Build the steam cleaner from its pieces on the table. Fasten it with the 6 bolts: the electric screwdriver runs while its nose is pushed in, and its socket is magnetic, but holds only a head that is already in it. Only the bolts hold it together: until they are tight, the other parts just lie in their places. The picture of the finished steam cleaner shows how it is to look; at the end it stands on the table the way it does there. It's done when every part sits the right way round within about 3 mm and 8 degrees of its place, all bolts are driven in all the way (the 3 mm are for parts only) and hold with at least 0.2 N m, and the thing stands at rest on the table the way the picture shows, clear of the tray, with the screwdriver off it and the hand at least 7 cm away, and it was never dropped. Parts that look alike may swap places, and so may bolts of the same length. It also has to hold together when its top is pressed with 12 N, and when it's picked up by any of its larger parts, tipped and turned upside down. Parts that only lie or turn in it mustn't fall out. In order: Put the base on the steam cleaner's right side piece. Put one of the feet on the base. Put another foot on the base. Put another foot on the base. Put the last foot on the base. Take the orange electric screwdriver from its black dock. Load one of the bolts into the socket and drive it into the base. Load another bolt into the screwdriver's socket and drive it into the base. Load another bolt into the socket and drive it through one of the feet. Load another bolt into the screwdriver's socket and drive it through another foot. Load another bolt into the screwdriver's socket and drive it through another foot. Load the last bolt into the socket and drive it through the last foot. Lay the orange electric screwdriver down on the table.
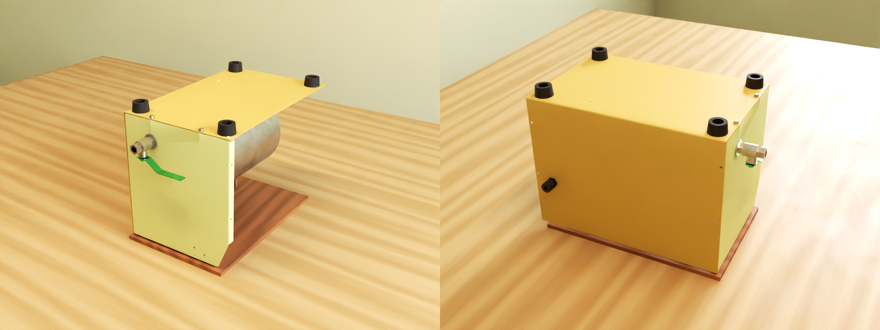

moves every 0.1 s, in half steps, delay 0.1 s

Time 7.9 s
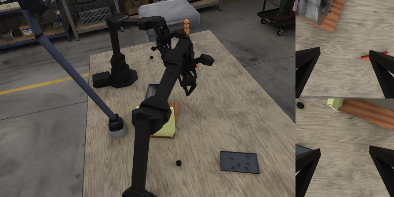C540 R516661444499600499484501599066 L498661506499600501484499599066

R498480496504500498500 L498486502498500496500
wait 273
R500480498506500497500
hold
hold
hold
hold
hold
hold
hold
hold
hold
hold
hold
hold
hold
hold
hold
hold
hold
hold
hold
hold
hold
hold
hold
hold
hold
hold
hold
hold
hold
hold
hold
hold
hold
hold
hold
hold
hold
hold
hold
hold
hold
hold
hold
hold
hold
hold
hold
hold
hold
hold
hold
hold
hold
hold
hold
hold
hold
hold
hold
hold
hold
hold
hold
hold
hold
hold
hold
hold
hold
hold
hold
hold
hold
hold
hold
hold
hold
hold
hold
hold
hold
hold
hold
hold
hold
hold
hold
hold
hold
hold
hold
hold
hold
hold
hold
hold
hold
hold
hold
hold
hold
hold
hold
hold
hold
hold
hold
hold
hold
hold
hold
hold
hold
hold
hold
hold
hold
hold
hold
hold
hold
hold
hold
hold
hold
hold
hold
hold
hold
hold
hold
hold
hold
hold
hold
hold
hold
hold
hold
hold
hold
hold
hold
hold
hold
hold
hold
hold
hold
hold
hold
hold
hold
hold
hold
hold
hold
hold
hold
hold
hold
hold
hold
hold
hold
hold
hold
hold
hold
hold
hold
hold
hold
hold
hold
hold
hold
hold
hold
hold
hold
hold
hold
hold
hold
hold
hold
hold
hold
hold
hold
hold
hold
hold
hold
hold
hold
hold
hold
hold
hold
hold
hold
hold
hold
hold
hold
hold
hold
hold
hold
hold
hold
hold
hold
hold
hold
hold
hold
hold
hold
hold
R501476490508498497500
R506470483510496495460
R521466470510492497500
R539458452510486497500
R562460436508480499500
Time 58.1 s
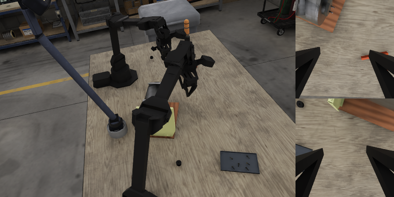C540 R517663443499600499481501598054 L498661506499600501484499599066

R581470422508474501500
R593474408506470503500
R598472398508468503500
R596472390509468505500
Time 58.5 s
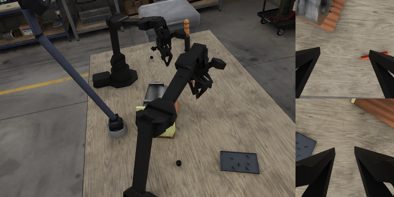C540 R528663434496600498468500595026 L498661506499600501484499599066

R591472382509468505500
R582474379511468505500
R574474376511468505500
R566474373513466505500
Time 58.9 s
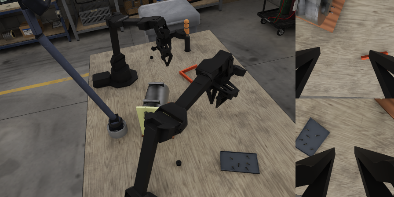C540 R543665418490600499450496587026 L498661506499600501484499599066

R559472369513466505500
R553472366514466503500
R547472365516466502500
R538470361518466502500
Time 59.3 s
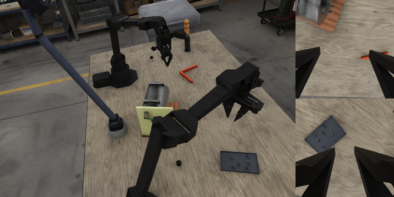C540 R554667400484599501434489575026 L498661506499600501484499599066

R530470358518466500500
R522468357520466500500
R518468356520468498500
R512470356522468498500
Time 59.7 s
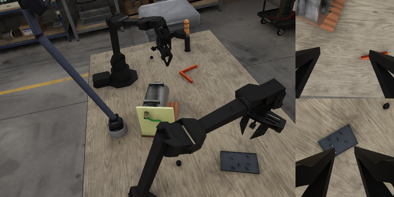C540 R561668379479598505422480559026 L498661506499600501484499599066

R508472355524468496500
R500472355523466494500
R494472358525466491500
R482472359525466489500
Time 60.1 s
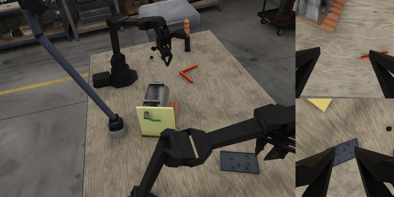C540 R564669358475596512413472540026 L498661506499600501484499599066

R474474362525466489500
R464472363527466487500
R456472364527466485500
R448472364528468481500
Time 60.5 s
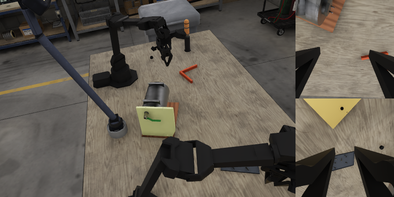C540 R563670336473594520406469517026 L498661506499600501484499599066

R438472365528468479500
R433472370528468475500
R429472374525468473500
R424472379525468471500
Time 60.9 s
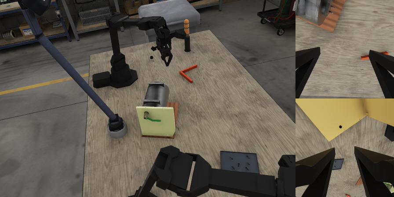C540 R556671316474592531404475494026 L498661506499600501484499599066

R418472386525468469500
R413472392523470466500
R410474401522470464500
R413474414519474464500
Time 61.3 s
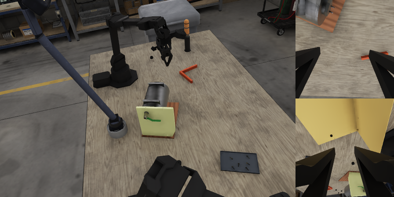C540 R545672297479589541404490472026 L498661506499600501484499599066

R419474430515478466500
R435472450507484473500
R453470469504490480500
R474474484
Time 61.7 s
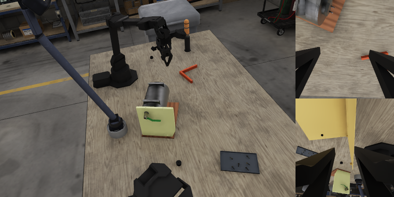C540 R534672284486586548409508460026 L498661506499600501484499599066

R489480495497498492500
R496482500
R498482502496500496500
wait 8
R499482506
R499480512493498495500
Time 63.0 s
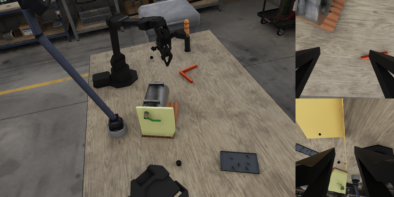C540 R531672281488586550410512458026 L498661506499600501484499599066

R500488518
R498498524495500492500
R497508526495502492500
R493518529
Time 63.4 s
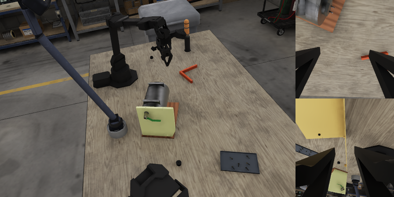C540 R532675283488586550410512458026 L498661506499600501484499599066

R493524531
R493526533
R493526535493500493500
R491524535
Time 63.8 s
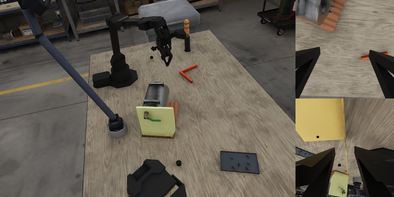C540 R531682287489586550410512459026 L498661506499600501484499599066

R493522533
R495518529
R498512524
R500504520
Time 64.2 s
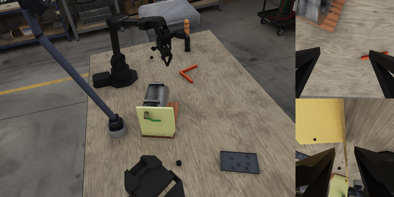C540 R529689291489586550410512459026 L498661506499600501484499599066

R499496514
R501488510
hold
hold
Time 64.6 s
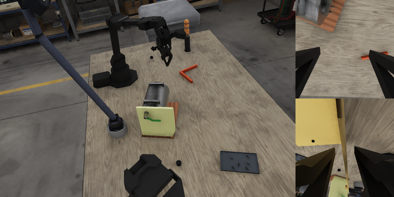C540 R529692293489586550410512459026 L498661506499600501484499599066

hold
R500476504495500492474
hold
hold
hold
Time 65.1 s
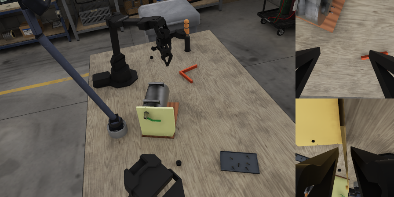C540 R529692293489586550410512459012 L498661506499600501484499599066

R502478502
hold
hold
hold
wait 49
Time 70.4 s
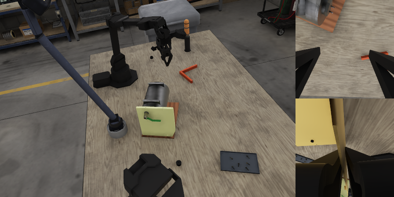C540 R529692293489586550409512459001 L498661506499600501484499599066

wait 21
R504478502495498494500 L498498502496502502500
R506480503 L495514507497506508500
R508478503 L485534516490516521500
R510474501 L474552525483526536500
R510464503495498492500 L461564534469536551500
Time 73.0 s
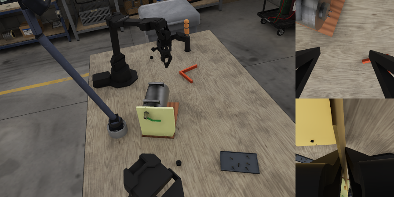C540 R529692293489586550409512459001 L497664507492600499489500599066

R512454503495498490500 L450568539454540561500
R510442503495498488500 L446562540436540563500
R509430505 L445548538422534560500
R509416509 L453530531409522551500
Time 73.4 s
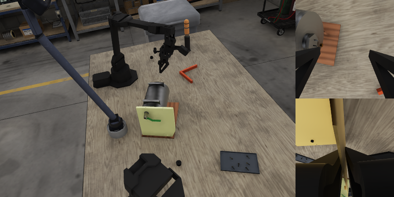C540 R529691293488586550409511459001 L490676513459590483509523597066

R510404515 L460516524402512544500
R513396531493500491500 L474500521397500530500
R517394549493502495500 L486488518394488521500
R523398570492506499500 L502480520394476509500
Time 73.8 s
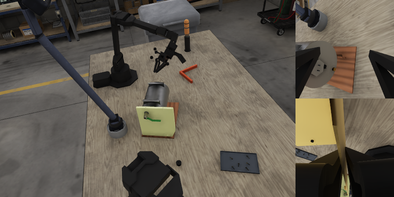C540 R530683295487586550409509461001 L484679516439560448507570571066

R527402588492508503500 L514474521398466500500
R526406602492508505500 L522472524409460491500
R521406612491508507500 L527472525422458488500
R514408617491508507500 L522476524445464489500
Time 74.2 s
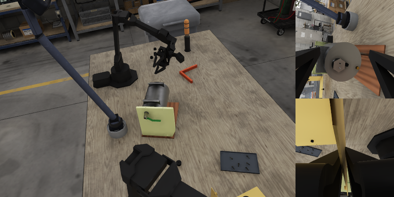C540 R534675307482585549406500467001 L485676519450523417501596526066

R506408620491508507500 L518482518463474494500
R498408621491508507500 L511484511481484494500
R490408620491508507500 L506486503491492495500
R480410619489508507500
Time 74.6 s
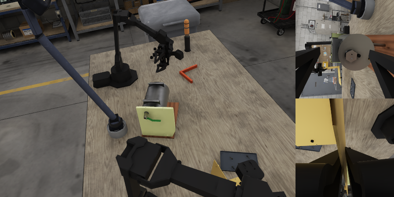C540 R535667324475585547404487474001 L488674522462508408503600508066

R472412617489508509500
R461414616487508509500 L500488500
R451416615487508509500
R443418610487508509500
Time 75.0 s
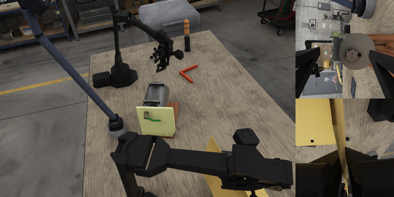C540 R532659340467584543406473482001 L488674522463508408503600508066

R434420607487508507500
R432422603489506507500
R432424601492506505500
R438426605502506502500
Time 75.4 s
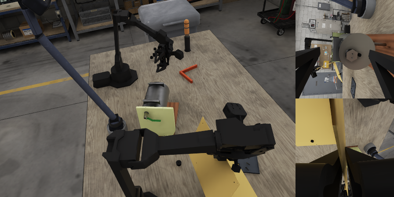C540 R525652356461584538408461491001 L488674522463508408503600508066

R445426610512508497500
R449426616522508496500
R452424619528508497500
R447422618532508499500
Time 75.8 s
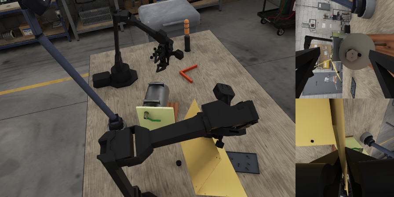C540 R519645372458580543411455496001 L488674522463508408502600508066

R441418614534508503500
R434414607537508504500
R426410602537506510500
R419406595538504514500
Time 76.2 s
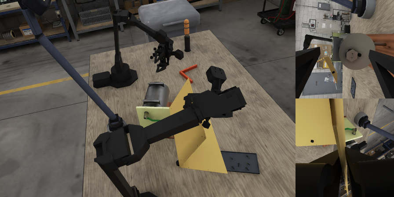C540 R513638389456570556413450495001 L488674522463508408502600508066

R414402589536502520500
R410396581534502523500
R407392574533500527500
R413396571529498533500
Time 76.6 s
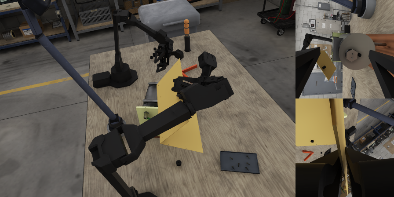C540 R504627403449555566421439491001 L488674522463508408502600508066

R421400572526496540500
R427410578521490544500
R434420585515486549500
R441440594505480554500
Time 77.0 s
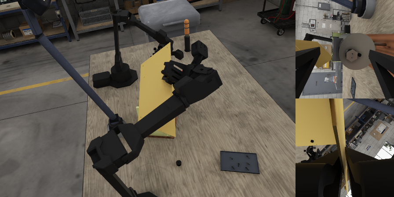C540 R493617414438537569437424485001 L488674522463508408502600508066

R446454602496476557500
R444468606491474555500
R444478604487474556500
R449498598487476554500
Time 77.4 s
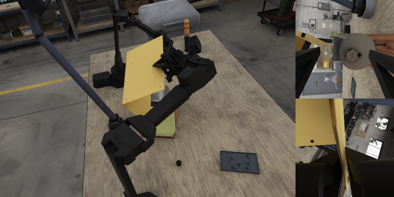C540 R486614429423521560464408485001 L488674522463508408502600508066

R459516589489480551500
R476536581495486547500
R493550573500492542500
R509564567502500538500
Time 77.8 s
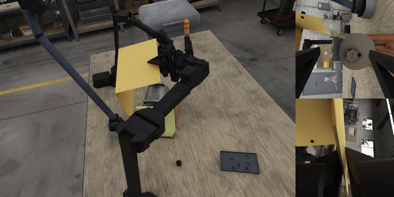C540 R481620443414506551488401491001 L488674522463508408502600508066

R518572562501506532500
R524574562501512526500
R526574560498516520500
R526578560495518513500
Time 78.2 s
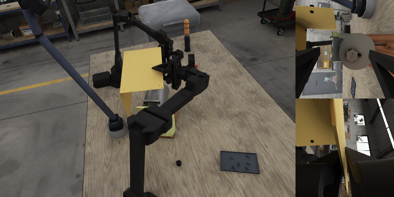C540 R484635453415495553501400493001 L488674522463508408502600508066

R528582556495518509500
R525582550494518505500
R524582544492518505500
R520572536492516503500
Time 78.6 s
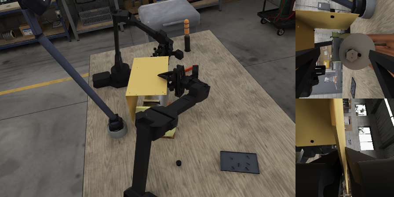C540 R488651461420496560503400498001 L488674522463508408502600508066

R515562531494514503500
R510542523498512502500
R506520518500508504500
R501484510504506504500
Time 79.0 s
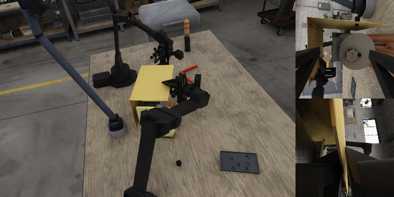C540 R491664466425500566502400503001 L488674522463508408502600508066

R498454504510504503500
R496442500
hold
hold
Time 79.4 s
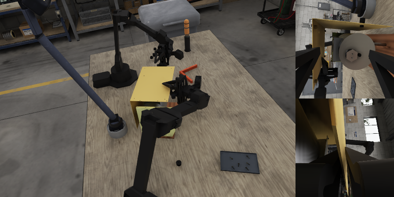C540 R491665467425501567502400503001 L488674522463508408502600508066

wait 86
R500450500
R504462502510500501500
R508474501508500501500
R512484501506500501500
R516496500
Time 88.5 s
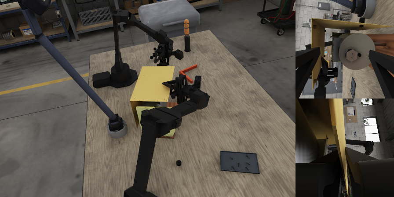C540 R491665467425500567502400503001 L488674522463508408502600508066

R518498500504500502500
R518498500
R518494502
R516490502
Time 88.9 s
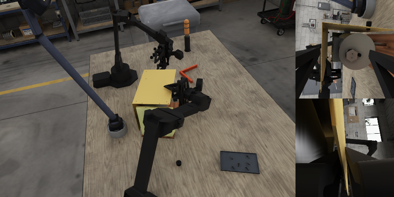C540 R493670466425502566501400504001 L488674522463508408502600508066

R514484503510500501500
R512480501
R510474501
R508466501
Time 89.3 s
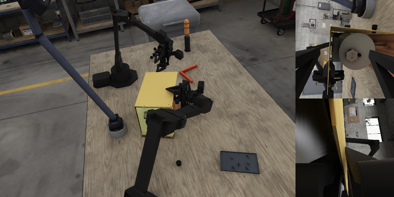C540 R495674466425502566501400504001 L488674522463508408502600508066

R504454500510500501500
R502446500
hold
R502446500510502501500
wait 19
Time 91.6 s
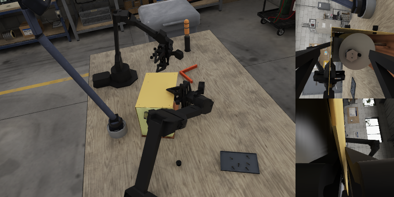C540 R495675466425502566501400504001 L488674522463508408502600508066

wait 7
R502450500
R504454498508502503500
R506464499507502505500
R508474499505504506500
R508478501
hold
R506478501503502508500
R504476502
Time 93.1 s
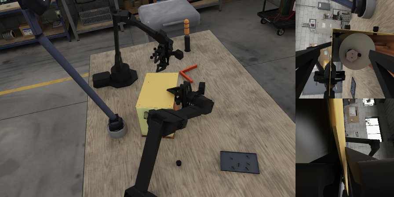C540 R496675466425502566501400504001 L488674522463508408502600508066

R504478502
R504478502
R504484502502502504500
R504488502
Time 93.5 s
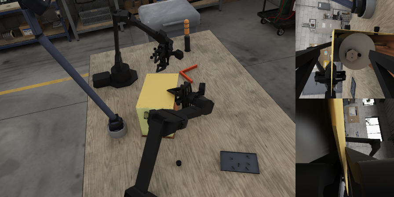C540 R496676466425502566502400505001 L488674522463508408502600508066

R504490502502502502500
R504494504502502500500
R504496504
R502498502
R502498502500502500500
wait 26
R502496502
R502490502502502500500
R502484502504502500514
R502484502504502500509
R502482502
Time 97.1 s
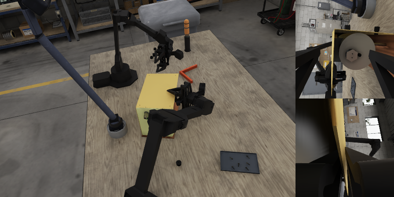C540 R496676466425502566502400505003 L488674522463508408502600508066

R500482502504502498500
R502480502
R504480498506500497500
R507478493
R513480487
R522482480504500498500
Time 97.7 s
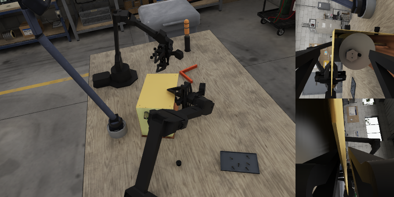C540 R496676466425501566502400505010 L488674522463508407502600508066

R535486472
R545488465
R552488459
R552488461
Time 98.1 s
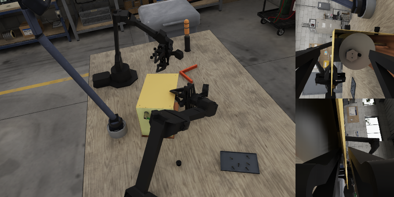C540 R500676463425502566502400505010 L488674522463508407502600508066

R545488465
R532486477
R517478486
R506474495506500497500
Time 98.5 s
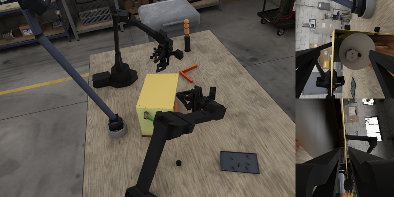C540 R506676457425501566502400505010 L488674522463508407502600508066

hold
hold
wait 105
R502466496508500495500 L502492502501500494500
R503452492507500493500 L505498508503500494474
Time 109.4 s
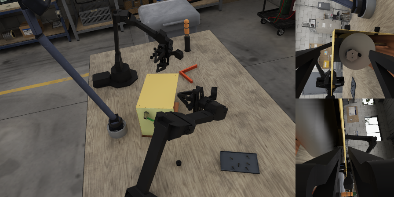C540 R507676456425501566502400505010 L488674522463508407502600508066

R511436485509500491500 L502510518513502491500
R520422476 L497524534525504485500
R521412474 L493546553537506484500
R520414476 L491564573549510483500
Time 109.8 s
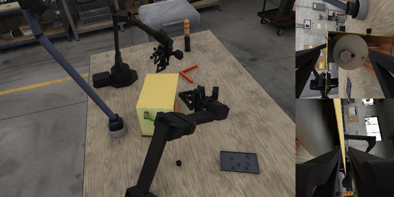C540 R509674455425501566503400505010 L487678525461515409504599515065

R512434483509500491500 L491576591557512482500
R503456492508500495500 L490580605560514482500
R500468496506500495500 L489578616562516482500
L488572624562516482500
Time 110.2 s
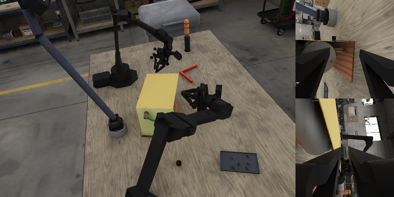C540 R511670453425501567503400505010 L485691538456542421510590542040

L487562630561518484500
L487552634559518484500
L488544638559518484500
L488536644559520484500
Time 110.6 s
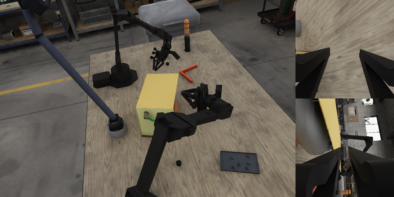C540 R511670453425501567503400505010 L481703557451566442519572566040

L489528650557520484500
L491518654557522486500
L493508655555522486500
L495498655555522488500
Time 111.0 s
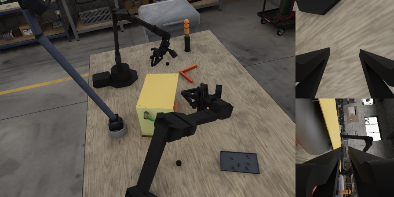C540 R511670453425501567503400505010 L478710579449580470530550582040

L498490657555524488500
L498482659555524490500
L495482653552524495500
L488490644546524499500
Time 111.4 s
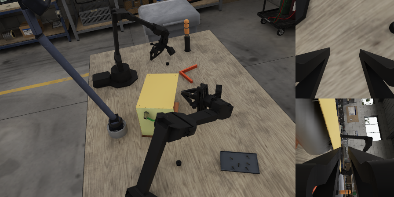C540 R511670453425501567503400505010 L476712602448585499541526587040

L486498624540522502500
L484508604532518503500
L481520576522512504500
L481526550
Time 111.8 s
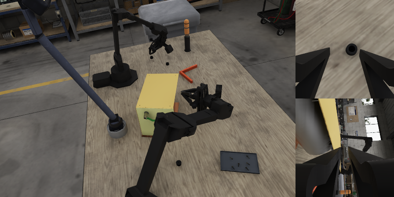C540 R511670453425501567503400505010 L474712620448583522551509586040

L485526528
L487520515
L495510509504500498500
L501498506
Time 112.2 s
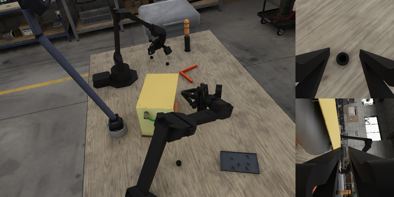C540 R511670453425501567503400505010 L472715624448581526552506585040

L504492504504500496500
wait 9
L502498502502502498500
L502506500500502500500
L500518496
L497528494
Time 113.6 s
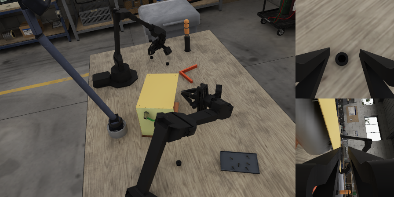C540 R511670453425501567503400505010 L472716625449582527553505585040

L495532494
L498530496
L498522498
L498514500
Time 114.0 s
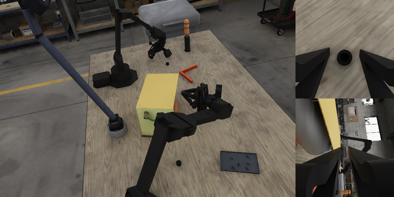C540 R511670453425501567503400505010 L472721624449582527553506585040

L498508500
hold
L500502500
L500500500502502500460
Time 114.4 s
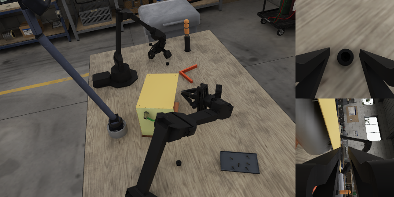C540 R511670453425501567503400505010 L471722624449582527553506585040

hold
hold
hold
hold
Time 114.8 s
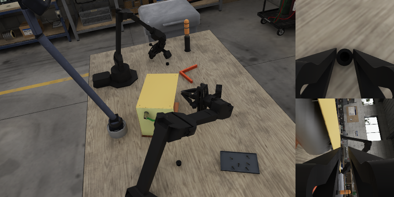C540 R511670453425501567503400505010 L471722624449581527553505585022

hold
hold
hold
hold
L502500500500500500500
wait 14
L504490502502500498500
L508478503503500494500
L512468501503502492500
L516456496503504492500
L522444484503512494500
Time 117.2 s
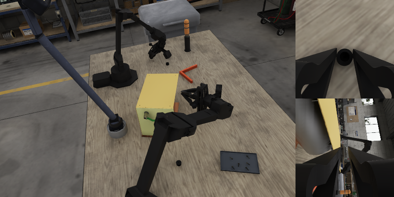C540 R511670453425501567502400505010 L471721624449581527553505584021

L527438465502520496500
L538432440502534496500
L546428415500544496500
L548426393500554496500
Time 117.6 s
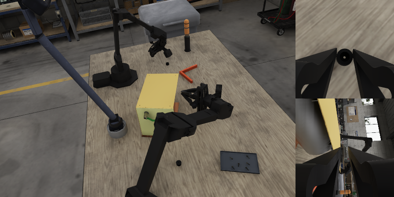C540 R511670453425501567502400505010 L475715618452581532562506578021

L542426379500560496500
L533428372500564496500
L523432367498568498500
L509436366498570498500
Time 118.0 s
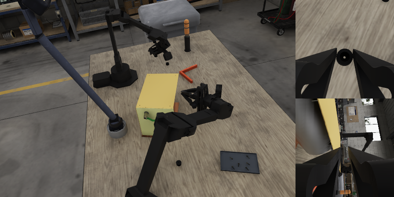C540 R511670453425501567502400505010 L481705600463581545583507555021

L497438366498572498500
L483438369498574498500
L475438372496576498500
L479434373494578499500
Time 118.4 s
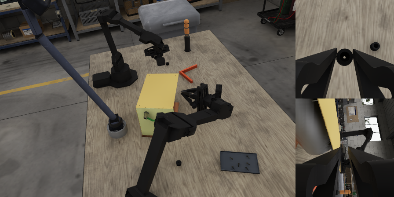C540 R511670453425501567502400505010 L481698580481582555597509520021

L489430374494580497500
L507434373491582495500
L527440367489582495500
L537444364489580495500
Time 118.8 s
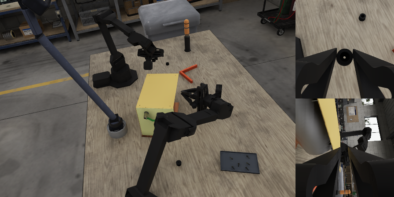C540 R511670453425501567502400505010 L479690562503583556597511478021

L536442360489580493500
L530442356491578493500
L519442353491578493500
L507440353493576493500
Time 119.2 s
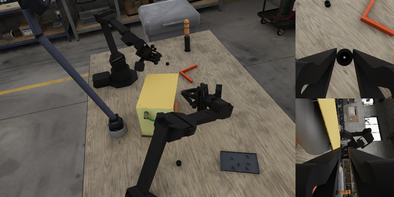C540 R511670453425501567502400505010 L483682541526585545579508440021

L495438354493574493500
L485436355495574492500
L476434360495572492500
L471442372495564492500
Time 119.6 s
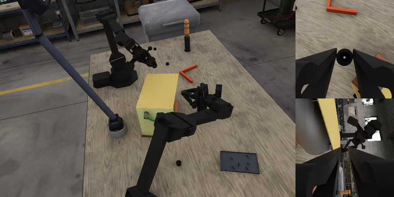C540 R511670453425501567502400505010 L482674520543586529550505414021

L469454389493556493500
L474478416495540494500
L479500446497528494500
L487514471
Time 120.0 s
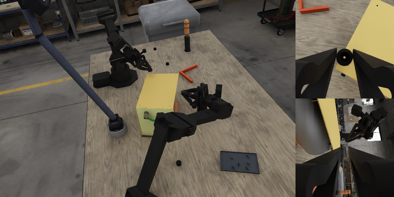C540 R511670453425501567502400505010 L478669505551585515524503403021

L495518486
L498518496
L500514500
L500502500
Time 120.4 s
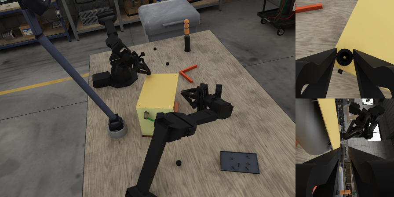C540 R511670453425501567502400505010 L476671503552584512520502402021

L502490500498500498500
L502484500496500498500
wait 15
L502484504494500497500
L503488506
L503492508
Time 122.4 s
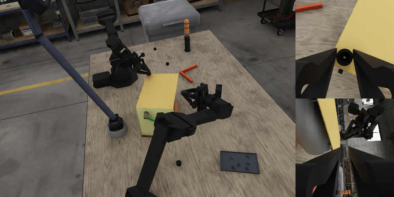C540 R511670453425501567502400505010 L476672503552584512520502402021

L503494510
L505494508
L505496506496498498500
L504502504498498498500
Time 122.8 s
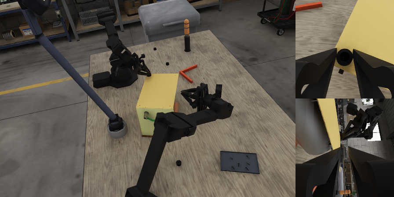C540 R511670453425501567502400505010 L476674503552584512520502402021

L504504504
L504506502
hold
hold
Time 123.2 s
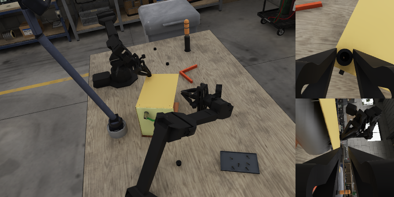C540 R511670453425501567502400505010 L477675503553584512520502402021

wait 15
L500498500498500500500
L502482500496500498500
L502470500494500497500
L500466500
L500472500494500499500
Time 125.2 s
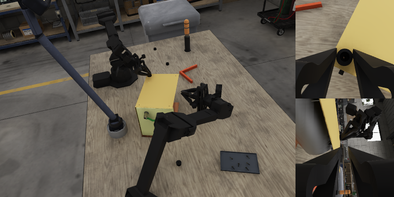C540 R511670453425502567502400505010 L477675503553584512520502402021

L500488500498500498500
L500502500500502500500
L502506500
L502510500
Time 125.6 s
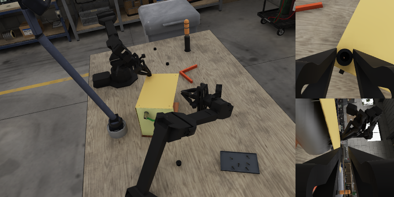C540 R511670453425502567502400505010 L477674503552584513520502402021

L502510500500500498500
hold
hold
hold
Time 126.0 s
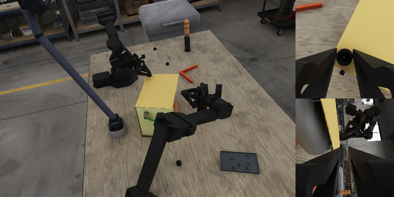C540 R511670453425502567502400505010 L477675503553584513520502402021

hold
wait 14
L500504500500500500515
L500498500498500500511
L502494498498500498500
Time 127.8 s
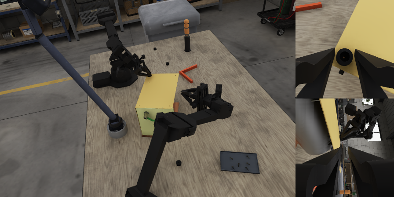C540 R511670453425502567502400505010 L477675503553584512520502402031

L502492500
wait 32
L502488498
L500482496496500498500
L498474496494500499500
L496462496492500497500
L492450497
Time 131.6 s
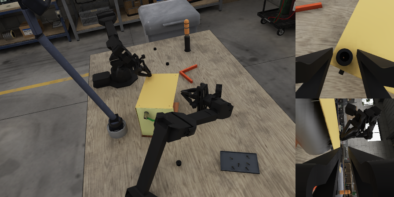C540 R511670453425502567502400505010 L477675503553584513520502402032

L488438501492500497508
L491430513490494499500
L497430530490486499500
L508446560490472499500
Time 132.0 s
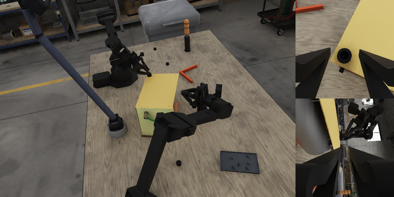C540 R511670453425502567502400505010 L476671504553584513521502402040

L515468591490456499500
L520484619488442499500
L520498639490432501500
L517504645490428501500
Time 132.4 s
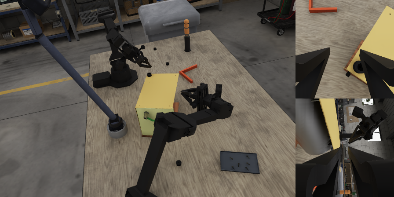C540 R511670453425502567502400505010 L477667514549585520539500408040

L515508647492426499500
L517514645494426501500
L518524643498426502500
L524534638503428506500
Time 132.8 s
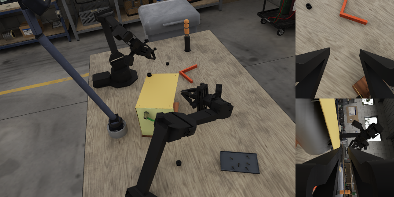C540 R511670453425502567502400505010 L480670535538586535570498429040

L527544634505430510500
L527548634507432511500
L525554634508434515500
L516556637506434516500
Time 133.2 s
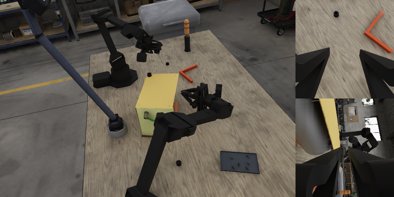C540 R511670453425502567502400505010 L484676555518586548591503459040

L504556640504434516500
L494554641504434516500
L488552640501434514500
L496544639501436510500
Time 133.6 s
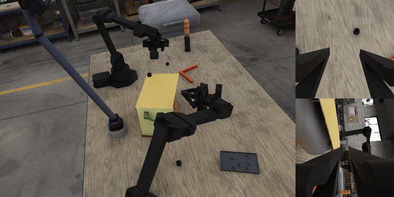C540 R511670453425502567502400505010 L486684575493585552599512493040

L508536638502436504500
L522536639504438498500
L534536637507440493500
L534538639509444491500
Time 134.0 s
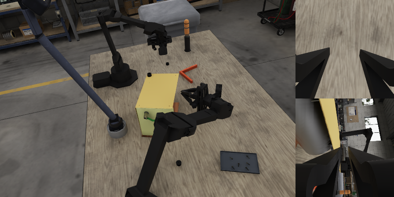C540 R511670453425502567502400505010 L486691596472584547595517526040

L526540642509446491500
L517538645509448491500
R498474498 L505538646509450491500
L494540645509452493500
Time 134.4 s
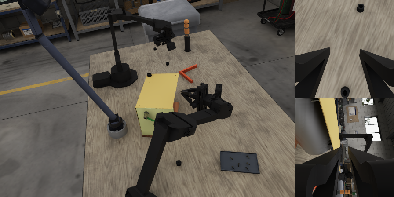C540 R511670453425502567502400505010 L490697616462583540584512553040

L484542642509454493500
L473546635510456495500
L467546628510458495500
L463548612508464495500
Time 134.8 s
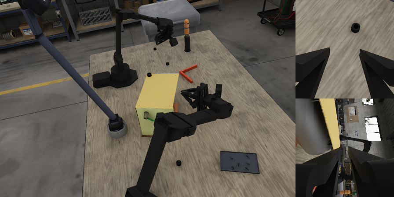C540 R511670453425502567502400505010 L488705636455583533569508572040

L463548594508472495500
L465546568506482497500
L468542543504488500500
L477532526502494500500
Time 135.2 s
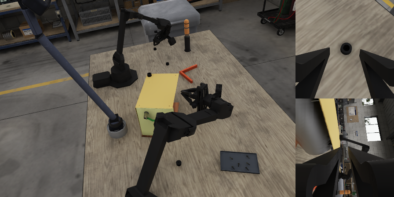C540 R511670453425502567502400505010 L482713651451582528556506583040

L481522514
L491504509502500498500
L501488506504500496500
L505482506
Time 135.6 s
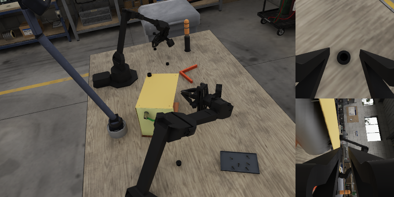C540 R511670453425502567502400505010 L479718654450582527553505584040

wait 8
L505484506
L500494504502500498500
L498504502502500500500
L496510504
L494518505
L494520505
L494520503
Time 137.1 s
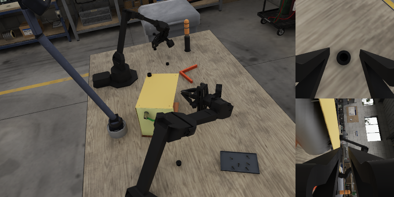C540 R511670453425502567502400505010 L479719654450582527554505584040

L496516502
hold
hold
hold
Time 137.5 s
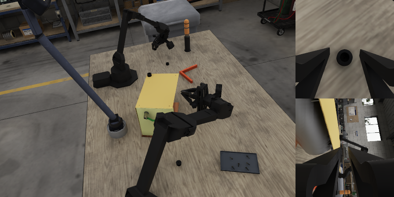C540 R511670453425502567502400505010 L479722654450582527554505584040

L498498502500500502460
hold
hold
L500496504
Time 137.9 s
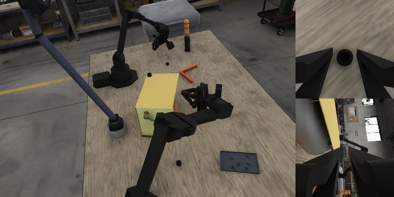C540 R511670453425502567502400505010 L478723654450582527553505584028

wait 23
L505482506504500496500
L509464509505500493500
L515450507505502491500
L520440500
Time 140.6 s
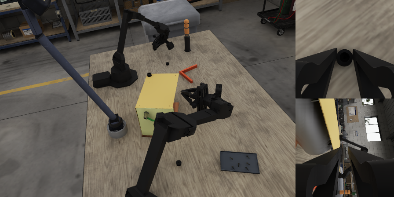C540 R511670453425502567502400505010 L478723654449582526553506584021

L533430485505508487500
L545428463502512484500
L560426440500520478500
L570428417495526474500
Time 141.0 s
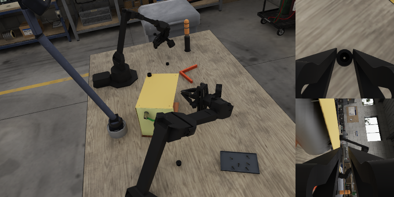C540 R511670453425502567502400505010 L482717650453584527557505582021

L576430396493532473500
L579432384493536471500
L574432374491536469500
L567432369489536469500
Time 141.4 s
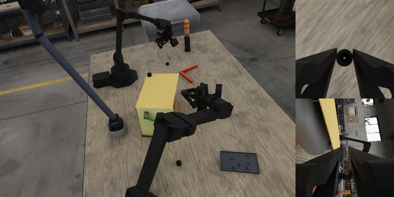C540 R511670453425502567502400505010 L492711635466590528569503572021

L557432366487538469500
L551436362487538469500
L542438359487538469500
L536438356485538469500
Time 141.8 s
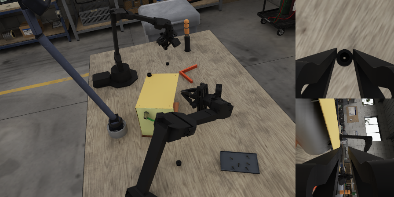C540 R511670453425502567502400505010 L500704615483595526582499558021

L526438355483540470500
L519440351481542470500
L509440352481542472500
L501442351483544474500
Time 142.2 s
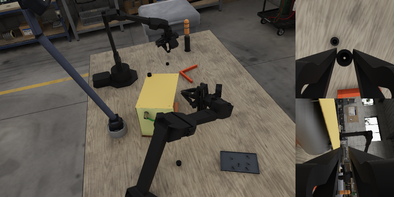C540 R511670453425502567502400505010 L504698593500598518591493540021

L504436357487552475500
L514432360496562478500
L531436366506574483500
L547442367515584488500
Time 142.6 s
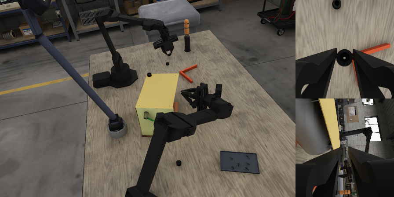C540 R511670453425502567502400505010 L505691572512599510598486515021

L555440366523588490500
L555446362527588493500
L546448359529586491500
L538448356529584489500
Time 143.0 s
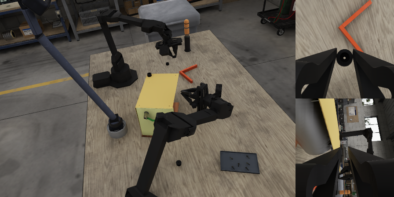C540 R511670453425502567502400505010 L512684552522597513593484468021

L528446355529582487500
L519442351529578487500
L509442350529576485500
L499444349527572485500
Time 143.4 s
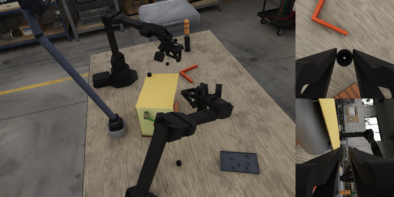C540 R511670453425502567502400505010 L516677531533593516570488429021

L489444352527570485500
L481446355524566483500
L477452370520558484500
L475464388517548486500
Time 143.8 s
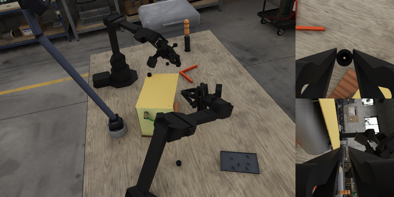C540 R511670453425502567502400505010 L514670509545588515538496408021

L478484418513534489500
L483506447509522493500
L491518471
L499520486
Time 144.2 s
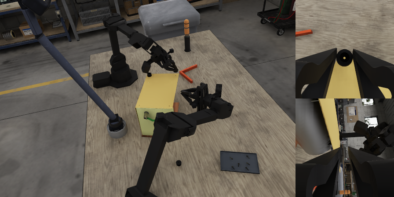C540 R511670453425502567502400505010 L510669497551585513521502402021

L502518496
L502510500500502496500
L502496502498502496500
L500484502495500494500
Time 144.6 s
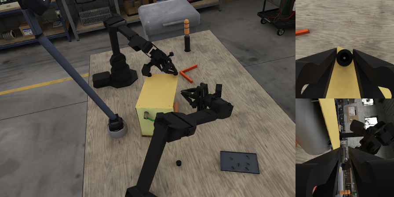C540 R511670453425502567502400505010 L510672496552585513519503402021

L500478502
L500476502
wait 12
L498472504495500494500
L497472506493500495500
L497476506
L496484504
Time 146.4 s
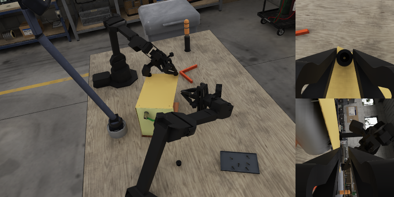C540 R511670453425502567502400505010 L510673496552585513519503402021

L498496502498500496500
L500504500500500496500
L500504498
L500506498
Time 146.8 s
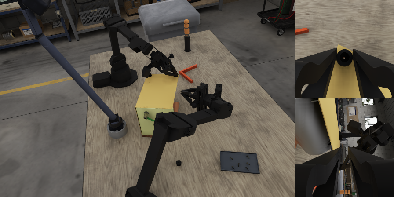C540 R511670453425502567502400505010 L510675496552585513520503402021

L500504500
hold
L500502500
hold
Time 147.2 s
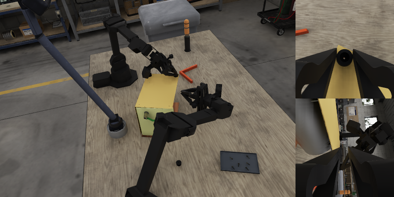C540 R511670453425502567502400505010 L510675496553584513519503402021

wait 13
L500496500498500500514
L500490500498500498511
L500486500
L500484498498500496500
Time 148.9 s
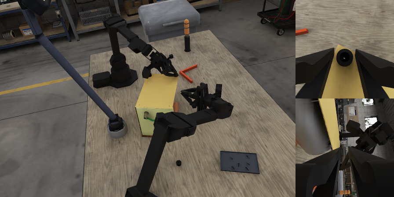C540 R511670453425502567502400505010 L510675496553584513519503402032

L500482498
hold
hold
hold
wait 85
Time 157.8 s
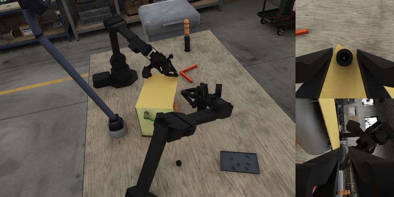C540 R511669453425502567502400505010 L510675496553584513520503402032

hold
L500480498
L500474498496500496500
L498460498493500495500
L494444499491502495500
L490430499
L486418503489500493508
L486418521485492495500
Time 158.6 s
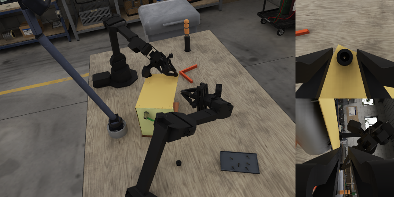C540 R511669453425502567502400505010 L510673496553584513519504402032

L488430545482484498500
L496446579474470499500
L503462608466458499500
L503478632460448498500
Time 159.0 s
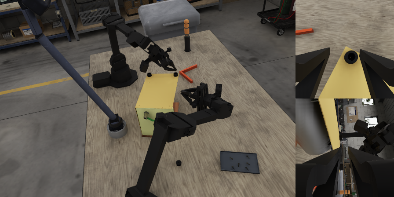C540 R511669453425502567502400505010 L508667500551585512526499403040

L500490643456442498500
L491502650453438497500
L481512649453434497500
L476522643460432498500
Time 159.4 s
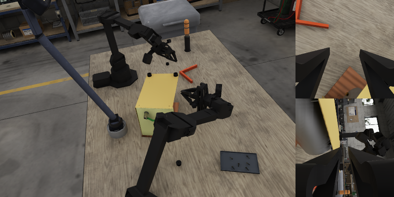C540 R511669453425502567502400505010 L509669520546588510553482417040

L478534637468432499500
L487554630484434504500
L497572627499436510500
L504580624512438517500
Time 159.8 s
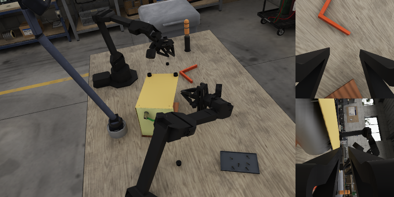C540 R511669453425502567502400505010 L506676541540591511578472445040

L511584626520440520500
L507590626524442524500
L501590629526444523500
L489586632526446523500
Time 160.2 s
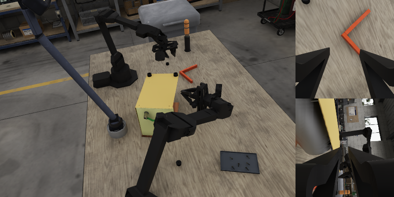C540 R511669453425502566502400505010 L507689559526592528594482472040

L479582633526446523500
L471578632526448521500
L465576628526450521500
L463572614524456520500
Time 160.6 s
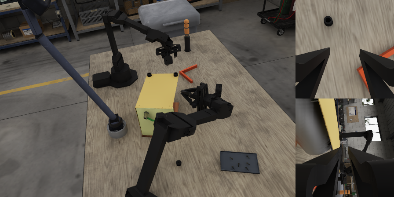C540 R511669453425502567502400505010 L505702579504589545600496499040

L464568600520466516500
L471560575515476511500
L479550554
L487538535
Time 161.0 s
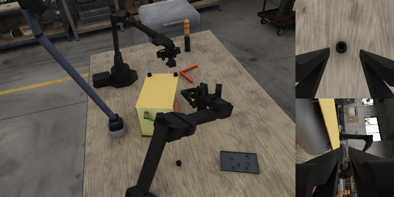C540 R511669453425502567502400505010 L500712594486583554598504519040

L492524523502498502500
L499508512502498500500
L505494506502498496500
L506490501
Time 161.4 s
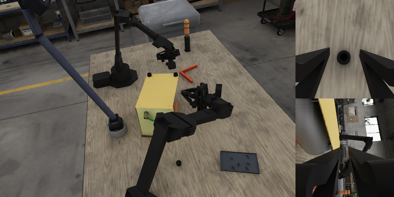C540 R511669453425502567502400505010 L499717598483582555597505522040

L506488501500500496500
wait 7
L506492501
L502498502502500498500
L500506502
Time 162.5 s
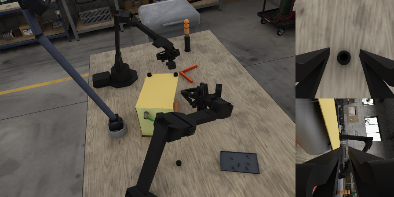C540 R511669453425502567502400505010 L499717598483582555597505522040

L500512502502500500500
L500520502
L500522504
L500522504
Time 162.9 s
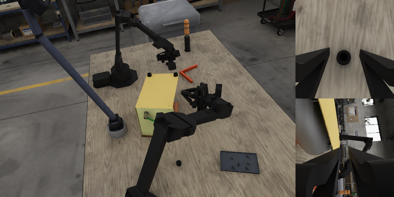C540 R511669453425502567502400505010 L499719598483582555597505523040

L498518504
hold
L498506502
hold
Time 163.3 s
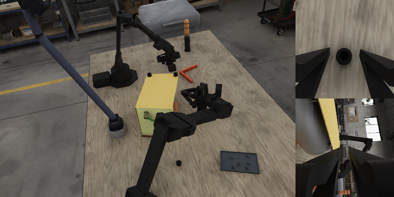C540 R511669453425502567502400505010 L499722599483582555597505522040

hold
L500500502500500500460
hold
hold
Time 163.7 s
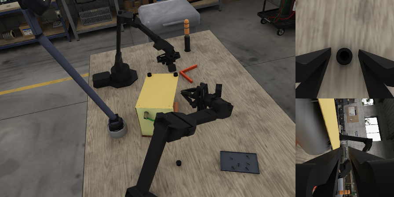C540 R511669453425502567502400505010 L499722599483582555597505522032

hold
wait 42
R498476498506500495500 L504494502500500498500
R497472494507502491500 L510484501499500494500
R499476488510502481531 L516470498499500492500
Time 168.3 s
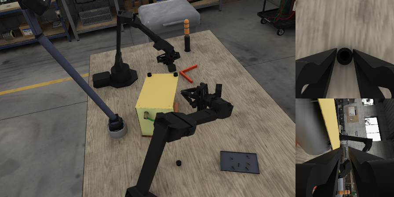C540 R511669453425502566502400505010 L499722599483582555597505522021

R500490476517502466500 L518458494499502492500
R502502460521500450500 L521446486497508490500
R502516440527494433500 L529432467495520490500
R500530424532490420500 L537424444491534491500
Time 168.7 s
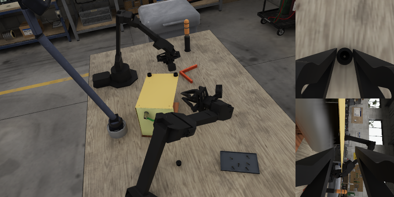C540 R511674450426509566487401499033 L499720598484582555598506520021

R497540412535482412500 L542416419489550493500
R494548404537474408500 L542412397487562493500
R492554400537466408500 L538406380485570493500
R490560399535460412500 L533404370485574491500
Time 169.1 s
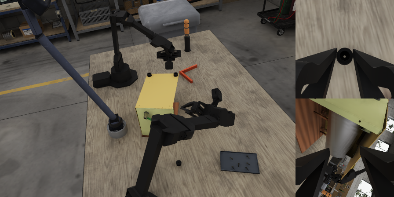C540 R511685437427530562448418479041 L503711586497585552600508494021

R485566395536452418500 L525402367485578491500
R481568393536446422500 L517402366485580491500
R477568392537440428500 L505404365487580491500
R475566392537436432500 L495402366487580491500
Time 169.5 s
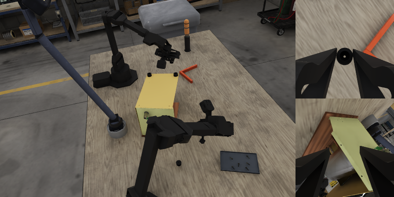C540 R508699421429550550429451449041 L506700567516589543588507453021

R475560392536432438500 L484400365487582491500
R478552396535430444500 L475398366489582491500
R480540405532436455500 L463398369489584489500
R482528423527448465500 L451398372489584489500
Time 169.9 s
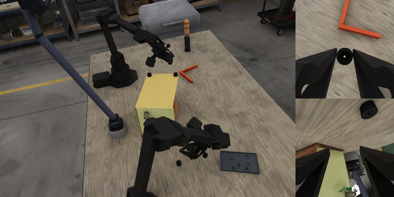C540 R504711405430563535445484418041 L503689547532591528560504420021

R488514445518464476500 L443398377489584487500
R495504466512478483500 L440402381489582487500
R498496484507488489500 L446416379491578489500
R502492498505496493500 L455428372493572491500
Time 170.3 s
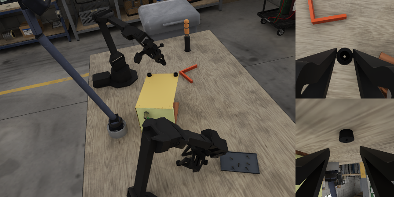C540 R501716396431567526462496408041 L495677529542590508519500402021

L466438363493564491500
L476446356493558491500
L483460349493554493500
L483466347493550493500
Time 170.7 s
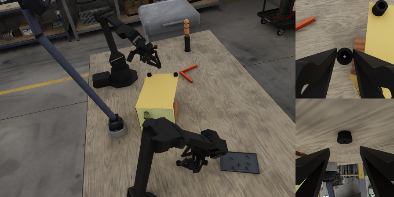C540 R501716396431567526463497407041 L489670510545589492485498401021

L478470345493548493500
L471472346495546492500
L465476347495546492500
L457478348493546493500
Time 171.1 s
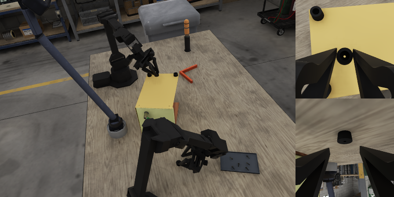C540 R501716396431567526463497407041 L486667487544587479461498408021

L449480350493546493500
L439482355493544493500
L430486362493544493500
L427488373491542493500
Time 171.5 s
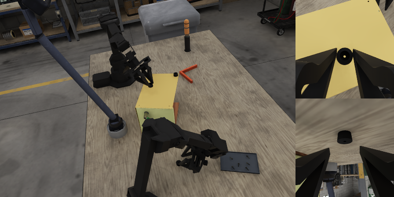C540 R501716396431567526463497407041 L478666466540586468440498420021

L431494388491536493500
L441500409493530495500
L456514440496520496500
L472522465498512496500
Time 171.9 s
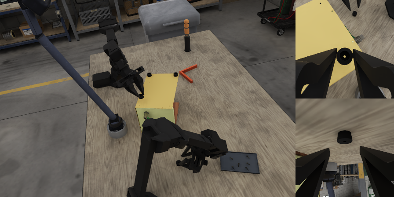C540 R501716396431567526463497407041 L468667450535584460426499432021

L486522481
L495520490
L500512496
L500500500
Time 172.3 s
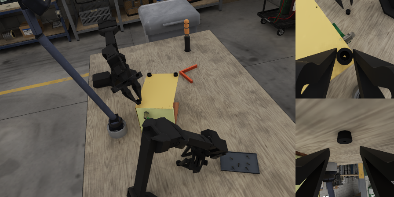C540 R501716396431567526463497407041 L466671447535584458424499435021

L500484500496500498500
L500474500494500499500
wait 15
L502476498
L500486498496500498500
L500498498498500500500
L502506498
L502510498
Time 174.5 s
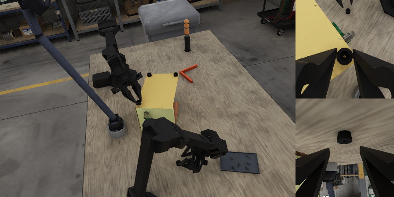C540 R501716396431567526463497407041 L466672447535584458424499435021

L504512500
L504508500498498500500
L506506499
L506506499
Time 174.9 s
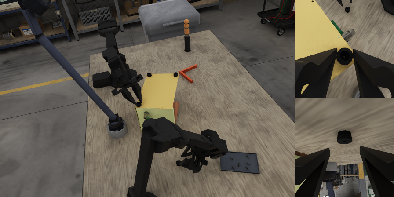C540 R501716396431567526463497407041 L466674447534584458424499435021

L504508502
L504510502
L502508504
L502506504
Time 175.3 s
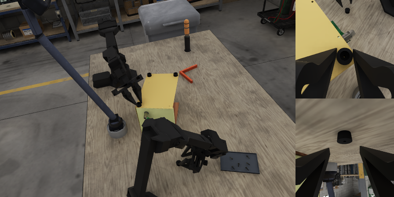C540 R501716396431567526463497407041 L466674447535583457424499435021

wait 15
L500504504
L500490500498500500500
L502478496496500498500
hold
L504482498498500500500
L504490500500500500500
L504498504502500502500
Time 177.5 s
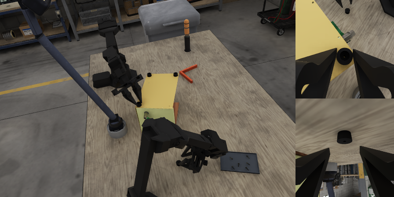C540 R501716396431567526463497407041 L466674447535583457424499435021

L506502501
L506502499
L504504500
L504506500
L504504500498498500500
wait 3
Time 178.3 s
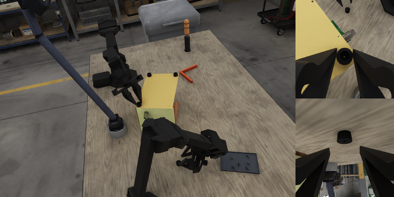C540 R501716396431567526463497407041 L466674447535584458424499435021

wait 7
L502504502500500500500
hold
hold
hold
hold
L502500500500500500515
L502492500498500498511
L502484500496500498500
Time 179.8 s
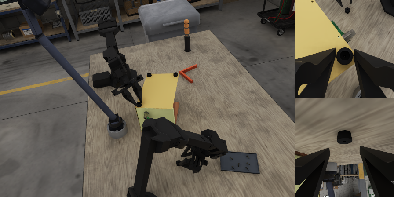C540 R501716396431567526463497407041 L466675447535584457424499435028

L500480500
L500478500
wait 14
R500494504502500498500
R498500504500500500500
R494508505
R492514505
R490518505
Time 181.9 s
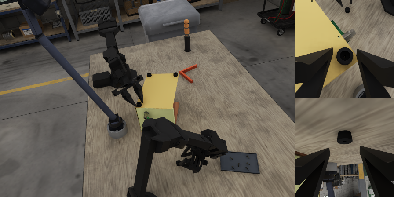C540 R501716396431568525463497407041 L466675447535584458424499435032

R488520505
R488520505
R488520505
R490516503
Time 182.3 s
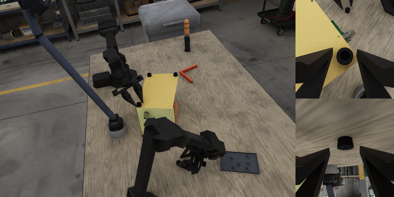C540 R500719396431568525463497407041 L466675447535584458424499435032

R492512503
hold
hold
hold
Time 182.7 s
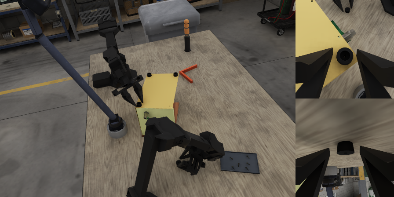C540 R499721397431568525463497407041 L466675447535584458424499435032

R496500502502500500460
hold
hold
R496500500500500500500
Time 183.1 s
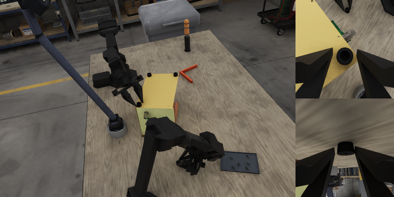C540 R499721397431568526463497407023 L466675447535584458424499435032

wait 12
R500492502502500496500
R505484506501500490500
R505478506496500476500
R505474506488500459500
R505472506481500436500
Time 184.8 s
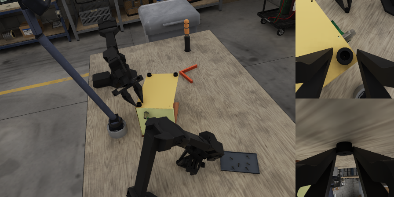C540 R499721397432569525462496407022 L466675447535584458424499435032

R502472504474500418500
R502474504473498408500
R502478504472498404500
R503480508477496406500
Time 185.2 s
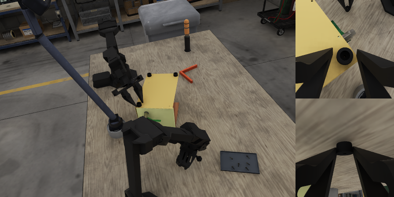C540 R499720396460591512460495409022 L466675447535584458424499435032

R503482510477494410500
R501490508476492416500
R498500504472490420500
R501502506474490422500
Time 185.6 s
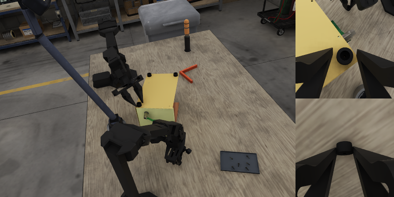C540 R499720396505600494457497410022 L466675447535584458424499435032

R501504508475490426500
R501506508478490438500
R501508506483490451500
R501508506489492469500
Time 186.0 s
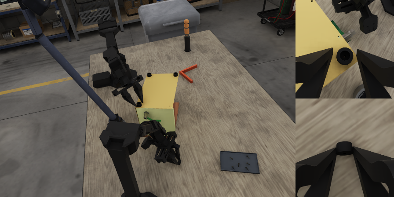C540 R499720397543589482458502409022 L466675447535584458424499435032

R500510502494494482500
R500508500
R500508498
hold
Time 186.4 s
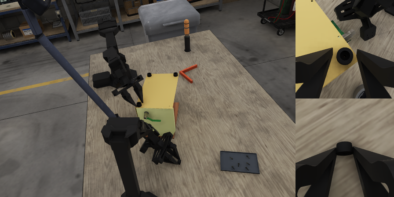C540 R499721398555581480462504408022 L466675447535584458424499435032

R498506500
hold
hold
hold
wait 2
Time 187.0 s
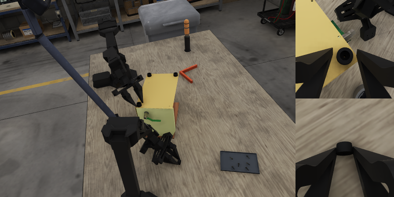C540 R499722398556581480462504408022 L466675447535584458424499435032

hold
R498504500500500500518
R498502504
R499494506502500500500
R501488510506500501500
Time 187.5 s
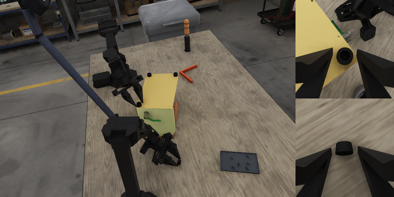C540 R499722398555581480462503408039 L466675447535584458424499435032

R503484510509500505500
R503482508511500513500
R505480510517500526500
R507474513524500544500
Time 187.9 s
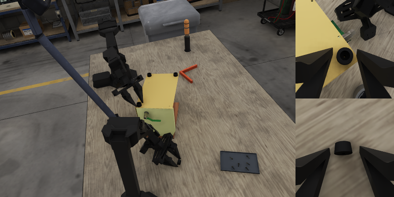C540 R499722398552583481462502408040 L466675447535584458424499435032

R510472515530502557500
R512468515537504565500
R514472515537506569500
R511482509535508573500
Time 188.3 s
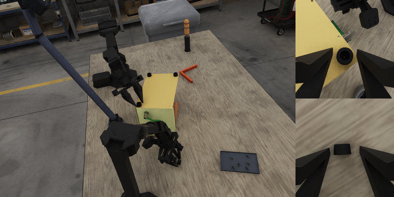C540 R499721397523597489463498407040 L466675447535584458424499435032

R511490507534508579500
R509492505535508585500
R509496505535508589500
R509494509537508593500
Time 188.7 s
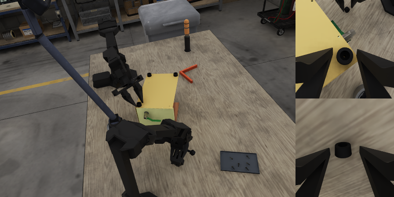C540 R499721397481598504464497407040 L466675447535584458424499435032

R511492509537508589500
R511492509534506583500
R513494507529506567500
R513496505523504550500
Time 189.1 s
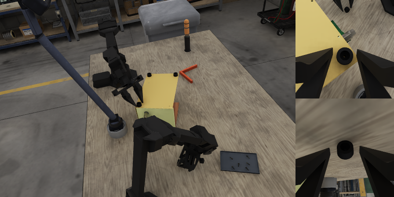C540 R500721397439576521464496407040 L466675447535584458424499435032

R511496505515504531500
R509492505510502515500
R505490506504500504500
R505490506
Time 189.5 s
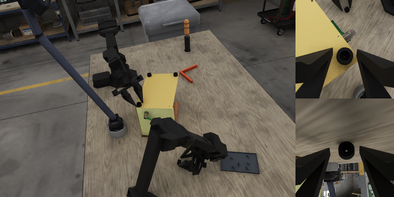C540 R500721397427563527463497407040 L466675447535584458424499435032

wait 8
R504492504
R502500502
R502506498500500500500
R502510496
R501512494
R502508496
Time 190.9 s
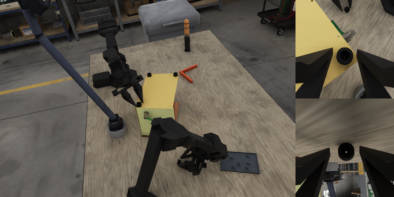C540 R500721397427563527463497407040 L466675447535584458424499435032

hold
hold
R500500498500502500460
hold
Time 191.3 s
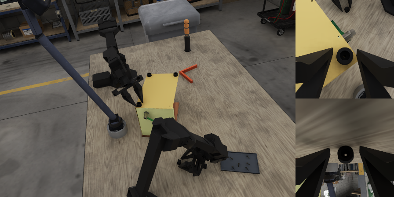C540 R501722397427563527463497407040 L466675447535584458424499435032

hold
hold
R500500500
hold
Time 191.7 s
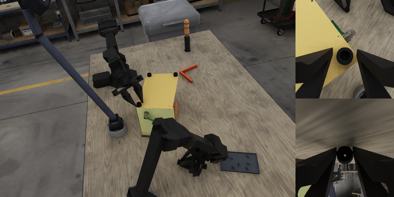C540 R501722397427563527463496407021 L466675447535584458424499435032

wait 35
R500496500 L500476498
R504486502502500496500 L502472498494500499500
R506474503503498494500 L500466496
R511462507503496492500 L500452498490500497500
R518448514501490486500 L498440500488500497500
R527434527497478474500 L494432503488502497500
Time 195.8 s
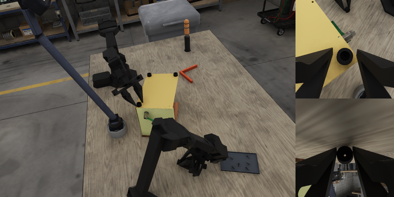C540 R500721396427563526463496407021 L466674447535584458424499435032

R538420540494466462500 L491418507
R550404555489454447500 L485400514
R557390569485448435500 L482390524486502497500
R554376581487448427500 L480386542
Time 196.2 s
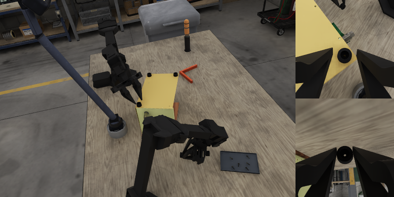C540 R505713401435575509479494402021 L465670448535584457424499435032

R547364590490452425500 L480386560483502496500
R537354593496460424500 L478380579481502494500
R527346592501468426500 L477382593479502494500
R519336587507476429500 L476384601477502494500
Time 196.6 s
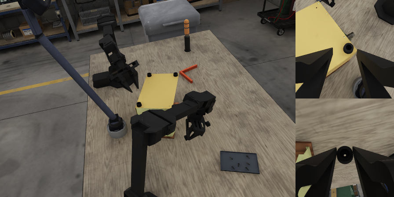C540 R512698413466593489500488401021 L463658455535581454423496436032

R508334582511482431500 L476390603475500494500
R495340573517486430500 L476406597477500494500
R482356562521486426500 L478422585479500494500
R467382550524480421500 L482440566
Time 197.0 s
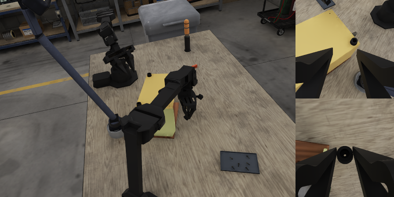C540 R514679425500599487506487401021 L460646469537576446423492437032

R456404541530474415500 L488454545488500497500
R441422536536464414500 L494468523
R433434535540456420500 L497478508494500499500
R431444533541450432500
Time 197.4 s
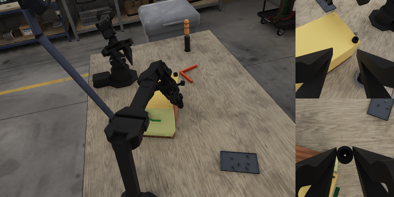C540 R508669432543591500515494401021 L458642474537574444423491437032

R435454529539454446500
R450470519530464463500
R465488512522476478500
R480510506511486487500
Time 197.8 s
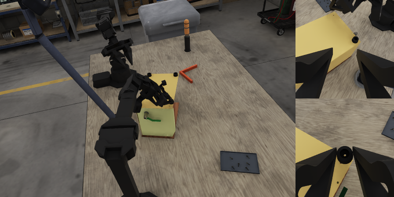C540 R499666437562574525536502407021 L458642474537574444423491437032

R490520505503492494500
R496514502
hold
R500492502504498500500
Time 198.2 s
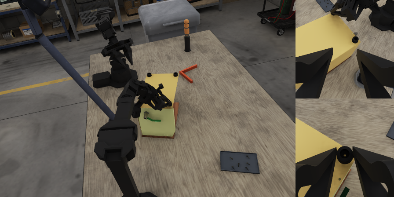C540 R497670438564572529539502408021 L458642474537574444423491437032

R502482502506500499500
R502480502
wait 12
R502484502
R502492504504500500500
R501502506502500498500
R501508506
R499512508
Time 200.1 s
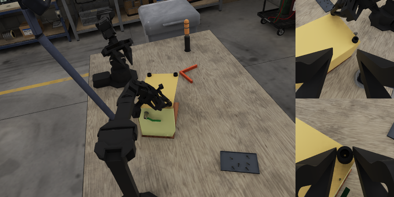C540 R497670438564571529539503408021 L458642474537574444423491437032

R497514506502498500500
R498512504
R498508502
R500508500
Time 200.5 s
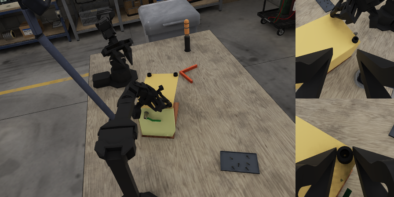C540 R497672439564571530539503408021 L458642474537574444423491437032

hold
R500510498
R500512498
hold
hold
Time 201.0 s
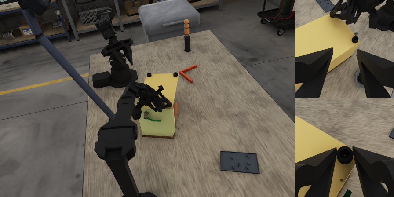C540 R497672439564570531540503409021 L458642474537574444423491437032

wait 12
R498500498500502502500
R498476500506500501500
R498462502510500499500
R498458500
R498462498508500501500
R498472496
R498484496504500500500
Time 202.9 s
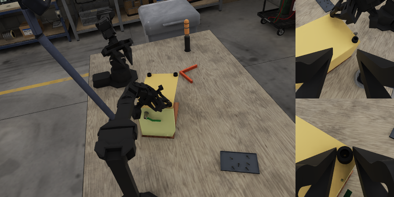C540 R497672439564570531540503409021 L458642474537574444423491437032

R500496500502500500500
R500504502500500498500
R500508502
R500510502
hold
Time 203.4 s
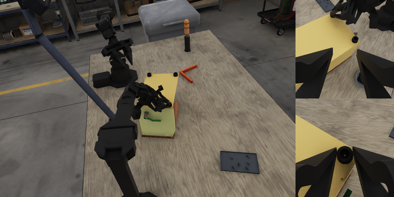C540 R497672439564570531540503408021 L458642474537574444423491437032

R500510502
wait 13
R500500500502500502500
R498478502506500501500
R498462500510500501500
R502460500510502501500
R502462498
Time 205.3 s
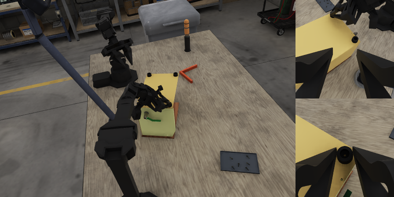C540 R497672439565570531541503409021 L458642474537574444423491437032

R504470496508500501500
R506482495506500499500
R506496497502500500500
R504504500500500500500
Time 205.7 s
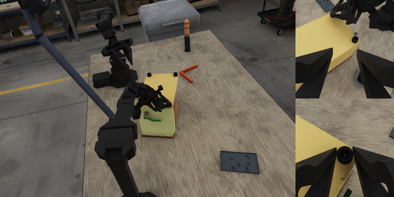C540 R497672439564570531540503408021 L458642474537574444423491437032

R504508500
hold
R504510500
R502510500500500500500
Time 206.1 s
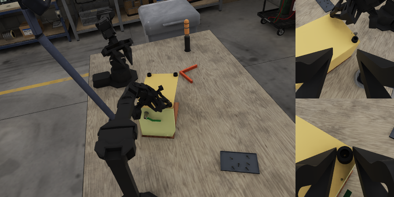C540 R497672439564570531540503409021 L458642474537574444423491437032

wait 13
R502502500
R500484500504500500500
R500466500508502499500
R502466496
R503470492506502499500
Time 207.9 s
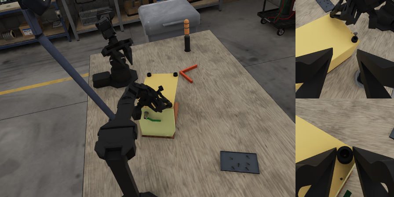C540 R497672439565570531540503409021 L458642474537574444423491437032

R503472494508500499500
R504474496
R504488500506500499500
R504500502502500500500
R502504502
R502508502
R502510502
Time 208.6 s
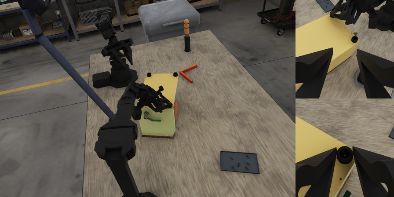C540 R497673439565570530540503408021 L458642474537574444423491437032

hold
hold
hold
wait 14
R500506500500500500515
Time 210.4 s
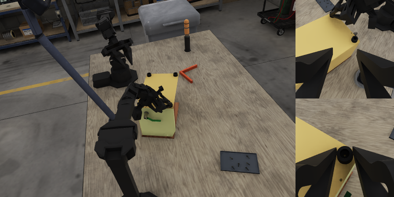C540 R498673439565569531540503409021 L458642474537574444423491437032

R500500504502500500511
R502490504
R502488504
R502486504
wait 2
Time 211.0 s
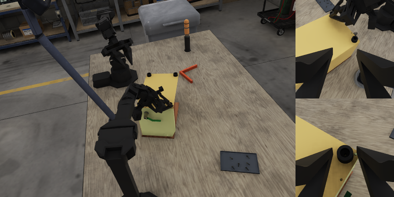C540 R497673439565569531541503409032 L458642474537574444423491437032

hold
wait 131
R502486502504500498500 L501484506
R500474502508500497500 L505484512494496501500
R500464500510500499500 L516488520494490503524
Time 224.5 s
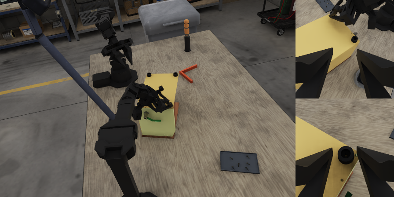C540 R498673439565569531540503409032 L458642474537574444423491437032

R496460500 L534494535493478509500
R494454499 L554500553493466513500
R492444497 L572508575492452519500
R493434495510502501500 L586514592490440523500
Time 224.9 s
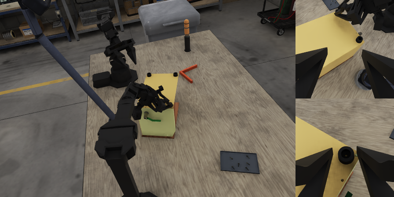C540 R497672439565569531540503408032 L462644477539575447429487431051

R501424488510506503500 L589520606488432525500
R516424480509514507482 L586522616486428525500
R542442474504528516500 L583524622486424523500
R571462465501542528500 L577524627486422523500
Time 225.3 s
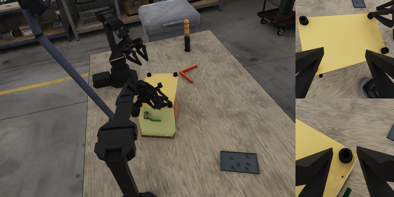C540 R497667438565570529538503408029 L475649490544580459458477412056

R596476456500554540500 L569524630484420524500
R614492452499560548500 L562524633484420524500
R620506452503562550500 L552524636482418522500
R618520454507562550500 L544526636484416520500
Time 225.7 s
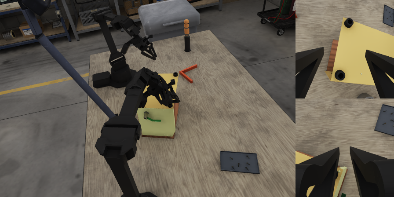C540 R509664432556581513514507401014 L487656508547584473501469405056

R612542457512560543500 L536528639486416518500
R606564459514558537500 L536532637493420515500
R596588456511556531500 L546538634503426510500
R590602453511556527500 L559542631515432507500
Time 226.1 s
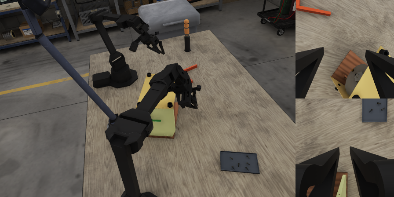C540 R525671425537593501480509402014 L494662528545589489546467418056

R584608451511556525500 L573540625526438501500
R581610446511558525500 L581540625536444500500
R580608440510560523500 L581536625542450498500
R578604432510560523500 L581528629544452498500
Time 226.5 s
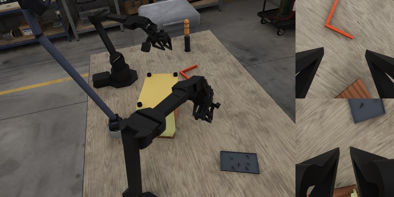C540 R538686418523597497451509413014 L504669547542590513572476435056

R573600426510562521500 L576524633546454495500
R567594427512560519500 L572520638546456495500
R558584432510554517500 L568518640548458493500
R546570441509546513500 L566514640548460493500
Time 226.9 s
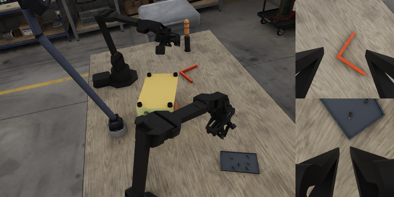C540 R550702408510599497425505434014 L515674566536582544586489451056

R532552455507534511500 L561512643550462493500
R521530472505522506500 L557510643552464493500
R513502489504512500500 L553510643554466493500
R510482499504504496500 L551512644553468491500
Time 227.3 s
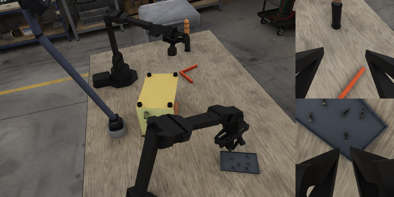C540 R555712400503600499413502451014 L524678587526567569595497468056

R506478503 L546514642553472491500
L542516640554476493500
L540514635550480493500
L537514625544486494500
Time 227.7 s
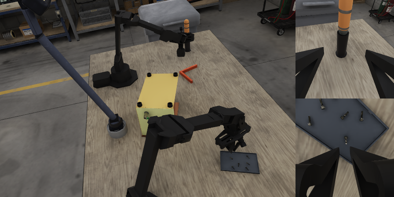C540 R556712399503600499412502452014 L531682608515544588599500483056

L531510611534490495500
L525506594524496496500
L520502576
L516498559508500495500
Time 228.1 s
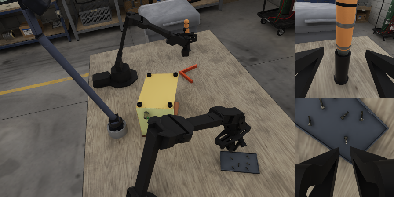C540 R556712399503600499412502452014 L535685626510526596599501489056

L512494543
L509490527
L506480516503500494500
L503474506
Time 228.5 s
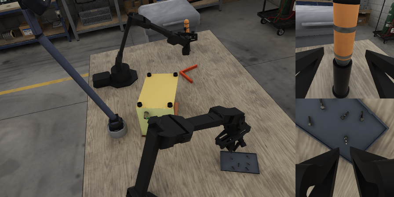C540 R556712399503600499412502452014 L537687633510524597599502490056

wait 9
L502478504
L507484505502500496500
L509488511
L508492521
L509496533
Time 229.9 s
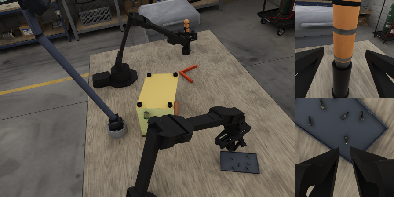C540 R556712399503600499412502452014 L537687634510523597599501490056

L510498541502502498500
L510498543
L510496543
L508492537
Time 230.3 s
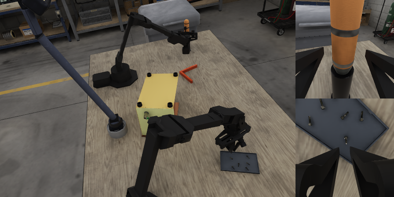C540 R556712399503600499412502452014 L538688639510524597599502489056

L507490529502500496500
hold
hold
hold
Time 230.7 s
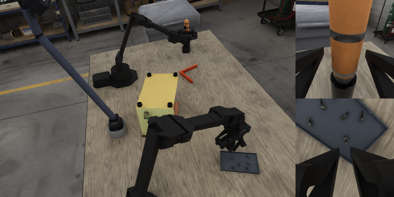C540 R556712399503600499412502452014 L538689643510524597599501489056

L507486505
L507486505502500496460
L507486505502500496460
L506486503502500498460
L506486503502500498460
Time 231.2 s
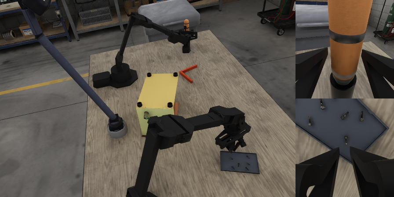C540 R556712399503600499412502452014 L538689643510524597599501489041

hold
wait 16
R504484504
R502496502502500498500 L504482504
R500512500502500500500 L504472502503500494500
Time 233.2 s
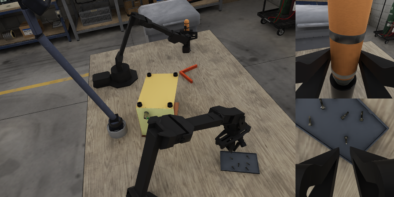C540 R556712399503600499412502452014 L538689643510524597599502490033

R500528498 L504454502503500490500
R498542498 L502436502503500488500
R498542496 L502418502503500486500
R500530498 L502398502
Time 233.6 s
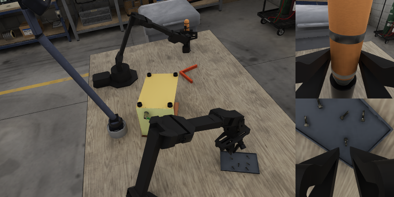C540 R556716399502600500412502452014 L538689643510524597599502490033

R506504503502500498500 L500370500
R511484507504500496500 L498352500
L496340500
L494336501504500483500
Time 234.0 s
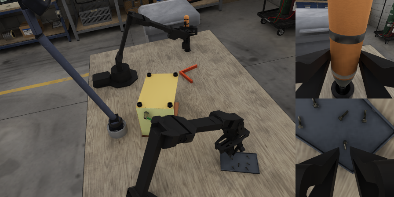C540 R555719399502600500412502452014 L538681643510525596599503489033

L494338501
L494342499502502484500
R509480505 L497354494
L503366486503506486500
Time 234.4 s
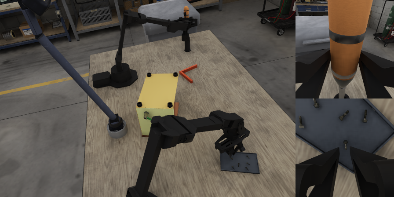C540 R556719399502600500412502452014 L538666643510526596599502489033

L515380468505510485500
L533398444503516486500
L556424418503522490500
L574446392501528492500
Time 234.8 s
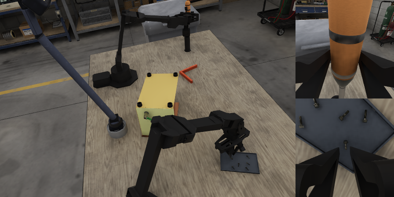C540 R556718399502600500412502452014 L542658639515527595599502484033

L580454375501532494500
L579462365502534496500
L572464360502534496500
L564460359501536494500
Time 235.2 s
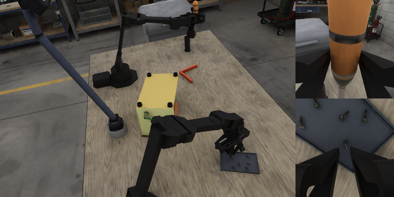C540 R556718399503600500412502452014 L553655621530527591595502469033

L558456358499536494500
L554456354499536494500
L549454350499534494500
L543456347501534494500
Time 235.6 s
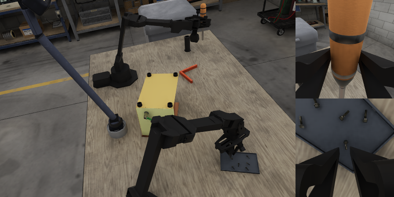C540 R556718399503600500412502452014 L562653600546528584588501452033

L537456346501534494500
L531456344501534494500
L523456345499536492500
L515456344499536492500
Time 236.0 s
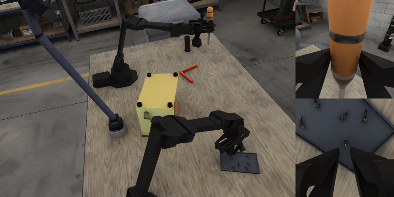C540 R556718399503600500412502452014 L568650577559529575578502438033

L507456345499536492500
L500454343499534494500
L494454342499534494500
L490454342499534494500
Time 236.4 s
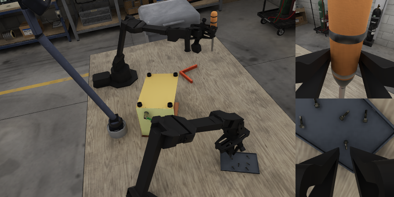C540 R556718399503600500412502452014 L569648554572529563566501425033

L482454343497534492500
L476454344497534492500
L468452344497534492500
L461452347497534492500
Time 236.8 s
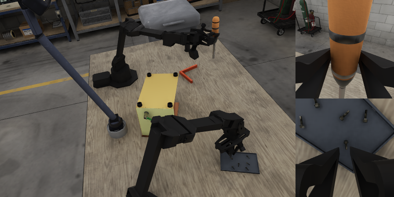C540 R556718399503600500412502452014 L567645530582529550552501415033

L455452350497534492500
L449454352497534492500
L441454355497534492500
L436454358497534492500
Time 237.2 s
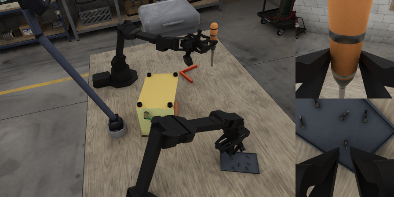C540 R556718399503600500412502452014 L560643508589529535537500407033

L430454360497534492500
L426454365497534492500
L420454367495534494500
L415454370495534494500
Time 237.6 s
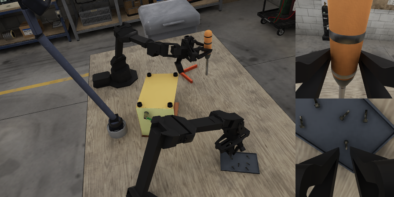C540 R556718399503600500412502452014 L550641487594528520520500402033

L411452372495534492500
L407450373495534492500
L403450377495534492500
L404448385495532492500
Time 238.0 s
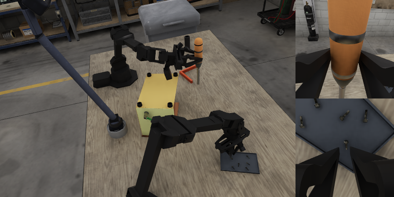C540 R556718399503600500412502452014 L537638467596528503503500400033

L410452402495528492500
L420454422493524495500
L440458446493518495500
L459458468493512495500
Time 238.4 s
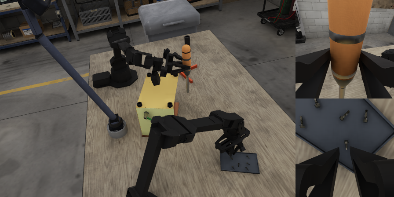C540 R556718399503600500412502452014 L524636452596527489489500401033

L477452494
L489450511493502493500
L496448517
L496448517
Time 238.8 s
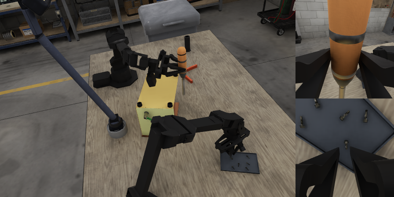C540 R556718399503600500412502452014 L521636449595527486486500401033

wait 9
R507484505
R502492504502498498500
R498504504500498500500
R496512502
R496520502
R496522500500498500500
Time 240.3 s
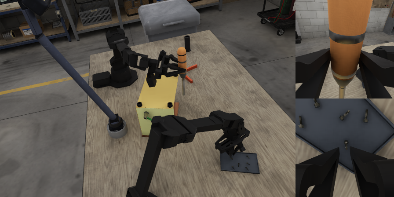C540 R556719399502600500412502452014 L521636449595528486486500401033

R496520502
R498514502
R498510504
R500508504
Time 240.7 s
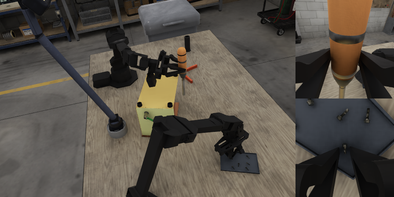C540 R555722399502600500412502452014 L521636449595528486486500401033

hold
R502496504502500498500
R505486508504500496496
R505482508
hold
R507482507504500496497
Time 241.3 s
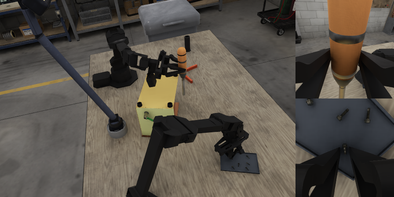C540 R555723399502600500412502452012 L521636449595527486486500401033

hold
R507482507503500494497
hold
R507482507503500494497
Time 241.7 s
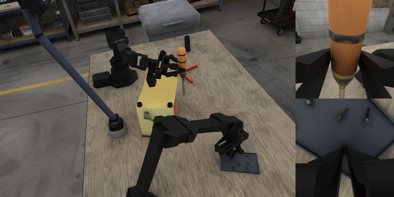C540 R555723399502600500412501452003 L521636449595527486486500401033

hold
hold
R507482507504500496506
hold
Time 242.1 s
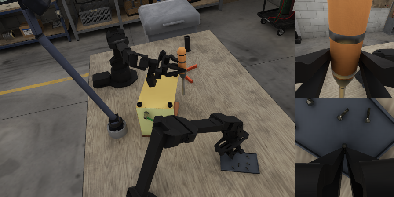C540 R555723399502600500412502452002 L521636449595527486486500401033

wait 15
R507480507
R511468509505500493500
R513454511507500491500
R509444513507504491500
R504438516509510493500
R490434521514526499500
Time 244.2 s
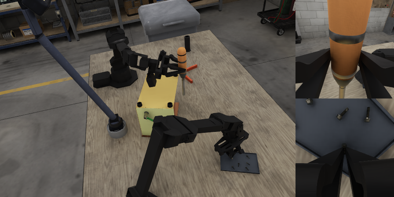C540 R555722399502600500412501453002 L521636449595527486486500401033

R475436529519544504500
R462438540523564514500
R450442547526580520500
R443444552527588527500
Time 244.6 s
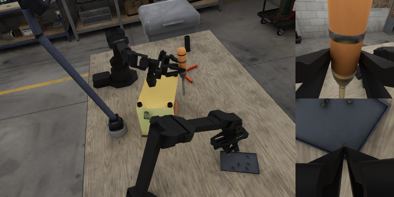C540 R551718403496600507403498476002 L521636449595527486486500401033

R441442554525594532500
R441440556524594536500
R441436558522594538500
R444434560520592542500
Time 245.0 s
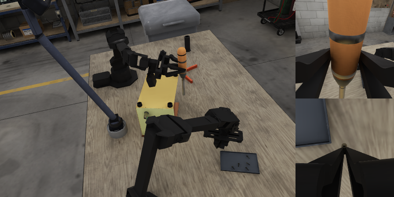C540 R542715410484596522406479526002 L521636449595527486486500401033

R446430560519590544500
R448428560515590549500
R449424557513588553500
R451420557514586557500
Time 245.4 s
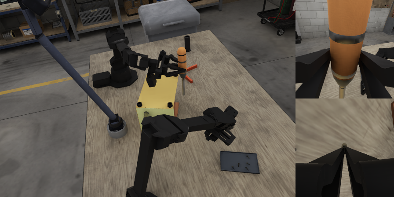C540 R534709419475589538439455565002 L521636449595527486486500401033

R453418555512582559500
R453414553510580561500
R455412551509578565500
R457408549509574569500
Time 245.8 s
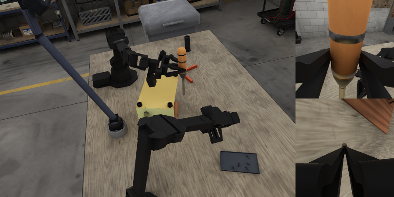C540 R527702427467578554493441581002 L521636449595527486486500401033

R458406546507572572500
R460404542507568574500
R462402538506566578500
R465400536506562580500
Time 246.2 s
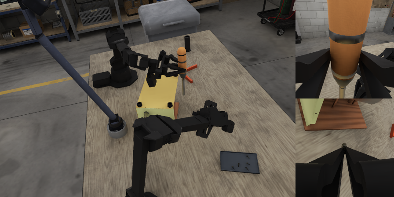C540 R521693433463563568548451572002 L521636449595527486486500401033

R469398535506556582500
R471400533506550578500
R475404533507542570500
R479408534509532551500
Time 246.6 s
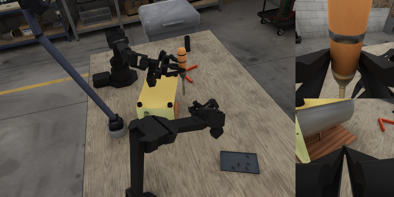C540 R517683439462546580585483551002 L521636449595527486486500401033

R485414536509522533500
R485426534
R489438531509508505500
R492444525
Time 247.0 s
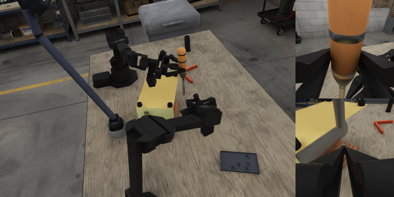C540 R515676443462538585592503540002 L521636449595527486486500401033

R494452519
R495462511507500493500
R496470504506500495500
R498472502
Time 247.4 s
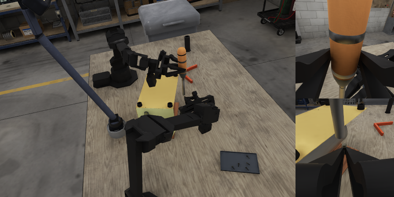C540 R514675446463537585592504539002 L521636449595527486486500401033

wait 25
R498470500
R496462500507500493500
R494454501 L498446516
R494448501
R492444501509498493500
R492442501 L497448514
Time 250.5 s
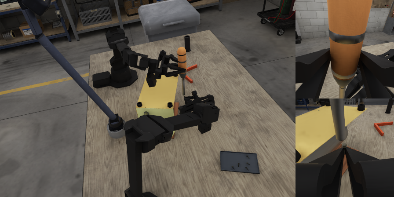C540 R514674446463537585592504539002 L521636449595527486486500401033

R492442501
R494442501 L497450512491500495500
R496444500509500491500 L497452512
R498444500 L499454512
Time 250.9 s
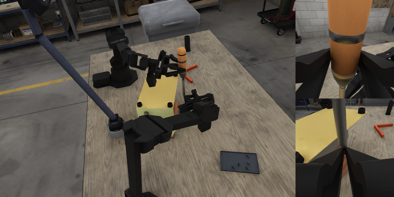C540 R514672446462536585592504539002 L521636449595528486486500401033

R498448498
R498456496 L499454512493498495500
R495464494508500495500
R498480496508500501500
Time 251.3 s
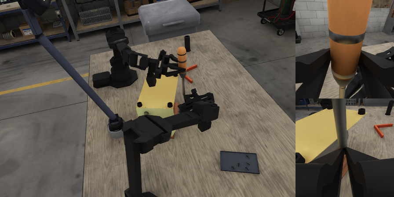C540 R514672446462536585592503539002 L521635449595528486486500401033

R500494500513500507500
R498498502521500512500
R496502504530500517500
R496500504536500519500
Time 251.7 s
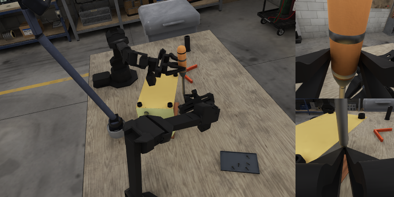C540 R513671446461530587592503540002 L521635450595527486486499401033

R498496504536500519500 L499466508
R500490502532502517500 L499474506496500496500
R502476502525502512500 L500482504496500498500
R500446500522502502500 L500492502498500500500
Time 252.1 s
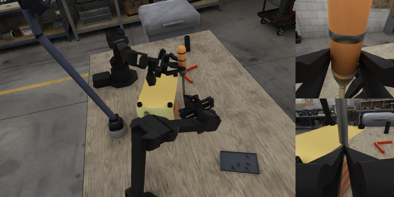C540 R513671447459511591591504541002 L521635450595527486486499401033

R500424500521502492500 L500498500500500500500
R502422500 L500504498500500502500
R502422500517502488500 L500506498
R500422498
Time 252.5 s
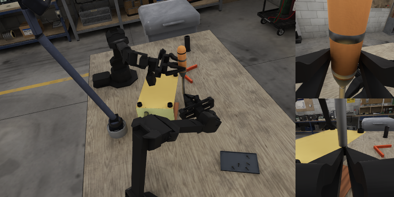C540 R513670447459507591591504540002 L521635450595528486486500401033

L500504498
R498432498513502491500 L500500498
R498448498511500493500 L498492500496500500500
R498478498506500497500 L498478504494500497500
R498500498500500502500 L499468506493500495500
R498504500 L497466506
hold
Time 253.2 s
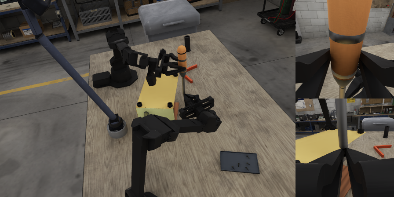C540 R513670447459508591591504541002 L521635450595527487486500401033

R498502500
hold
hold
hold
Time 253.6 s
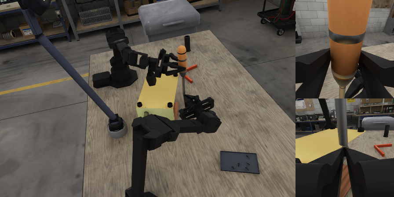C540 R513671447459508591591505541002 L521635450595528487486500401033

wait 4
R498492500 L497468506
R496472500506500497500 L497476506496500496500
R496448498511500493500 L496484504498500498500
R498428500515500490500 L496498502500500500500
R500414502519500488500 L498508500500500502500
R500410502519500486500 L498512500502500502500
R500408500 L500514498500500504500
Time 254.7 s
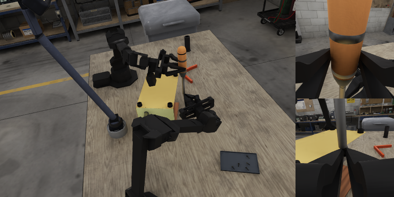C540 R513670447459507591591504541002 L521635450595528487486500401033

R500408498 L500514498
R498408498519502488500
R498416498519502490500 L498510498
R498428500517502492500 L498502498496500504500
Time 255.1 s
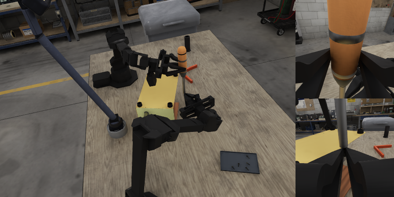C540 R513669447459508591591504541003 L521635450595528487486501401033

R498462500510502497500 L496484502494500501500
R498492500504502502500 L497466506492500497500
R498500500502502502506 L495464507
hold
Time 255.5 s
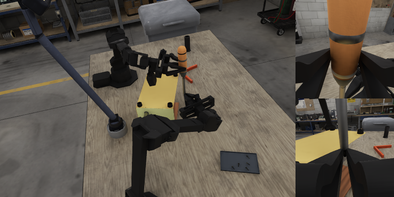C540 R513670447459508591591504541003 L521635450595528487486501401033

L497464508
R500494502502500502506
hold
hold
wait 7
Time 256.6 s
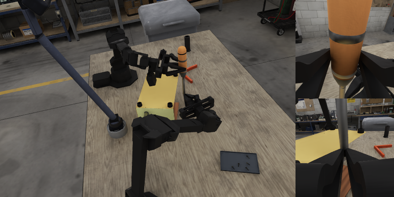C540 R513670447459508591591504541002 L521635450595528487486501401033

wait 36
R500492502502502500515
R500492502502502500512
hold
R500492500502500500500
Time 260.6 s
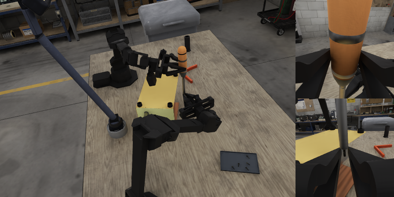C540 R513670447459507591591505541013 L521635450595528487486501401033

R500490500
R500484500504500498500 L497460510
R500484498 L495456511
R501486494 L495454513
R501484488504498496500 L495452513
R504478478505498493500 L495450513
R505476469505498493505 L495448513491500493500
R510478459 L495450513
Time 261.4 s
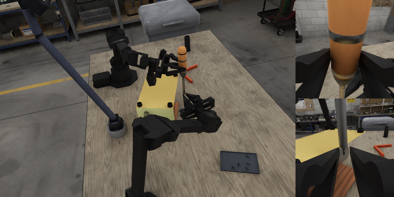C540 R514670446459508591591504541014 L521635450595529487486501401033

R516490456499498494500 L491446513491502493500
R526512455489494493495 L483436514489506495500
R534540456475488488500 L467428509485516495500
R542566458456482482500 L442416504478528498500
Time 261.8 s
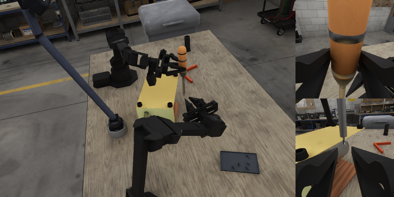C540 R516672441458510590591504542014 L521636450595529487486501401033

R554592454441480478500 L418404500470540497500
R563606449431480471500 L399400498461546496500
R579608442428484465500 L400416500459544494500
R594602436428488463500 L410440503465536493500
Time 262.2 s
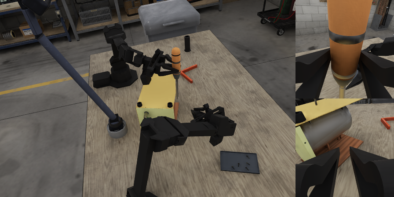C540 R522685434451538579586510549014 L513634446590530469470493405033

R606592431432494461500 L434470503475524494500
R613580426434498458500 L459500496487514495500
R619566422437500456500 L477506494494508497500
R625554419439502456500 L486494499
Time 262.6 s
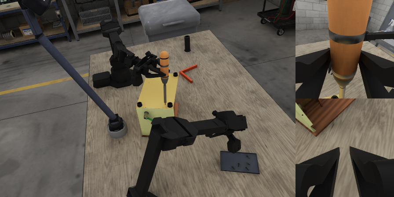C540 R535702423457572554586513550014 L503637443584527453457483412033

R631542419443506455500 L492474505493502495500
R637530420445508453500 L495450513489500493500
R637518422449508453500 L498440516
R633508424453510454500
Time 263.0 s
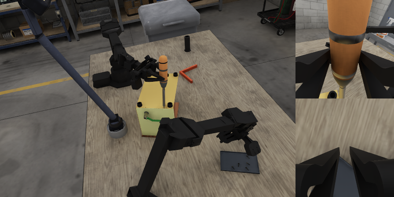C540 R553711410476593527589510544014 L502640443584526452456482412033

R618504432462508458500
R597508446470508465500
R568516461479504474500
R540524476486504485500
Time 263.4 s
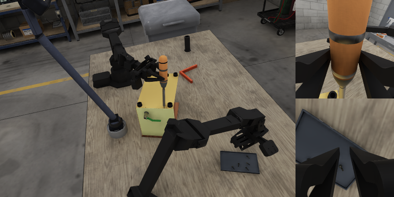C540 R570714399496600505592501539014 L502640443584526452455483412033

R519524486
R509518493
R506504497500500496500
R506486501501500494500
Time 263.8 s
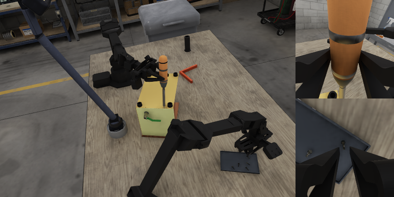C540 R574718396502600499592499538014 L502640443584526452455482412033

R508474503503500494500
hold
hold
hold
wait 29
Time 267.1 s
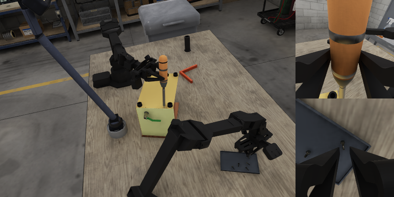C540 R574719396502600499592498538014 L502639443584526452455482412033

R506474503 L495442515
R504486502502498496500 L494454501497500492500
R500500500502498498500 L490466485505500489500
R498508500500494500500 L483468472513502487500
R500514498500492500500 L478474464519502486500
R500516498 L480458484511502487500
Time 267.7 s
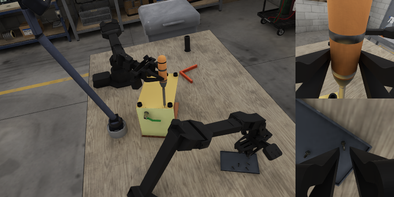C540 R574719396502600499592498539014 L501639441585526454455489411033

R500516498502494500500 L485438510497502490500
R502512498 L495436529485500495500
R502508500 L502438538480500500500
R502504500 L505432546474500501500
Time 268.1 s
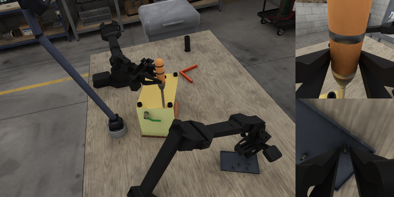C540 R574722396502600499591499542014 L499639439585526454454495411033

L507432548472500503500
R506490503502500496500 L507432546472500501500
R509478505503500494500 L504432542476500500500
R511474505 L502432536
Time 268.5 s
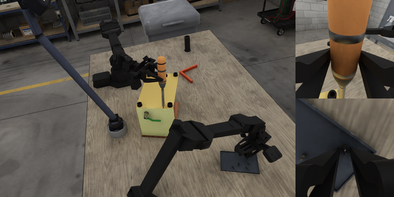C540 R574723396502600499591499542014 L501640442584526452455485412033

hold
L497432526485500493500
R511474505503500494496
hold
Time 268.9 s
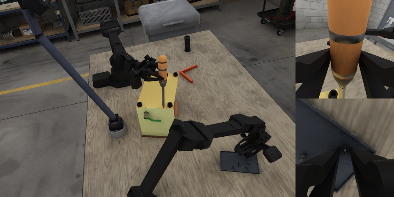C540 R574723396502600499591499542014 L501640443584526452455482412033

hold
R511474505503500494497
hold
R511474505503500494497
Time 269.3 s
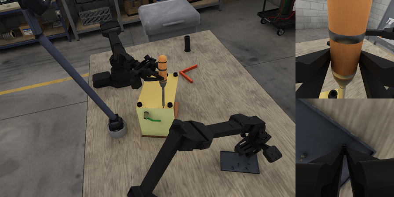C540 R574723396502600499591499542003 L501640444584526452455482412033

hold
hold
R511474505503500494506
hold
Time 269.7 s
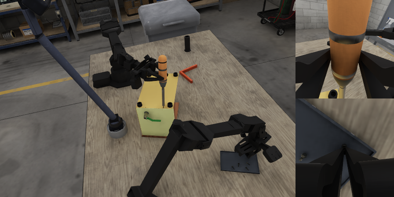C540 R574723396502600499591499542002 L501640444584526452455482412033

hold
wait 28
L496432519489500493500
L492446505495500492500
L491460487505500489500
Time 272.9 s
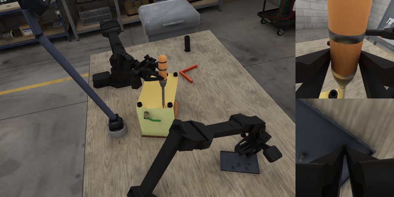C540 R574722396502600499591499542002 L501640444584526452455482412033

L483462474513502487500
L480470466519502486500
L480458484511502487500
L487436509497500490500
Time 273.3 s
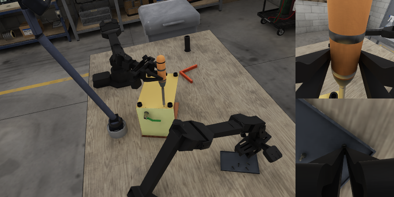C540 R574722396502600499591499542002 L500638441585526454454491411033

L494432525485500495500
L501434532478500498500
L504434540474500501500
L509430545472500501500
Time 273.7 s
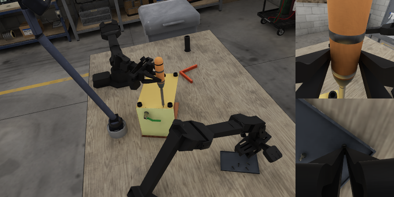C540 R574722396502600499591499542002 L499639440585526454454493411033

L509428545472500501500
L506430542476500500500
L504432536480500498500
L499432530
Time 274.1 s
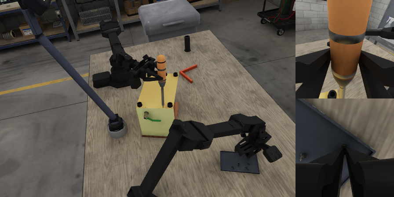C540 R574722396502600499591499542002 L501639443584526452455484412033

hold
R509476505
hold
hold
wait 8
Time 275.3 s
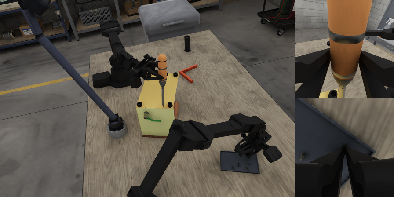C540 R574722396502600499591499542002 L501639444584526452455482412033

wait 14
L494434519
L491440515489500493500
L493458509493502495500
L496480498498502496500
L497492494500502498500
L497494494
L497494494
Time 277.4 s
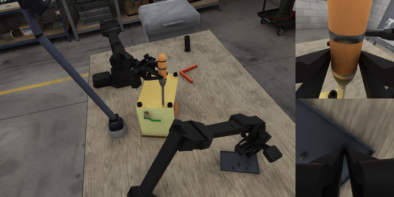C540 R574722396502600499591499542002 L501639444584526452455482412033

L498488496500500498500
L500492498
L502492500
L501478508496500498500
L500454518492500497500
L498444522
L498444524
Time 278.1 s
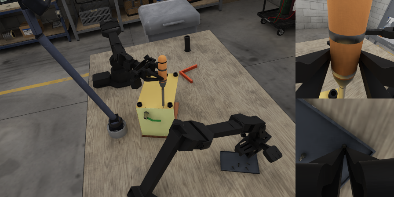C540 R574722396502600499591499542002 L501640443584526452455483412033

L497454514495500494500
L494466499501500490500
L491472489505500487500
L486472481509500485500
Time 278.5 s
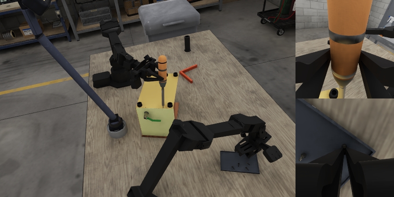C540 R574722396502600499591499542002 L501640444584527453455484412033

L486476477511500487500
L484478478511500489500
L484480480511502489500
L486480483507502491500
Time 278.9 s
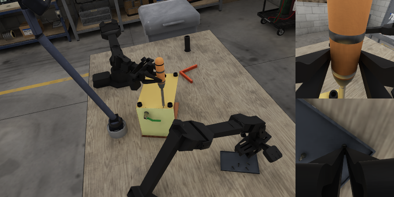C540 R574722396502600499591499542002 L499639440585526455455494411033

L489482487505502493500
hold
hold
hold
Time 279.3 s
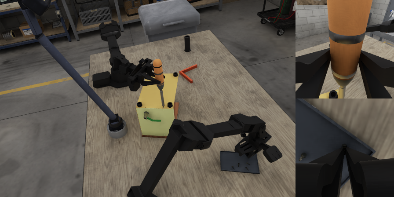C540 R574722396502600499591499542002 L498639439586526455454499411033

L496482498496500498500
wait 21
L496480498
L498472502
L503462506494500497500
L503454508
L503446510
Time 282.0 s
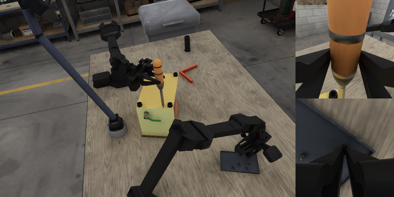C540 R574722396502600499591498542002 L498639439586526455454499411033

L504438520488500497500
L505430532480500498500
L508428539474500501500
L507426546472500501500
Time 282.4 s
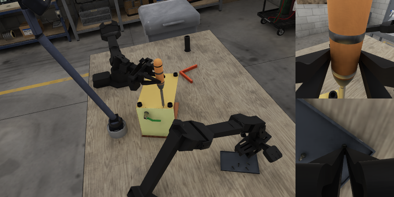C540 R574722396502600499591498542002 L499639439585527455454497411033

L507422548470500501500
L507426546472500501500
L506428542472500501500
L506430540476500498500
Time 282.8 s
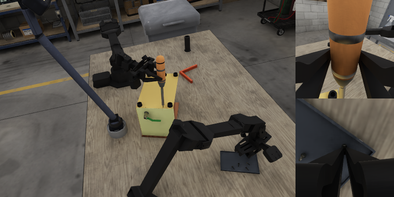C540 R574722396502600499591498542002 L500638442584526453455487412033

L503430534480500496500
L499430530483500496500
hold
hold
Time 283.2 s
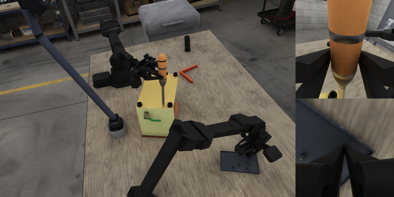C540 R574722396502600499591498542002 L501638444584525452455482412033

L496432524
hold
hold
hold
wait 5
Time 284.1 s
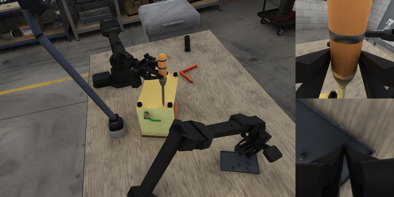C540 R574722396502600499591498542002 L501638444584525452455482412033

hold
hold
hold
hold
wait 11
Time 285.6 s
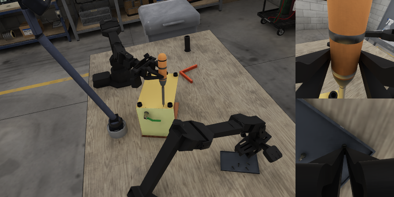C540 R574722396502600499591498542002 L501638444584525452455482412033

L494434523
L492438519
L489442515489502495500
L489448513491502495500
L487454511493502495500
L488472505498502496500
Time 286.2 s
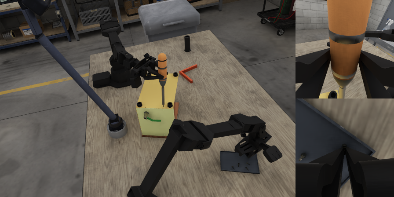C540 R574722396502600499591498542002 L501638444584525452455482412033

L492490499500502498500
L496498498502502498500
L498500498
L500500500502500498500
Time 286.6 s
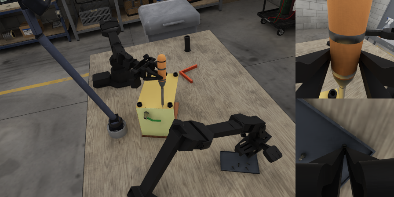C540 R574722396502600499591498542002 L501639444583526452455483413033

L502492504
L501474512496500496500
L498452520491498495500
L498446524
hold
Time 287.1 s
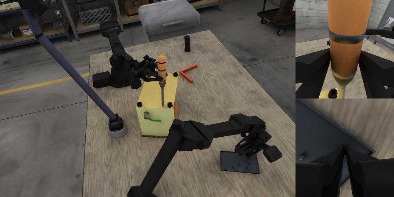C540 R574722396502600499591498542002 L501640444584526452455483412033

L495458511497500494500
L493470493503500492500
L490474483507500489500
L488476477511500487500
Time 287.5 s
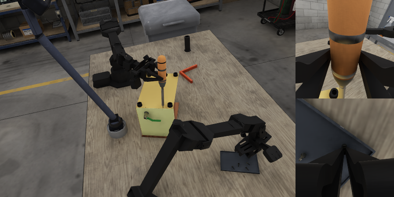C540 R574722396502600499591498542002 L501640444584526453455485412033

L486478477511500487500
L486472481509502487500
L488468483507502489500
L488468485505502489500
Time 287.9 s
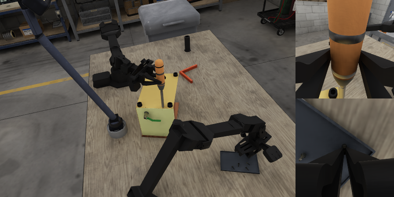C540 R574722396502600499591498542002 L499641440585527455454495411033

hold
L493470495497500494500
hold
hold
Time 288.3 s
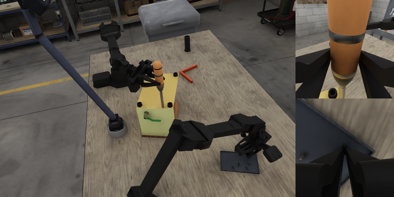C540 R574722396502600499591498542002 L498641438585527455454499411033

hold
hold
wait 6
L498468500
hold
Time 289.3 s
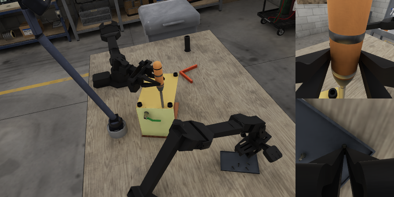C540 R574722396502600499591498542002 L498641438586527456454500411033

hold
L498468500494500497500
hold
hold
hold
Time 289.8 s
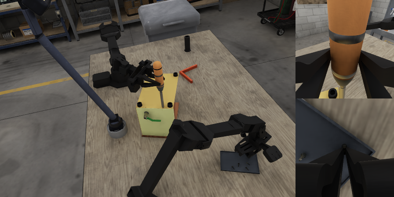C540 R574722396502600499591498542002 L498641438586527456454500411033

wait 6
R509472505503500494500
R513456507505500489500 L498472500
R513444509 L498480500496500498500
R503440510507500491500 L498496500498500500500
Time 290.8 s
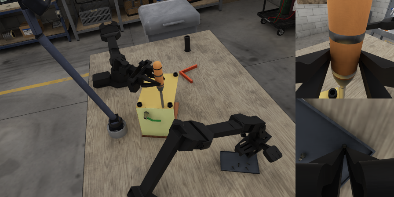C540 R574722396502600499591498542002 L498641438586527456454500411033

R489436515510498497500 L498510500502500502500
R473430527516498502500 L498518498
R450428541525496508500 L500522498502500504500
R427426558534496515500 L500522498
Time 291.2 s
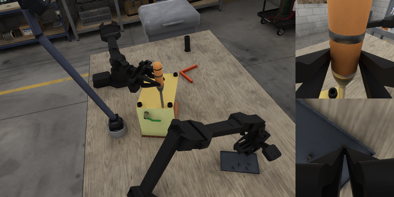C540 R571720398499600503590500543002 L498642438586527456454500411033

R406422570542496520500 L500520498502500504500
R393418579549496523500 L500518498
R388416582553496523500
R388410582555496525500 L500520498
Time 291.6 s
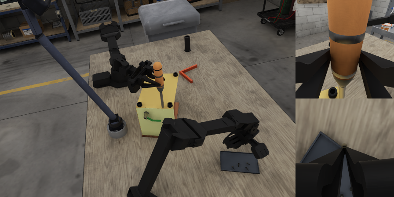C540 R557715407485596522589504545002 L498642438586527456454500411033

R391404579557498524500
R395396579559500524500
R397388577560502522500 L502518498
R401380574560504522500 L502520496
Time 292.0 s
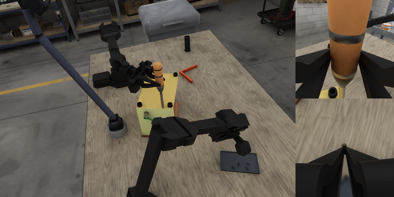C540 R541706419470583547588506546002 L498642438586527456454500411033

R404372570562506522500
R408368563564508522500 L500518498
R415368555562510520500 L500516498
R428376541558512516500 L500518496
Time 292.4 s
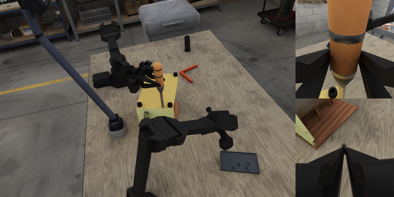C540 R527692429462560570589505545002 L498642438586527456454500411033

R442390528548510513500 L502520496
R459412516537508506500 L502518498
R473434511524506504500
R489456507 L500520496
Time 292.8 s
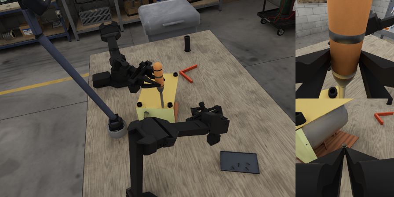C540 R519680434462540583591504540002 L498642438586527456454500411033

R499472506
hold
L500518498
R500480502504500498500 L500520498
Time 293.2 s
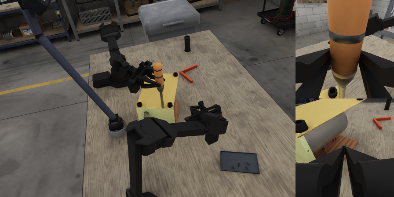C540 R518679434462537585592503539002 L498642438585527456454500411033

L500522498
R500480502 L500520498
L500518498
L500520498
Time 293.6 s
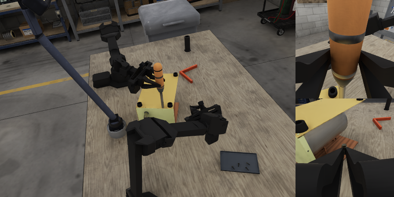C540 R518679434462537585592503539002 L498643438586527456454500411033

L500522498504500504500
L500520498
L500518498502500504500
hold
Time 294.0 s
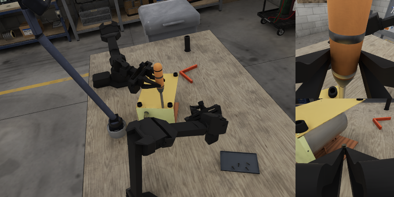C540 R518679434462537585592504539002 L498643438586527456454500411033

L500520496
L500518498
hold
hold
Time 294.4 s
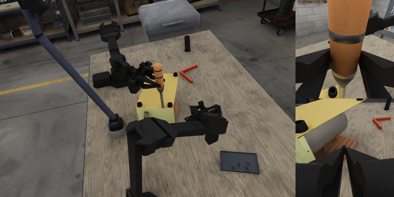C540 R518679434462537585592504539002 L498643438586527456454500411033

L500520496
L500516498
L500514498
L500512498
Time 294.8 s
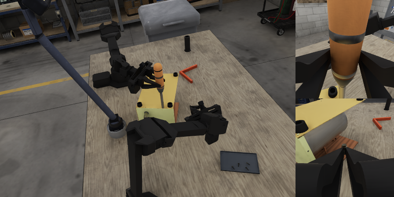C540 R518679434462537585592503539002 L498643438585528456454500411033

hold
L500510498
L500508498
L500506498
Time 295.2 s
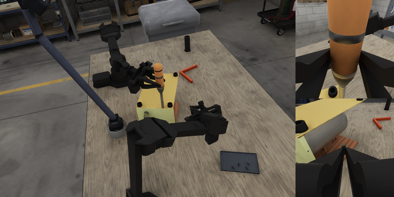C540 R518679434462537585592503539002 L498643438585528456454500411033

L500506500500500502500
L498506500
hold
L498504500
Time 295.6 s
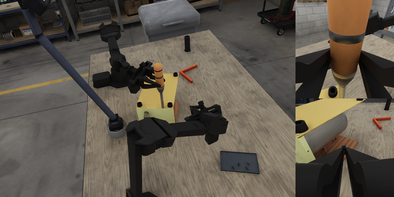C540 R518679434462537585592503539002 L498643438585528456454500411033

hold
hold
hold
hold
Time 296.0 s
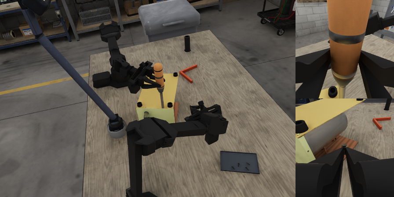C540 R518679434462537585592503539002 L498643438585528456454500411033

hold
hold
hold
hold
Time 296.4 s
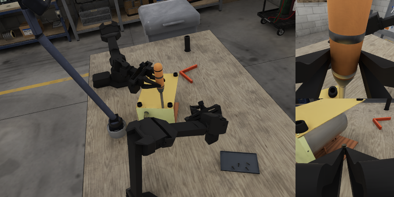C540 R518679434462537585592503539002 L498643438585528456454500411033

hold
hold
hold
hold
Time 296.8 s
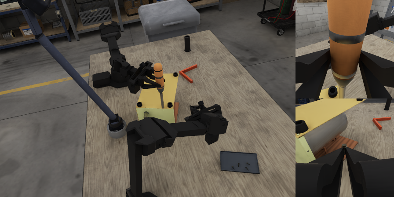C540 R518679434462537585592503539002 L498643438585528456454500411033

hold
hold
hold
hold
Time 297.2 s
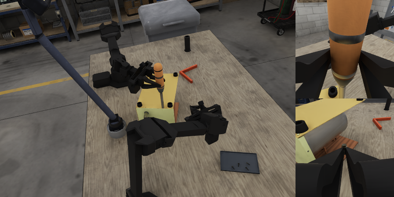C540 R519679434462537585592503539002 L498643438585528456454500411033

hold
hold
hold
hold
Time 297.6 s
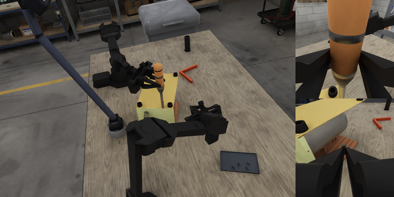C540 R519679434462537585592503539002 L498643438585528456454500411033

hold
hold
hold
hold
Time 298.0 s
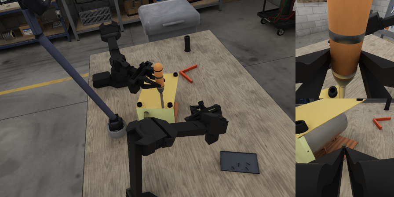C540 R519679434462537585592503539002 L498643438585528456454500411033

hold
hold
hold
hold
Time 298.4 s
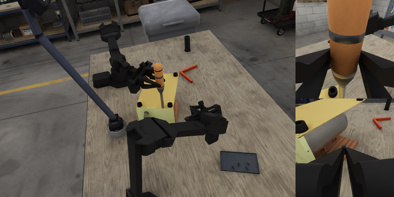C540 R519679434462537585592503539002 L498643438585528456454500411033

hold
hold
hold
hold
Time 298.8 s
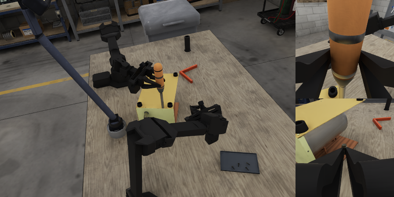C540 R519679434462537585592503539002 L498643438585528456454500411033

hold
hold
hold
hold
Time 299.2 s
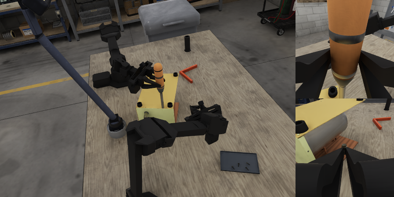C540 R519679434462537585592503539002 L498643438585528456454500411033

hold
hold
hold
hold
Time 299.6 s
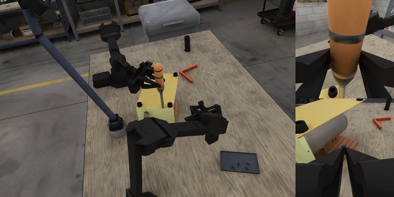C540 R519679434462537585592503539002 L498643438585528456454500411033

hold
hold
hold
hold
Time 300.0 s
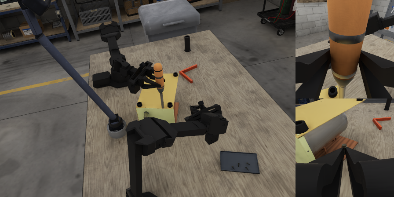C540 R519679434462537585592503539002 L498643438585528456454500411033

hold
hold
hold
hold
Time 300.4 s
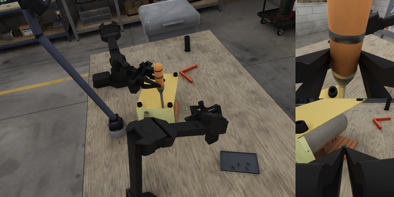C540 R519679434462537585592503539002 L498643438585528456454500411033

hold
hold
hold
hold
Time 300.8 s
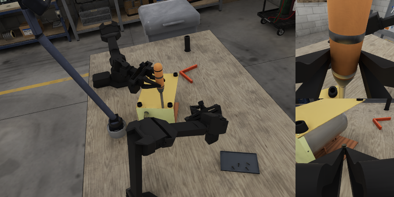C540 R519679434462537585592503539002 L498643438585528456454500411033

hold
hold
hold
hold
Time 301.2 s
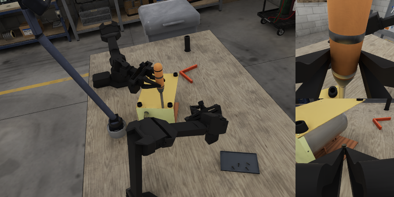C540 R519679434462537585592503539002 L498643438585528456454500411033

hold
hold
hold
hold
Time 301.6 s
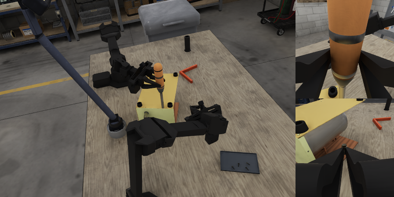C540 R519679434462537585592503539002 L498643438585528456454500411033

hold
hold
hold
hold
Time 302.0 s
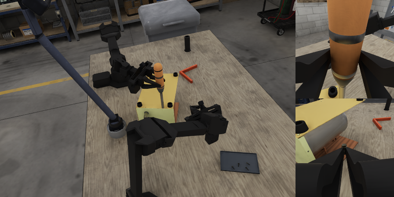C540 R519679434462537585592503539002 L498643438585528456454500411033

hold
hold
hold
L500498502
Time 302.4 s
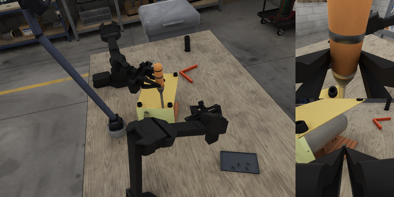C540 R519679434462537585592503539002 L498643438585528456454500411033

L500492504498500502500
L501484506496498500500
L499470508496498498500
L499456508494500497500
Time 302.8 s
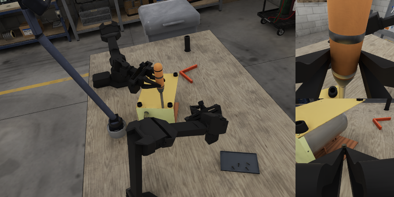C540 R519679434462537585592503539002 L498643438585528456454500411033

L497434512489500495500
R500482502 L496410519485500495500
L494392523483500494500
L494384521
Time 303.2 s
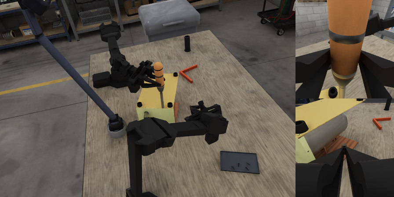C540 R519679434462537585592503539002 L498642438585528456455499411033

L496396517487500493500
L501420510493500495500
L509434507499498494500
L521438512503496492500
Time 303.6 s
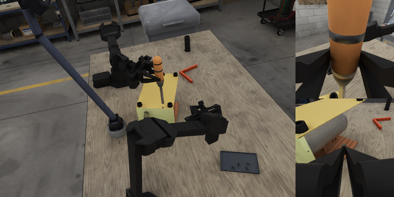C540 R519679435462537585592503539002 L498635438586527456454500411033

R500478504504502496500 L541440524509488487500
R501468508505502493500 L562442540515478484500
R497460514507502491500 L580446552513470485500
R494452523 L592460557503462490500
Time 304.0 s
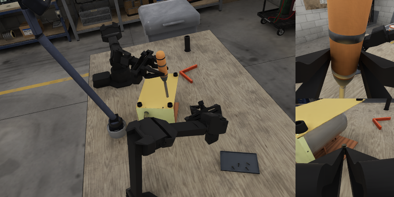C540 R519679435462537585592503539002 L503631441589527463460509409033

R489446531 L592478555489460495500
R486440540 L585494548478462502500
R482438544 L568500537474468503500
R482436544 L549496527476476502500
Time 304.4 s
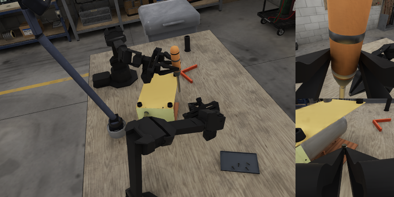C540 R517677439463537585592504539002 L517632447594526481478507403033

R484438540 L528482521482486500500
R487442533509500493500 L510458519487494495500
R490446525 L498444518
R494454519 L496444517491500493500
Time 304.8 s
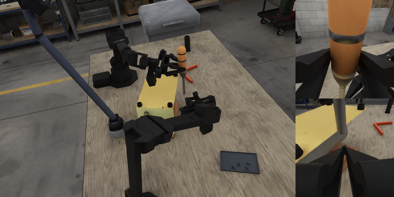C540 R515674444462537585592503539002 L521635449595528486485500401033

R495462513508502495500 L496444517
R497472506506502495500 L496444517
R498476502504500498500
hold
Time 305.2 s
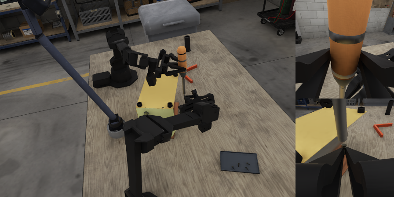C540 R514673446463537585592503539002 L521635449595528486486500401033

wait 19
R498468502506500495500
R496458502507500493500
R494450503
R494448503509498491500
R494444501
R496444500 L495446515
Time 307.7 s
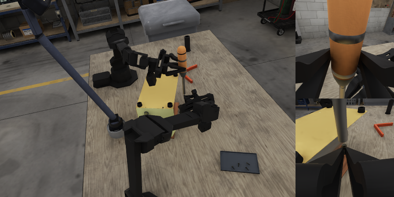C540 R514673446462537585592504539002 L521635449595528486486500401033

R496444500 L495448515
R496444500 L495450513491500495500
R496446500509500491500 L495452513
R496448498 L497454512
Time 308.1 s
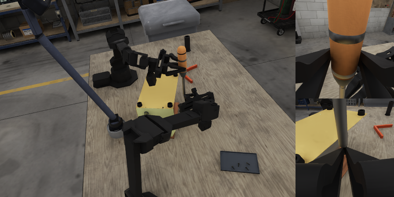C540 R514671446462537585592503539002 L521635449595528486486500401033

R496452496509500493500
R495458492
R497472492508500499500
R500486496510500503500
R500492498517500508500
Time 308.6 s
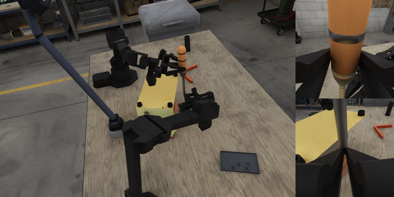C540 R514671446462537585592503539002 L521635449595528486485500401033

R500494502527502513500
R498494504534502519500
R499494506538502520500
R501490506536502519500 L497460510494500497500
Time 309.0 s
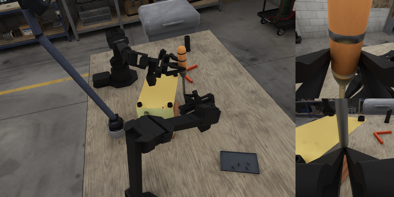C540 R514671446461526588592503540002 L521635449595528486485500401033

R500486504529502513500 L497468508
R502460502525502506500 L497478506494498499500
R502428500524500496500 L496488504496498500500
R504418500521502492500 L498494502496498502500
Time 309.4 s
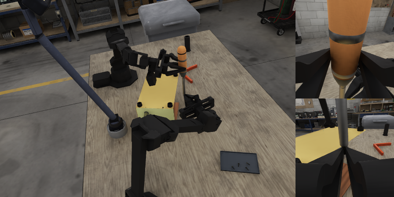C540 R513671447460510591591503540002 L521635449595528486485501401033

R504418500519502490500 L498500500498500502500
R504420500517502488500
R502422500 L498504498
R500428498515502490500 L496500498
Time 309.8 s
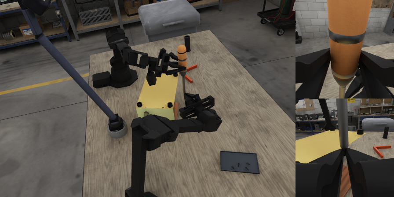C540 R513669447459508591591503541002 L521634450595528487486500401033

R500438498513502493500 L496496500
R500462498508502497500 L496484502496500498500
R500490498502502502500 L496468504494500497500
R500502498500502502500 L495462507
hold
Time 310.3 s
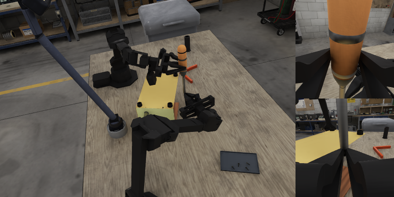C540 R514669447459508591591503541002 L521634450595528487486500401033

R500500500500502502500 L495462507493500495500
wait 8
R500482500504500498500 L497466506493502495500
R498458498510500495500 L495474507496500496500
R498436498513500491500 L496486504498500500500
R498418500517500488500 L496498502498500502500
R500410500519500486500 L496506500500500504500
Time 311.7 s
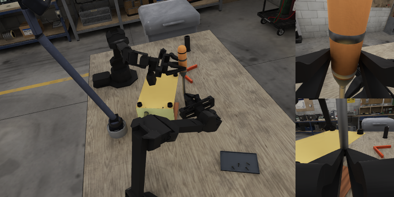C540 R513669447459507591591504540002 L521634450595528487486500401033

R500406500521502486500 L498512500
R500406498 L496514498
hold
R498412498519502488506 L496510498
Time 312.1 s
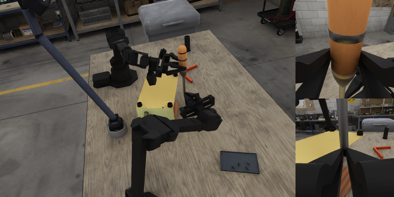C540 R514668447459508591591502541003 L522635450595528487486501401033

R498420498517502490500 L496504498
R498444498514502495500 L496490500496502502500
R498476498506502499500 L495472507494502499500
R498490498504502502500 L495464509492500497500
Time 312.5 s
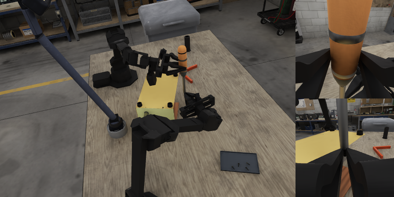C540 R514668447459508591591503541003 L521635450595528487486501401033

R498492498 L495462509
R498488498504500502500 L495464511494500497500
R500486500
hold
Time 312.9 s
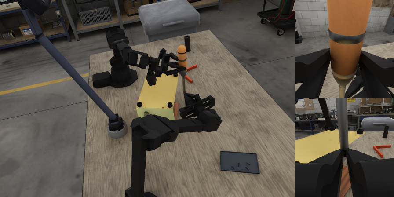C540 R513669447459508591591503540002 L521635450595528487486500401033

R500486500504500502506
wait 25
R500486500504500500515
R500486500504500500512
hold
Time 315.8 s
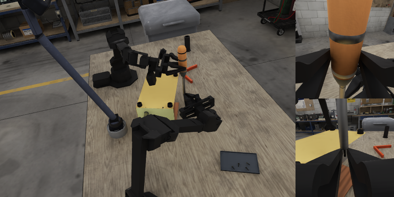C540 R513669447459508591591504541010 L521635450595528487486500401033

L497462510
hold
R502484500 L497458512493500495500
R502484500504500498500 L497456512
R502486498 L497452514493500493500
R501486492 L497448514
R502480484504500496500 L497446514
R503476474505500493505 L498444516491500493500
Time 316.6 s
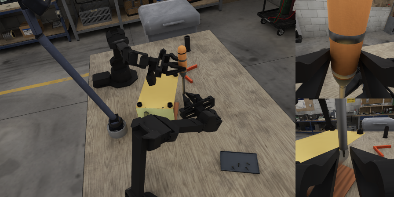C540 R514669447459508591591504541014 L521635450595529487486500401033

R507476465
R512480459503500494496 L496442517
R518496456494498497500 L490430519489502491500
R524518455482494502500 L480418520485506489500
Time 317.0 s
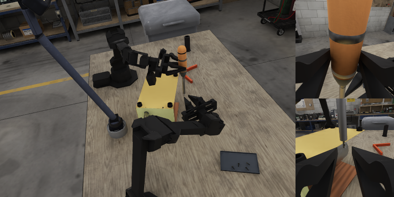C540 R515671442459509591591504541015 L521635450595529487486500401033

R525546451462494506500 L461412514483514490500
R527570451442492508500 L437404508479524490500
R534596442424496508500 L406400503475534490500
R542608436414500505500 L382404502471544491500
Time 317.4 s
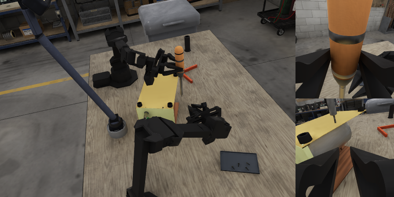C540 R518679435455526585589518542015 L517634448594528479479498402033

R553610424409508499500 L364416504471550495500
R562606417409514493500 L356426510472552497500
R576594412412520487500 L361440518474548499500
R589582409416524482500 L374452525474544501500
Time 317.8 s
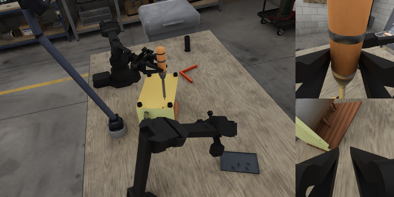C540 R524697423456563564589537525015 L499631445585526455456489411033

R601566405421528478500 L400464526478534500500
R613554402425532473500 L428476523484524500500
R618542398430534467500 L457498512490514499500
R622532397436536464500 L478516502496508498500
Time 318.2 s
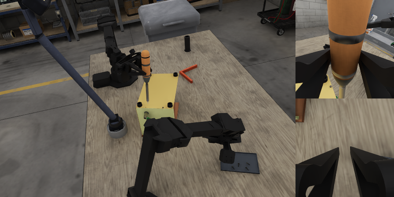C540 R538709408471589536594534494015 L485634446575525439442482420033

R621520403444536459500 L488510501498504496500
R614512414452534461500
R598510432462526464500 L495472509493500495500
R577512448473520471500 L497452512489500495500
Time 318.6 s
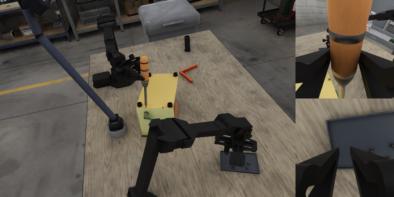C540 R554714393492599510594511469015 L483639446574526438441482421033

R549520465482512482500 L497448514
R524526480
R511522491
R504516496
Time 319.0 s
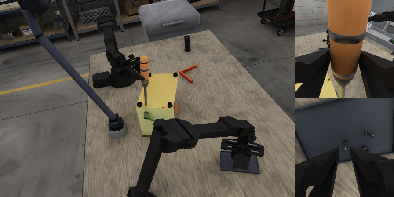C540 R561718388501600500593499462015 L483639445575525438441482421033

R504498500500500496500
R506484501501500494500
R506480501
R506478503
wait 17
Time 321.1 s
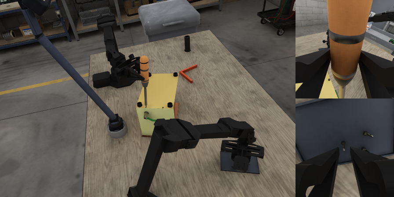C540 R561719387502600499593498462015 L483639446575525438441482421033

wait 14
R504484502 L495450515
R502498500502500498500 L492448519
R500508498500500500500 L488448519
R500514498500502500500 L488448519489502495500
R500518498 L488446519
R500518498 L490444521489502495500
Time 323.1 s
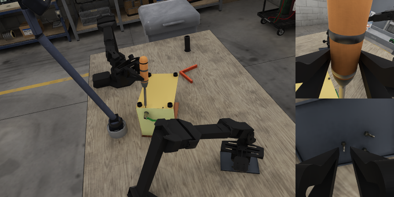C540 R561720387502600499593498462015 L483639446575526438441482421033

R500514498 L491456515492502497500
R500510500 L495480507498502498500
R500506500 L498494500500502498500
L500498500
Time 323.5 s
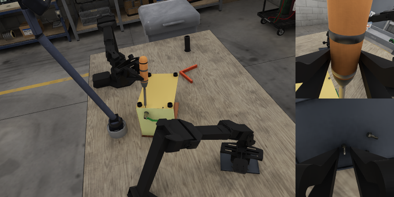C540 R561723387502600499592498462015 L482639446574526438441482421033

R502498500502500498500 L503490506
R504488502504500496500 L502470516496500498500
R506482503503500494496 L502458524492498499500
hold
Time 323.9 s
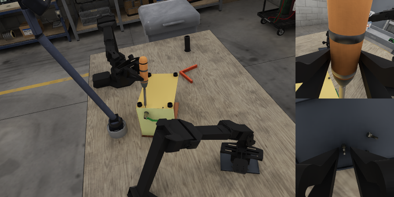C540 R561723387502600499592498462015 L483640446574526438441482422033

R510482503503500494497 L500464516495498494500
L496472500501500492500
R510482501501500494497 L491478489505500489500
L486478481509502485500
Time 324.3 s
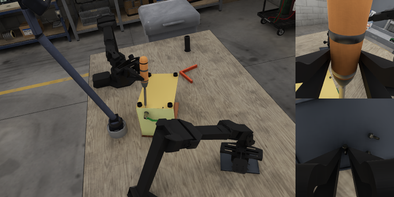C540 R560723388502600499593498462004 L482640446575526439441483421033

R510482501501500494497 L484480478511502485500
L484476480511502485500
L484472483509500487500
L486472485507500487500
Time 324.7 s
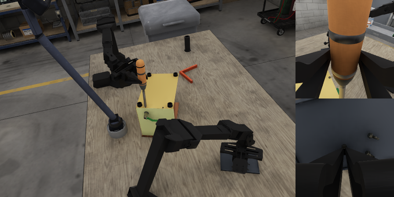C540 R560723388502600499593498462001 L480641443576527440440493421033

L489474489
R508482503504500496506 L493474493499500492500
hold
hold
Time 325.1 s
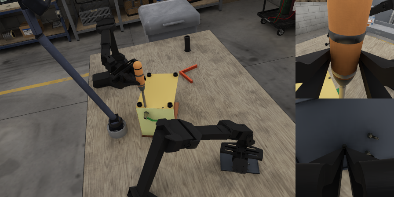C540 R561723387502600499593498462002 L479641442577526441440499420033

hold
hold
hold
hold
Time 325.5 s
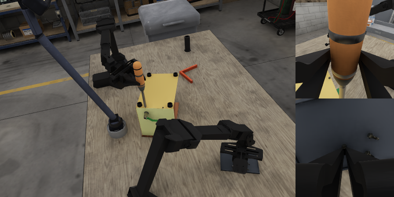C540 R560723388502600500593498462002 L479641441577526442440499420033

hold
hold
hold
hold
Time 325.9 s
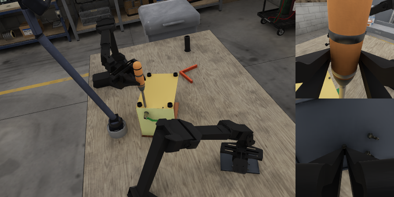C540 R560723388502600500593498462002 L479641441577526442440499420033

hold
hold
hold
hold
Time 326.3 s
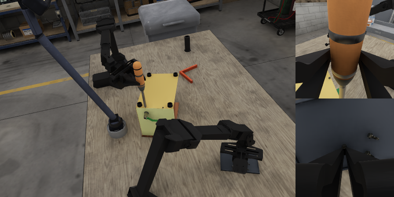C540 R560723388502600500593498462002 L479641441577526442440499420033

hold
hold
hold
hold
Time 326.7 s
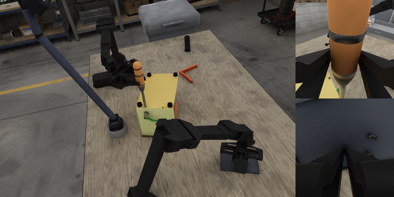C540 R561723388502600500593498462002 L479641441577526442440499420033

hold
hold
hold
hold
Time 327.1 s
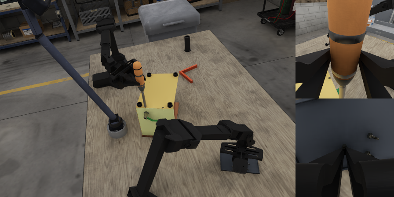C540 R561723388502600500593498462002 L479641441577526442440499420033

hold
hold
hold
hold
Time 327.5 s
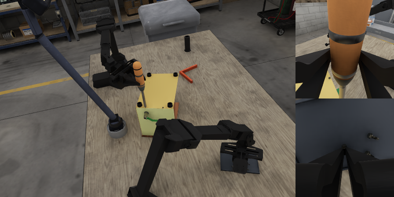C540 R561723388502600500593498462002 L479641441577526442440499420033

hold
hold
hold
hold
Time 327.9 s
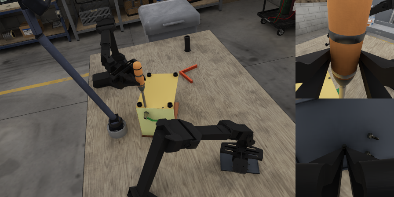C540 R561723388502600500593498462002 L479641441577526442440499420033

hold
hold
hold
hold
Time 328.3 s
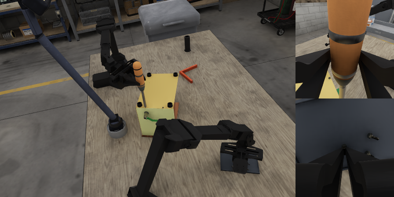C540 R561723388502600500593498462002 L479641441577526442440499420033

hold
R508482501
hold
R511470505503500492500 L500478500496500498500
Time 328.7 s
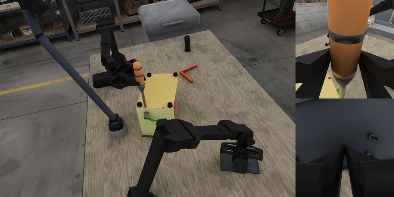C540 R561723388502600500593498462002 L479641441577526442440499420033

R515456507505500489500 L500486498
R511444511507498491500 L500498500500500500500
R506434516509496493500 L500510500502500502500
R487424527518490498500 L500518500
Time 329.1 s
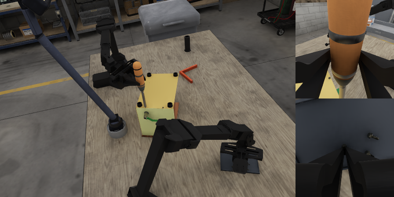C540 R560722388502600500593498463002 L479641441577526442440500420033

R464420542527484505500 L500524498504500504500
R442416560539476512500 L500526498
R421412576550468517500
R412404589560462516500
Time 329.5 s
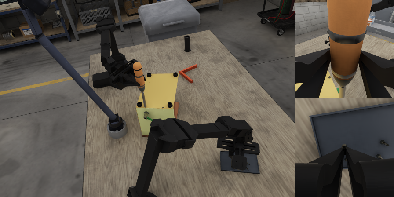C540 R554715393494599512596509472002 L479642441577527442440500420033

R411394597568460513500 L500520498
R412386601573460509500 L500522498
R414382601575462507500 L500522496
R414382601579464502500
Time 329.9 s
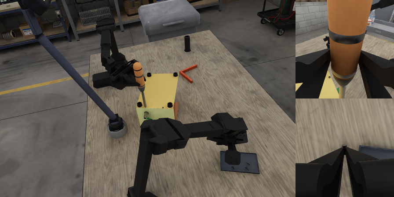C540 R541705407479589541597524499002 L479642441577527442440500420033

R412384601580466500500
R409386598582468496500 L500522496
R409386594584472492500 L500524496
R420388582579480490500 L500522496
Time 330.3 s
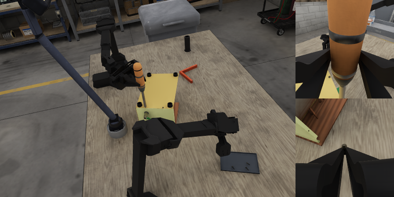C540 R528692422466566567594521527002 L479642441577527442440500420033

R435392569571486489500 L500520496
R453406549555492490500
R465424534539494492500 L500522496
R482446520523498494500
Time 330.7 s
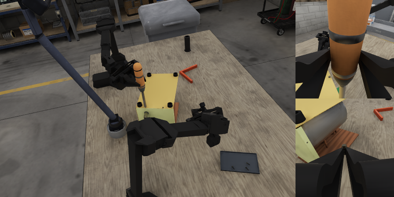C540 R519681433462542583592506539002 L479642441577527442440500420033

R495466511514500497500 L498520496
R500474504 L498522496
R502478502 L498524496504498504500
hold
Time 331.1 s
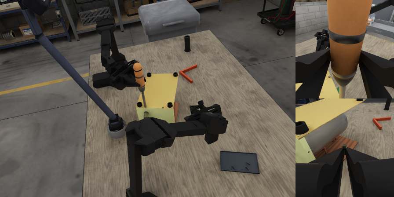C540 R518678435462537585592504539002 L479642441577527442440500420033

L498520496
L498520496
L498522496
L498520496
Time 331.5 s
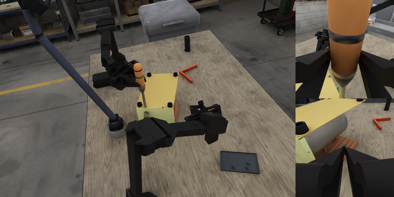C540 R518678435462537585592503539002 L479643441577527442440499420033

L498518496
hold
L497520494
hold
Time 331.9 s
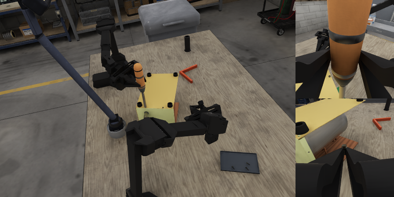C540 R518678435462537585592503539002 L479643441577527442440500420033

L498520496
hold
L497522494
L498520496
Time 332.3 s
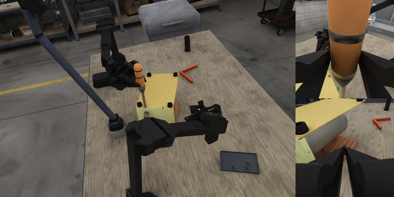C540 R518678435462537585592503539002 L479643441577527442440500420033

hold
hold
L498520496
hold
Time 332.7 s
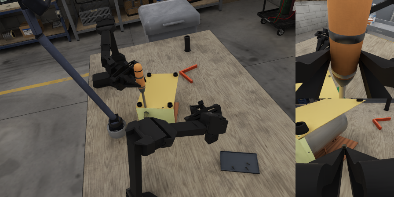C540 R518678435462537585592503539002 L479643441577527442440500420033

L498518498
L498516498
L498514498
hold
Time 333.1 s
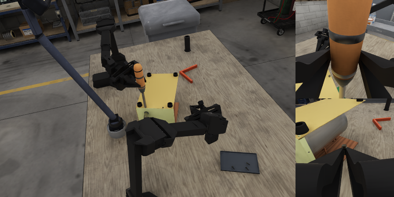C540 R518678435462537585592503539002 L479643441577528442440500420033

L498512498502500502500
hold
L498510498
hold
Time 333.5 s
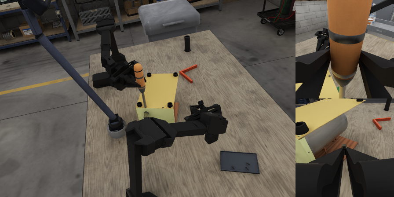C540 R518678435462537585592503539002 L479643441577528443440500420033

hold
L498508498
hold
hold
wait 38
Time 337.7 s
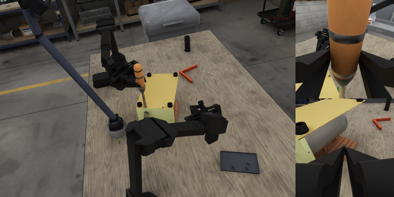C540 R518678435462537585592503539002 L479643441577528442440500420033

hold
hold
hold
hold
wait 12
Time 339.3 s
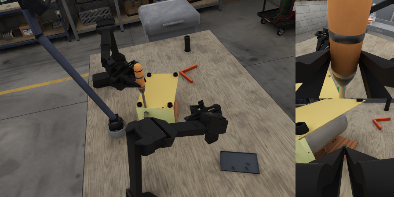C540 R518678435462537585592503539002 L479643441577528442440500420033

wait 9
L500506500500500502500
L500500500
L500490502498498502500
L500474504496498500500
L503450510490500499500
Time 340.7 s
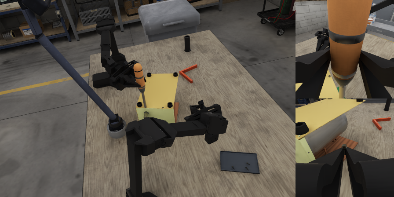C540 R518678435462537585592503539002 L479643441577528443440500420033

L501430514487500495500
L500418516485500495500
L498404518
L496392520483502494500
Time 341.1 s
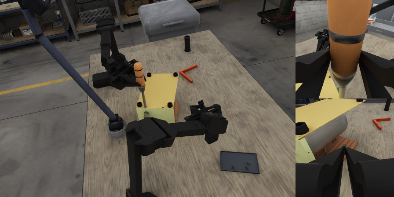C540 R518678434462537585592503539002 L479642441577528443440499420033

L498396518485502495500
L503418510490500497500
L513434505496496496500
L533440507499490492500
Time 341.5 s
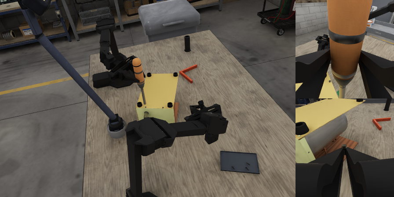C540 R518678434462537585592503539002 L479636441577528442440500420033

L557450510503482488500
L584460514505474485500
R500482502 L605466522504464483500
R501478506504500496500 L622468530502458484500
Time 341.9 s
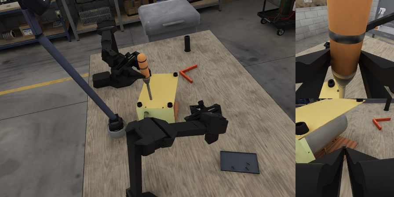C540 R518678434462537585592503539002 L486633441582526450447505415033

R499472512506502495500 L632470533501456486500
R494460521505502493500 L634474535493454495500
R491450531507502491500 L630478535488456501500
R486444540 L616484535482460506500
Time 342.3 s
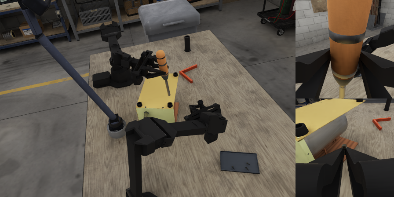C540 R518678436462537585592504539002 L505633445593524470468509406033

R484440544 L596486531483468508500
R482440544 L569484525484476506500
R484442542507500493500 L544476520486484503500
R485444536 L518458520488492497500
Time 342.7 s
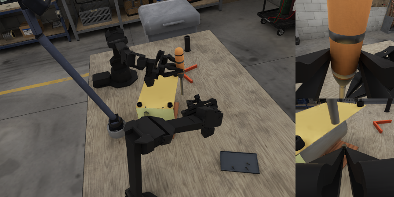C540 R516675442463537585592504539002 L520635448595528485484502401033

R489450529 L502444520
R494456523 L496442519491500493500
R498462516
R499472508506502495500
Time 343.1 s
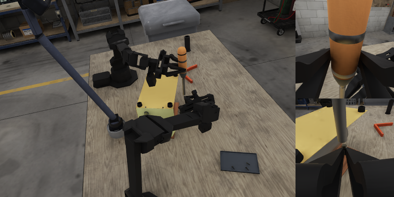C540 R514673446462537585592503539002 L521635449595528486486500401033

R500478502
R500480500504500498500
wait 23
R498476500
R496470496506500497500
R495464494
R495462492508500497500
R497456492
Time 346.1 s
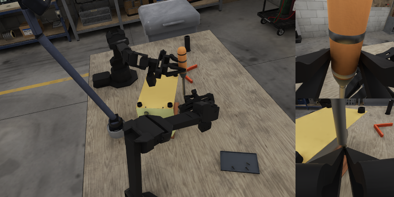C540 R514673446462537585592504539002 L521635449595528486486500401033

R497448494510502495500 L496444517
R498444496511500493500 L496446517
R498444498 L496448517491500495500
R498448498
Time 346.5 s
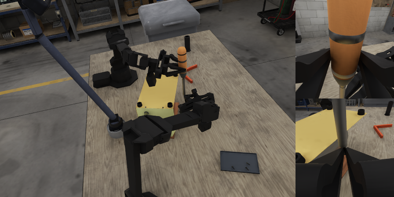C540 R514671445462536585592503539002 L521635449595528486486500401033

R500446498 L496450517
R500448496 L498452516
R497454494
R497464494510502495500
R498478496510502501500
R500486498515502507500
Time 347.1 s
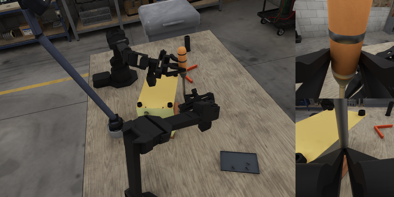C540 R514671445462536585592503540002 L521635449595528486486500401033

R498488500523500512500
R496488504534500517500
R497488506540500520500 L496452517
R497484506538502518500 L495456515
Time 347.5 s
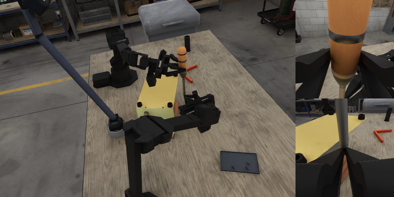C540 R513671445461527588592504540002 L521635449595528486486500401033

R496480504532502515500 L497464512496500496500
R498462504527502507500 L497474510496500498500
R498430504526500497500 L499486508498500500500
R498412502525500491500 L499494506498500502500
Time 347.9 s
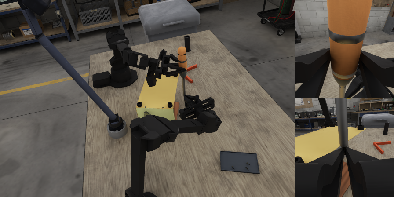C540 R513671446460510591592504540002 L521635449595528486485500401033

R498412502521500490500 L498500504498500504500
R500414502 L498502504
R498416500
R498420500 L496500502
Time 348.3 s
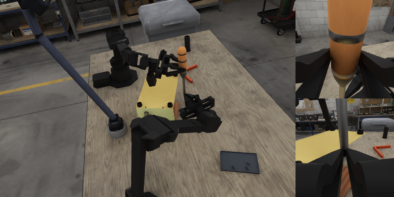C540 R513669446460507591592503540002 L521635449595528486485501401033

R498428500517502492500 L496496502
R498448500512500495500 L496484504496500500500
R498478500506500499500 L495466509494500497500
R496496500502500502500 L495456511491500495500
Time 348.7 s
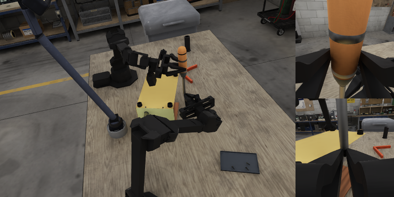C540 R513669446460507591591503540003 L521635449595529486485501401033

R496498500 L495456511
R496496500502500502506
R498494500502500502506 L497456512
hold
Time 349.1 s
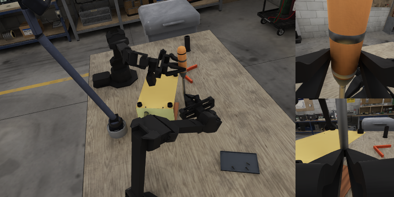C540 R513669446460508591591504540002 L521635449595528486485500401033

hold
hold
hold
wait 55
R498492502502500500514
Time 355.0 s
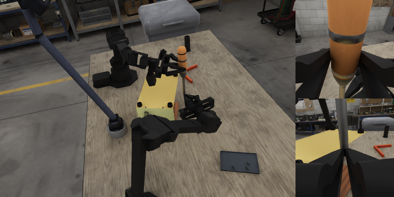C540 R513670446459508591591504540002 L521635449595529486485500401033

R498492502502500500512
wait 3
R500486502504500500500 L495454511
R502482502504500498500 L495452511
R502482498 L495450511
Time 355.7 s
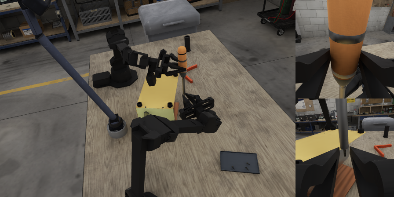C540 R513670446459507591591504540014 L521635449595529486485500401033

R503484494 L495448511
R504480483506500495500 L495448511
R505476473505500493505 L495450511491500493500
R509476465
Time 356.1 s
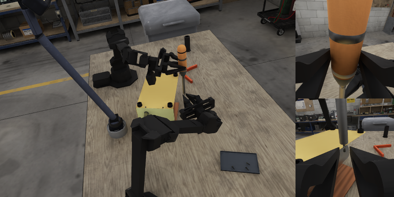C540 R514670445459507591591504540014 L521634449595529486485500401033

R514480456503498494497 L495454511
R519494452497496490496 L493446515491502493500
R527518449487492487500 L490436519487504493500
R535550448472486479496 L482428518481514494500
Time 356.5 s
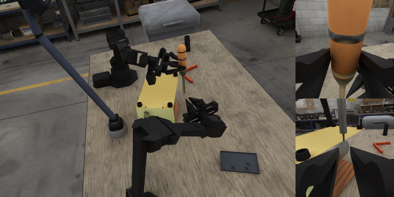C540 R516672439458510590591504541015 L521634449595528486485499401033

R543576447457482470500 L471418515473524495500
R555600442444478463500 L452406519465536495500
R566610435438478458500 L436406522457546496500
R579608428435480454500 L432420525460544498500
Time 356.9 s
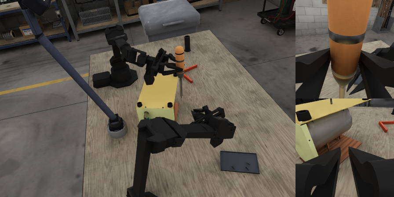C540 R521684431453536580587502550011 L518634447592529472473492404033

R593600422437482452500 L438436526464536498500
R602588419439486452500 L454452523474524497500
R610578417441488452500 L470462517483514496500
R616564414443490451500 L483478510491508495500
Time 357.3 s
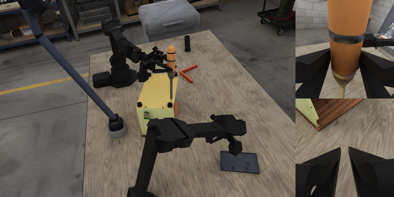C540 R533701419458571557581502558011 L510634447584526452457478413033

R620552410445492451500 L490490503496504496500
R623536407447492451500 L493472507
R627524407449494451500 L493448515491500495500
R628512409451496453500 L494440517489500493500
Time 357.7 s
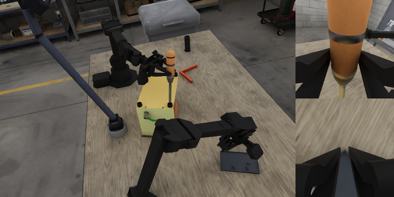C540 R550710405475592530578501562011 L509637446583527451455479413033

R624504411455496454500 L494438517
R609504425462496460500
R591510443471496467500
R560520462482498478500
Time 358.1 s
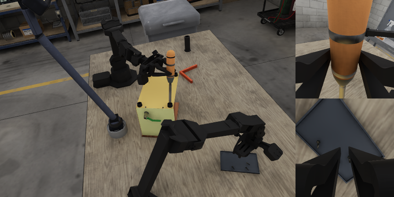C540 R566713392495600506577500564011 L509637446583527451455478413033

R534528475489500487500
R517526486
R507520493
R506504499500500498500
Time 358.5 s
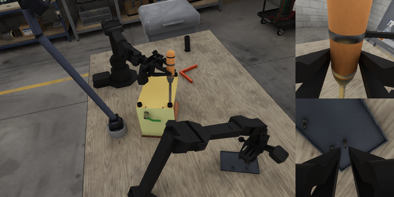C540 R572718388502600499576499565011 L509637446583527451455478413033

R508484503502500496500
R509476505503500494500
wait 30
R506488501502498496500 L493450513491500495500
R502502500500498498500 L493460511493500495500
R500510500500496500500 L494474505498500496500
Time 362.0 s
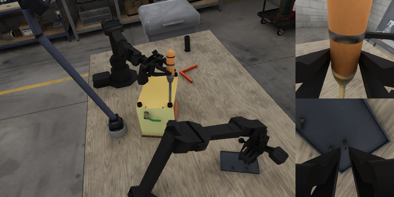C540 R572719388502600499576499565011 L509637446583527451455478413033

R500518502 L496490500500500498500
R500520502500496500500 L496496498
R500516502 L498498498500502498500
R500510502 L498496500500502498500
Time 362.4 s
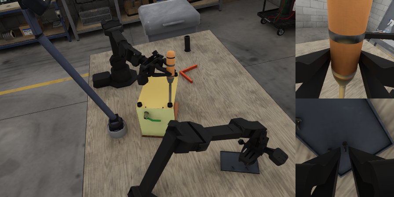C540 R572721388502600499575500566011 L509638446583527451456479413033

R500506502
R502504502 L497472512496500496500
L496452522493500495500
R504490504502498498500 L492446525491500495500
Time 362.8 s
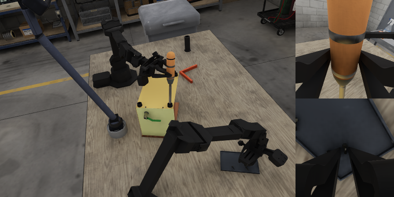C540 R572723388502600499575499566011 L509639446583527451455479413033

R509480505503500494497 L490446523
R511476505 L493456513494500497500
L496470500496502496500
R511476505503500494497 L500474496496500496500
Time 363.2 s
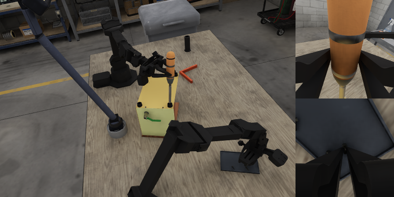C540 R572723388502600499575499566005 L509639447583527451455479413033

L504474498
L506474497
L506472503
L503458514493498495500
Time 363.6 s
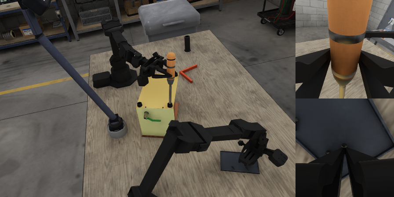C540 R572723388502600499575499566002 L509639446583528451455480413033

R511476505503500494506 L498446522491498495500
L493452513497500492500
L490464497503500490500
L484468485509500485500
L482468478512502483500
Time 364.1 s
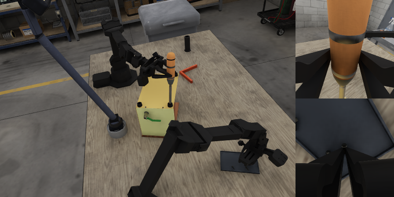C540 R572723388502600499575499566002 L509639446583528452456482412033

L479472472513502485500
L479470474513502487500
L481470476511502489500
L484468481509502489500
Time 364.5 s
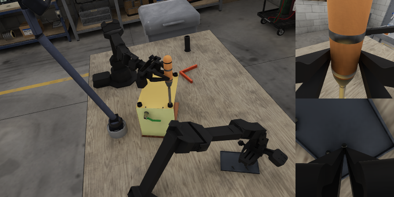C540 R572723388502600499575499566002 L506640442585527454454493411033

L489468487
hold
hold
hold
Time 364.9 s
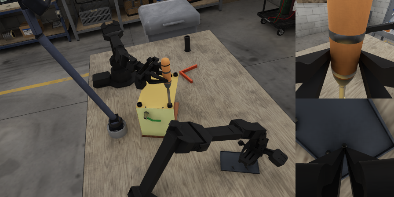C540 R572723388502600499575499566002 L505640440585527455453498412033

hold
hold
hold
hold
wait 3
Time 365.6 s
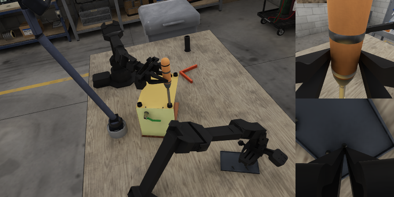C540 R572722388502600499575499566002 L505640440585527455453499412033

hold
L498468502496500496500
hold
hold
hold
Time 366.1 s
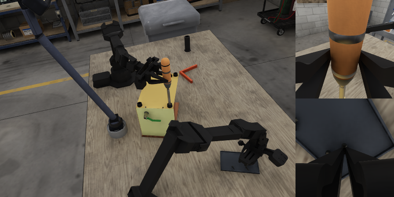C540 R572722388502600499575499566002 L505640440585528455454499411033

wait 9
L498472504
L501480506498500496500
L499474512496500496500
L498456520493500495500
L496446524491500495500
L498444524
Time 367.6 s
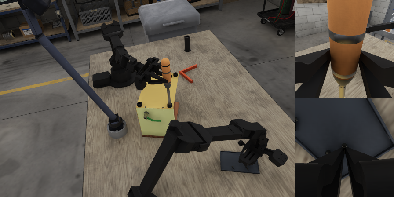C540 R572722388502600499575499566002 L505640440585527455454499411033

L496444522
L494444521
R508476503 L492446517
L491448515
L493456509
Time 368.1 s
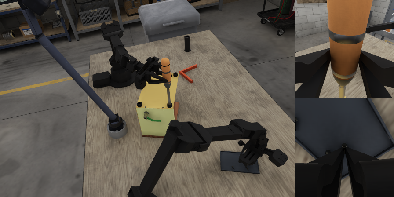C540 R572722388502600499575499566002 L505640440585528455454499411033

L496470500494502497500
L500478496496502496500
L504478498496500496500
L506478499
L506474503
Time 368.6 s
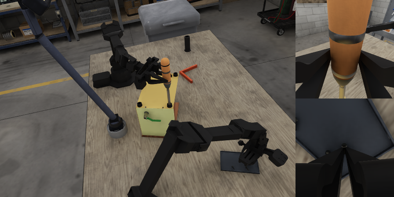C540 R572722388502600499575499566002 L505640440585528455453499412033

L505466512494498497500
L504452520
L500446524491498495500
L498444524491500495500
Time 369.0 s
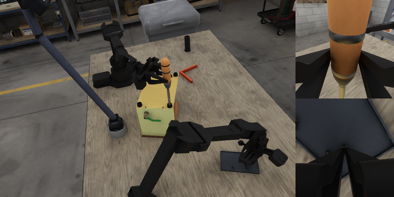C540 R572722388502600499575499566002 L505640440585528455453499411033

L494444523
L492444521
L493452513
L496468500496502496500
L500476496
L502478496496500496500
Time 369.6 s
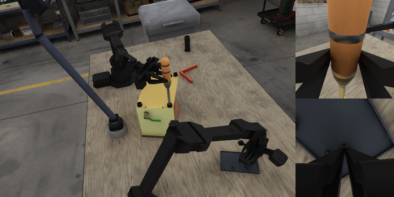C540 R572722388502600499575499566002 L505640440585528455454499411033

L502468504
L499452514492498497500
L498446520
L496444520
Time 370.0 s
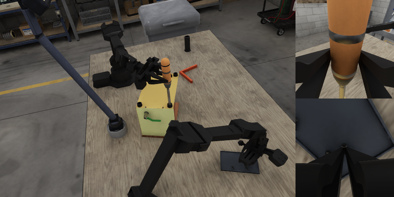C540 R572722388502600499575499566002 L505640440585528455454499411033

L496444520491500495500
hold
hold
hold
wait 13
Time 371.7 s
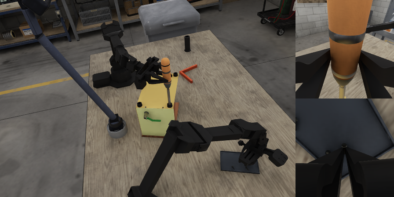C540 R572722388502600499575499566002 L505640440585528455454499411033

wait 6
L498446516
L499460508494500497500
L502476502496500496500
L502480500
L504480500
hold
L504478502
L501462512494500497500
L498448520492500497500
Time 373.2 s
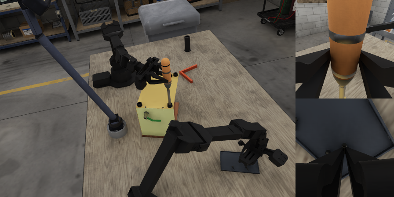C540 R572722388502600499575499566002 L505640440585528455454499411033

L494446521
L492446519
L490446517
L491452513
L494462505494500497500
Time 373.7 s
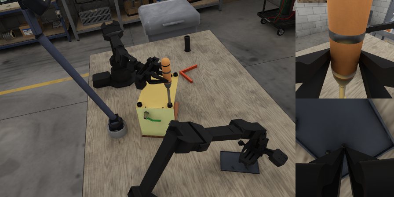C540 R572722388502600499575499566002 L505640440585528455454499411033

L498474498496500496500
L500478498
L502478498
L502476500
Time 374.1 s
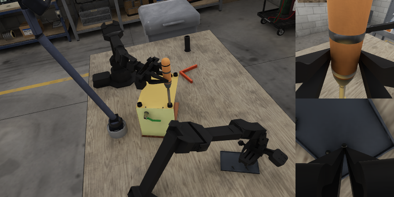C540 R572722388502600499575499566002 L505640440585528456454499411033

L502472504
L501460512494500497500
L498448520492500497500
L496446520
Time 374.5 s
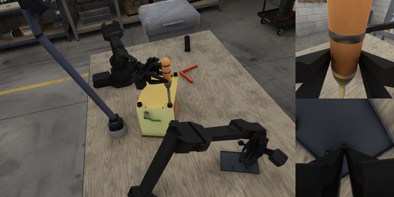C540 R572722388502600499575499566002 L505640440585528456454499411033

L492444521
L490444519491502495500
L490446517
L493460507494502497500
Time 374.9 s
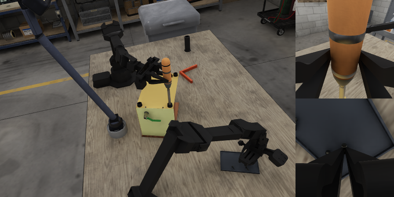C540 R572722388502600499575499566002 L505640440585528456454498411033

L498476498496500496500
L502478498
L504478498
L504478500
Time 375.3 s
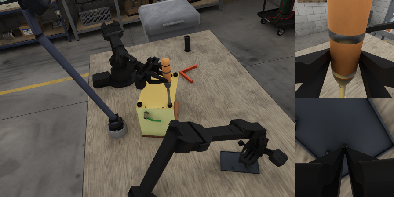C540 R572722388502600499575499566002 L505640440585528455454498411033

hold
L504478502
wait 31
R511464505503500492500 L504482502496500498500
R513450509505500489500 L504486502498498498500
R507444509505500491500 L504496502500498500500
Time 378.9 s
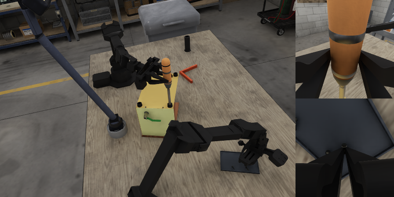C540 R572722388502600499575499566002 L505640440585528455454499411033

R497438512508502495500 L504508502502498502500
R480428524514508499500 L504516502
R466418538522514504500 L502520500502500502500
R443412554533522509500 L502524498504500504500
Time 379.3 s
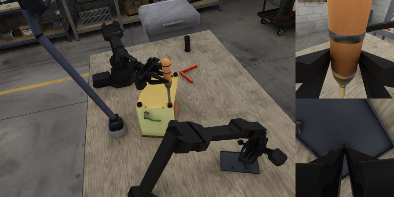C540 R571721389500600500576500566002 L506640440585528456454499411033

R424408568542528516500 L502524498
R411402577548532519500 L502520498
R404398584551532523500 L500518498
R402394584553532527500 L500520498
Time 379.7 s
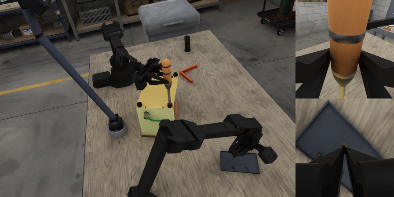C540 R560713397491598518584498554002 L506641440585529456454499411033

R402392584553530529500 L502520498
R402394586555524529500
R402394590555514529500 L500518498
R401396594559506526500
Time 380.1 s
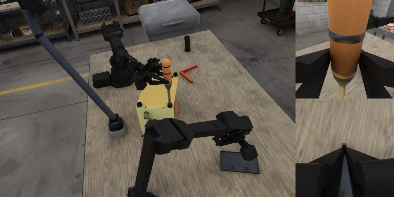C540 R546702409480587544592501539002 L506641440585529456454499411033

R399396595561498524500 L502520498
R399396591562496520500
R404394582564496520500 L500520498
R417396571562498516500 L500522498
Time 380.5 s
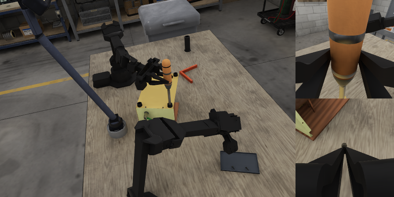C540 R531692423469567567592505538002 L506641440585529456454499411033

R431402557556500513500 L502524496
R448416539543500508500 L502522496
R462432526531500505500 L502520498
R479450514
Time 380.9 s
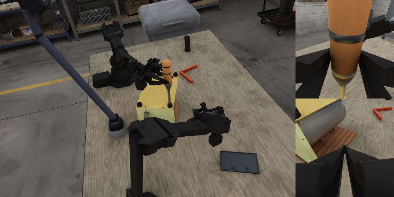C540 R520682433463543582592504539002 L506641440585529456454499411033

R493464507510500499500 L502522498
R498472502 L500520498
R500474502 L500518498
L500520498
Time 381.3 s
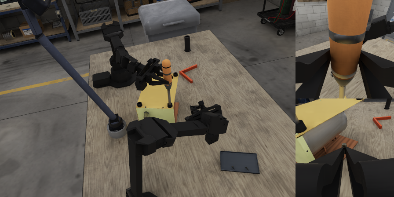C540 R519679435462537585592504539002 L506641440585529456454499411033

L502524498
hold
L500520498
L502520498
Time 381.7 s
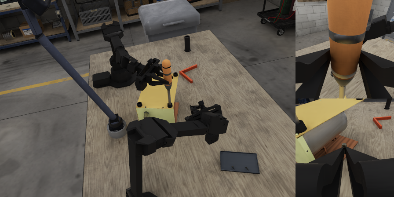C540 R519679435462537585592504539002 L506642440585529456454499411033

L502522498
L502520498
L502518498
hold
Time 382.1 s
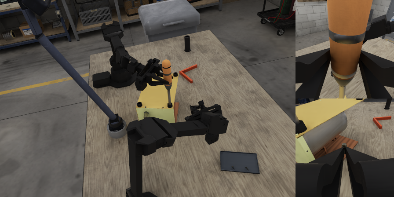C540 R519679435462537585592504539002 L506642440585529456454499411033

L502522496
hold
L502520498
L502516498
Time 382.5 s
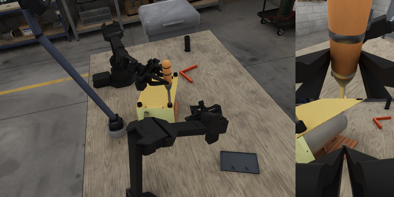C540 R519679435462537585592504539002 L506642440585529456454499411033

L500514498
L500512498
hold
L500510500
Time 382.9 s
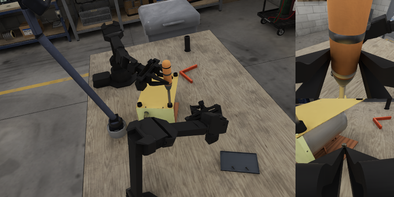C540 R519679435462537585592504539002 L506642440585529456454499411033

L500508500
L500508500500500502500
L500506500
hold
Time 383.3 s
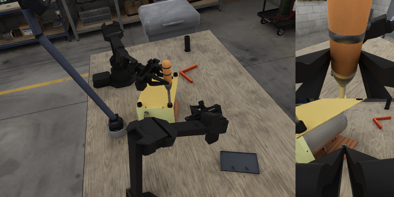C540 R519679435462537585592504539002 L506642440585529456454499411033

hold
L500504502
hold
hold
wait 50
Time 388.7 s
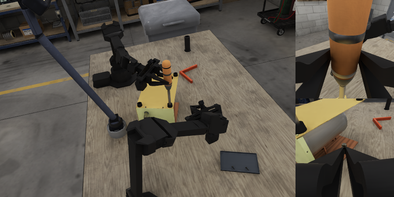C540 R519679435462537585592504540002 L506642440585529456454499411033

hold
hold
hold
hold
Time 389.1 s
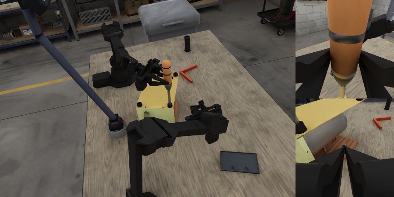C540 R519679435462537585592504540002 L506642440585529456454499411033

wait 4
L500502502
L498498502
L498490502498500500500
L498478504
L499464506494500499500
L499448508492500497500
L497438510
L497426512489500495500
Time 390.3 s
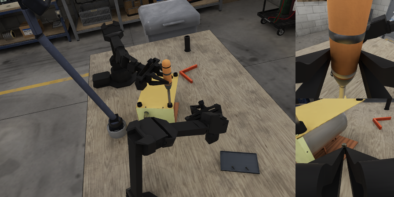C540 R519679435462537585592504540002 L506641440585529456454500411033

L495424509491500493500
L496434502493500493500
L498436502495500494500
L500436502
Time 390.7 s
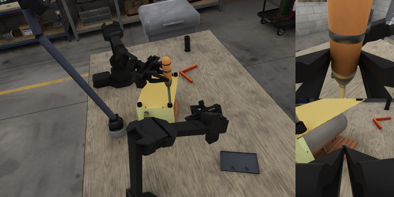C540 R519679435462537585592504540002 L506638440585529456454499411033

R500472504506502495500 L509438507496494496500
R499464508507502493500 L524440518495486494500
R495456515 L545448532495472494500
R490450523 L565460546495460494500
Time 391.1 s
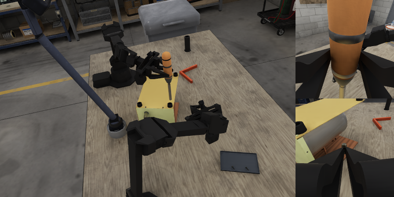C540 R519678435462537585592504539002 L507633440586529458456500410033

R485444532 L576472555495454494500
R482436540 L574482557493456495500
R482434542509502489500 L561484548493464495500
R482434540 L544482538493474495500
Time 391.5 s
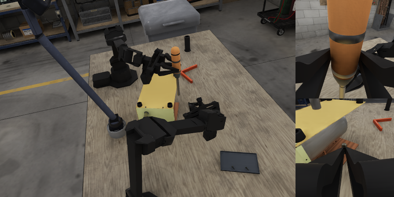C540 R517677439462537585592505539002 L516633446593529476475500403033

R485440536 L523468528493486493500
R487446529509500493500 L506452521
R490452523 L498444518491498493500
R494456517
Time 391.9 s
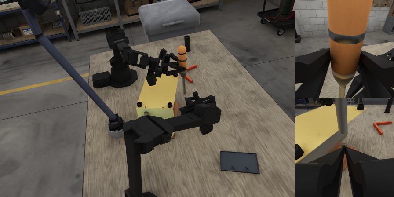C540 R515674444463537585592503539002 L521635449595529486485500401033

R497466510506500495500
R499474506
R500478502504500498500
R500480502
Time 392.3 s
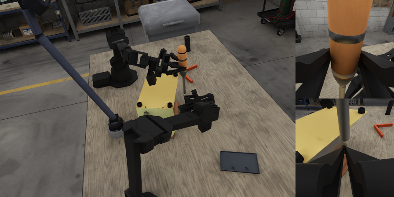C540 R514673445462537585592503539002 L521634449595528486485500401033

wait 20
R500470502506500495500
R500460502505500493500 L493450515
R500454502507500491500
R500450504507502491500
R498448502
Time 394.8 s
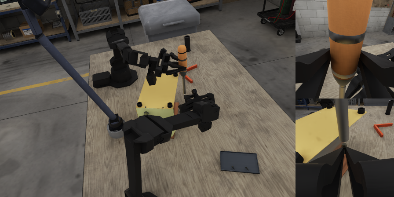C540 R514672445463537585592503539002 L521634449595528486486499401033

R498446502 L493452515
R496444502507500491500 L493454513493500495500
R496444500 L493456513
R496444500509498491500 L493458513
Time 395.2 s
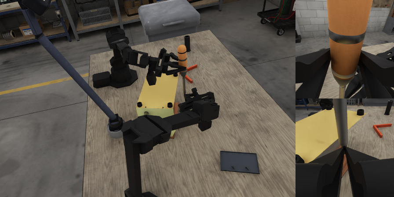C540 R514671446463537585592504538002 L521634449595528486486499401033

R498446498 L493460511
R496452496509500493500
R495458494508500495500
R498472496508500499500
R500486500511500505500
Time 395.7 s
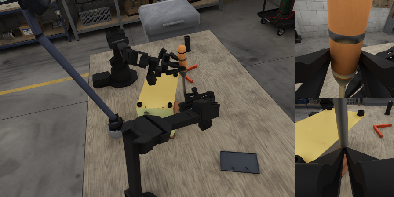C540 R514670446463538585592503539002 L521634449595528486486499401033

R500490502519500510500
R499492506528500515500 L495462513
R497492506536500519500
R497492506538502520500 L495462513494500497500
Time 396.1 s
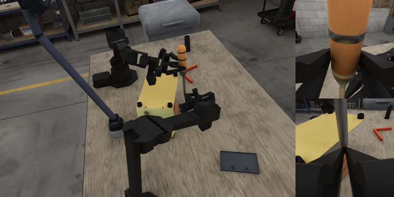C540 R514670446461531587592503540002 L521634449595528486486500401033

R498486504536502517500 L495468511
R498480504529502513500 L495478507496500498500
R498454502526502503500 L494490505496500500500
R498420500526502495500 L494500503498500502500
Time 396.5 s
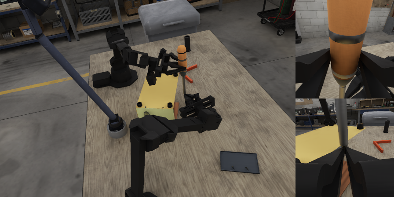C540 R514670446460513591591504540002 L521634449595528486485500401033

R498412500523502492500 L494506503498500504500
R498414500519502490500 L494508501
R498414500 L494508501498500504500
hold
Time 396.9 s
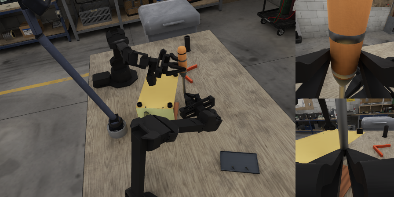C540 R514669447460509591592504540002 L521635449595528486486501401033

R498420500 L494500501
R498430498515502490500 L494494501496500502500
R498456498510502495500 L494480505494500501500
R498486498504500502500 L493464509492500497500
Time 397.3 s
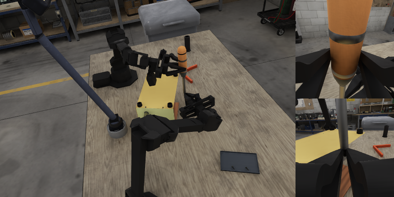C540 R514669447460509591592504540003 L521635450595528487486501401033

R498496498502500502500 L493458509
hold
hold
hold
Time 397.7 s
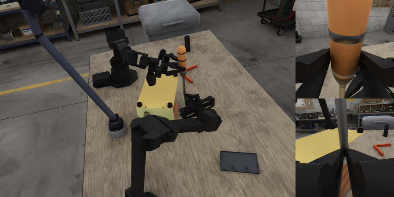C540 R513669447459509591591504540002 L521635449595528486486500401033

R500492500502502502500
hold
hold
hold
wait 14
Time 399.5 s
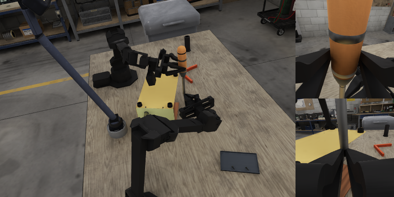C540 R513670447459509591591505540002 L521635450595529486486500401033

hold
hold
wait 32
R502490500502500500514
R502490500502500500512
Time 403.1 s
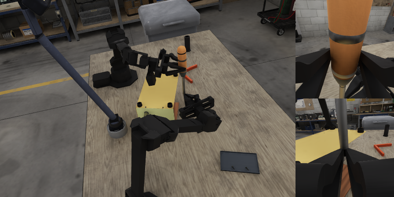C540 R513670447459509591591505540002 L521635449595529486486500401033

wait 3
R502488500504500498500 L495458511
R502482498504500496500 L495456513
R502476496505500493500 L495452513
R499468492507500491500 L495450515491500493500
R501466486 L495446515
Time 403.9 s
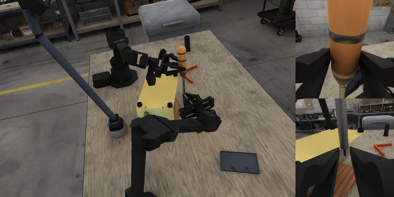C540 R513670446459509591591505540014 L521635449595529486486500401033

R502468478507500491505 L495444515
R505472469505498493500
R508474461505498493496 L496442517
R512482455499498494500 L492436519489500491500
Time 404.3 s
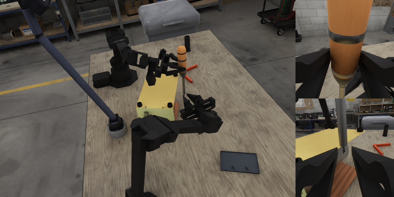C540 R514670445459509591591504540019 L521635449595529486486500401033

R513496448491498495500 L486426521487502491500
R517524446475494494500 L474418519485508491500
R522560443457492494500 L459412514483518492500
R526586439441490492500 L435400509479532492500
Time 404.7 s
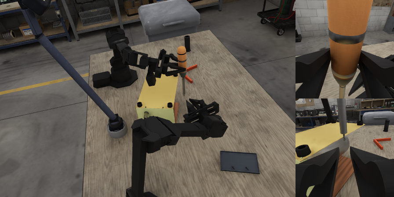C540 R517673438458515590591506542014 L521636449595529486485500401033

R535602432428492487500 L410396507475544492500
R543610425422496484500 L390400507473552495500
R550606419420500480500 L373410513472558499500
R559598412421504476500 L365422522472558501500
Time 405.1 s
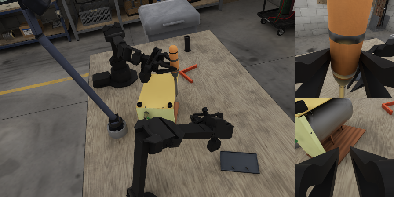C540 R519689428454546576589519542014 L511632447590528467467495406033

R571590406425506471500 L362432528470558503500
R585576401428508467500 L367440535472554503500
R596564396432510465500 L375450539474548503500
R604548395436514460500 L394462541476538502500
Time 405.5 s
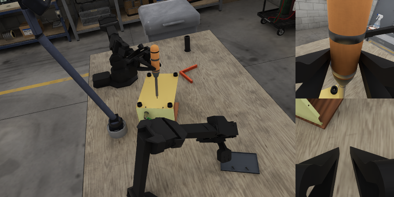C540 R528704414463578550592524531014 L493630447575528440441485420033

R610532395438514458500 L415472537480528500500
R613518400443514455500 L442488524486518499500
R609510407449514457500 L467508509494510499500
R595512420458512462500 L480512502
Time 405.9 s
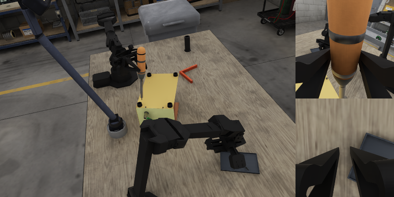C540 R542712397482596521597514517014 L480633450563526427430478432033

R572520437469508469500 L488500501496504496500
R550526457478504478500 L490482505494502497500
R534526475 L495458509491502495500
R517526486 L495450513
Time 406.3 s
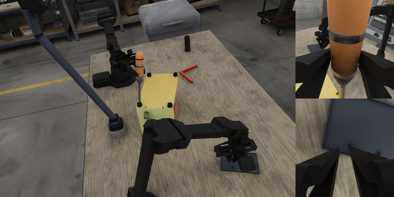C540 R553715386499600502599501510014 L478637449561526426429478433033

R507522493 L497450512489500495500
R504508498
R506490501502502496500 L497448512
R508482503503500494500
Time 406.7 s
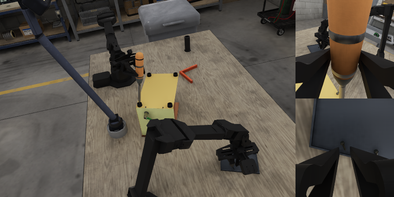C540 R555719385502600499599498510014 L478637449561526426429478433033

hold
hold
hold
hold
hold
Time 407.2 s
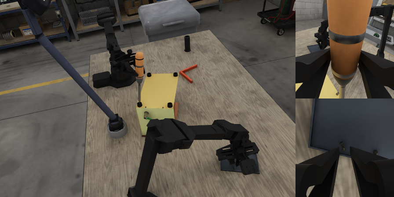C540 R556719385502600499599498510014 L478637449562526426429478433033

hold
hold
hold
hold
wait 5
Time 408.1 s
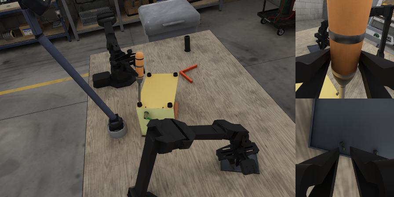C540 R556719385502600499599498510014 L478637449562526426429478433033

hold
hold
hold
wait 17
R504486504502498496500 L495462511494500497500
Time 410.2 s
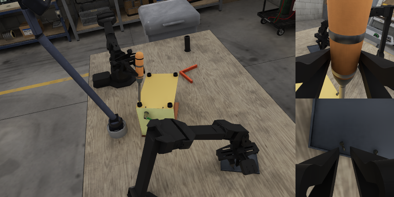C540 R556719385502600499599498510014 L478637449562526425429478433033

R501496506500494498500 L494484505498502498500
R495504509500484500500 L494498499500502498500
R493508513500472500500 L494500497500502498500
R491512515500464500500 L494500497
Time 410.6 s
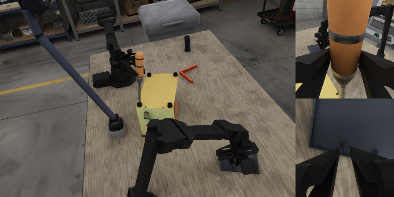C540 R555719385502600499599498513014 L478637450562526426429478433033

R491514515500462500500 L494498497500502498500
R491512515500466500500 L496496498
R495512511500476500500 L496494498500502500500
R497510508500486500500 L498484504498500498500
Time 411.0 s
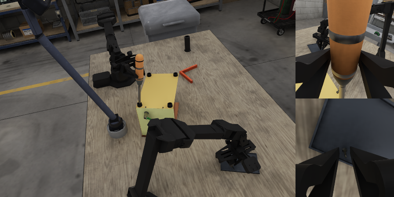C540 R554721387502600499595498531014 L477639449561527426429479433033

L499466512494500497500
R498502504500496498496 L500456516492500497500
R500498504 L496456519
R504494504502498498497 L495460513
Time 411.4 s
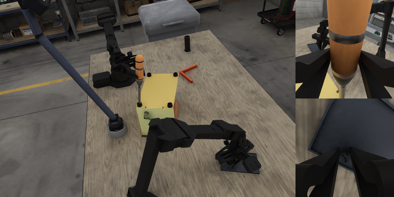C540 R554722388502600499593499537010 L477639449561527426429479433033

R507492505502500498500 L496468502494502497500
R509492509502500498497 L498474496
R511492513 L499474494496502496500
R512492519 L501474494496500496500
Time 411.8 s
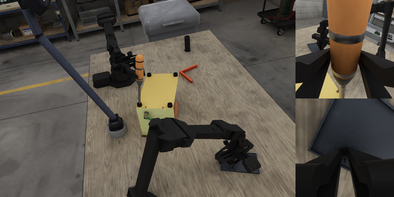C540 R554722388502600499593499537006 L477639449561527426429479433033

R512492523 L506476495
R510492523 L507470505494498497500
R510492519 L504462518492498497500
R510490515502500498508 L500460518493498495500
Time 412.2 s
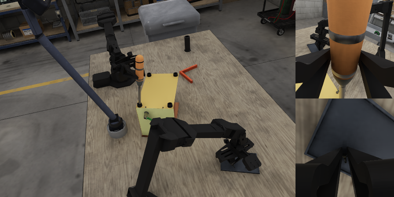C540 R555722390502600499593499537006 L478639448561527426428479433033

L492468505499500490500
R507488507 L485472493503500486500
R507486505502500496500 L477472486508502481500
R509478507504500496500 L474472482508502479500
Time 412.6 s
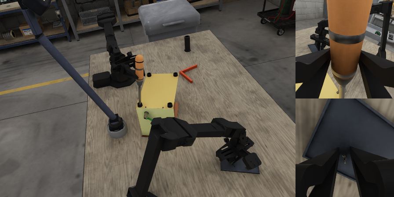C540 R555722391502600499593499537014 L477639449562527426429481433033

R511462509505500491500 L472474481510502479500
R515450507 L474474482508502481500
R516444502505500489500 L479474486506500483500
R520440496 L483472490505500487500
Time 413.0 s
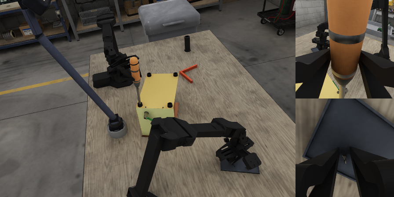C540 R555722391502600499593499537014 L474639446564527428427493432033

R525438489 L489472493
R525442485
R523448488
R519456492505500491500
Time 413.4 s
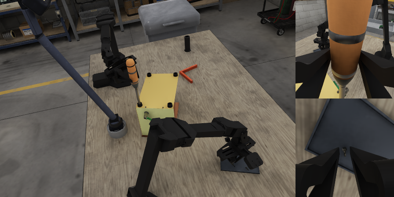C540 R556720389502600499593499537014 L472639445565527429427499432033

R512468499503500494500
R508476503
hold
hold
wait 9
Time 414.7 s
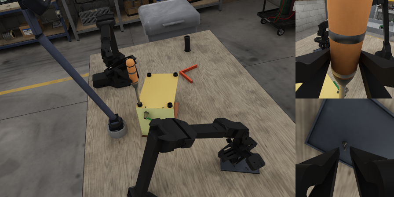C540 R557719387502600499593499537014 L472639445565527429427499432033

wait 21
R506480503504500496500 L498472502
R504492502502500498500 L497464508494500497500
R502504498500498500500 L495460515
R502510498
R504516496500496500500 L495460515
R504518498500496498500 L495462515
R502516498
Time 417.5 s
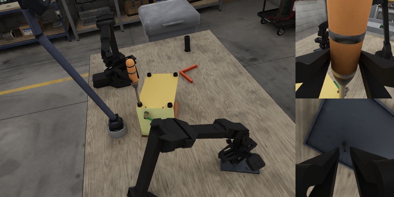C540 R557721387501600499592499539014 L472639445566527430427500432033

R502512498 L493462513
R500508500 L493464509492502497500
R500506500 L494472503494502499500
R500500500 L496480496
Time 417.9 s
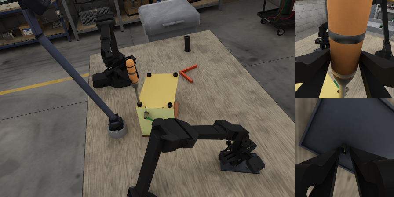C540 R557723387502600499592499539014 L472640445566527430427500432033

R504490502502498498500 L500480496496500498500
R506484503504498496496 L502480496
R506482503 L504478498
R507482505503500494497 L504476504494500499500
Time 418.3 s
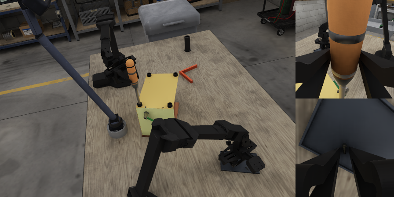C540 R557723387502600499592499540011 L472640444566527430427500432033

R508482503503500494497 L503468514492500499500
L502462520
R508482503503500494497 L496460522
L494462521492500499500
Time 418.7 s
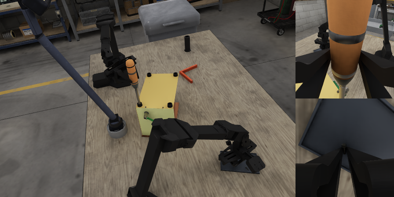C540 R557723387502600499592499540003 L472640445565527429427500432033

L494462517
L493466511
R506482503 L494474503494502499500
L495480494496502498500
L499482494
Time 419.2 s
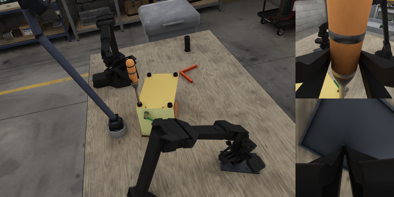C540 R557723387502600499592498540002 L472640445565527430427499432033

L502478498496500498500
R506482503 L501468508492500499500
L500462516
L500460518
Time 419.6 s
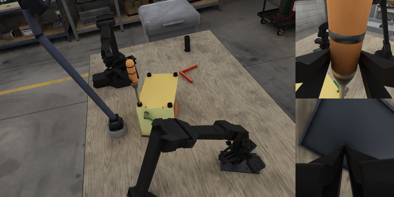C540 R557723387502600499592498540002 L471640445565527429427500432033

hold
hold
hold
hold
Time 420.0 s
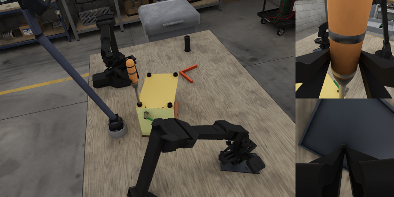C540 R557723387502600499592498540002 L472640445565528429427500432033

hold
hold
hold
hold
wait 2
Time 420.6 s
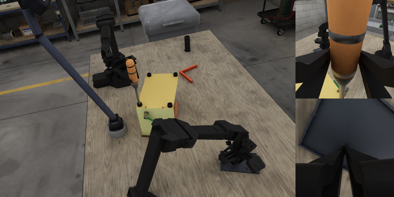C540 R557723387502600499592498540002 L472640445565528429427500432033

hold
hold
hold
hold
hold
L498460516
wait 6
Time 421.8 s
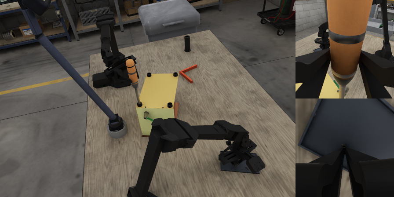C540 R557723387502600499592498540002 L472640445565528429427499432033

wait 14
R511470505503500494500 L499478508496500498500
R513456507505500491500 L500498500500500498500
R511446511507500491500 L502508498502500500500
R506436516509500493500 L502514498
R495424531518498496500 L502520496504500502500
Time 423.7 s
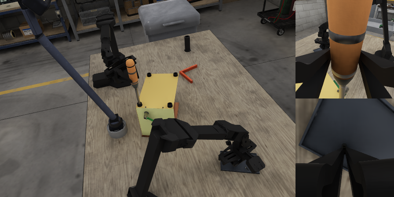C540 R557722387502600499592499540002 L472640445565528429427499432033

R479416546524498504500 L502522496
R458412566535496511500 L500524498506500503500
R438406583546496518500 L500526498
R427398596554494521500 L500524498
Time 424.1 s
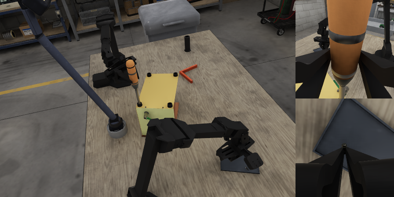C540 R552717392496600508591500540002 L472640445565528430427500432033

R420390601559492522500 L500520498
R418386601562490522500 L500520498
R421380598564490522500 L500522498
R423380598566492521500 L500520498
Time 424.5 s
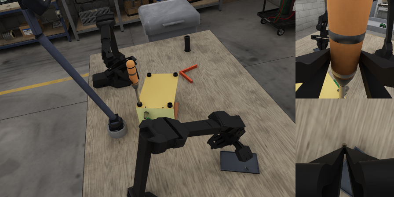C540 R541706406482592534590502544002 L472641445565528430427500432033

R421382598569496523500
R417386599569502527500 L500520496
R417388597571506531500 L500522496
R424392584567510531500
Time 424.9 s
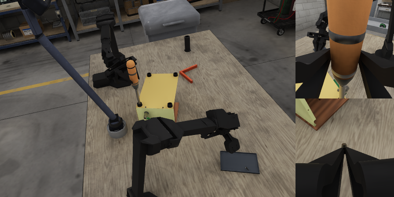C540 R530693421468572561589500546002 L472641445565528430427500432033

R437398569561512528500
R453412549548510519500
R465428532533508513500
R481448516
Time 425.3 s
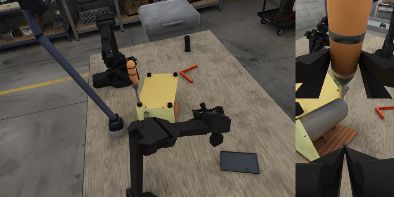C540 R520682432462544581591503541002 L472641445565529430427500432033

R493466509512504501500 L498518498
R498474504
L500520496
hold
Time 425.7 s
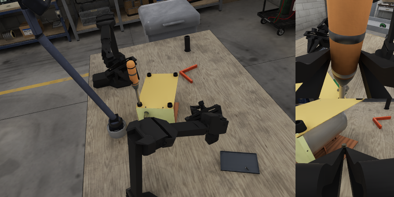C540 R519679435462537585592504539002 L472641445565529430427500432033

L498518496
L498520496
L498522496
hold
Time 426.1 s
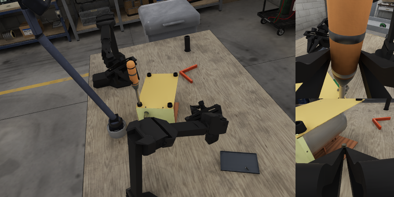C540 R519679435462537585592504539002 L472641445565529430427500432033

L498520498
hold
L500522496
L498520498
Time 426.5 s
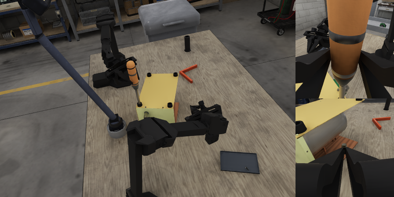C540 R519679435462537585592504539002 L472641445565529430427500432033

hold
hold
L500520496
hold
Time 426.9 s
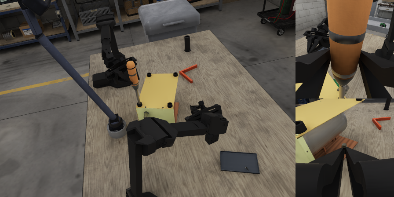C540 R519679435462537585592504539002 L472641445565529430427500432033

L498520498
hold
L500516498
hold
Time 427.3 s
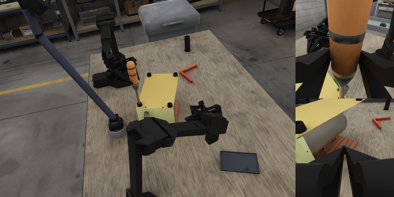C540 R519679435462537585592504539002 L472642444565529430427500432033

L500514498
L500512498
hold
hold
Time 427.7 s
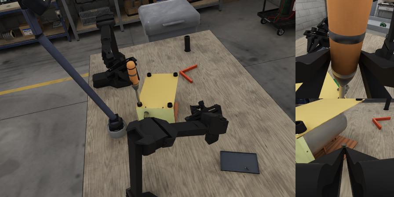C540 R519679435462537585592504539002 L472642445565529430427500432033

L498510498
hold
hold
L498508500
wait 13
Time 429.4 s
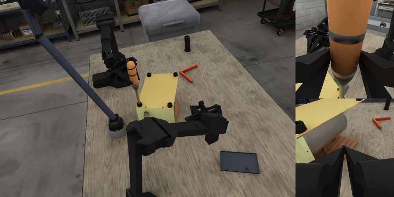C540 R519679435462537585592504539002 L472642445565529430427500432033

hold
hold
hold
hold
hold
hold
hold
hold
R500478500
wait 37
L498504500500500502500
L498498500
L500490502498500500500
L501474506494500499500
L501450512490500499500
L500430516488500497500
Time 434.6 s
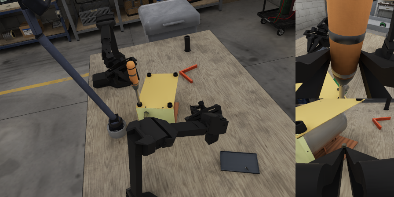C540 R519679435462537585592504539002 L472641445565529430427500432033

L500418516486500497500
L498408516485500495500
L498398516
L499404512487500495500
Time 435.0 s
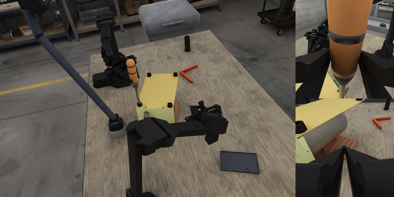C540 R519679435462537585592504539002 L472639444565529430427499432033

L503426506492500497500
L512440501496498498500
L526444499498492498500
L550450499502484496500
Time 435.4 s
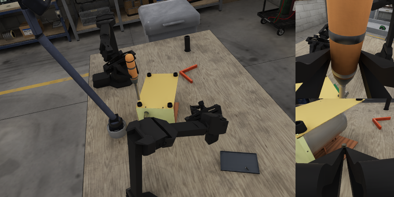C540 R519679435462537585592504539002 L472633444565529430427500432033

L576458500504474496500
L599466506503466494500
L620472514505458493500
R500474502 L631476521503454494500
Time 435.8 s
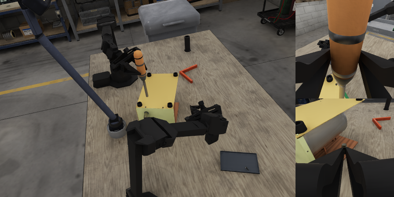C540 R519679435462537585592504539002 L483631443574531440436504423033

R501464506505500493500 L637476524501450494500
R499456514507502491500 L637476526495448494500
R494450523 L633480525491446495500
R489446531 L621482526485448493500
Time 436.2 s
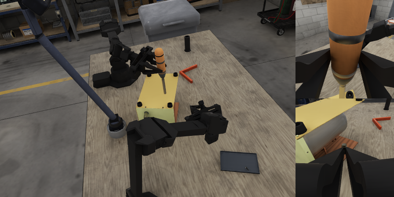C540 R519679435462537585592504539002 L503632446587532462457507410033

R484438538 L605486528483452494500
R480436542509500491500 L585484528483460494500
R480436542 L561482524485470493500
R482438540 L536472520
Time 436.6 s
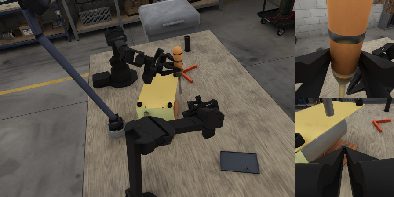C540 R516676440463537585592504539002 L518634448594530482480502402033

R485444534 L514454519489492493500
R488448525 L500444518
R492454519 L496444517491500493500
R495460513508502495500
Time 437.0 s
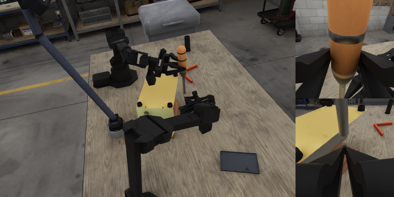C540 R514674445463537585592503539002 L521635449594530486485500401033

R497468506506500495500 L495446515
R498472502
R498472502504500496500
hold
hold
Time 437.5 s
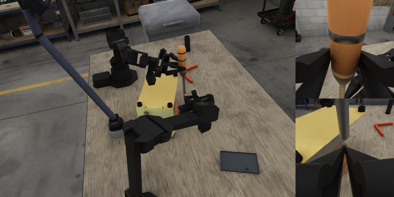C540 R514674445463537585592504539002 L521635449594530486485500401033

hold
R500470502
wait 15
R500464502508500495500
R500454502509500493500
R500446502509500491500
R502440502
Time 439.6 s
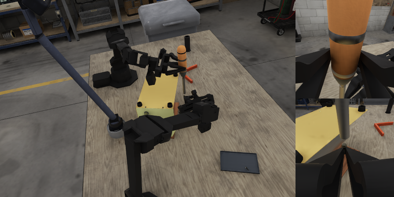C540 R514673446463537585592504539002 L521635449594530486485500401033

R502438500511500491500 L495448513
R500438500
R498442500 L497452512
R498442500511500491500 L497454512
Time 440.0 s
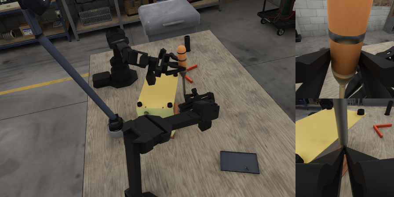C540 R514671446463537585592503539002 L521635449594530486485500401033

R498442500 L497456512493500495500
R498442498 L497458510
R498446496
R495454494509500493500
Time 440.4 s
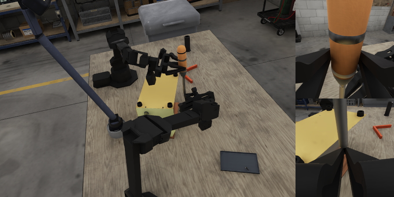C540 R514670446463537585592503539002 L521634449595529486485500401033

R495466494508500497500
R498482496508500501500
R498490500515500509500
R496492502525500512500
R496492504534500517500
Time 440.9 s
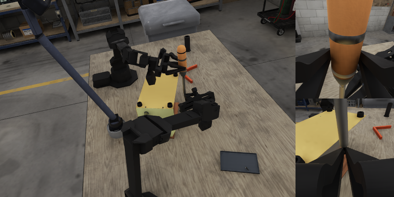C540 R514670446463535586592503539002 L521634449595529486485500401033

R496492504540500520500 L497462510
R496488504538500518500 L497466508
R498484504532500515500 L499476508494500499500
R498462504527500507500 L498486504496500500500
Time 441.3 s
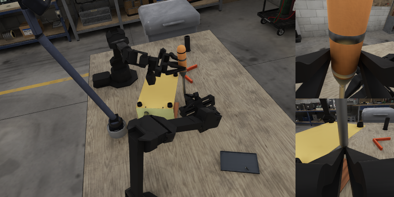C540 R514670446460516590592503540002 L521634449595529486485500401033

R498426502526500497500 L500500502498500502500
R498406500523502492500 L500506500
R500408500521502490506 L500512500498500504500
R500408500519502488500
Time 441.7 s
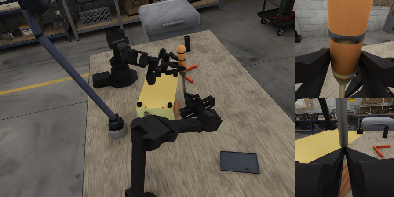C540 R514669447459508591591503540002 L521634449595529486485500401033

R498410498 L498512498500500504500
R496416498 L496508498
R496424498515502490500 L496502498498500502500
R496446498511502493500 L494490501496500500500
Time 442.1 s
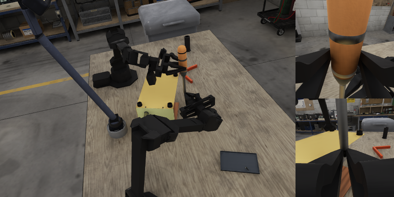C540 R514668447460508591591503540003 L521635450595529486485500401033

R496480498506502499500 L494472505494500497500
R496494498502500502500 L495464507
R496496498 L495462507494500497500
hold
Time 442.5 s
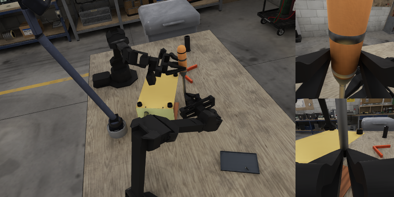C540 R514669447460508591592503540002 L521634449595529486485500401033

R498494500
hold
hold
hold
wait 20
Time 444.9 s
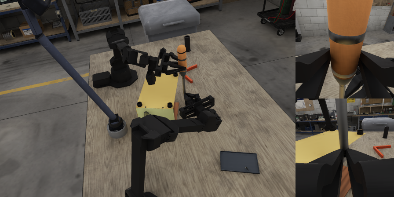C540 R513669447459508591591504540002 L521634450594530486486500401033

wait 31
R500494500502500500515
R500494500502500500512
hold
hold
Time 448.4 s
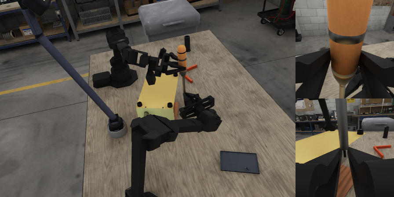C540 R513669447459508591591504540012 L521634449594530486486500401033

R500492500 L497462508
R500486500504500498500 L495460511
R500478498504500496500 L495456513491500495500
R499470494505500493500 L495452513
R499466486 L493450513491500493500
R502468480 L493448515
R505470469507500493505 L493446515
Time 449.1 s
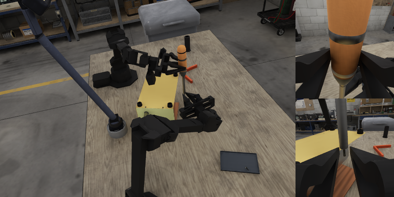C540 R514669446459508591591504540014 L521634449594530486486499401033

R510476461505500493500 L493446515
R515486452501498492497 L494442519491500493500
R525510449491496491500 L493432529489498493500
R531536447477492488500 L490424543487494491500
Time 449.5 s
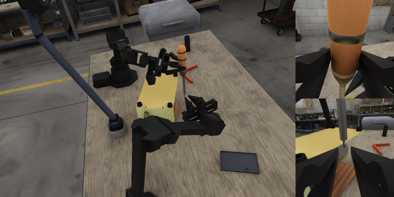C540 R516670441459509591591504541014 L521634449594530486486499401033

R537568446460488484500 L490422563485490493500
R547590443446486479500 L488420586483482494500
R558606438435486472500 L483416614481476494500
R569608429431488469500 L482420637479468494500
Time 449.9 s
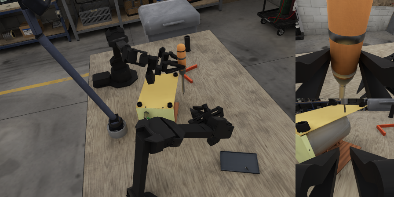C540 R520682433455531583589507546014 L521635454595531491491498400033

R582602419430492465500 L481424653479464494500
R592594410432494463500 L480428659479462494500
R599584404434498460500 L476434663479462492500
R605572401436500460500 L472440662481464490500
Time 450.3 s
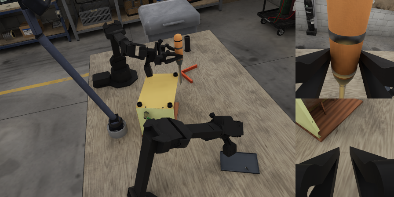C540 R531698420459567562587510548014 L519633472595532506509492401033

R613558400438502460500 L466446660481464488500
R616544398442502460500 L463452652483464488500
R620532396443504457500 L462460642482466486500
R620522392447504457500 L465466628484472485500
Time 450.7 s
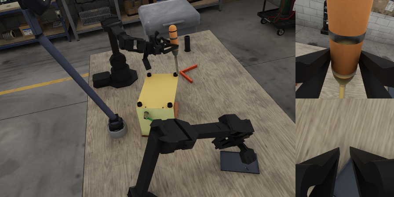C540 R546709405474590535589509544014 L515632493593531522527486405033

R620514396449506457500 L470474603486478485500
R613510404456504460500 L479482574491484489500
R597510422464504465500 L490500539497490492500
R575516442473502473500 L500512516501496494500
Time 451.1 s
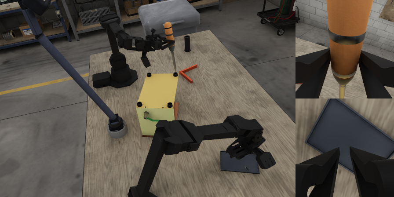C540 R562713389493599509591502541014 L511634505590529531537482409033

R546526461482502482500 L503506508
R524530478
R511524489496500496500 L501482508495500494500
R504514496498500498500 L497472510493500495500
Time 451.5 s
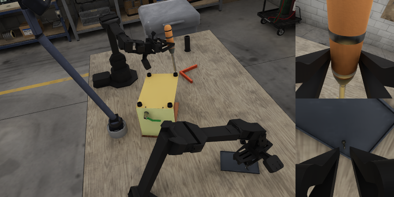C540 R569717383502600499592498540014 L511637506590528533538483409033

R506494499502500496500 L497470510
R508478503 L497468510
R508476503503500494500 L497468510
hold
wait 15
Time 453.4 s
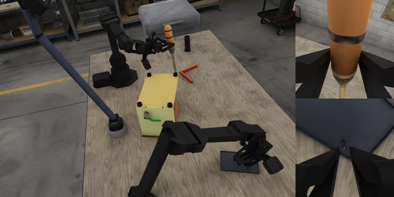C540 R569719382502600499592499540014 L511637506590529532538482409033

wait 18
R504482504502500496500 L499476506497500494500
R498494504500498498500 L498492500500500496500
R493504509500494500500 L500500498504502498500
R489508515500490500500 L500504496
R488512519500488500500 L500504496
R490512519500488498500 L500498496502502498500
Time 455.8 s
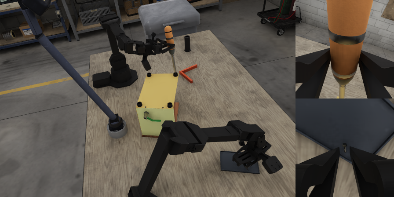C540 R568719383502600499590499543014 L511639505590529533538484409033

R492512517500490498500 L500496498502500498500
R495512511 L500494498
R499508506500496500496 L498488502
L495476513496500496500
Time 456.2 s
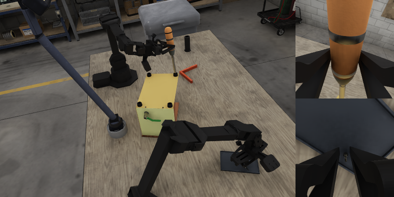C540 R567722385502600499588499547012 L511640505590529533538484409033

R504498502502498498497 L494470517
R504492504 L491470515
R509490505502500496500 L493474509
R511488507 L498482498498502496500
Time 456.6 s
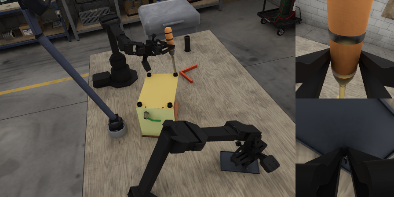C540 R567722385502600499588499547006 L511640505590529533538484409033

R515488513 L501486494498500496500
R518488516 L506486495
R520488520 L504480502
R518488518 L499468514493500495500
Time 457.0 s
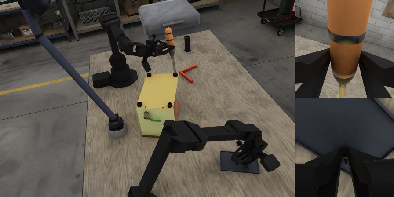C540 R568722386502600499588499547006 L511640505590529533538485409033

R516488515 L496464520
R513486511502500496500 L492462519
R511484507502500496508 L493468511496500496500
L498476498502500498500
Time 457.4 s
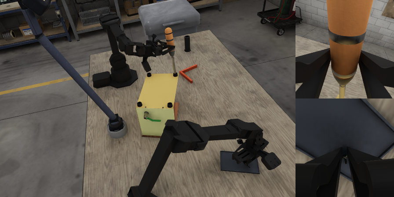C540 R569722388502600499588499547006 L511640505590529533538485409033

R511474505503500494500 L501480488506500501500
R515456507505500491500 L506480477510500503500
R519444504505500489500 L507484473513500505500
R520438500 L509482473515502505500
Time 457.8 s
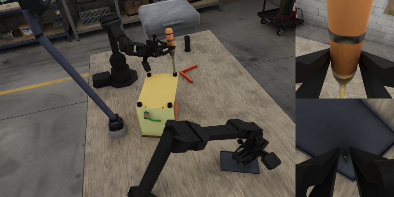C540 R569722388502600499588499547014 L511640503589530535539491408033

R523436494 L510482475514502503500
R525434487 L508480479512502503500
R527434485 L506480483508500501500
R525436485
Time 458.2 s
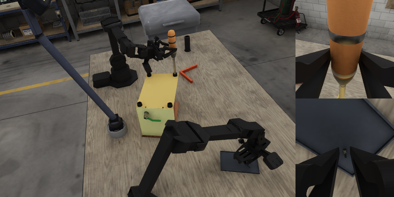C540 R570720386502600499588499547014 L513640500588531537538501408033

R521448492
R514464497503500492500
R510472501503500494500
R508474503
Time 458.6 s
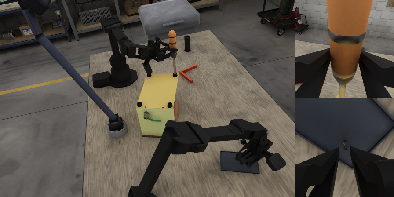C540 R571719385502600499588499547014 L513640499587531537538503408033

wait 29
R506480501 L500482502
R502494500502498498500 L500486502498500496500
R500504498500496500500 L502488504500498498500
R500512498500492500500 L504490504
R502516498500490500500
R502518498 L507490505
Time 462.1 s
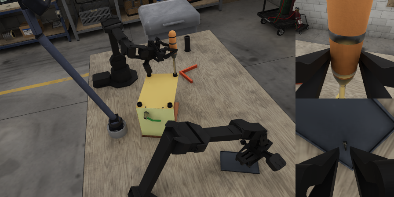C540 R571719385502600499587499549014 L513641499587531538539503408033

R504512498500494498500 L505486510
R504508500 L500474516496498496500
R504506500 L494466519493500495500
L492464517
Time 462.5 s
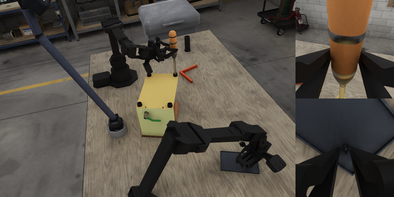C540 R571722385502600499586499552014 L514641499587531538539503408033

R504496502 L491468511
R508484503502500496500 L496478502496500496500
R510476503503500494496 L500484496498500496500
L504484496
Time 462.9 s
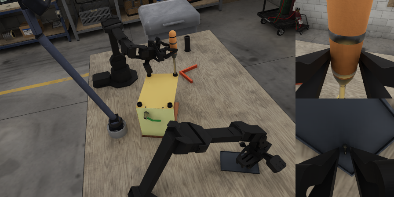C540 R571723385502600499586499552015 L513641499587531538539503408033

R511476505503500494497 L506484497
hold
R510476503503500494497 L503480506496498496500
L500470516493498495500
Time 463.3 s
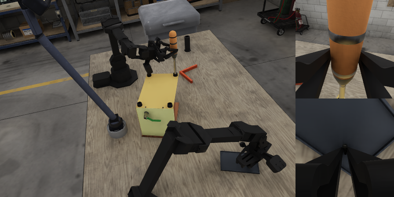C540 R571723385502600499586499552006 L514641499587531538539504408033

L496464520491498495500
L494464521
L490464519491500495500
R512476503503500494506
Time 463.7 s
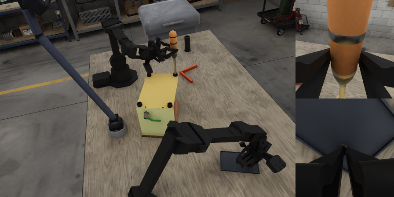C540 R571723385502600499586499552002 L514641499587531538539504408033

L491468513493502495500
L494478503496502496500
L498484496498502496500
L500486498
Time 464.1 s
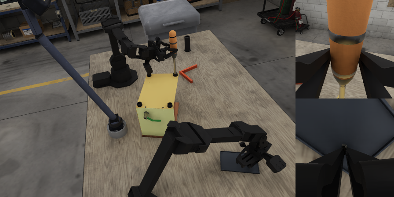C540 R571723385502600499586499552002 L514641499587531538539503408033

L502484500
L502484502498500496500
L502482502
hold
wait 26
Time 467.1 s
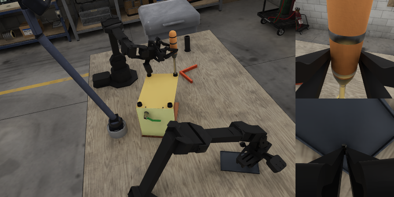C540 R571722385502600499586499552002 L514641499587531538539504408033

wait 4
R513468505503500492500 L502484504
R515454505505500489500 L502490502498500498500
R515442507 L502496502
R511432511507502489500 L502504502500500500500
R496424522513504493500 L502510500502500502500
R475418535520510500500 L500516500
R451416551531514507500 L500516500502500504500
R426414566540520514500 L502516498
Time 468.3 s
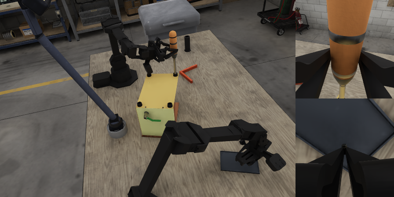C540 R570719386501600503587498550002 L514641499587531538539504408033

R413408579546524518500
R408400590550526521500
R405394594553524523500 L500516498
R403390594555522525500
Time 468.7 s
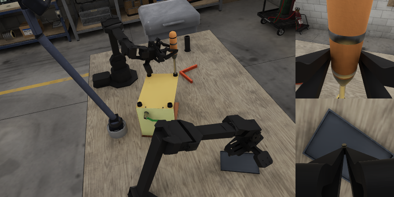C540 R558711396491597523592500539002 L514641499587531538539504408033

R403390594557518524500 L500516498
R403392592557510524500
R403396594559502522500
R401398594562492520500 L500514496
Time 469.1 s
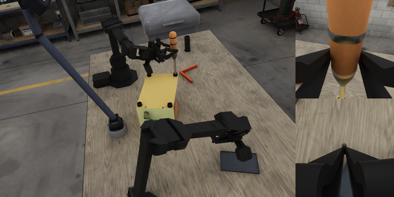C540 R543700410480585549595506529002 L514642499587531538539504408033

R401396594564488516500
R402394590568488513500
R412394581565490512500
R426398566559494510500 L500514496
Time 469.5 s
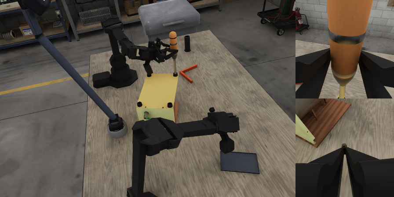C540 R529689425468563571593508535002 L514642499587531538539504408033

R442410548549496507500
R457428530536498502500
R474446517524500500500 L500514496
R489464509
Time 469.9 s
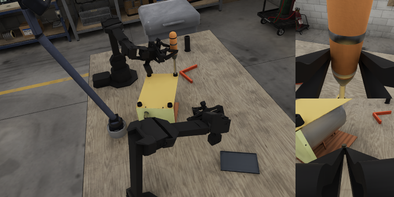C540 R520680433462540583592504539002 L514642499587531538539504408033

R498472504508502497500
R498476502
R498478502
L500514496502500504500
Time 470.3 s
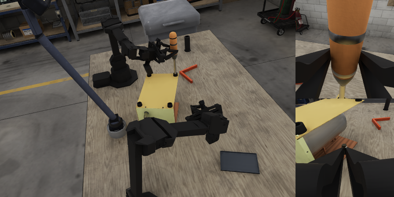C540 R519678434463537585592504539002 L514642499587531538539504408033

hold
hold
L500514498
hold
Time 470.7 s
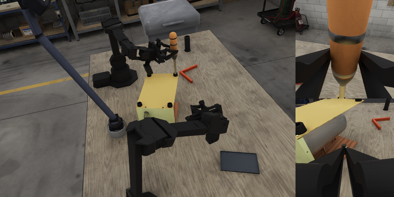C540 R519678435463537585592504539002 L514642499587531538539505408033

hold
L500514496
hold
L500516498
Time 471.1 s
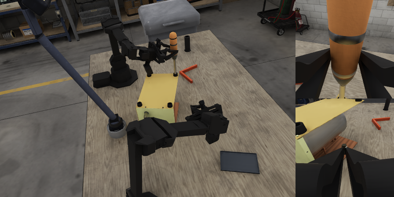C540 R519678435463537585592504539002 L514642499587531538539505408033

hold
L500512498
hold
L498510498
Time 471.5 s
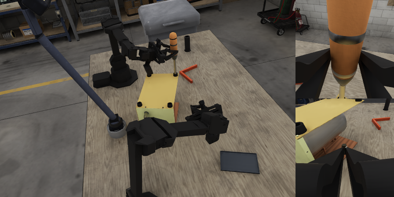C540 R519678435463537585592504539002 L514642499587531538539505408033

L498508500
L498508500498500504500
L498506500
hold
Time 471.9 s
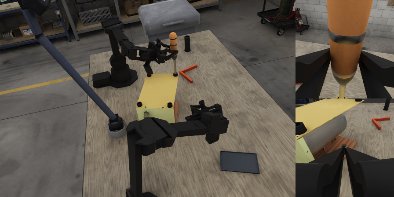C540 R519678435463537585592504539002 L514642499587531538539505408033

L498504500
L498504500498500502500
L498502500
hold
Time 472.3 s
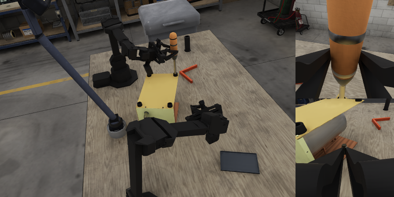C540 R519678435463537585592504539002 L514643499587531538539505408033

L498500500
hold
hold
hold
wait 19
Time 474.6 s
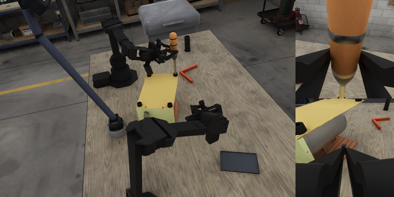C540 R519678435463537585592504539002 L514643499587531538539505408033

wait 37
L498498500
L498494500496500500500
L498488502
L496478504496500498500
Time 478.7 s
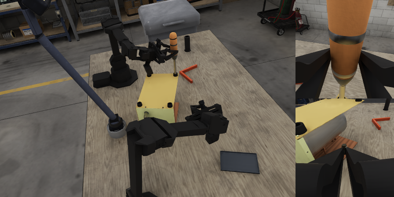C540 R519678435463537585592504539002 L514642499587531538539505408033

L495462509491500495500
L493446513489500493500
L491436515
L492426517487500491500
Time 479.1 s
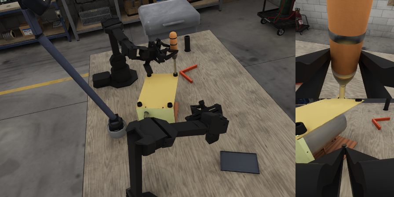C540 R519678435463537585592504539002 L514642499587531538539505408033

L492414517
L491412515
L496424502491504493500
L503440486496506496500
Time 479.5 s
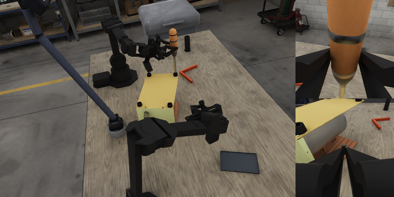C540 R519678435463537585592504539002 L514637498587531538539504408033

L508452461496514498500
L514462436494522499500
L519472406490532501500
L519474386488540499500
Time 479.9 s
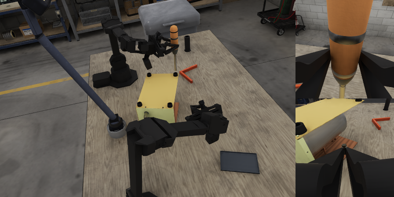C540 R519678435463537585592504539002 L515633493589533532532504405033

R498468504505500493500 L519474371488544497500
R499458508507500491500 L517476364489546495500
R494452517 L514476360491544491500
R490446525 L512478362493544489500
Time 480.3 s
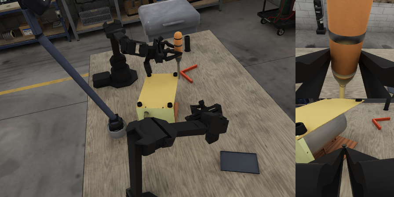C540 R519678435462537585592504539002 L519633473593535510510501401033

R485440534 L510476374493538487500
R482434540 L507476391495534486500
R480434544509502491500 L504474417495526488500
R480436544 L500472444495518490500
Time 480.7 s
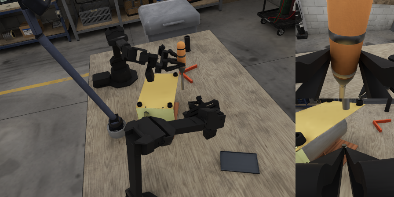C540 R517675439462537585592504539002 L521634454594532491490500400033

R484442538 L498462478493510493500
R487446531 L496448502491504493500
R492452523507500493500 L497446514
R494458517 L496446517491500493500
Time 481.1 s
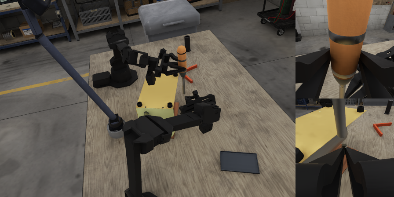C540 R515673445463537585592503539002 L521635449594531486485500401033

R497468508506500495500
R498478502504500498500
R500480502
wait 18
R500480500
R498470500506500495500
R496462498505500493500
R494458499
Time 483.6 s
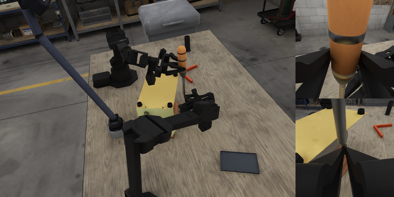C540 R514672446463537585592503539002 L521635449594531486485500401033

R494456499
R494450501
R494446503509500491500 L498448516
R496444502 L497450514
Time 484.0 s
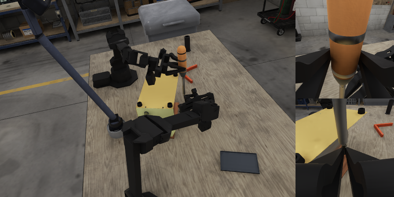C540 R514672445463537585592504539002 L521635449594531486485500401033

R496442500511500491500 L497452514491500495500
R498444500 L497454514
R498446498 L497456514493500495500
R496452496509500493500
R495460492508500495500
R497474494508500499500
R500488496511500505500
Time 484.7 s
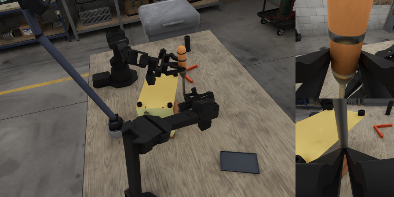C540 R514670446463537585592504539002 L521635449594531486485500401033

R498492500521500510500
R496492504530500515500
R497492506538500518500
R497490506538502520500 L497458514
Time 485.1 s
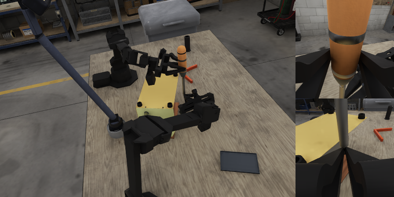C540 R513670445461530587592503540002 L521635449594531486485500401033

R496486504534502517500 L497466512494500497500
R496474504527502513500 L499476510496500498500
R498444502526500501500 L499488508496498500500
R498412502525500493500 L498498504498498502500
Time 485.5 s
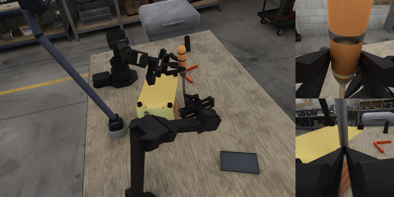C540 R513670446460512591592505540002 L521635449594531486485501401033

R498408502523500490500 L498504504498498504500
R500410502521502488500 L500508502
R498412500519502488500
hold
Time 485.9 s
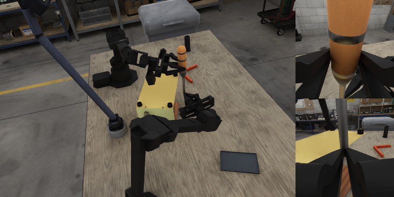C540 R513668447460508591591503540003 L521635449594531486485501401033

R498422500517502490500 L498502500
R496436500513502493500 L498494502498500502500
R496466498508502497500 L497478506496500498500
R496494498502500502500 L495464511493500495500
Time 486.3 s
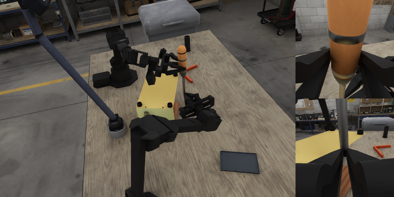C540 R513668447460508591591504540002 L521635449594531486486500401033

R496500498 L495460511
R496498498502500502500
hold
hold
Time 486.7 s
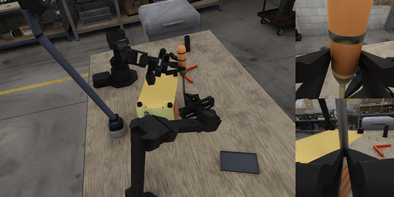C540 R513669446460509591592504540002 L521635449594531486486500401033

hold
hold
hold
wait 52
R498494500502500500515
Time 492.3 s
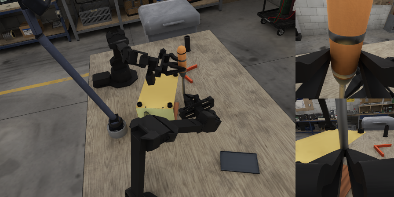C540 R513669446460508591592505540002 L521635449594531486486500401033

R498494500502500500512
hold
hold
R498492500
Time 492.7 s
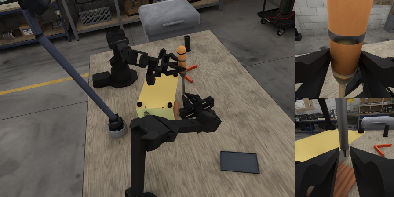C540 R513669446460508591592505540014 L521635449594531486486500401033

R500486500504500498500 L497456514493500495500
R502482500 L495454515
R502482496 L495450515
R501482492 L496448517491500493500
R502474484506500495500 L496444517
R502470476505500493500
R505470467
R510470459507500491540 L494440519
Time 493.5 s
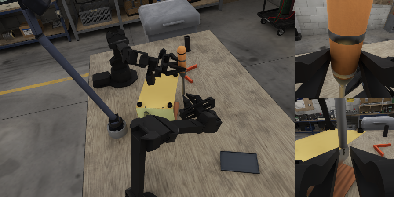C540 R513670445460508591592505540014 L521635449594531486485500401033

R517464450507502491540 L490428523489500491500
R524456443509504489540 L483414532487502491500
R532438439511510485534 L472402545485502489500
R536418434514514479500 L460388562483504490500
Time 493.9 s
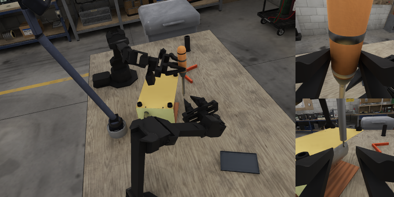C540 R516669439461509591592504539035 L521635449594531486485500401033

R535398432516518474500 L446376582481506490500
R533388430517520470500 L438374599479508492500
R528390435515520472500 L429382612479508492500
R520404444514518475500 L426394622479508492500
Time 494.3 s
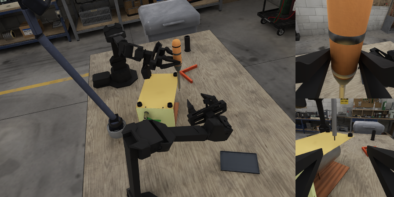C540 R523660430469507595595494531060 L516629456594531483483497401033

R510422459510512479500 L422408626479508494500
R503442472509508485500 L422424628481510494500
R501462486505504491500 L424438628481510494500
R499476494 L427454630481510494500
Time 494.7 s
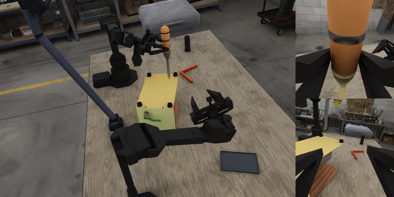C540 R527651423477506597596484524060 L506622471593530478480492402033

R496478498504500496500 L429470630481510496500
R496480498 L430484628483510496500
L432498625483510496500
L436510621484510498500
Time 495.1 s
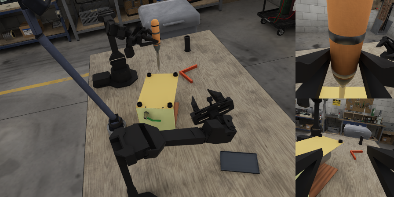C540 R527651423478506597596484523060 L496622488591530472475486404033

L441520610486508497500
L449526594488508497500
L459530570490506497500
L471530547
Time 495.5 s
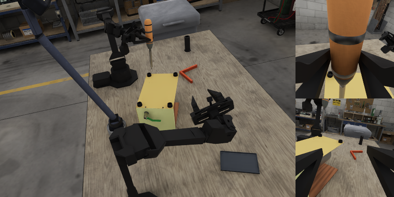C540 R527651423478506597596484523060 L488629504590529468472481406033

L482530524496502496500
L491526507500502496500
L496516500
L498502502
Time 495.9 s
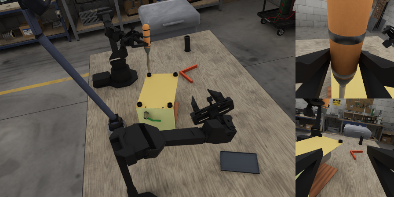C540 R527651423478506597596484523060 L484636509589530466471480406033

L499486506495502494500
L499474510493500495500
L499470510491500495500
hold
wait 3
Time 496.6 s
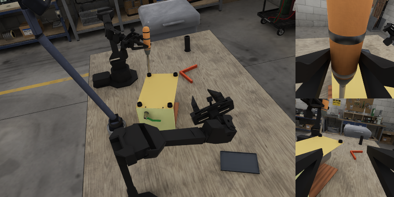C540 R527650423478505597596484523060 L484638509589530466471481406033

hold
hold
R496480498
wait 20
L499474508493500495500
L500484504498500496500
L502498500502500498500
L502504498504500498500
L500506496
L500506496
L500502498502502498500
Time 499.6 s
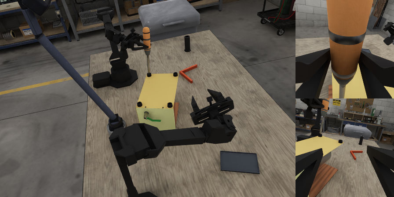C540 R527650423478505597596484523060 L484639508589531467471482406033

L502500498
L502502498
L503496506500500498500
L501490514496498498500
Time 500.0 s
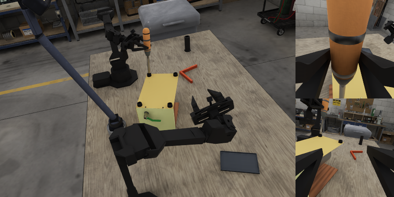C540 R527650423478505597596484523060 L484640508589530466470483406033

L499488514
L497488512496500498500
L498484502
L499482494
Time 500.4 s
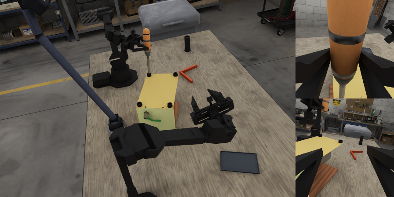C540 R527650423478505597596484523060 L484640508589531467471483406033

L503482494498500498500
L505482493
L508482495498498498500
L506482501
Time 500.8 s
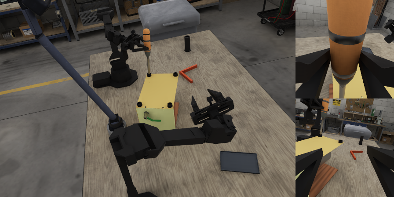C540 R527650423478505597596484523060 L484640508589531467471483406033

L503482508496498496500
L499482514
L497482506499500494500
L494480497505500489500
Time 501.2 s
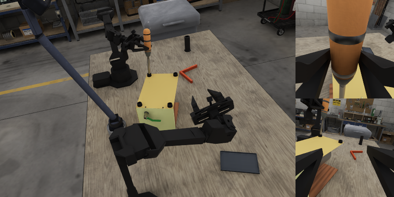C540 R527650423478505597596484523060 L485640508589532467471483406033

L491480487509502487500
L490480479513502487500
L489482473515502488500
L491482471517500488500
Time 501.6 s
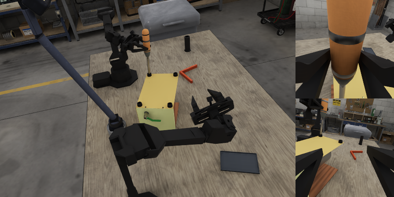C540 R527650423478505597596484523060 L483640507590530468471488405033

L491482473515500488500
L494480479513500491500
L496478484
hold
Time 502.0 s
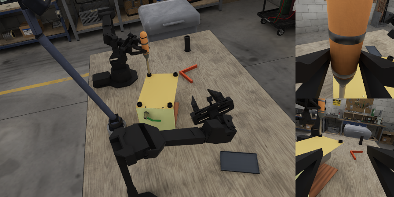C540 R527650423478505597596484523060 L482640503591530471470498404033

hold
hold
hold
hold
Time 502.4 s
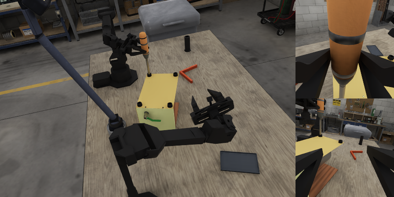C540 R527650423478505597596484523060 L482640503591530472470501404033

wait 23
L500484502
L501486508
L499488510
L499490510
L499488510
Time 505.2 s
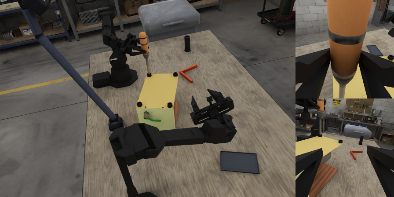C540 R527650423478505597596484523060 L482640503591530472470501404033

L497486510496500498500
hold
L495488509
L496488500498502498500
L497488492
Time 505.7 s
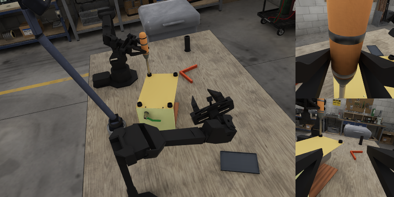C540 R527650423478505597596484523060 L482640503591530472471501404033

L501488492
L503488492498500498500
hold
L506488495
L504488504
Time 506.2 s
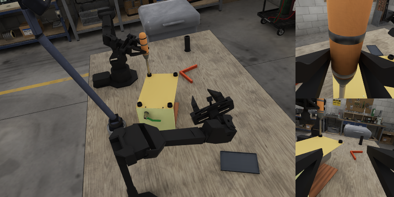C540 R527650423478505597596484523060 L482640502591530472470501405033

L503488512496498498500
L499488514
L497486514496500498500
L495486513
L495488511496502498500
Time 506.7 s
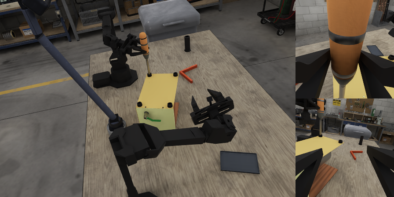C540 R527650423478505597596484523060 L482640503591530472471501404033

L494488503
L495490494498502498500
L499490492
L503490492
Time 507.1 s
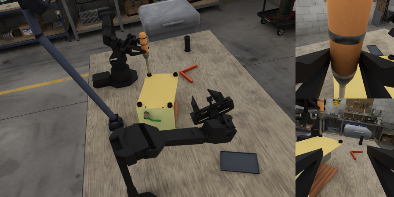C540 R527650423478505597596484523060 L481641503591530472470501404033

L505488491498500498500
L506488495
L504488502
L501488512494498499500
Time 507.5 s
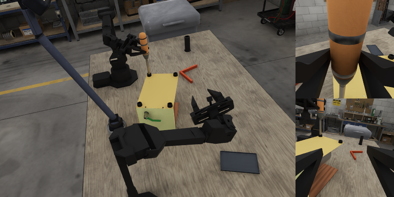C540 R527650423478505597596484523060 L482641502591530472470502405033

hold
L501488514
L501488512
L501488510496500498500
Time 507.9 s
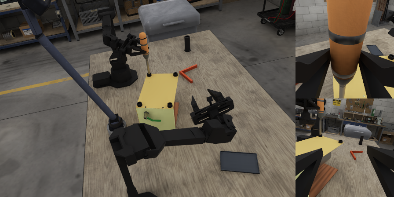C540 R527650423478505597596484523060 L482641503591530472470501405033

L501488510
hold
hold
hold
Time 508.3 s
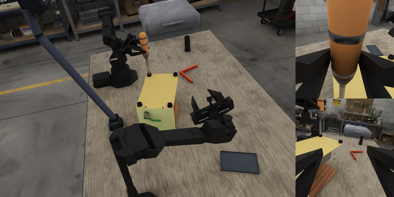C540 R527650423478505597596484523060 L482641503591530472470501405033

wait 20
L501490508
L502498502500500498500
L502506498502500500500
L504510496504500500500
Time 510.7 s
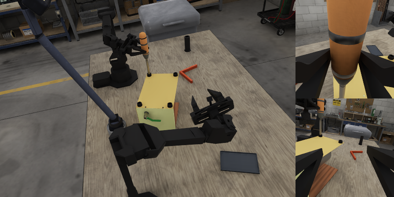C540 R527650423478505597596484523060 L482641503591530472470500405033

L504516496504500502500
L502518496
L500520496504498504500
hold
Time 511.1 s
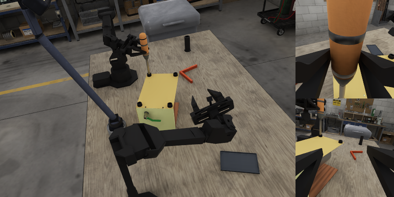C540 R527650423478505597596484523060 L482641503591530472470501405033

L500518496
L499518494504500504500
hold
hold
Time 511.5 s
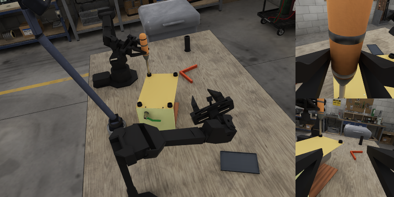C540 R527650423478505597596484523060 L482642503591530472470502404033

hold
hold
L501516494
hold
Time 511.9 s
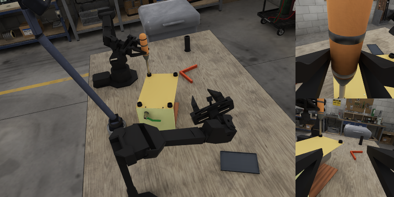C540 R527650423478505597596484523060 L482642503591530472470502404033

hold
L501516494
L501518494
hold
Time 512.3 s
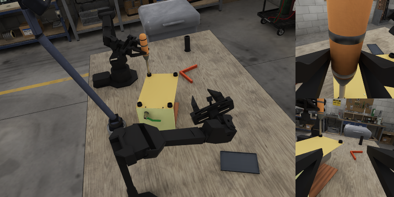C540 R527650423478505597596484523060 L482642503591530472470502405033

L501516494
hold
L501516494
hold
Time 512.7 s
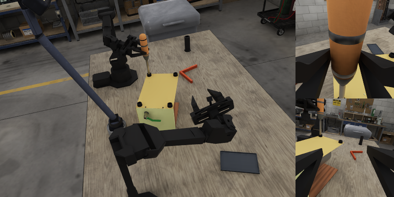C540 R527650423478505597596484523060 L482642503591530472470502405033

L501516494
hold
L502518496504500504500
hold
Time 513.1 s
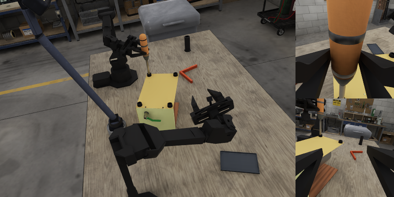C540 R527650423478505597596484523060 L482642502591530472470502405033

L501516494
hold
hold
hold
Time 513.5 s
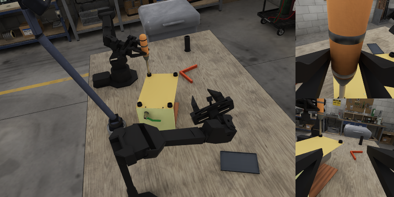C540 R527650423478505597596484523060 L482642502591531472470503405033

hold
L502516496
L502518496
hold
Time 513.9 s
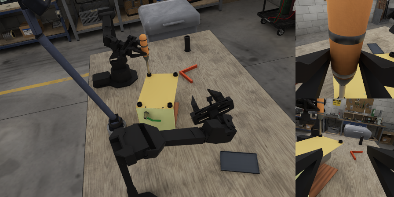C540 R527650423478505597596484523060 L482642502591531472470503405033

hold
L502516496
hold
L500514496
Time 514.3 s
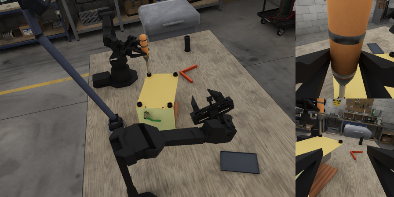C540 R527650423478505597596484523060 L482642502591531472470503405033

L500512496502498504500
hold
hold
L500510498
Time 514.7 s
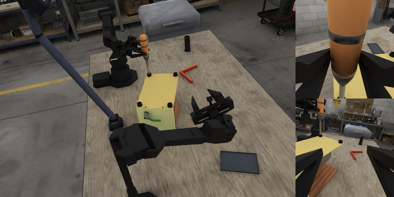C540 R527650423478505597596484523060 L482643502591531473470503405033

hold
L500508498500500502500
hold
hold
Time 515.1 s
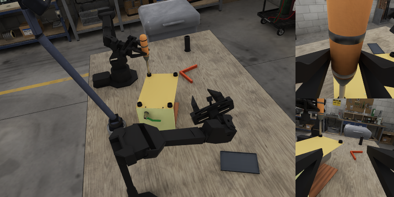C540 R527650423478505597596484523060 L482643502591531473471503404033

hold
hold
hold
hold
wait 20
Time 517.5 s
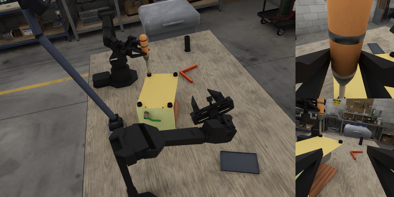C540 R527650423478505597596484523060 L482643502591531473471503404033

hold
hold
hold
hold
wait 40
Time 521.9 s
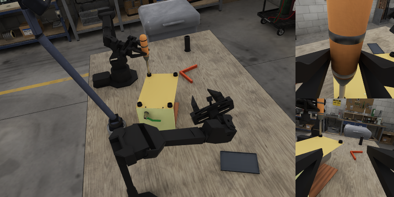C540 R527650423478505597596484523060 L482643502591531473471503404033

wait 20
L500506498
L500504498
L500500500498500502500
L500490502496500500500
L501480506494500501500
L499468506492500499500
L499460506
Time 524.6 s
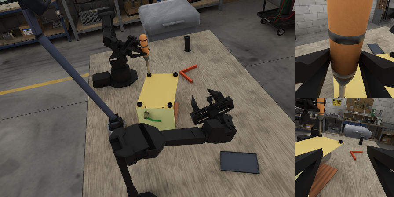C540 R527650423478505597596484523060 L482642502591531473470502404033

L499454506492500497500
L499444506
L501436508
L501432510
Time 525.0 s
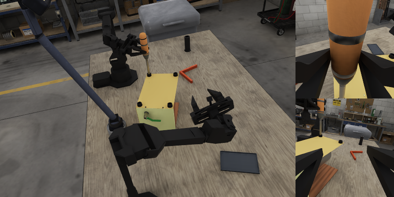C540 R527650423478505597596484523060 L482640502591531473471502404033

L501430514490498497500
L506428523486496501500
L514430539479490508500
L524432558470484517500
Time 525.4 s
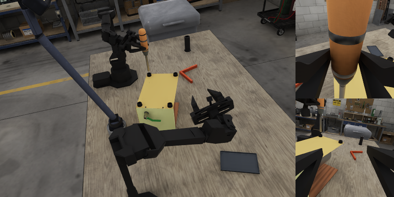C540 R527650423478505597596484523060 L482635502591532473470502404033

L534440579461476528500
L538452595453468535500
L538472601450460539500
L534500599452454543500
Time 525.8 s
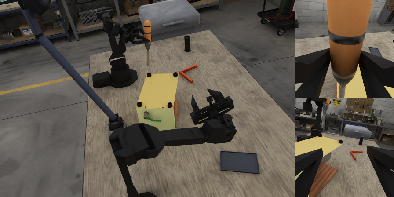C540 R527650423478505597596484523060 L486631510588542477482486403033

L533544589464450546500
L528578584475446549500
L522594582479442550500
L514604583481438552500
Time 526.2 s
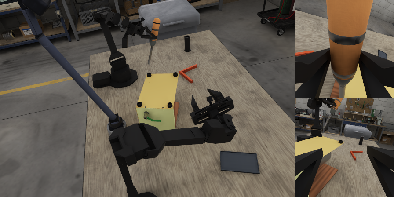C540 R527650423478505597596484523060 L491637523579560489512467407033

L504604584479436554500
L496602583477434555500
L492602577475432555500
L491604567473434553500
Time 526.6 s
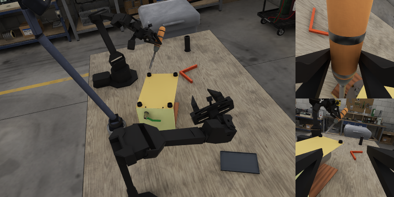C540 R527650423478505597596484523060 L493654535559580504551467421033

L497606553471440549500
L504608538470448545500
L515610525470456539500
L520614520467458535500
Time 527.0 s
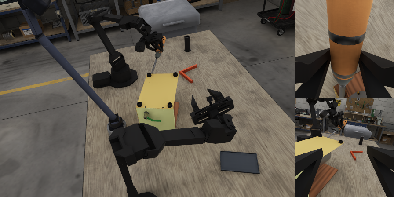C540 R527650423478505597596484523060 L491671544532594507581476446033

L524616518465456534500
L524618522463452532500
L525616526461446530500
L523614530460442526500
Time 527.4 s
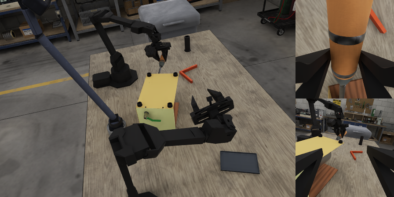C540 R527650423478505597596484523060 L494689547512599495594487470033

L520608536462438524500
L518600538466440520500
L514590535473448515500
L511578527481460510500
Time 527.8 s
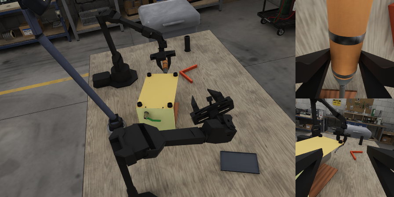C540 R527650423478505597596484523060 L497706551502598478600498501033

L508566519488474505500
L505552512494484503500
L505540506
L504528502
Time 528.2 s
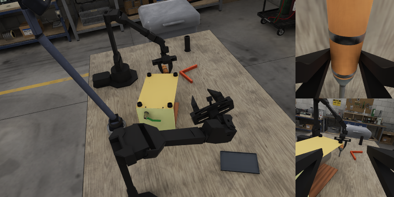C540 R527650423478505597596484523060 L498717555502596471598504518033

L504520500
L504514500
L504510500
hold
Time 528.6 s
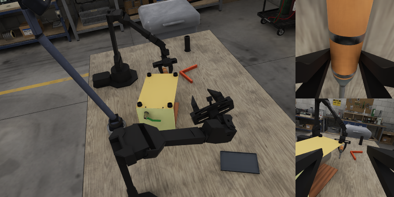C540 R527650423478505597596484523060 L498721555502596471598504520033

L504506500
hold
hold
L504506500500498498500
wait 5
L504504500
L504498500500500498500
L506494499500500498517
hold
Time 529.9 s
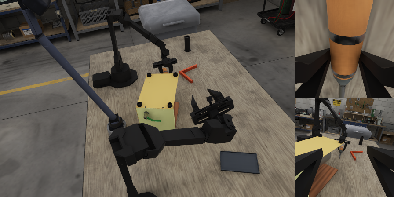C540 R527650423478505597596484523060 L498722555502595470598504520033

L506490499500500496500
L508482499499500494500
L510476499499500492500
L514470499
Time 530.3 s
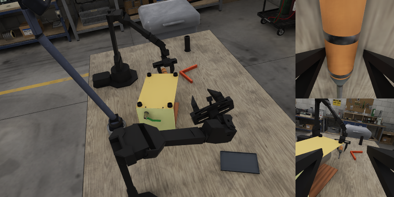C540 R527650423478505597596484523060 L498722555502595470598504520050

L516460498499500490500
L516450498
L514434501
L512416501
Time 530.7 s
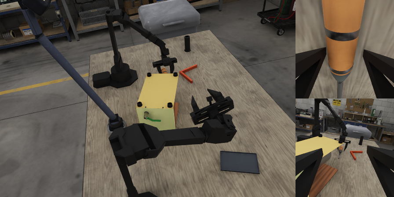C540 R527650423478505597596484523060 L498720555502595470598504520050

L510402503
L508396501499502492500
L508402501
L510418501501502490500
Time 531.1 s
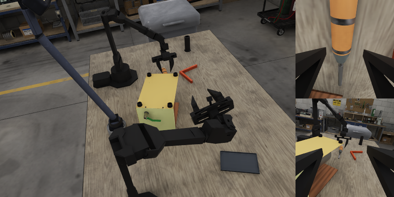C540 R527650423478505597596484523060 L498710555502595470598504519050

L510442503501500492500
L506468501499500494500
L504486500500500496500
L504490500500500496500
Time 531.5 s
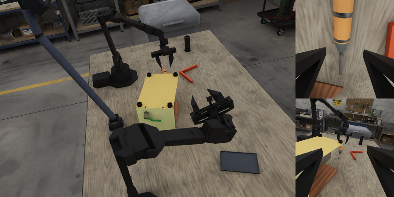C540 R527650423478505597596483523060 L498703555502595470598504518050

hold
hold
hold
hold
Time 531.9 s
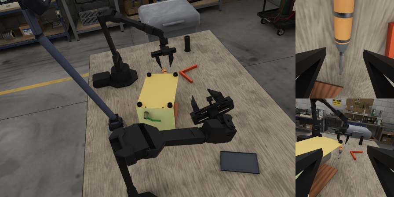C540 R527650423478505597596483523060 L498703555502595470598504518050

hold
hold
hold
hold
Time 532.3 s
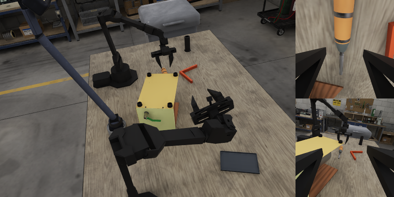C540 R527650423478505597596483523060 L498703555502595470598504518050

done
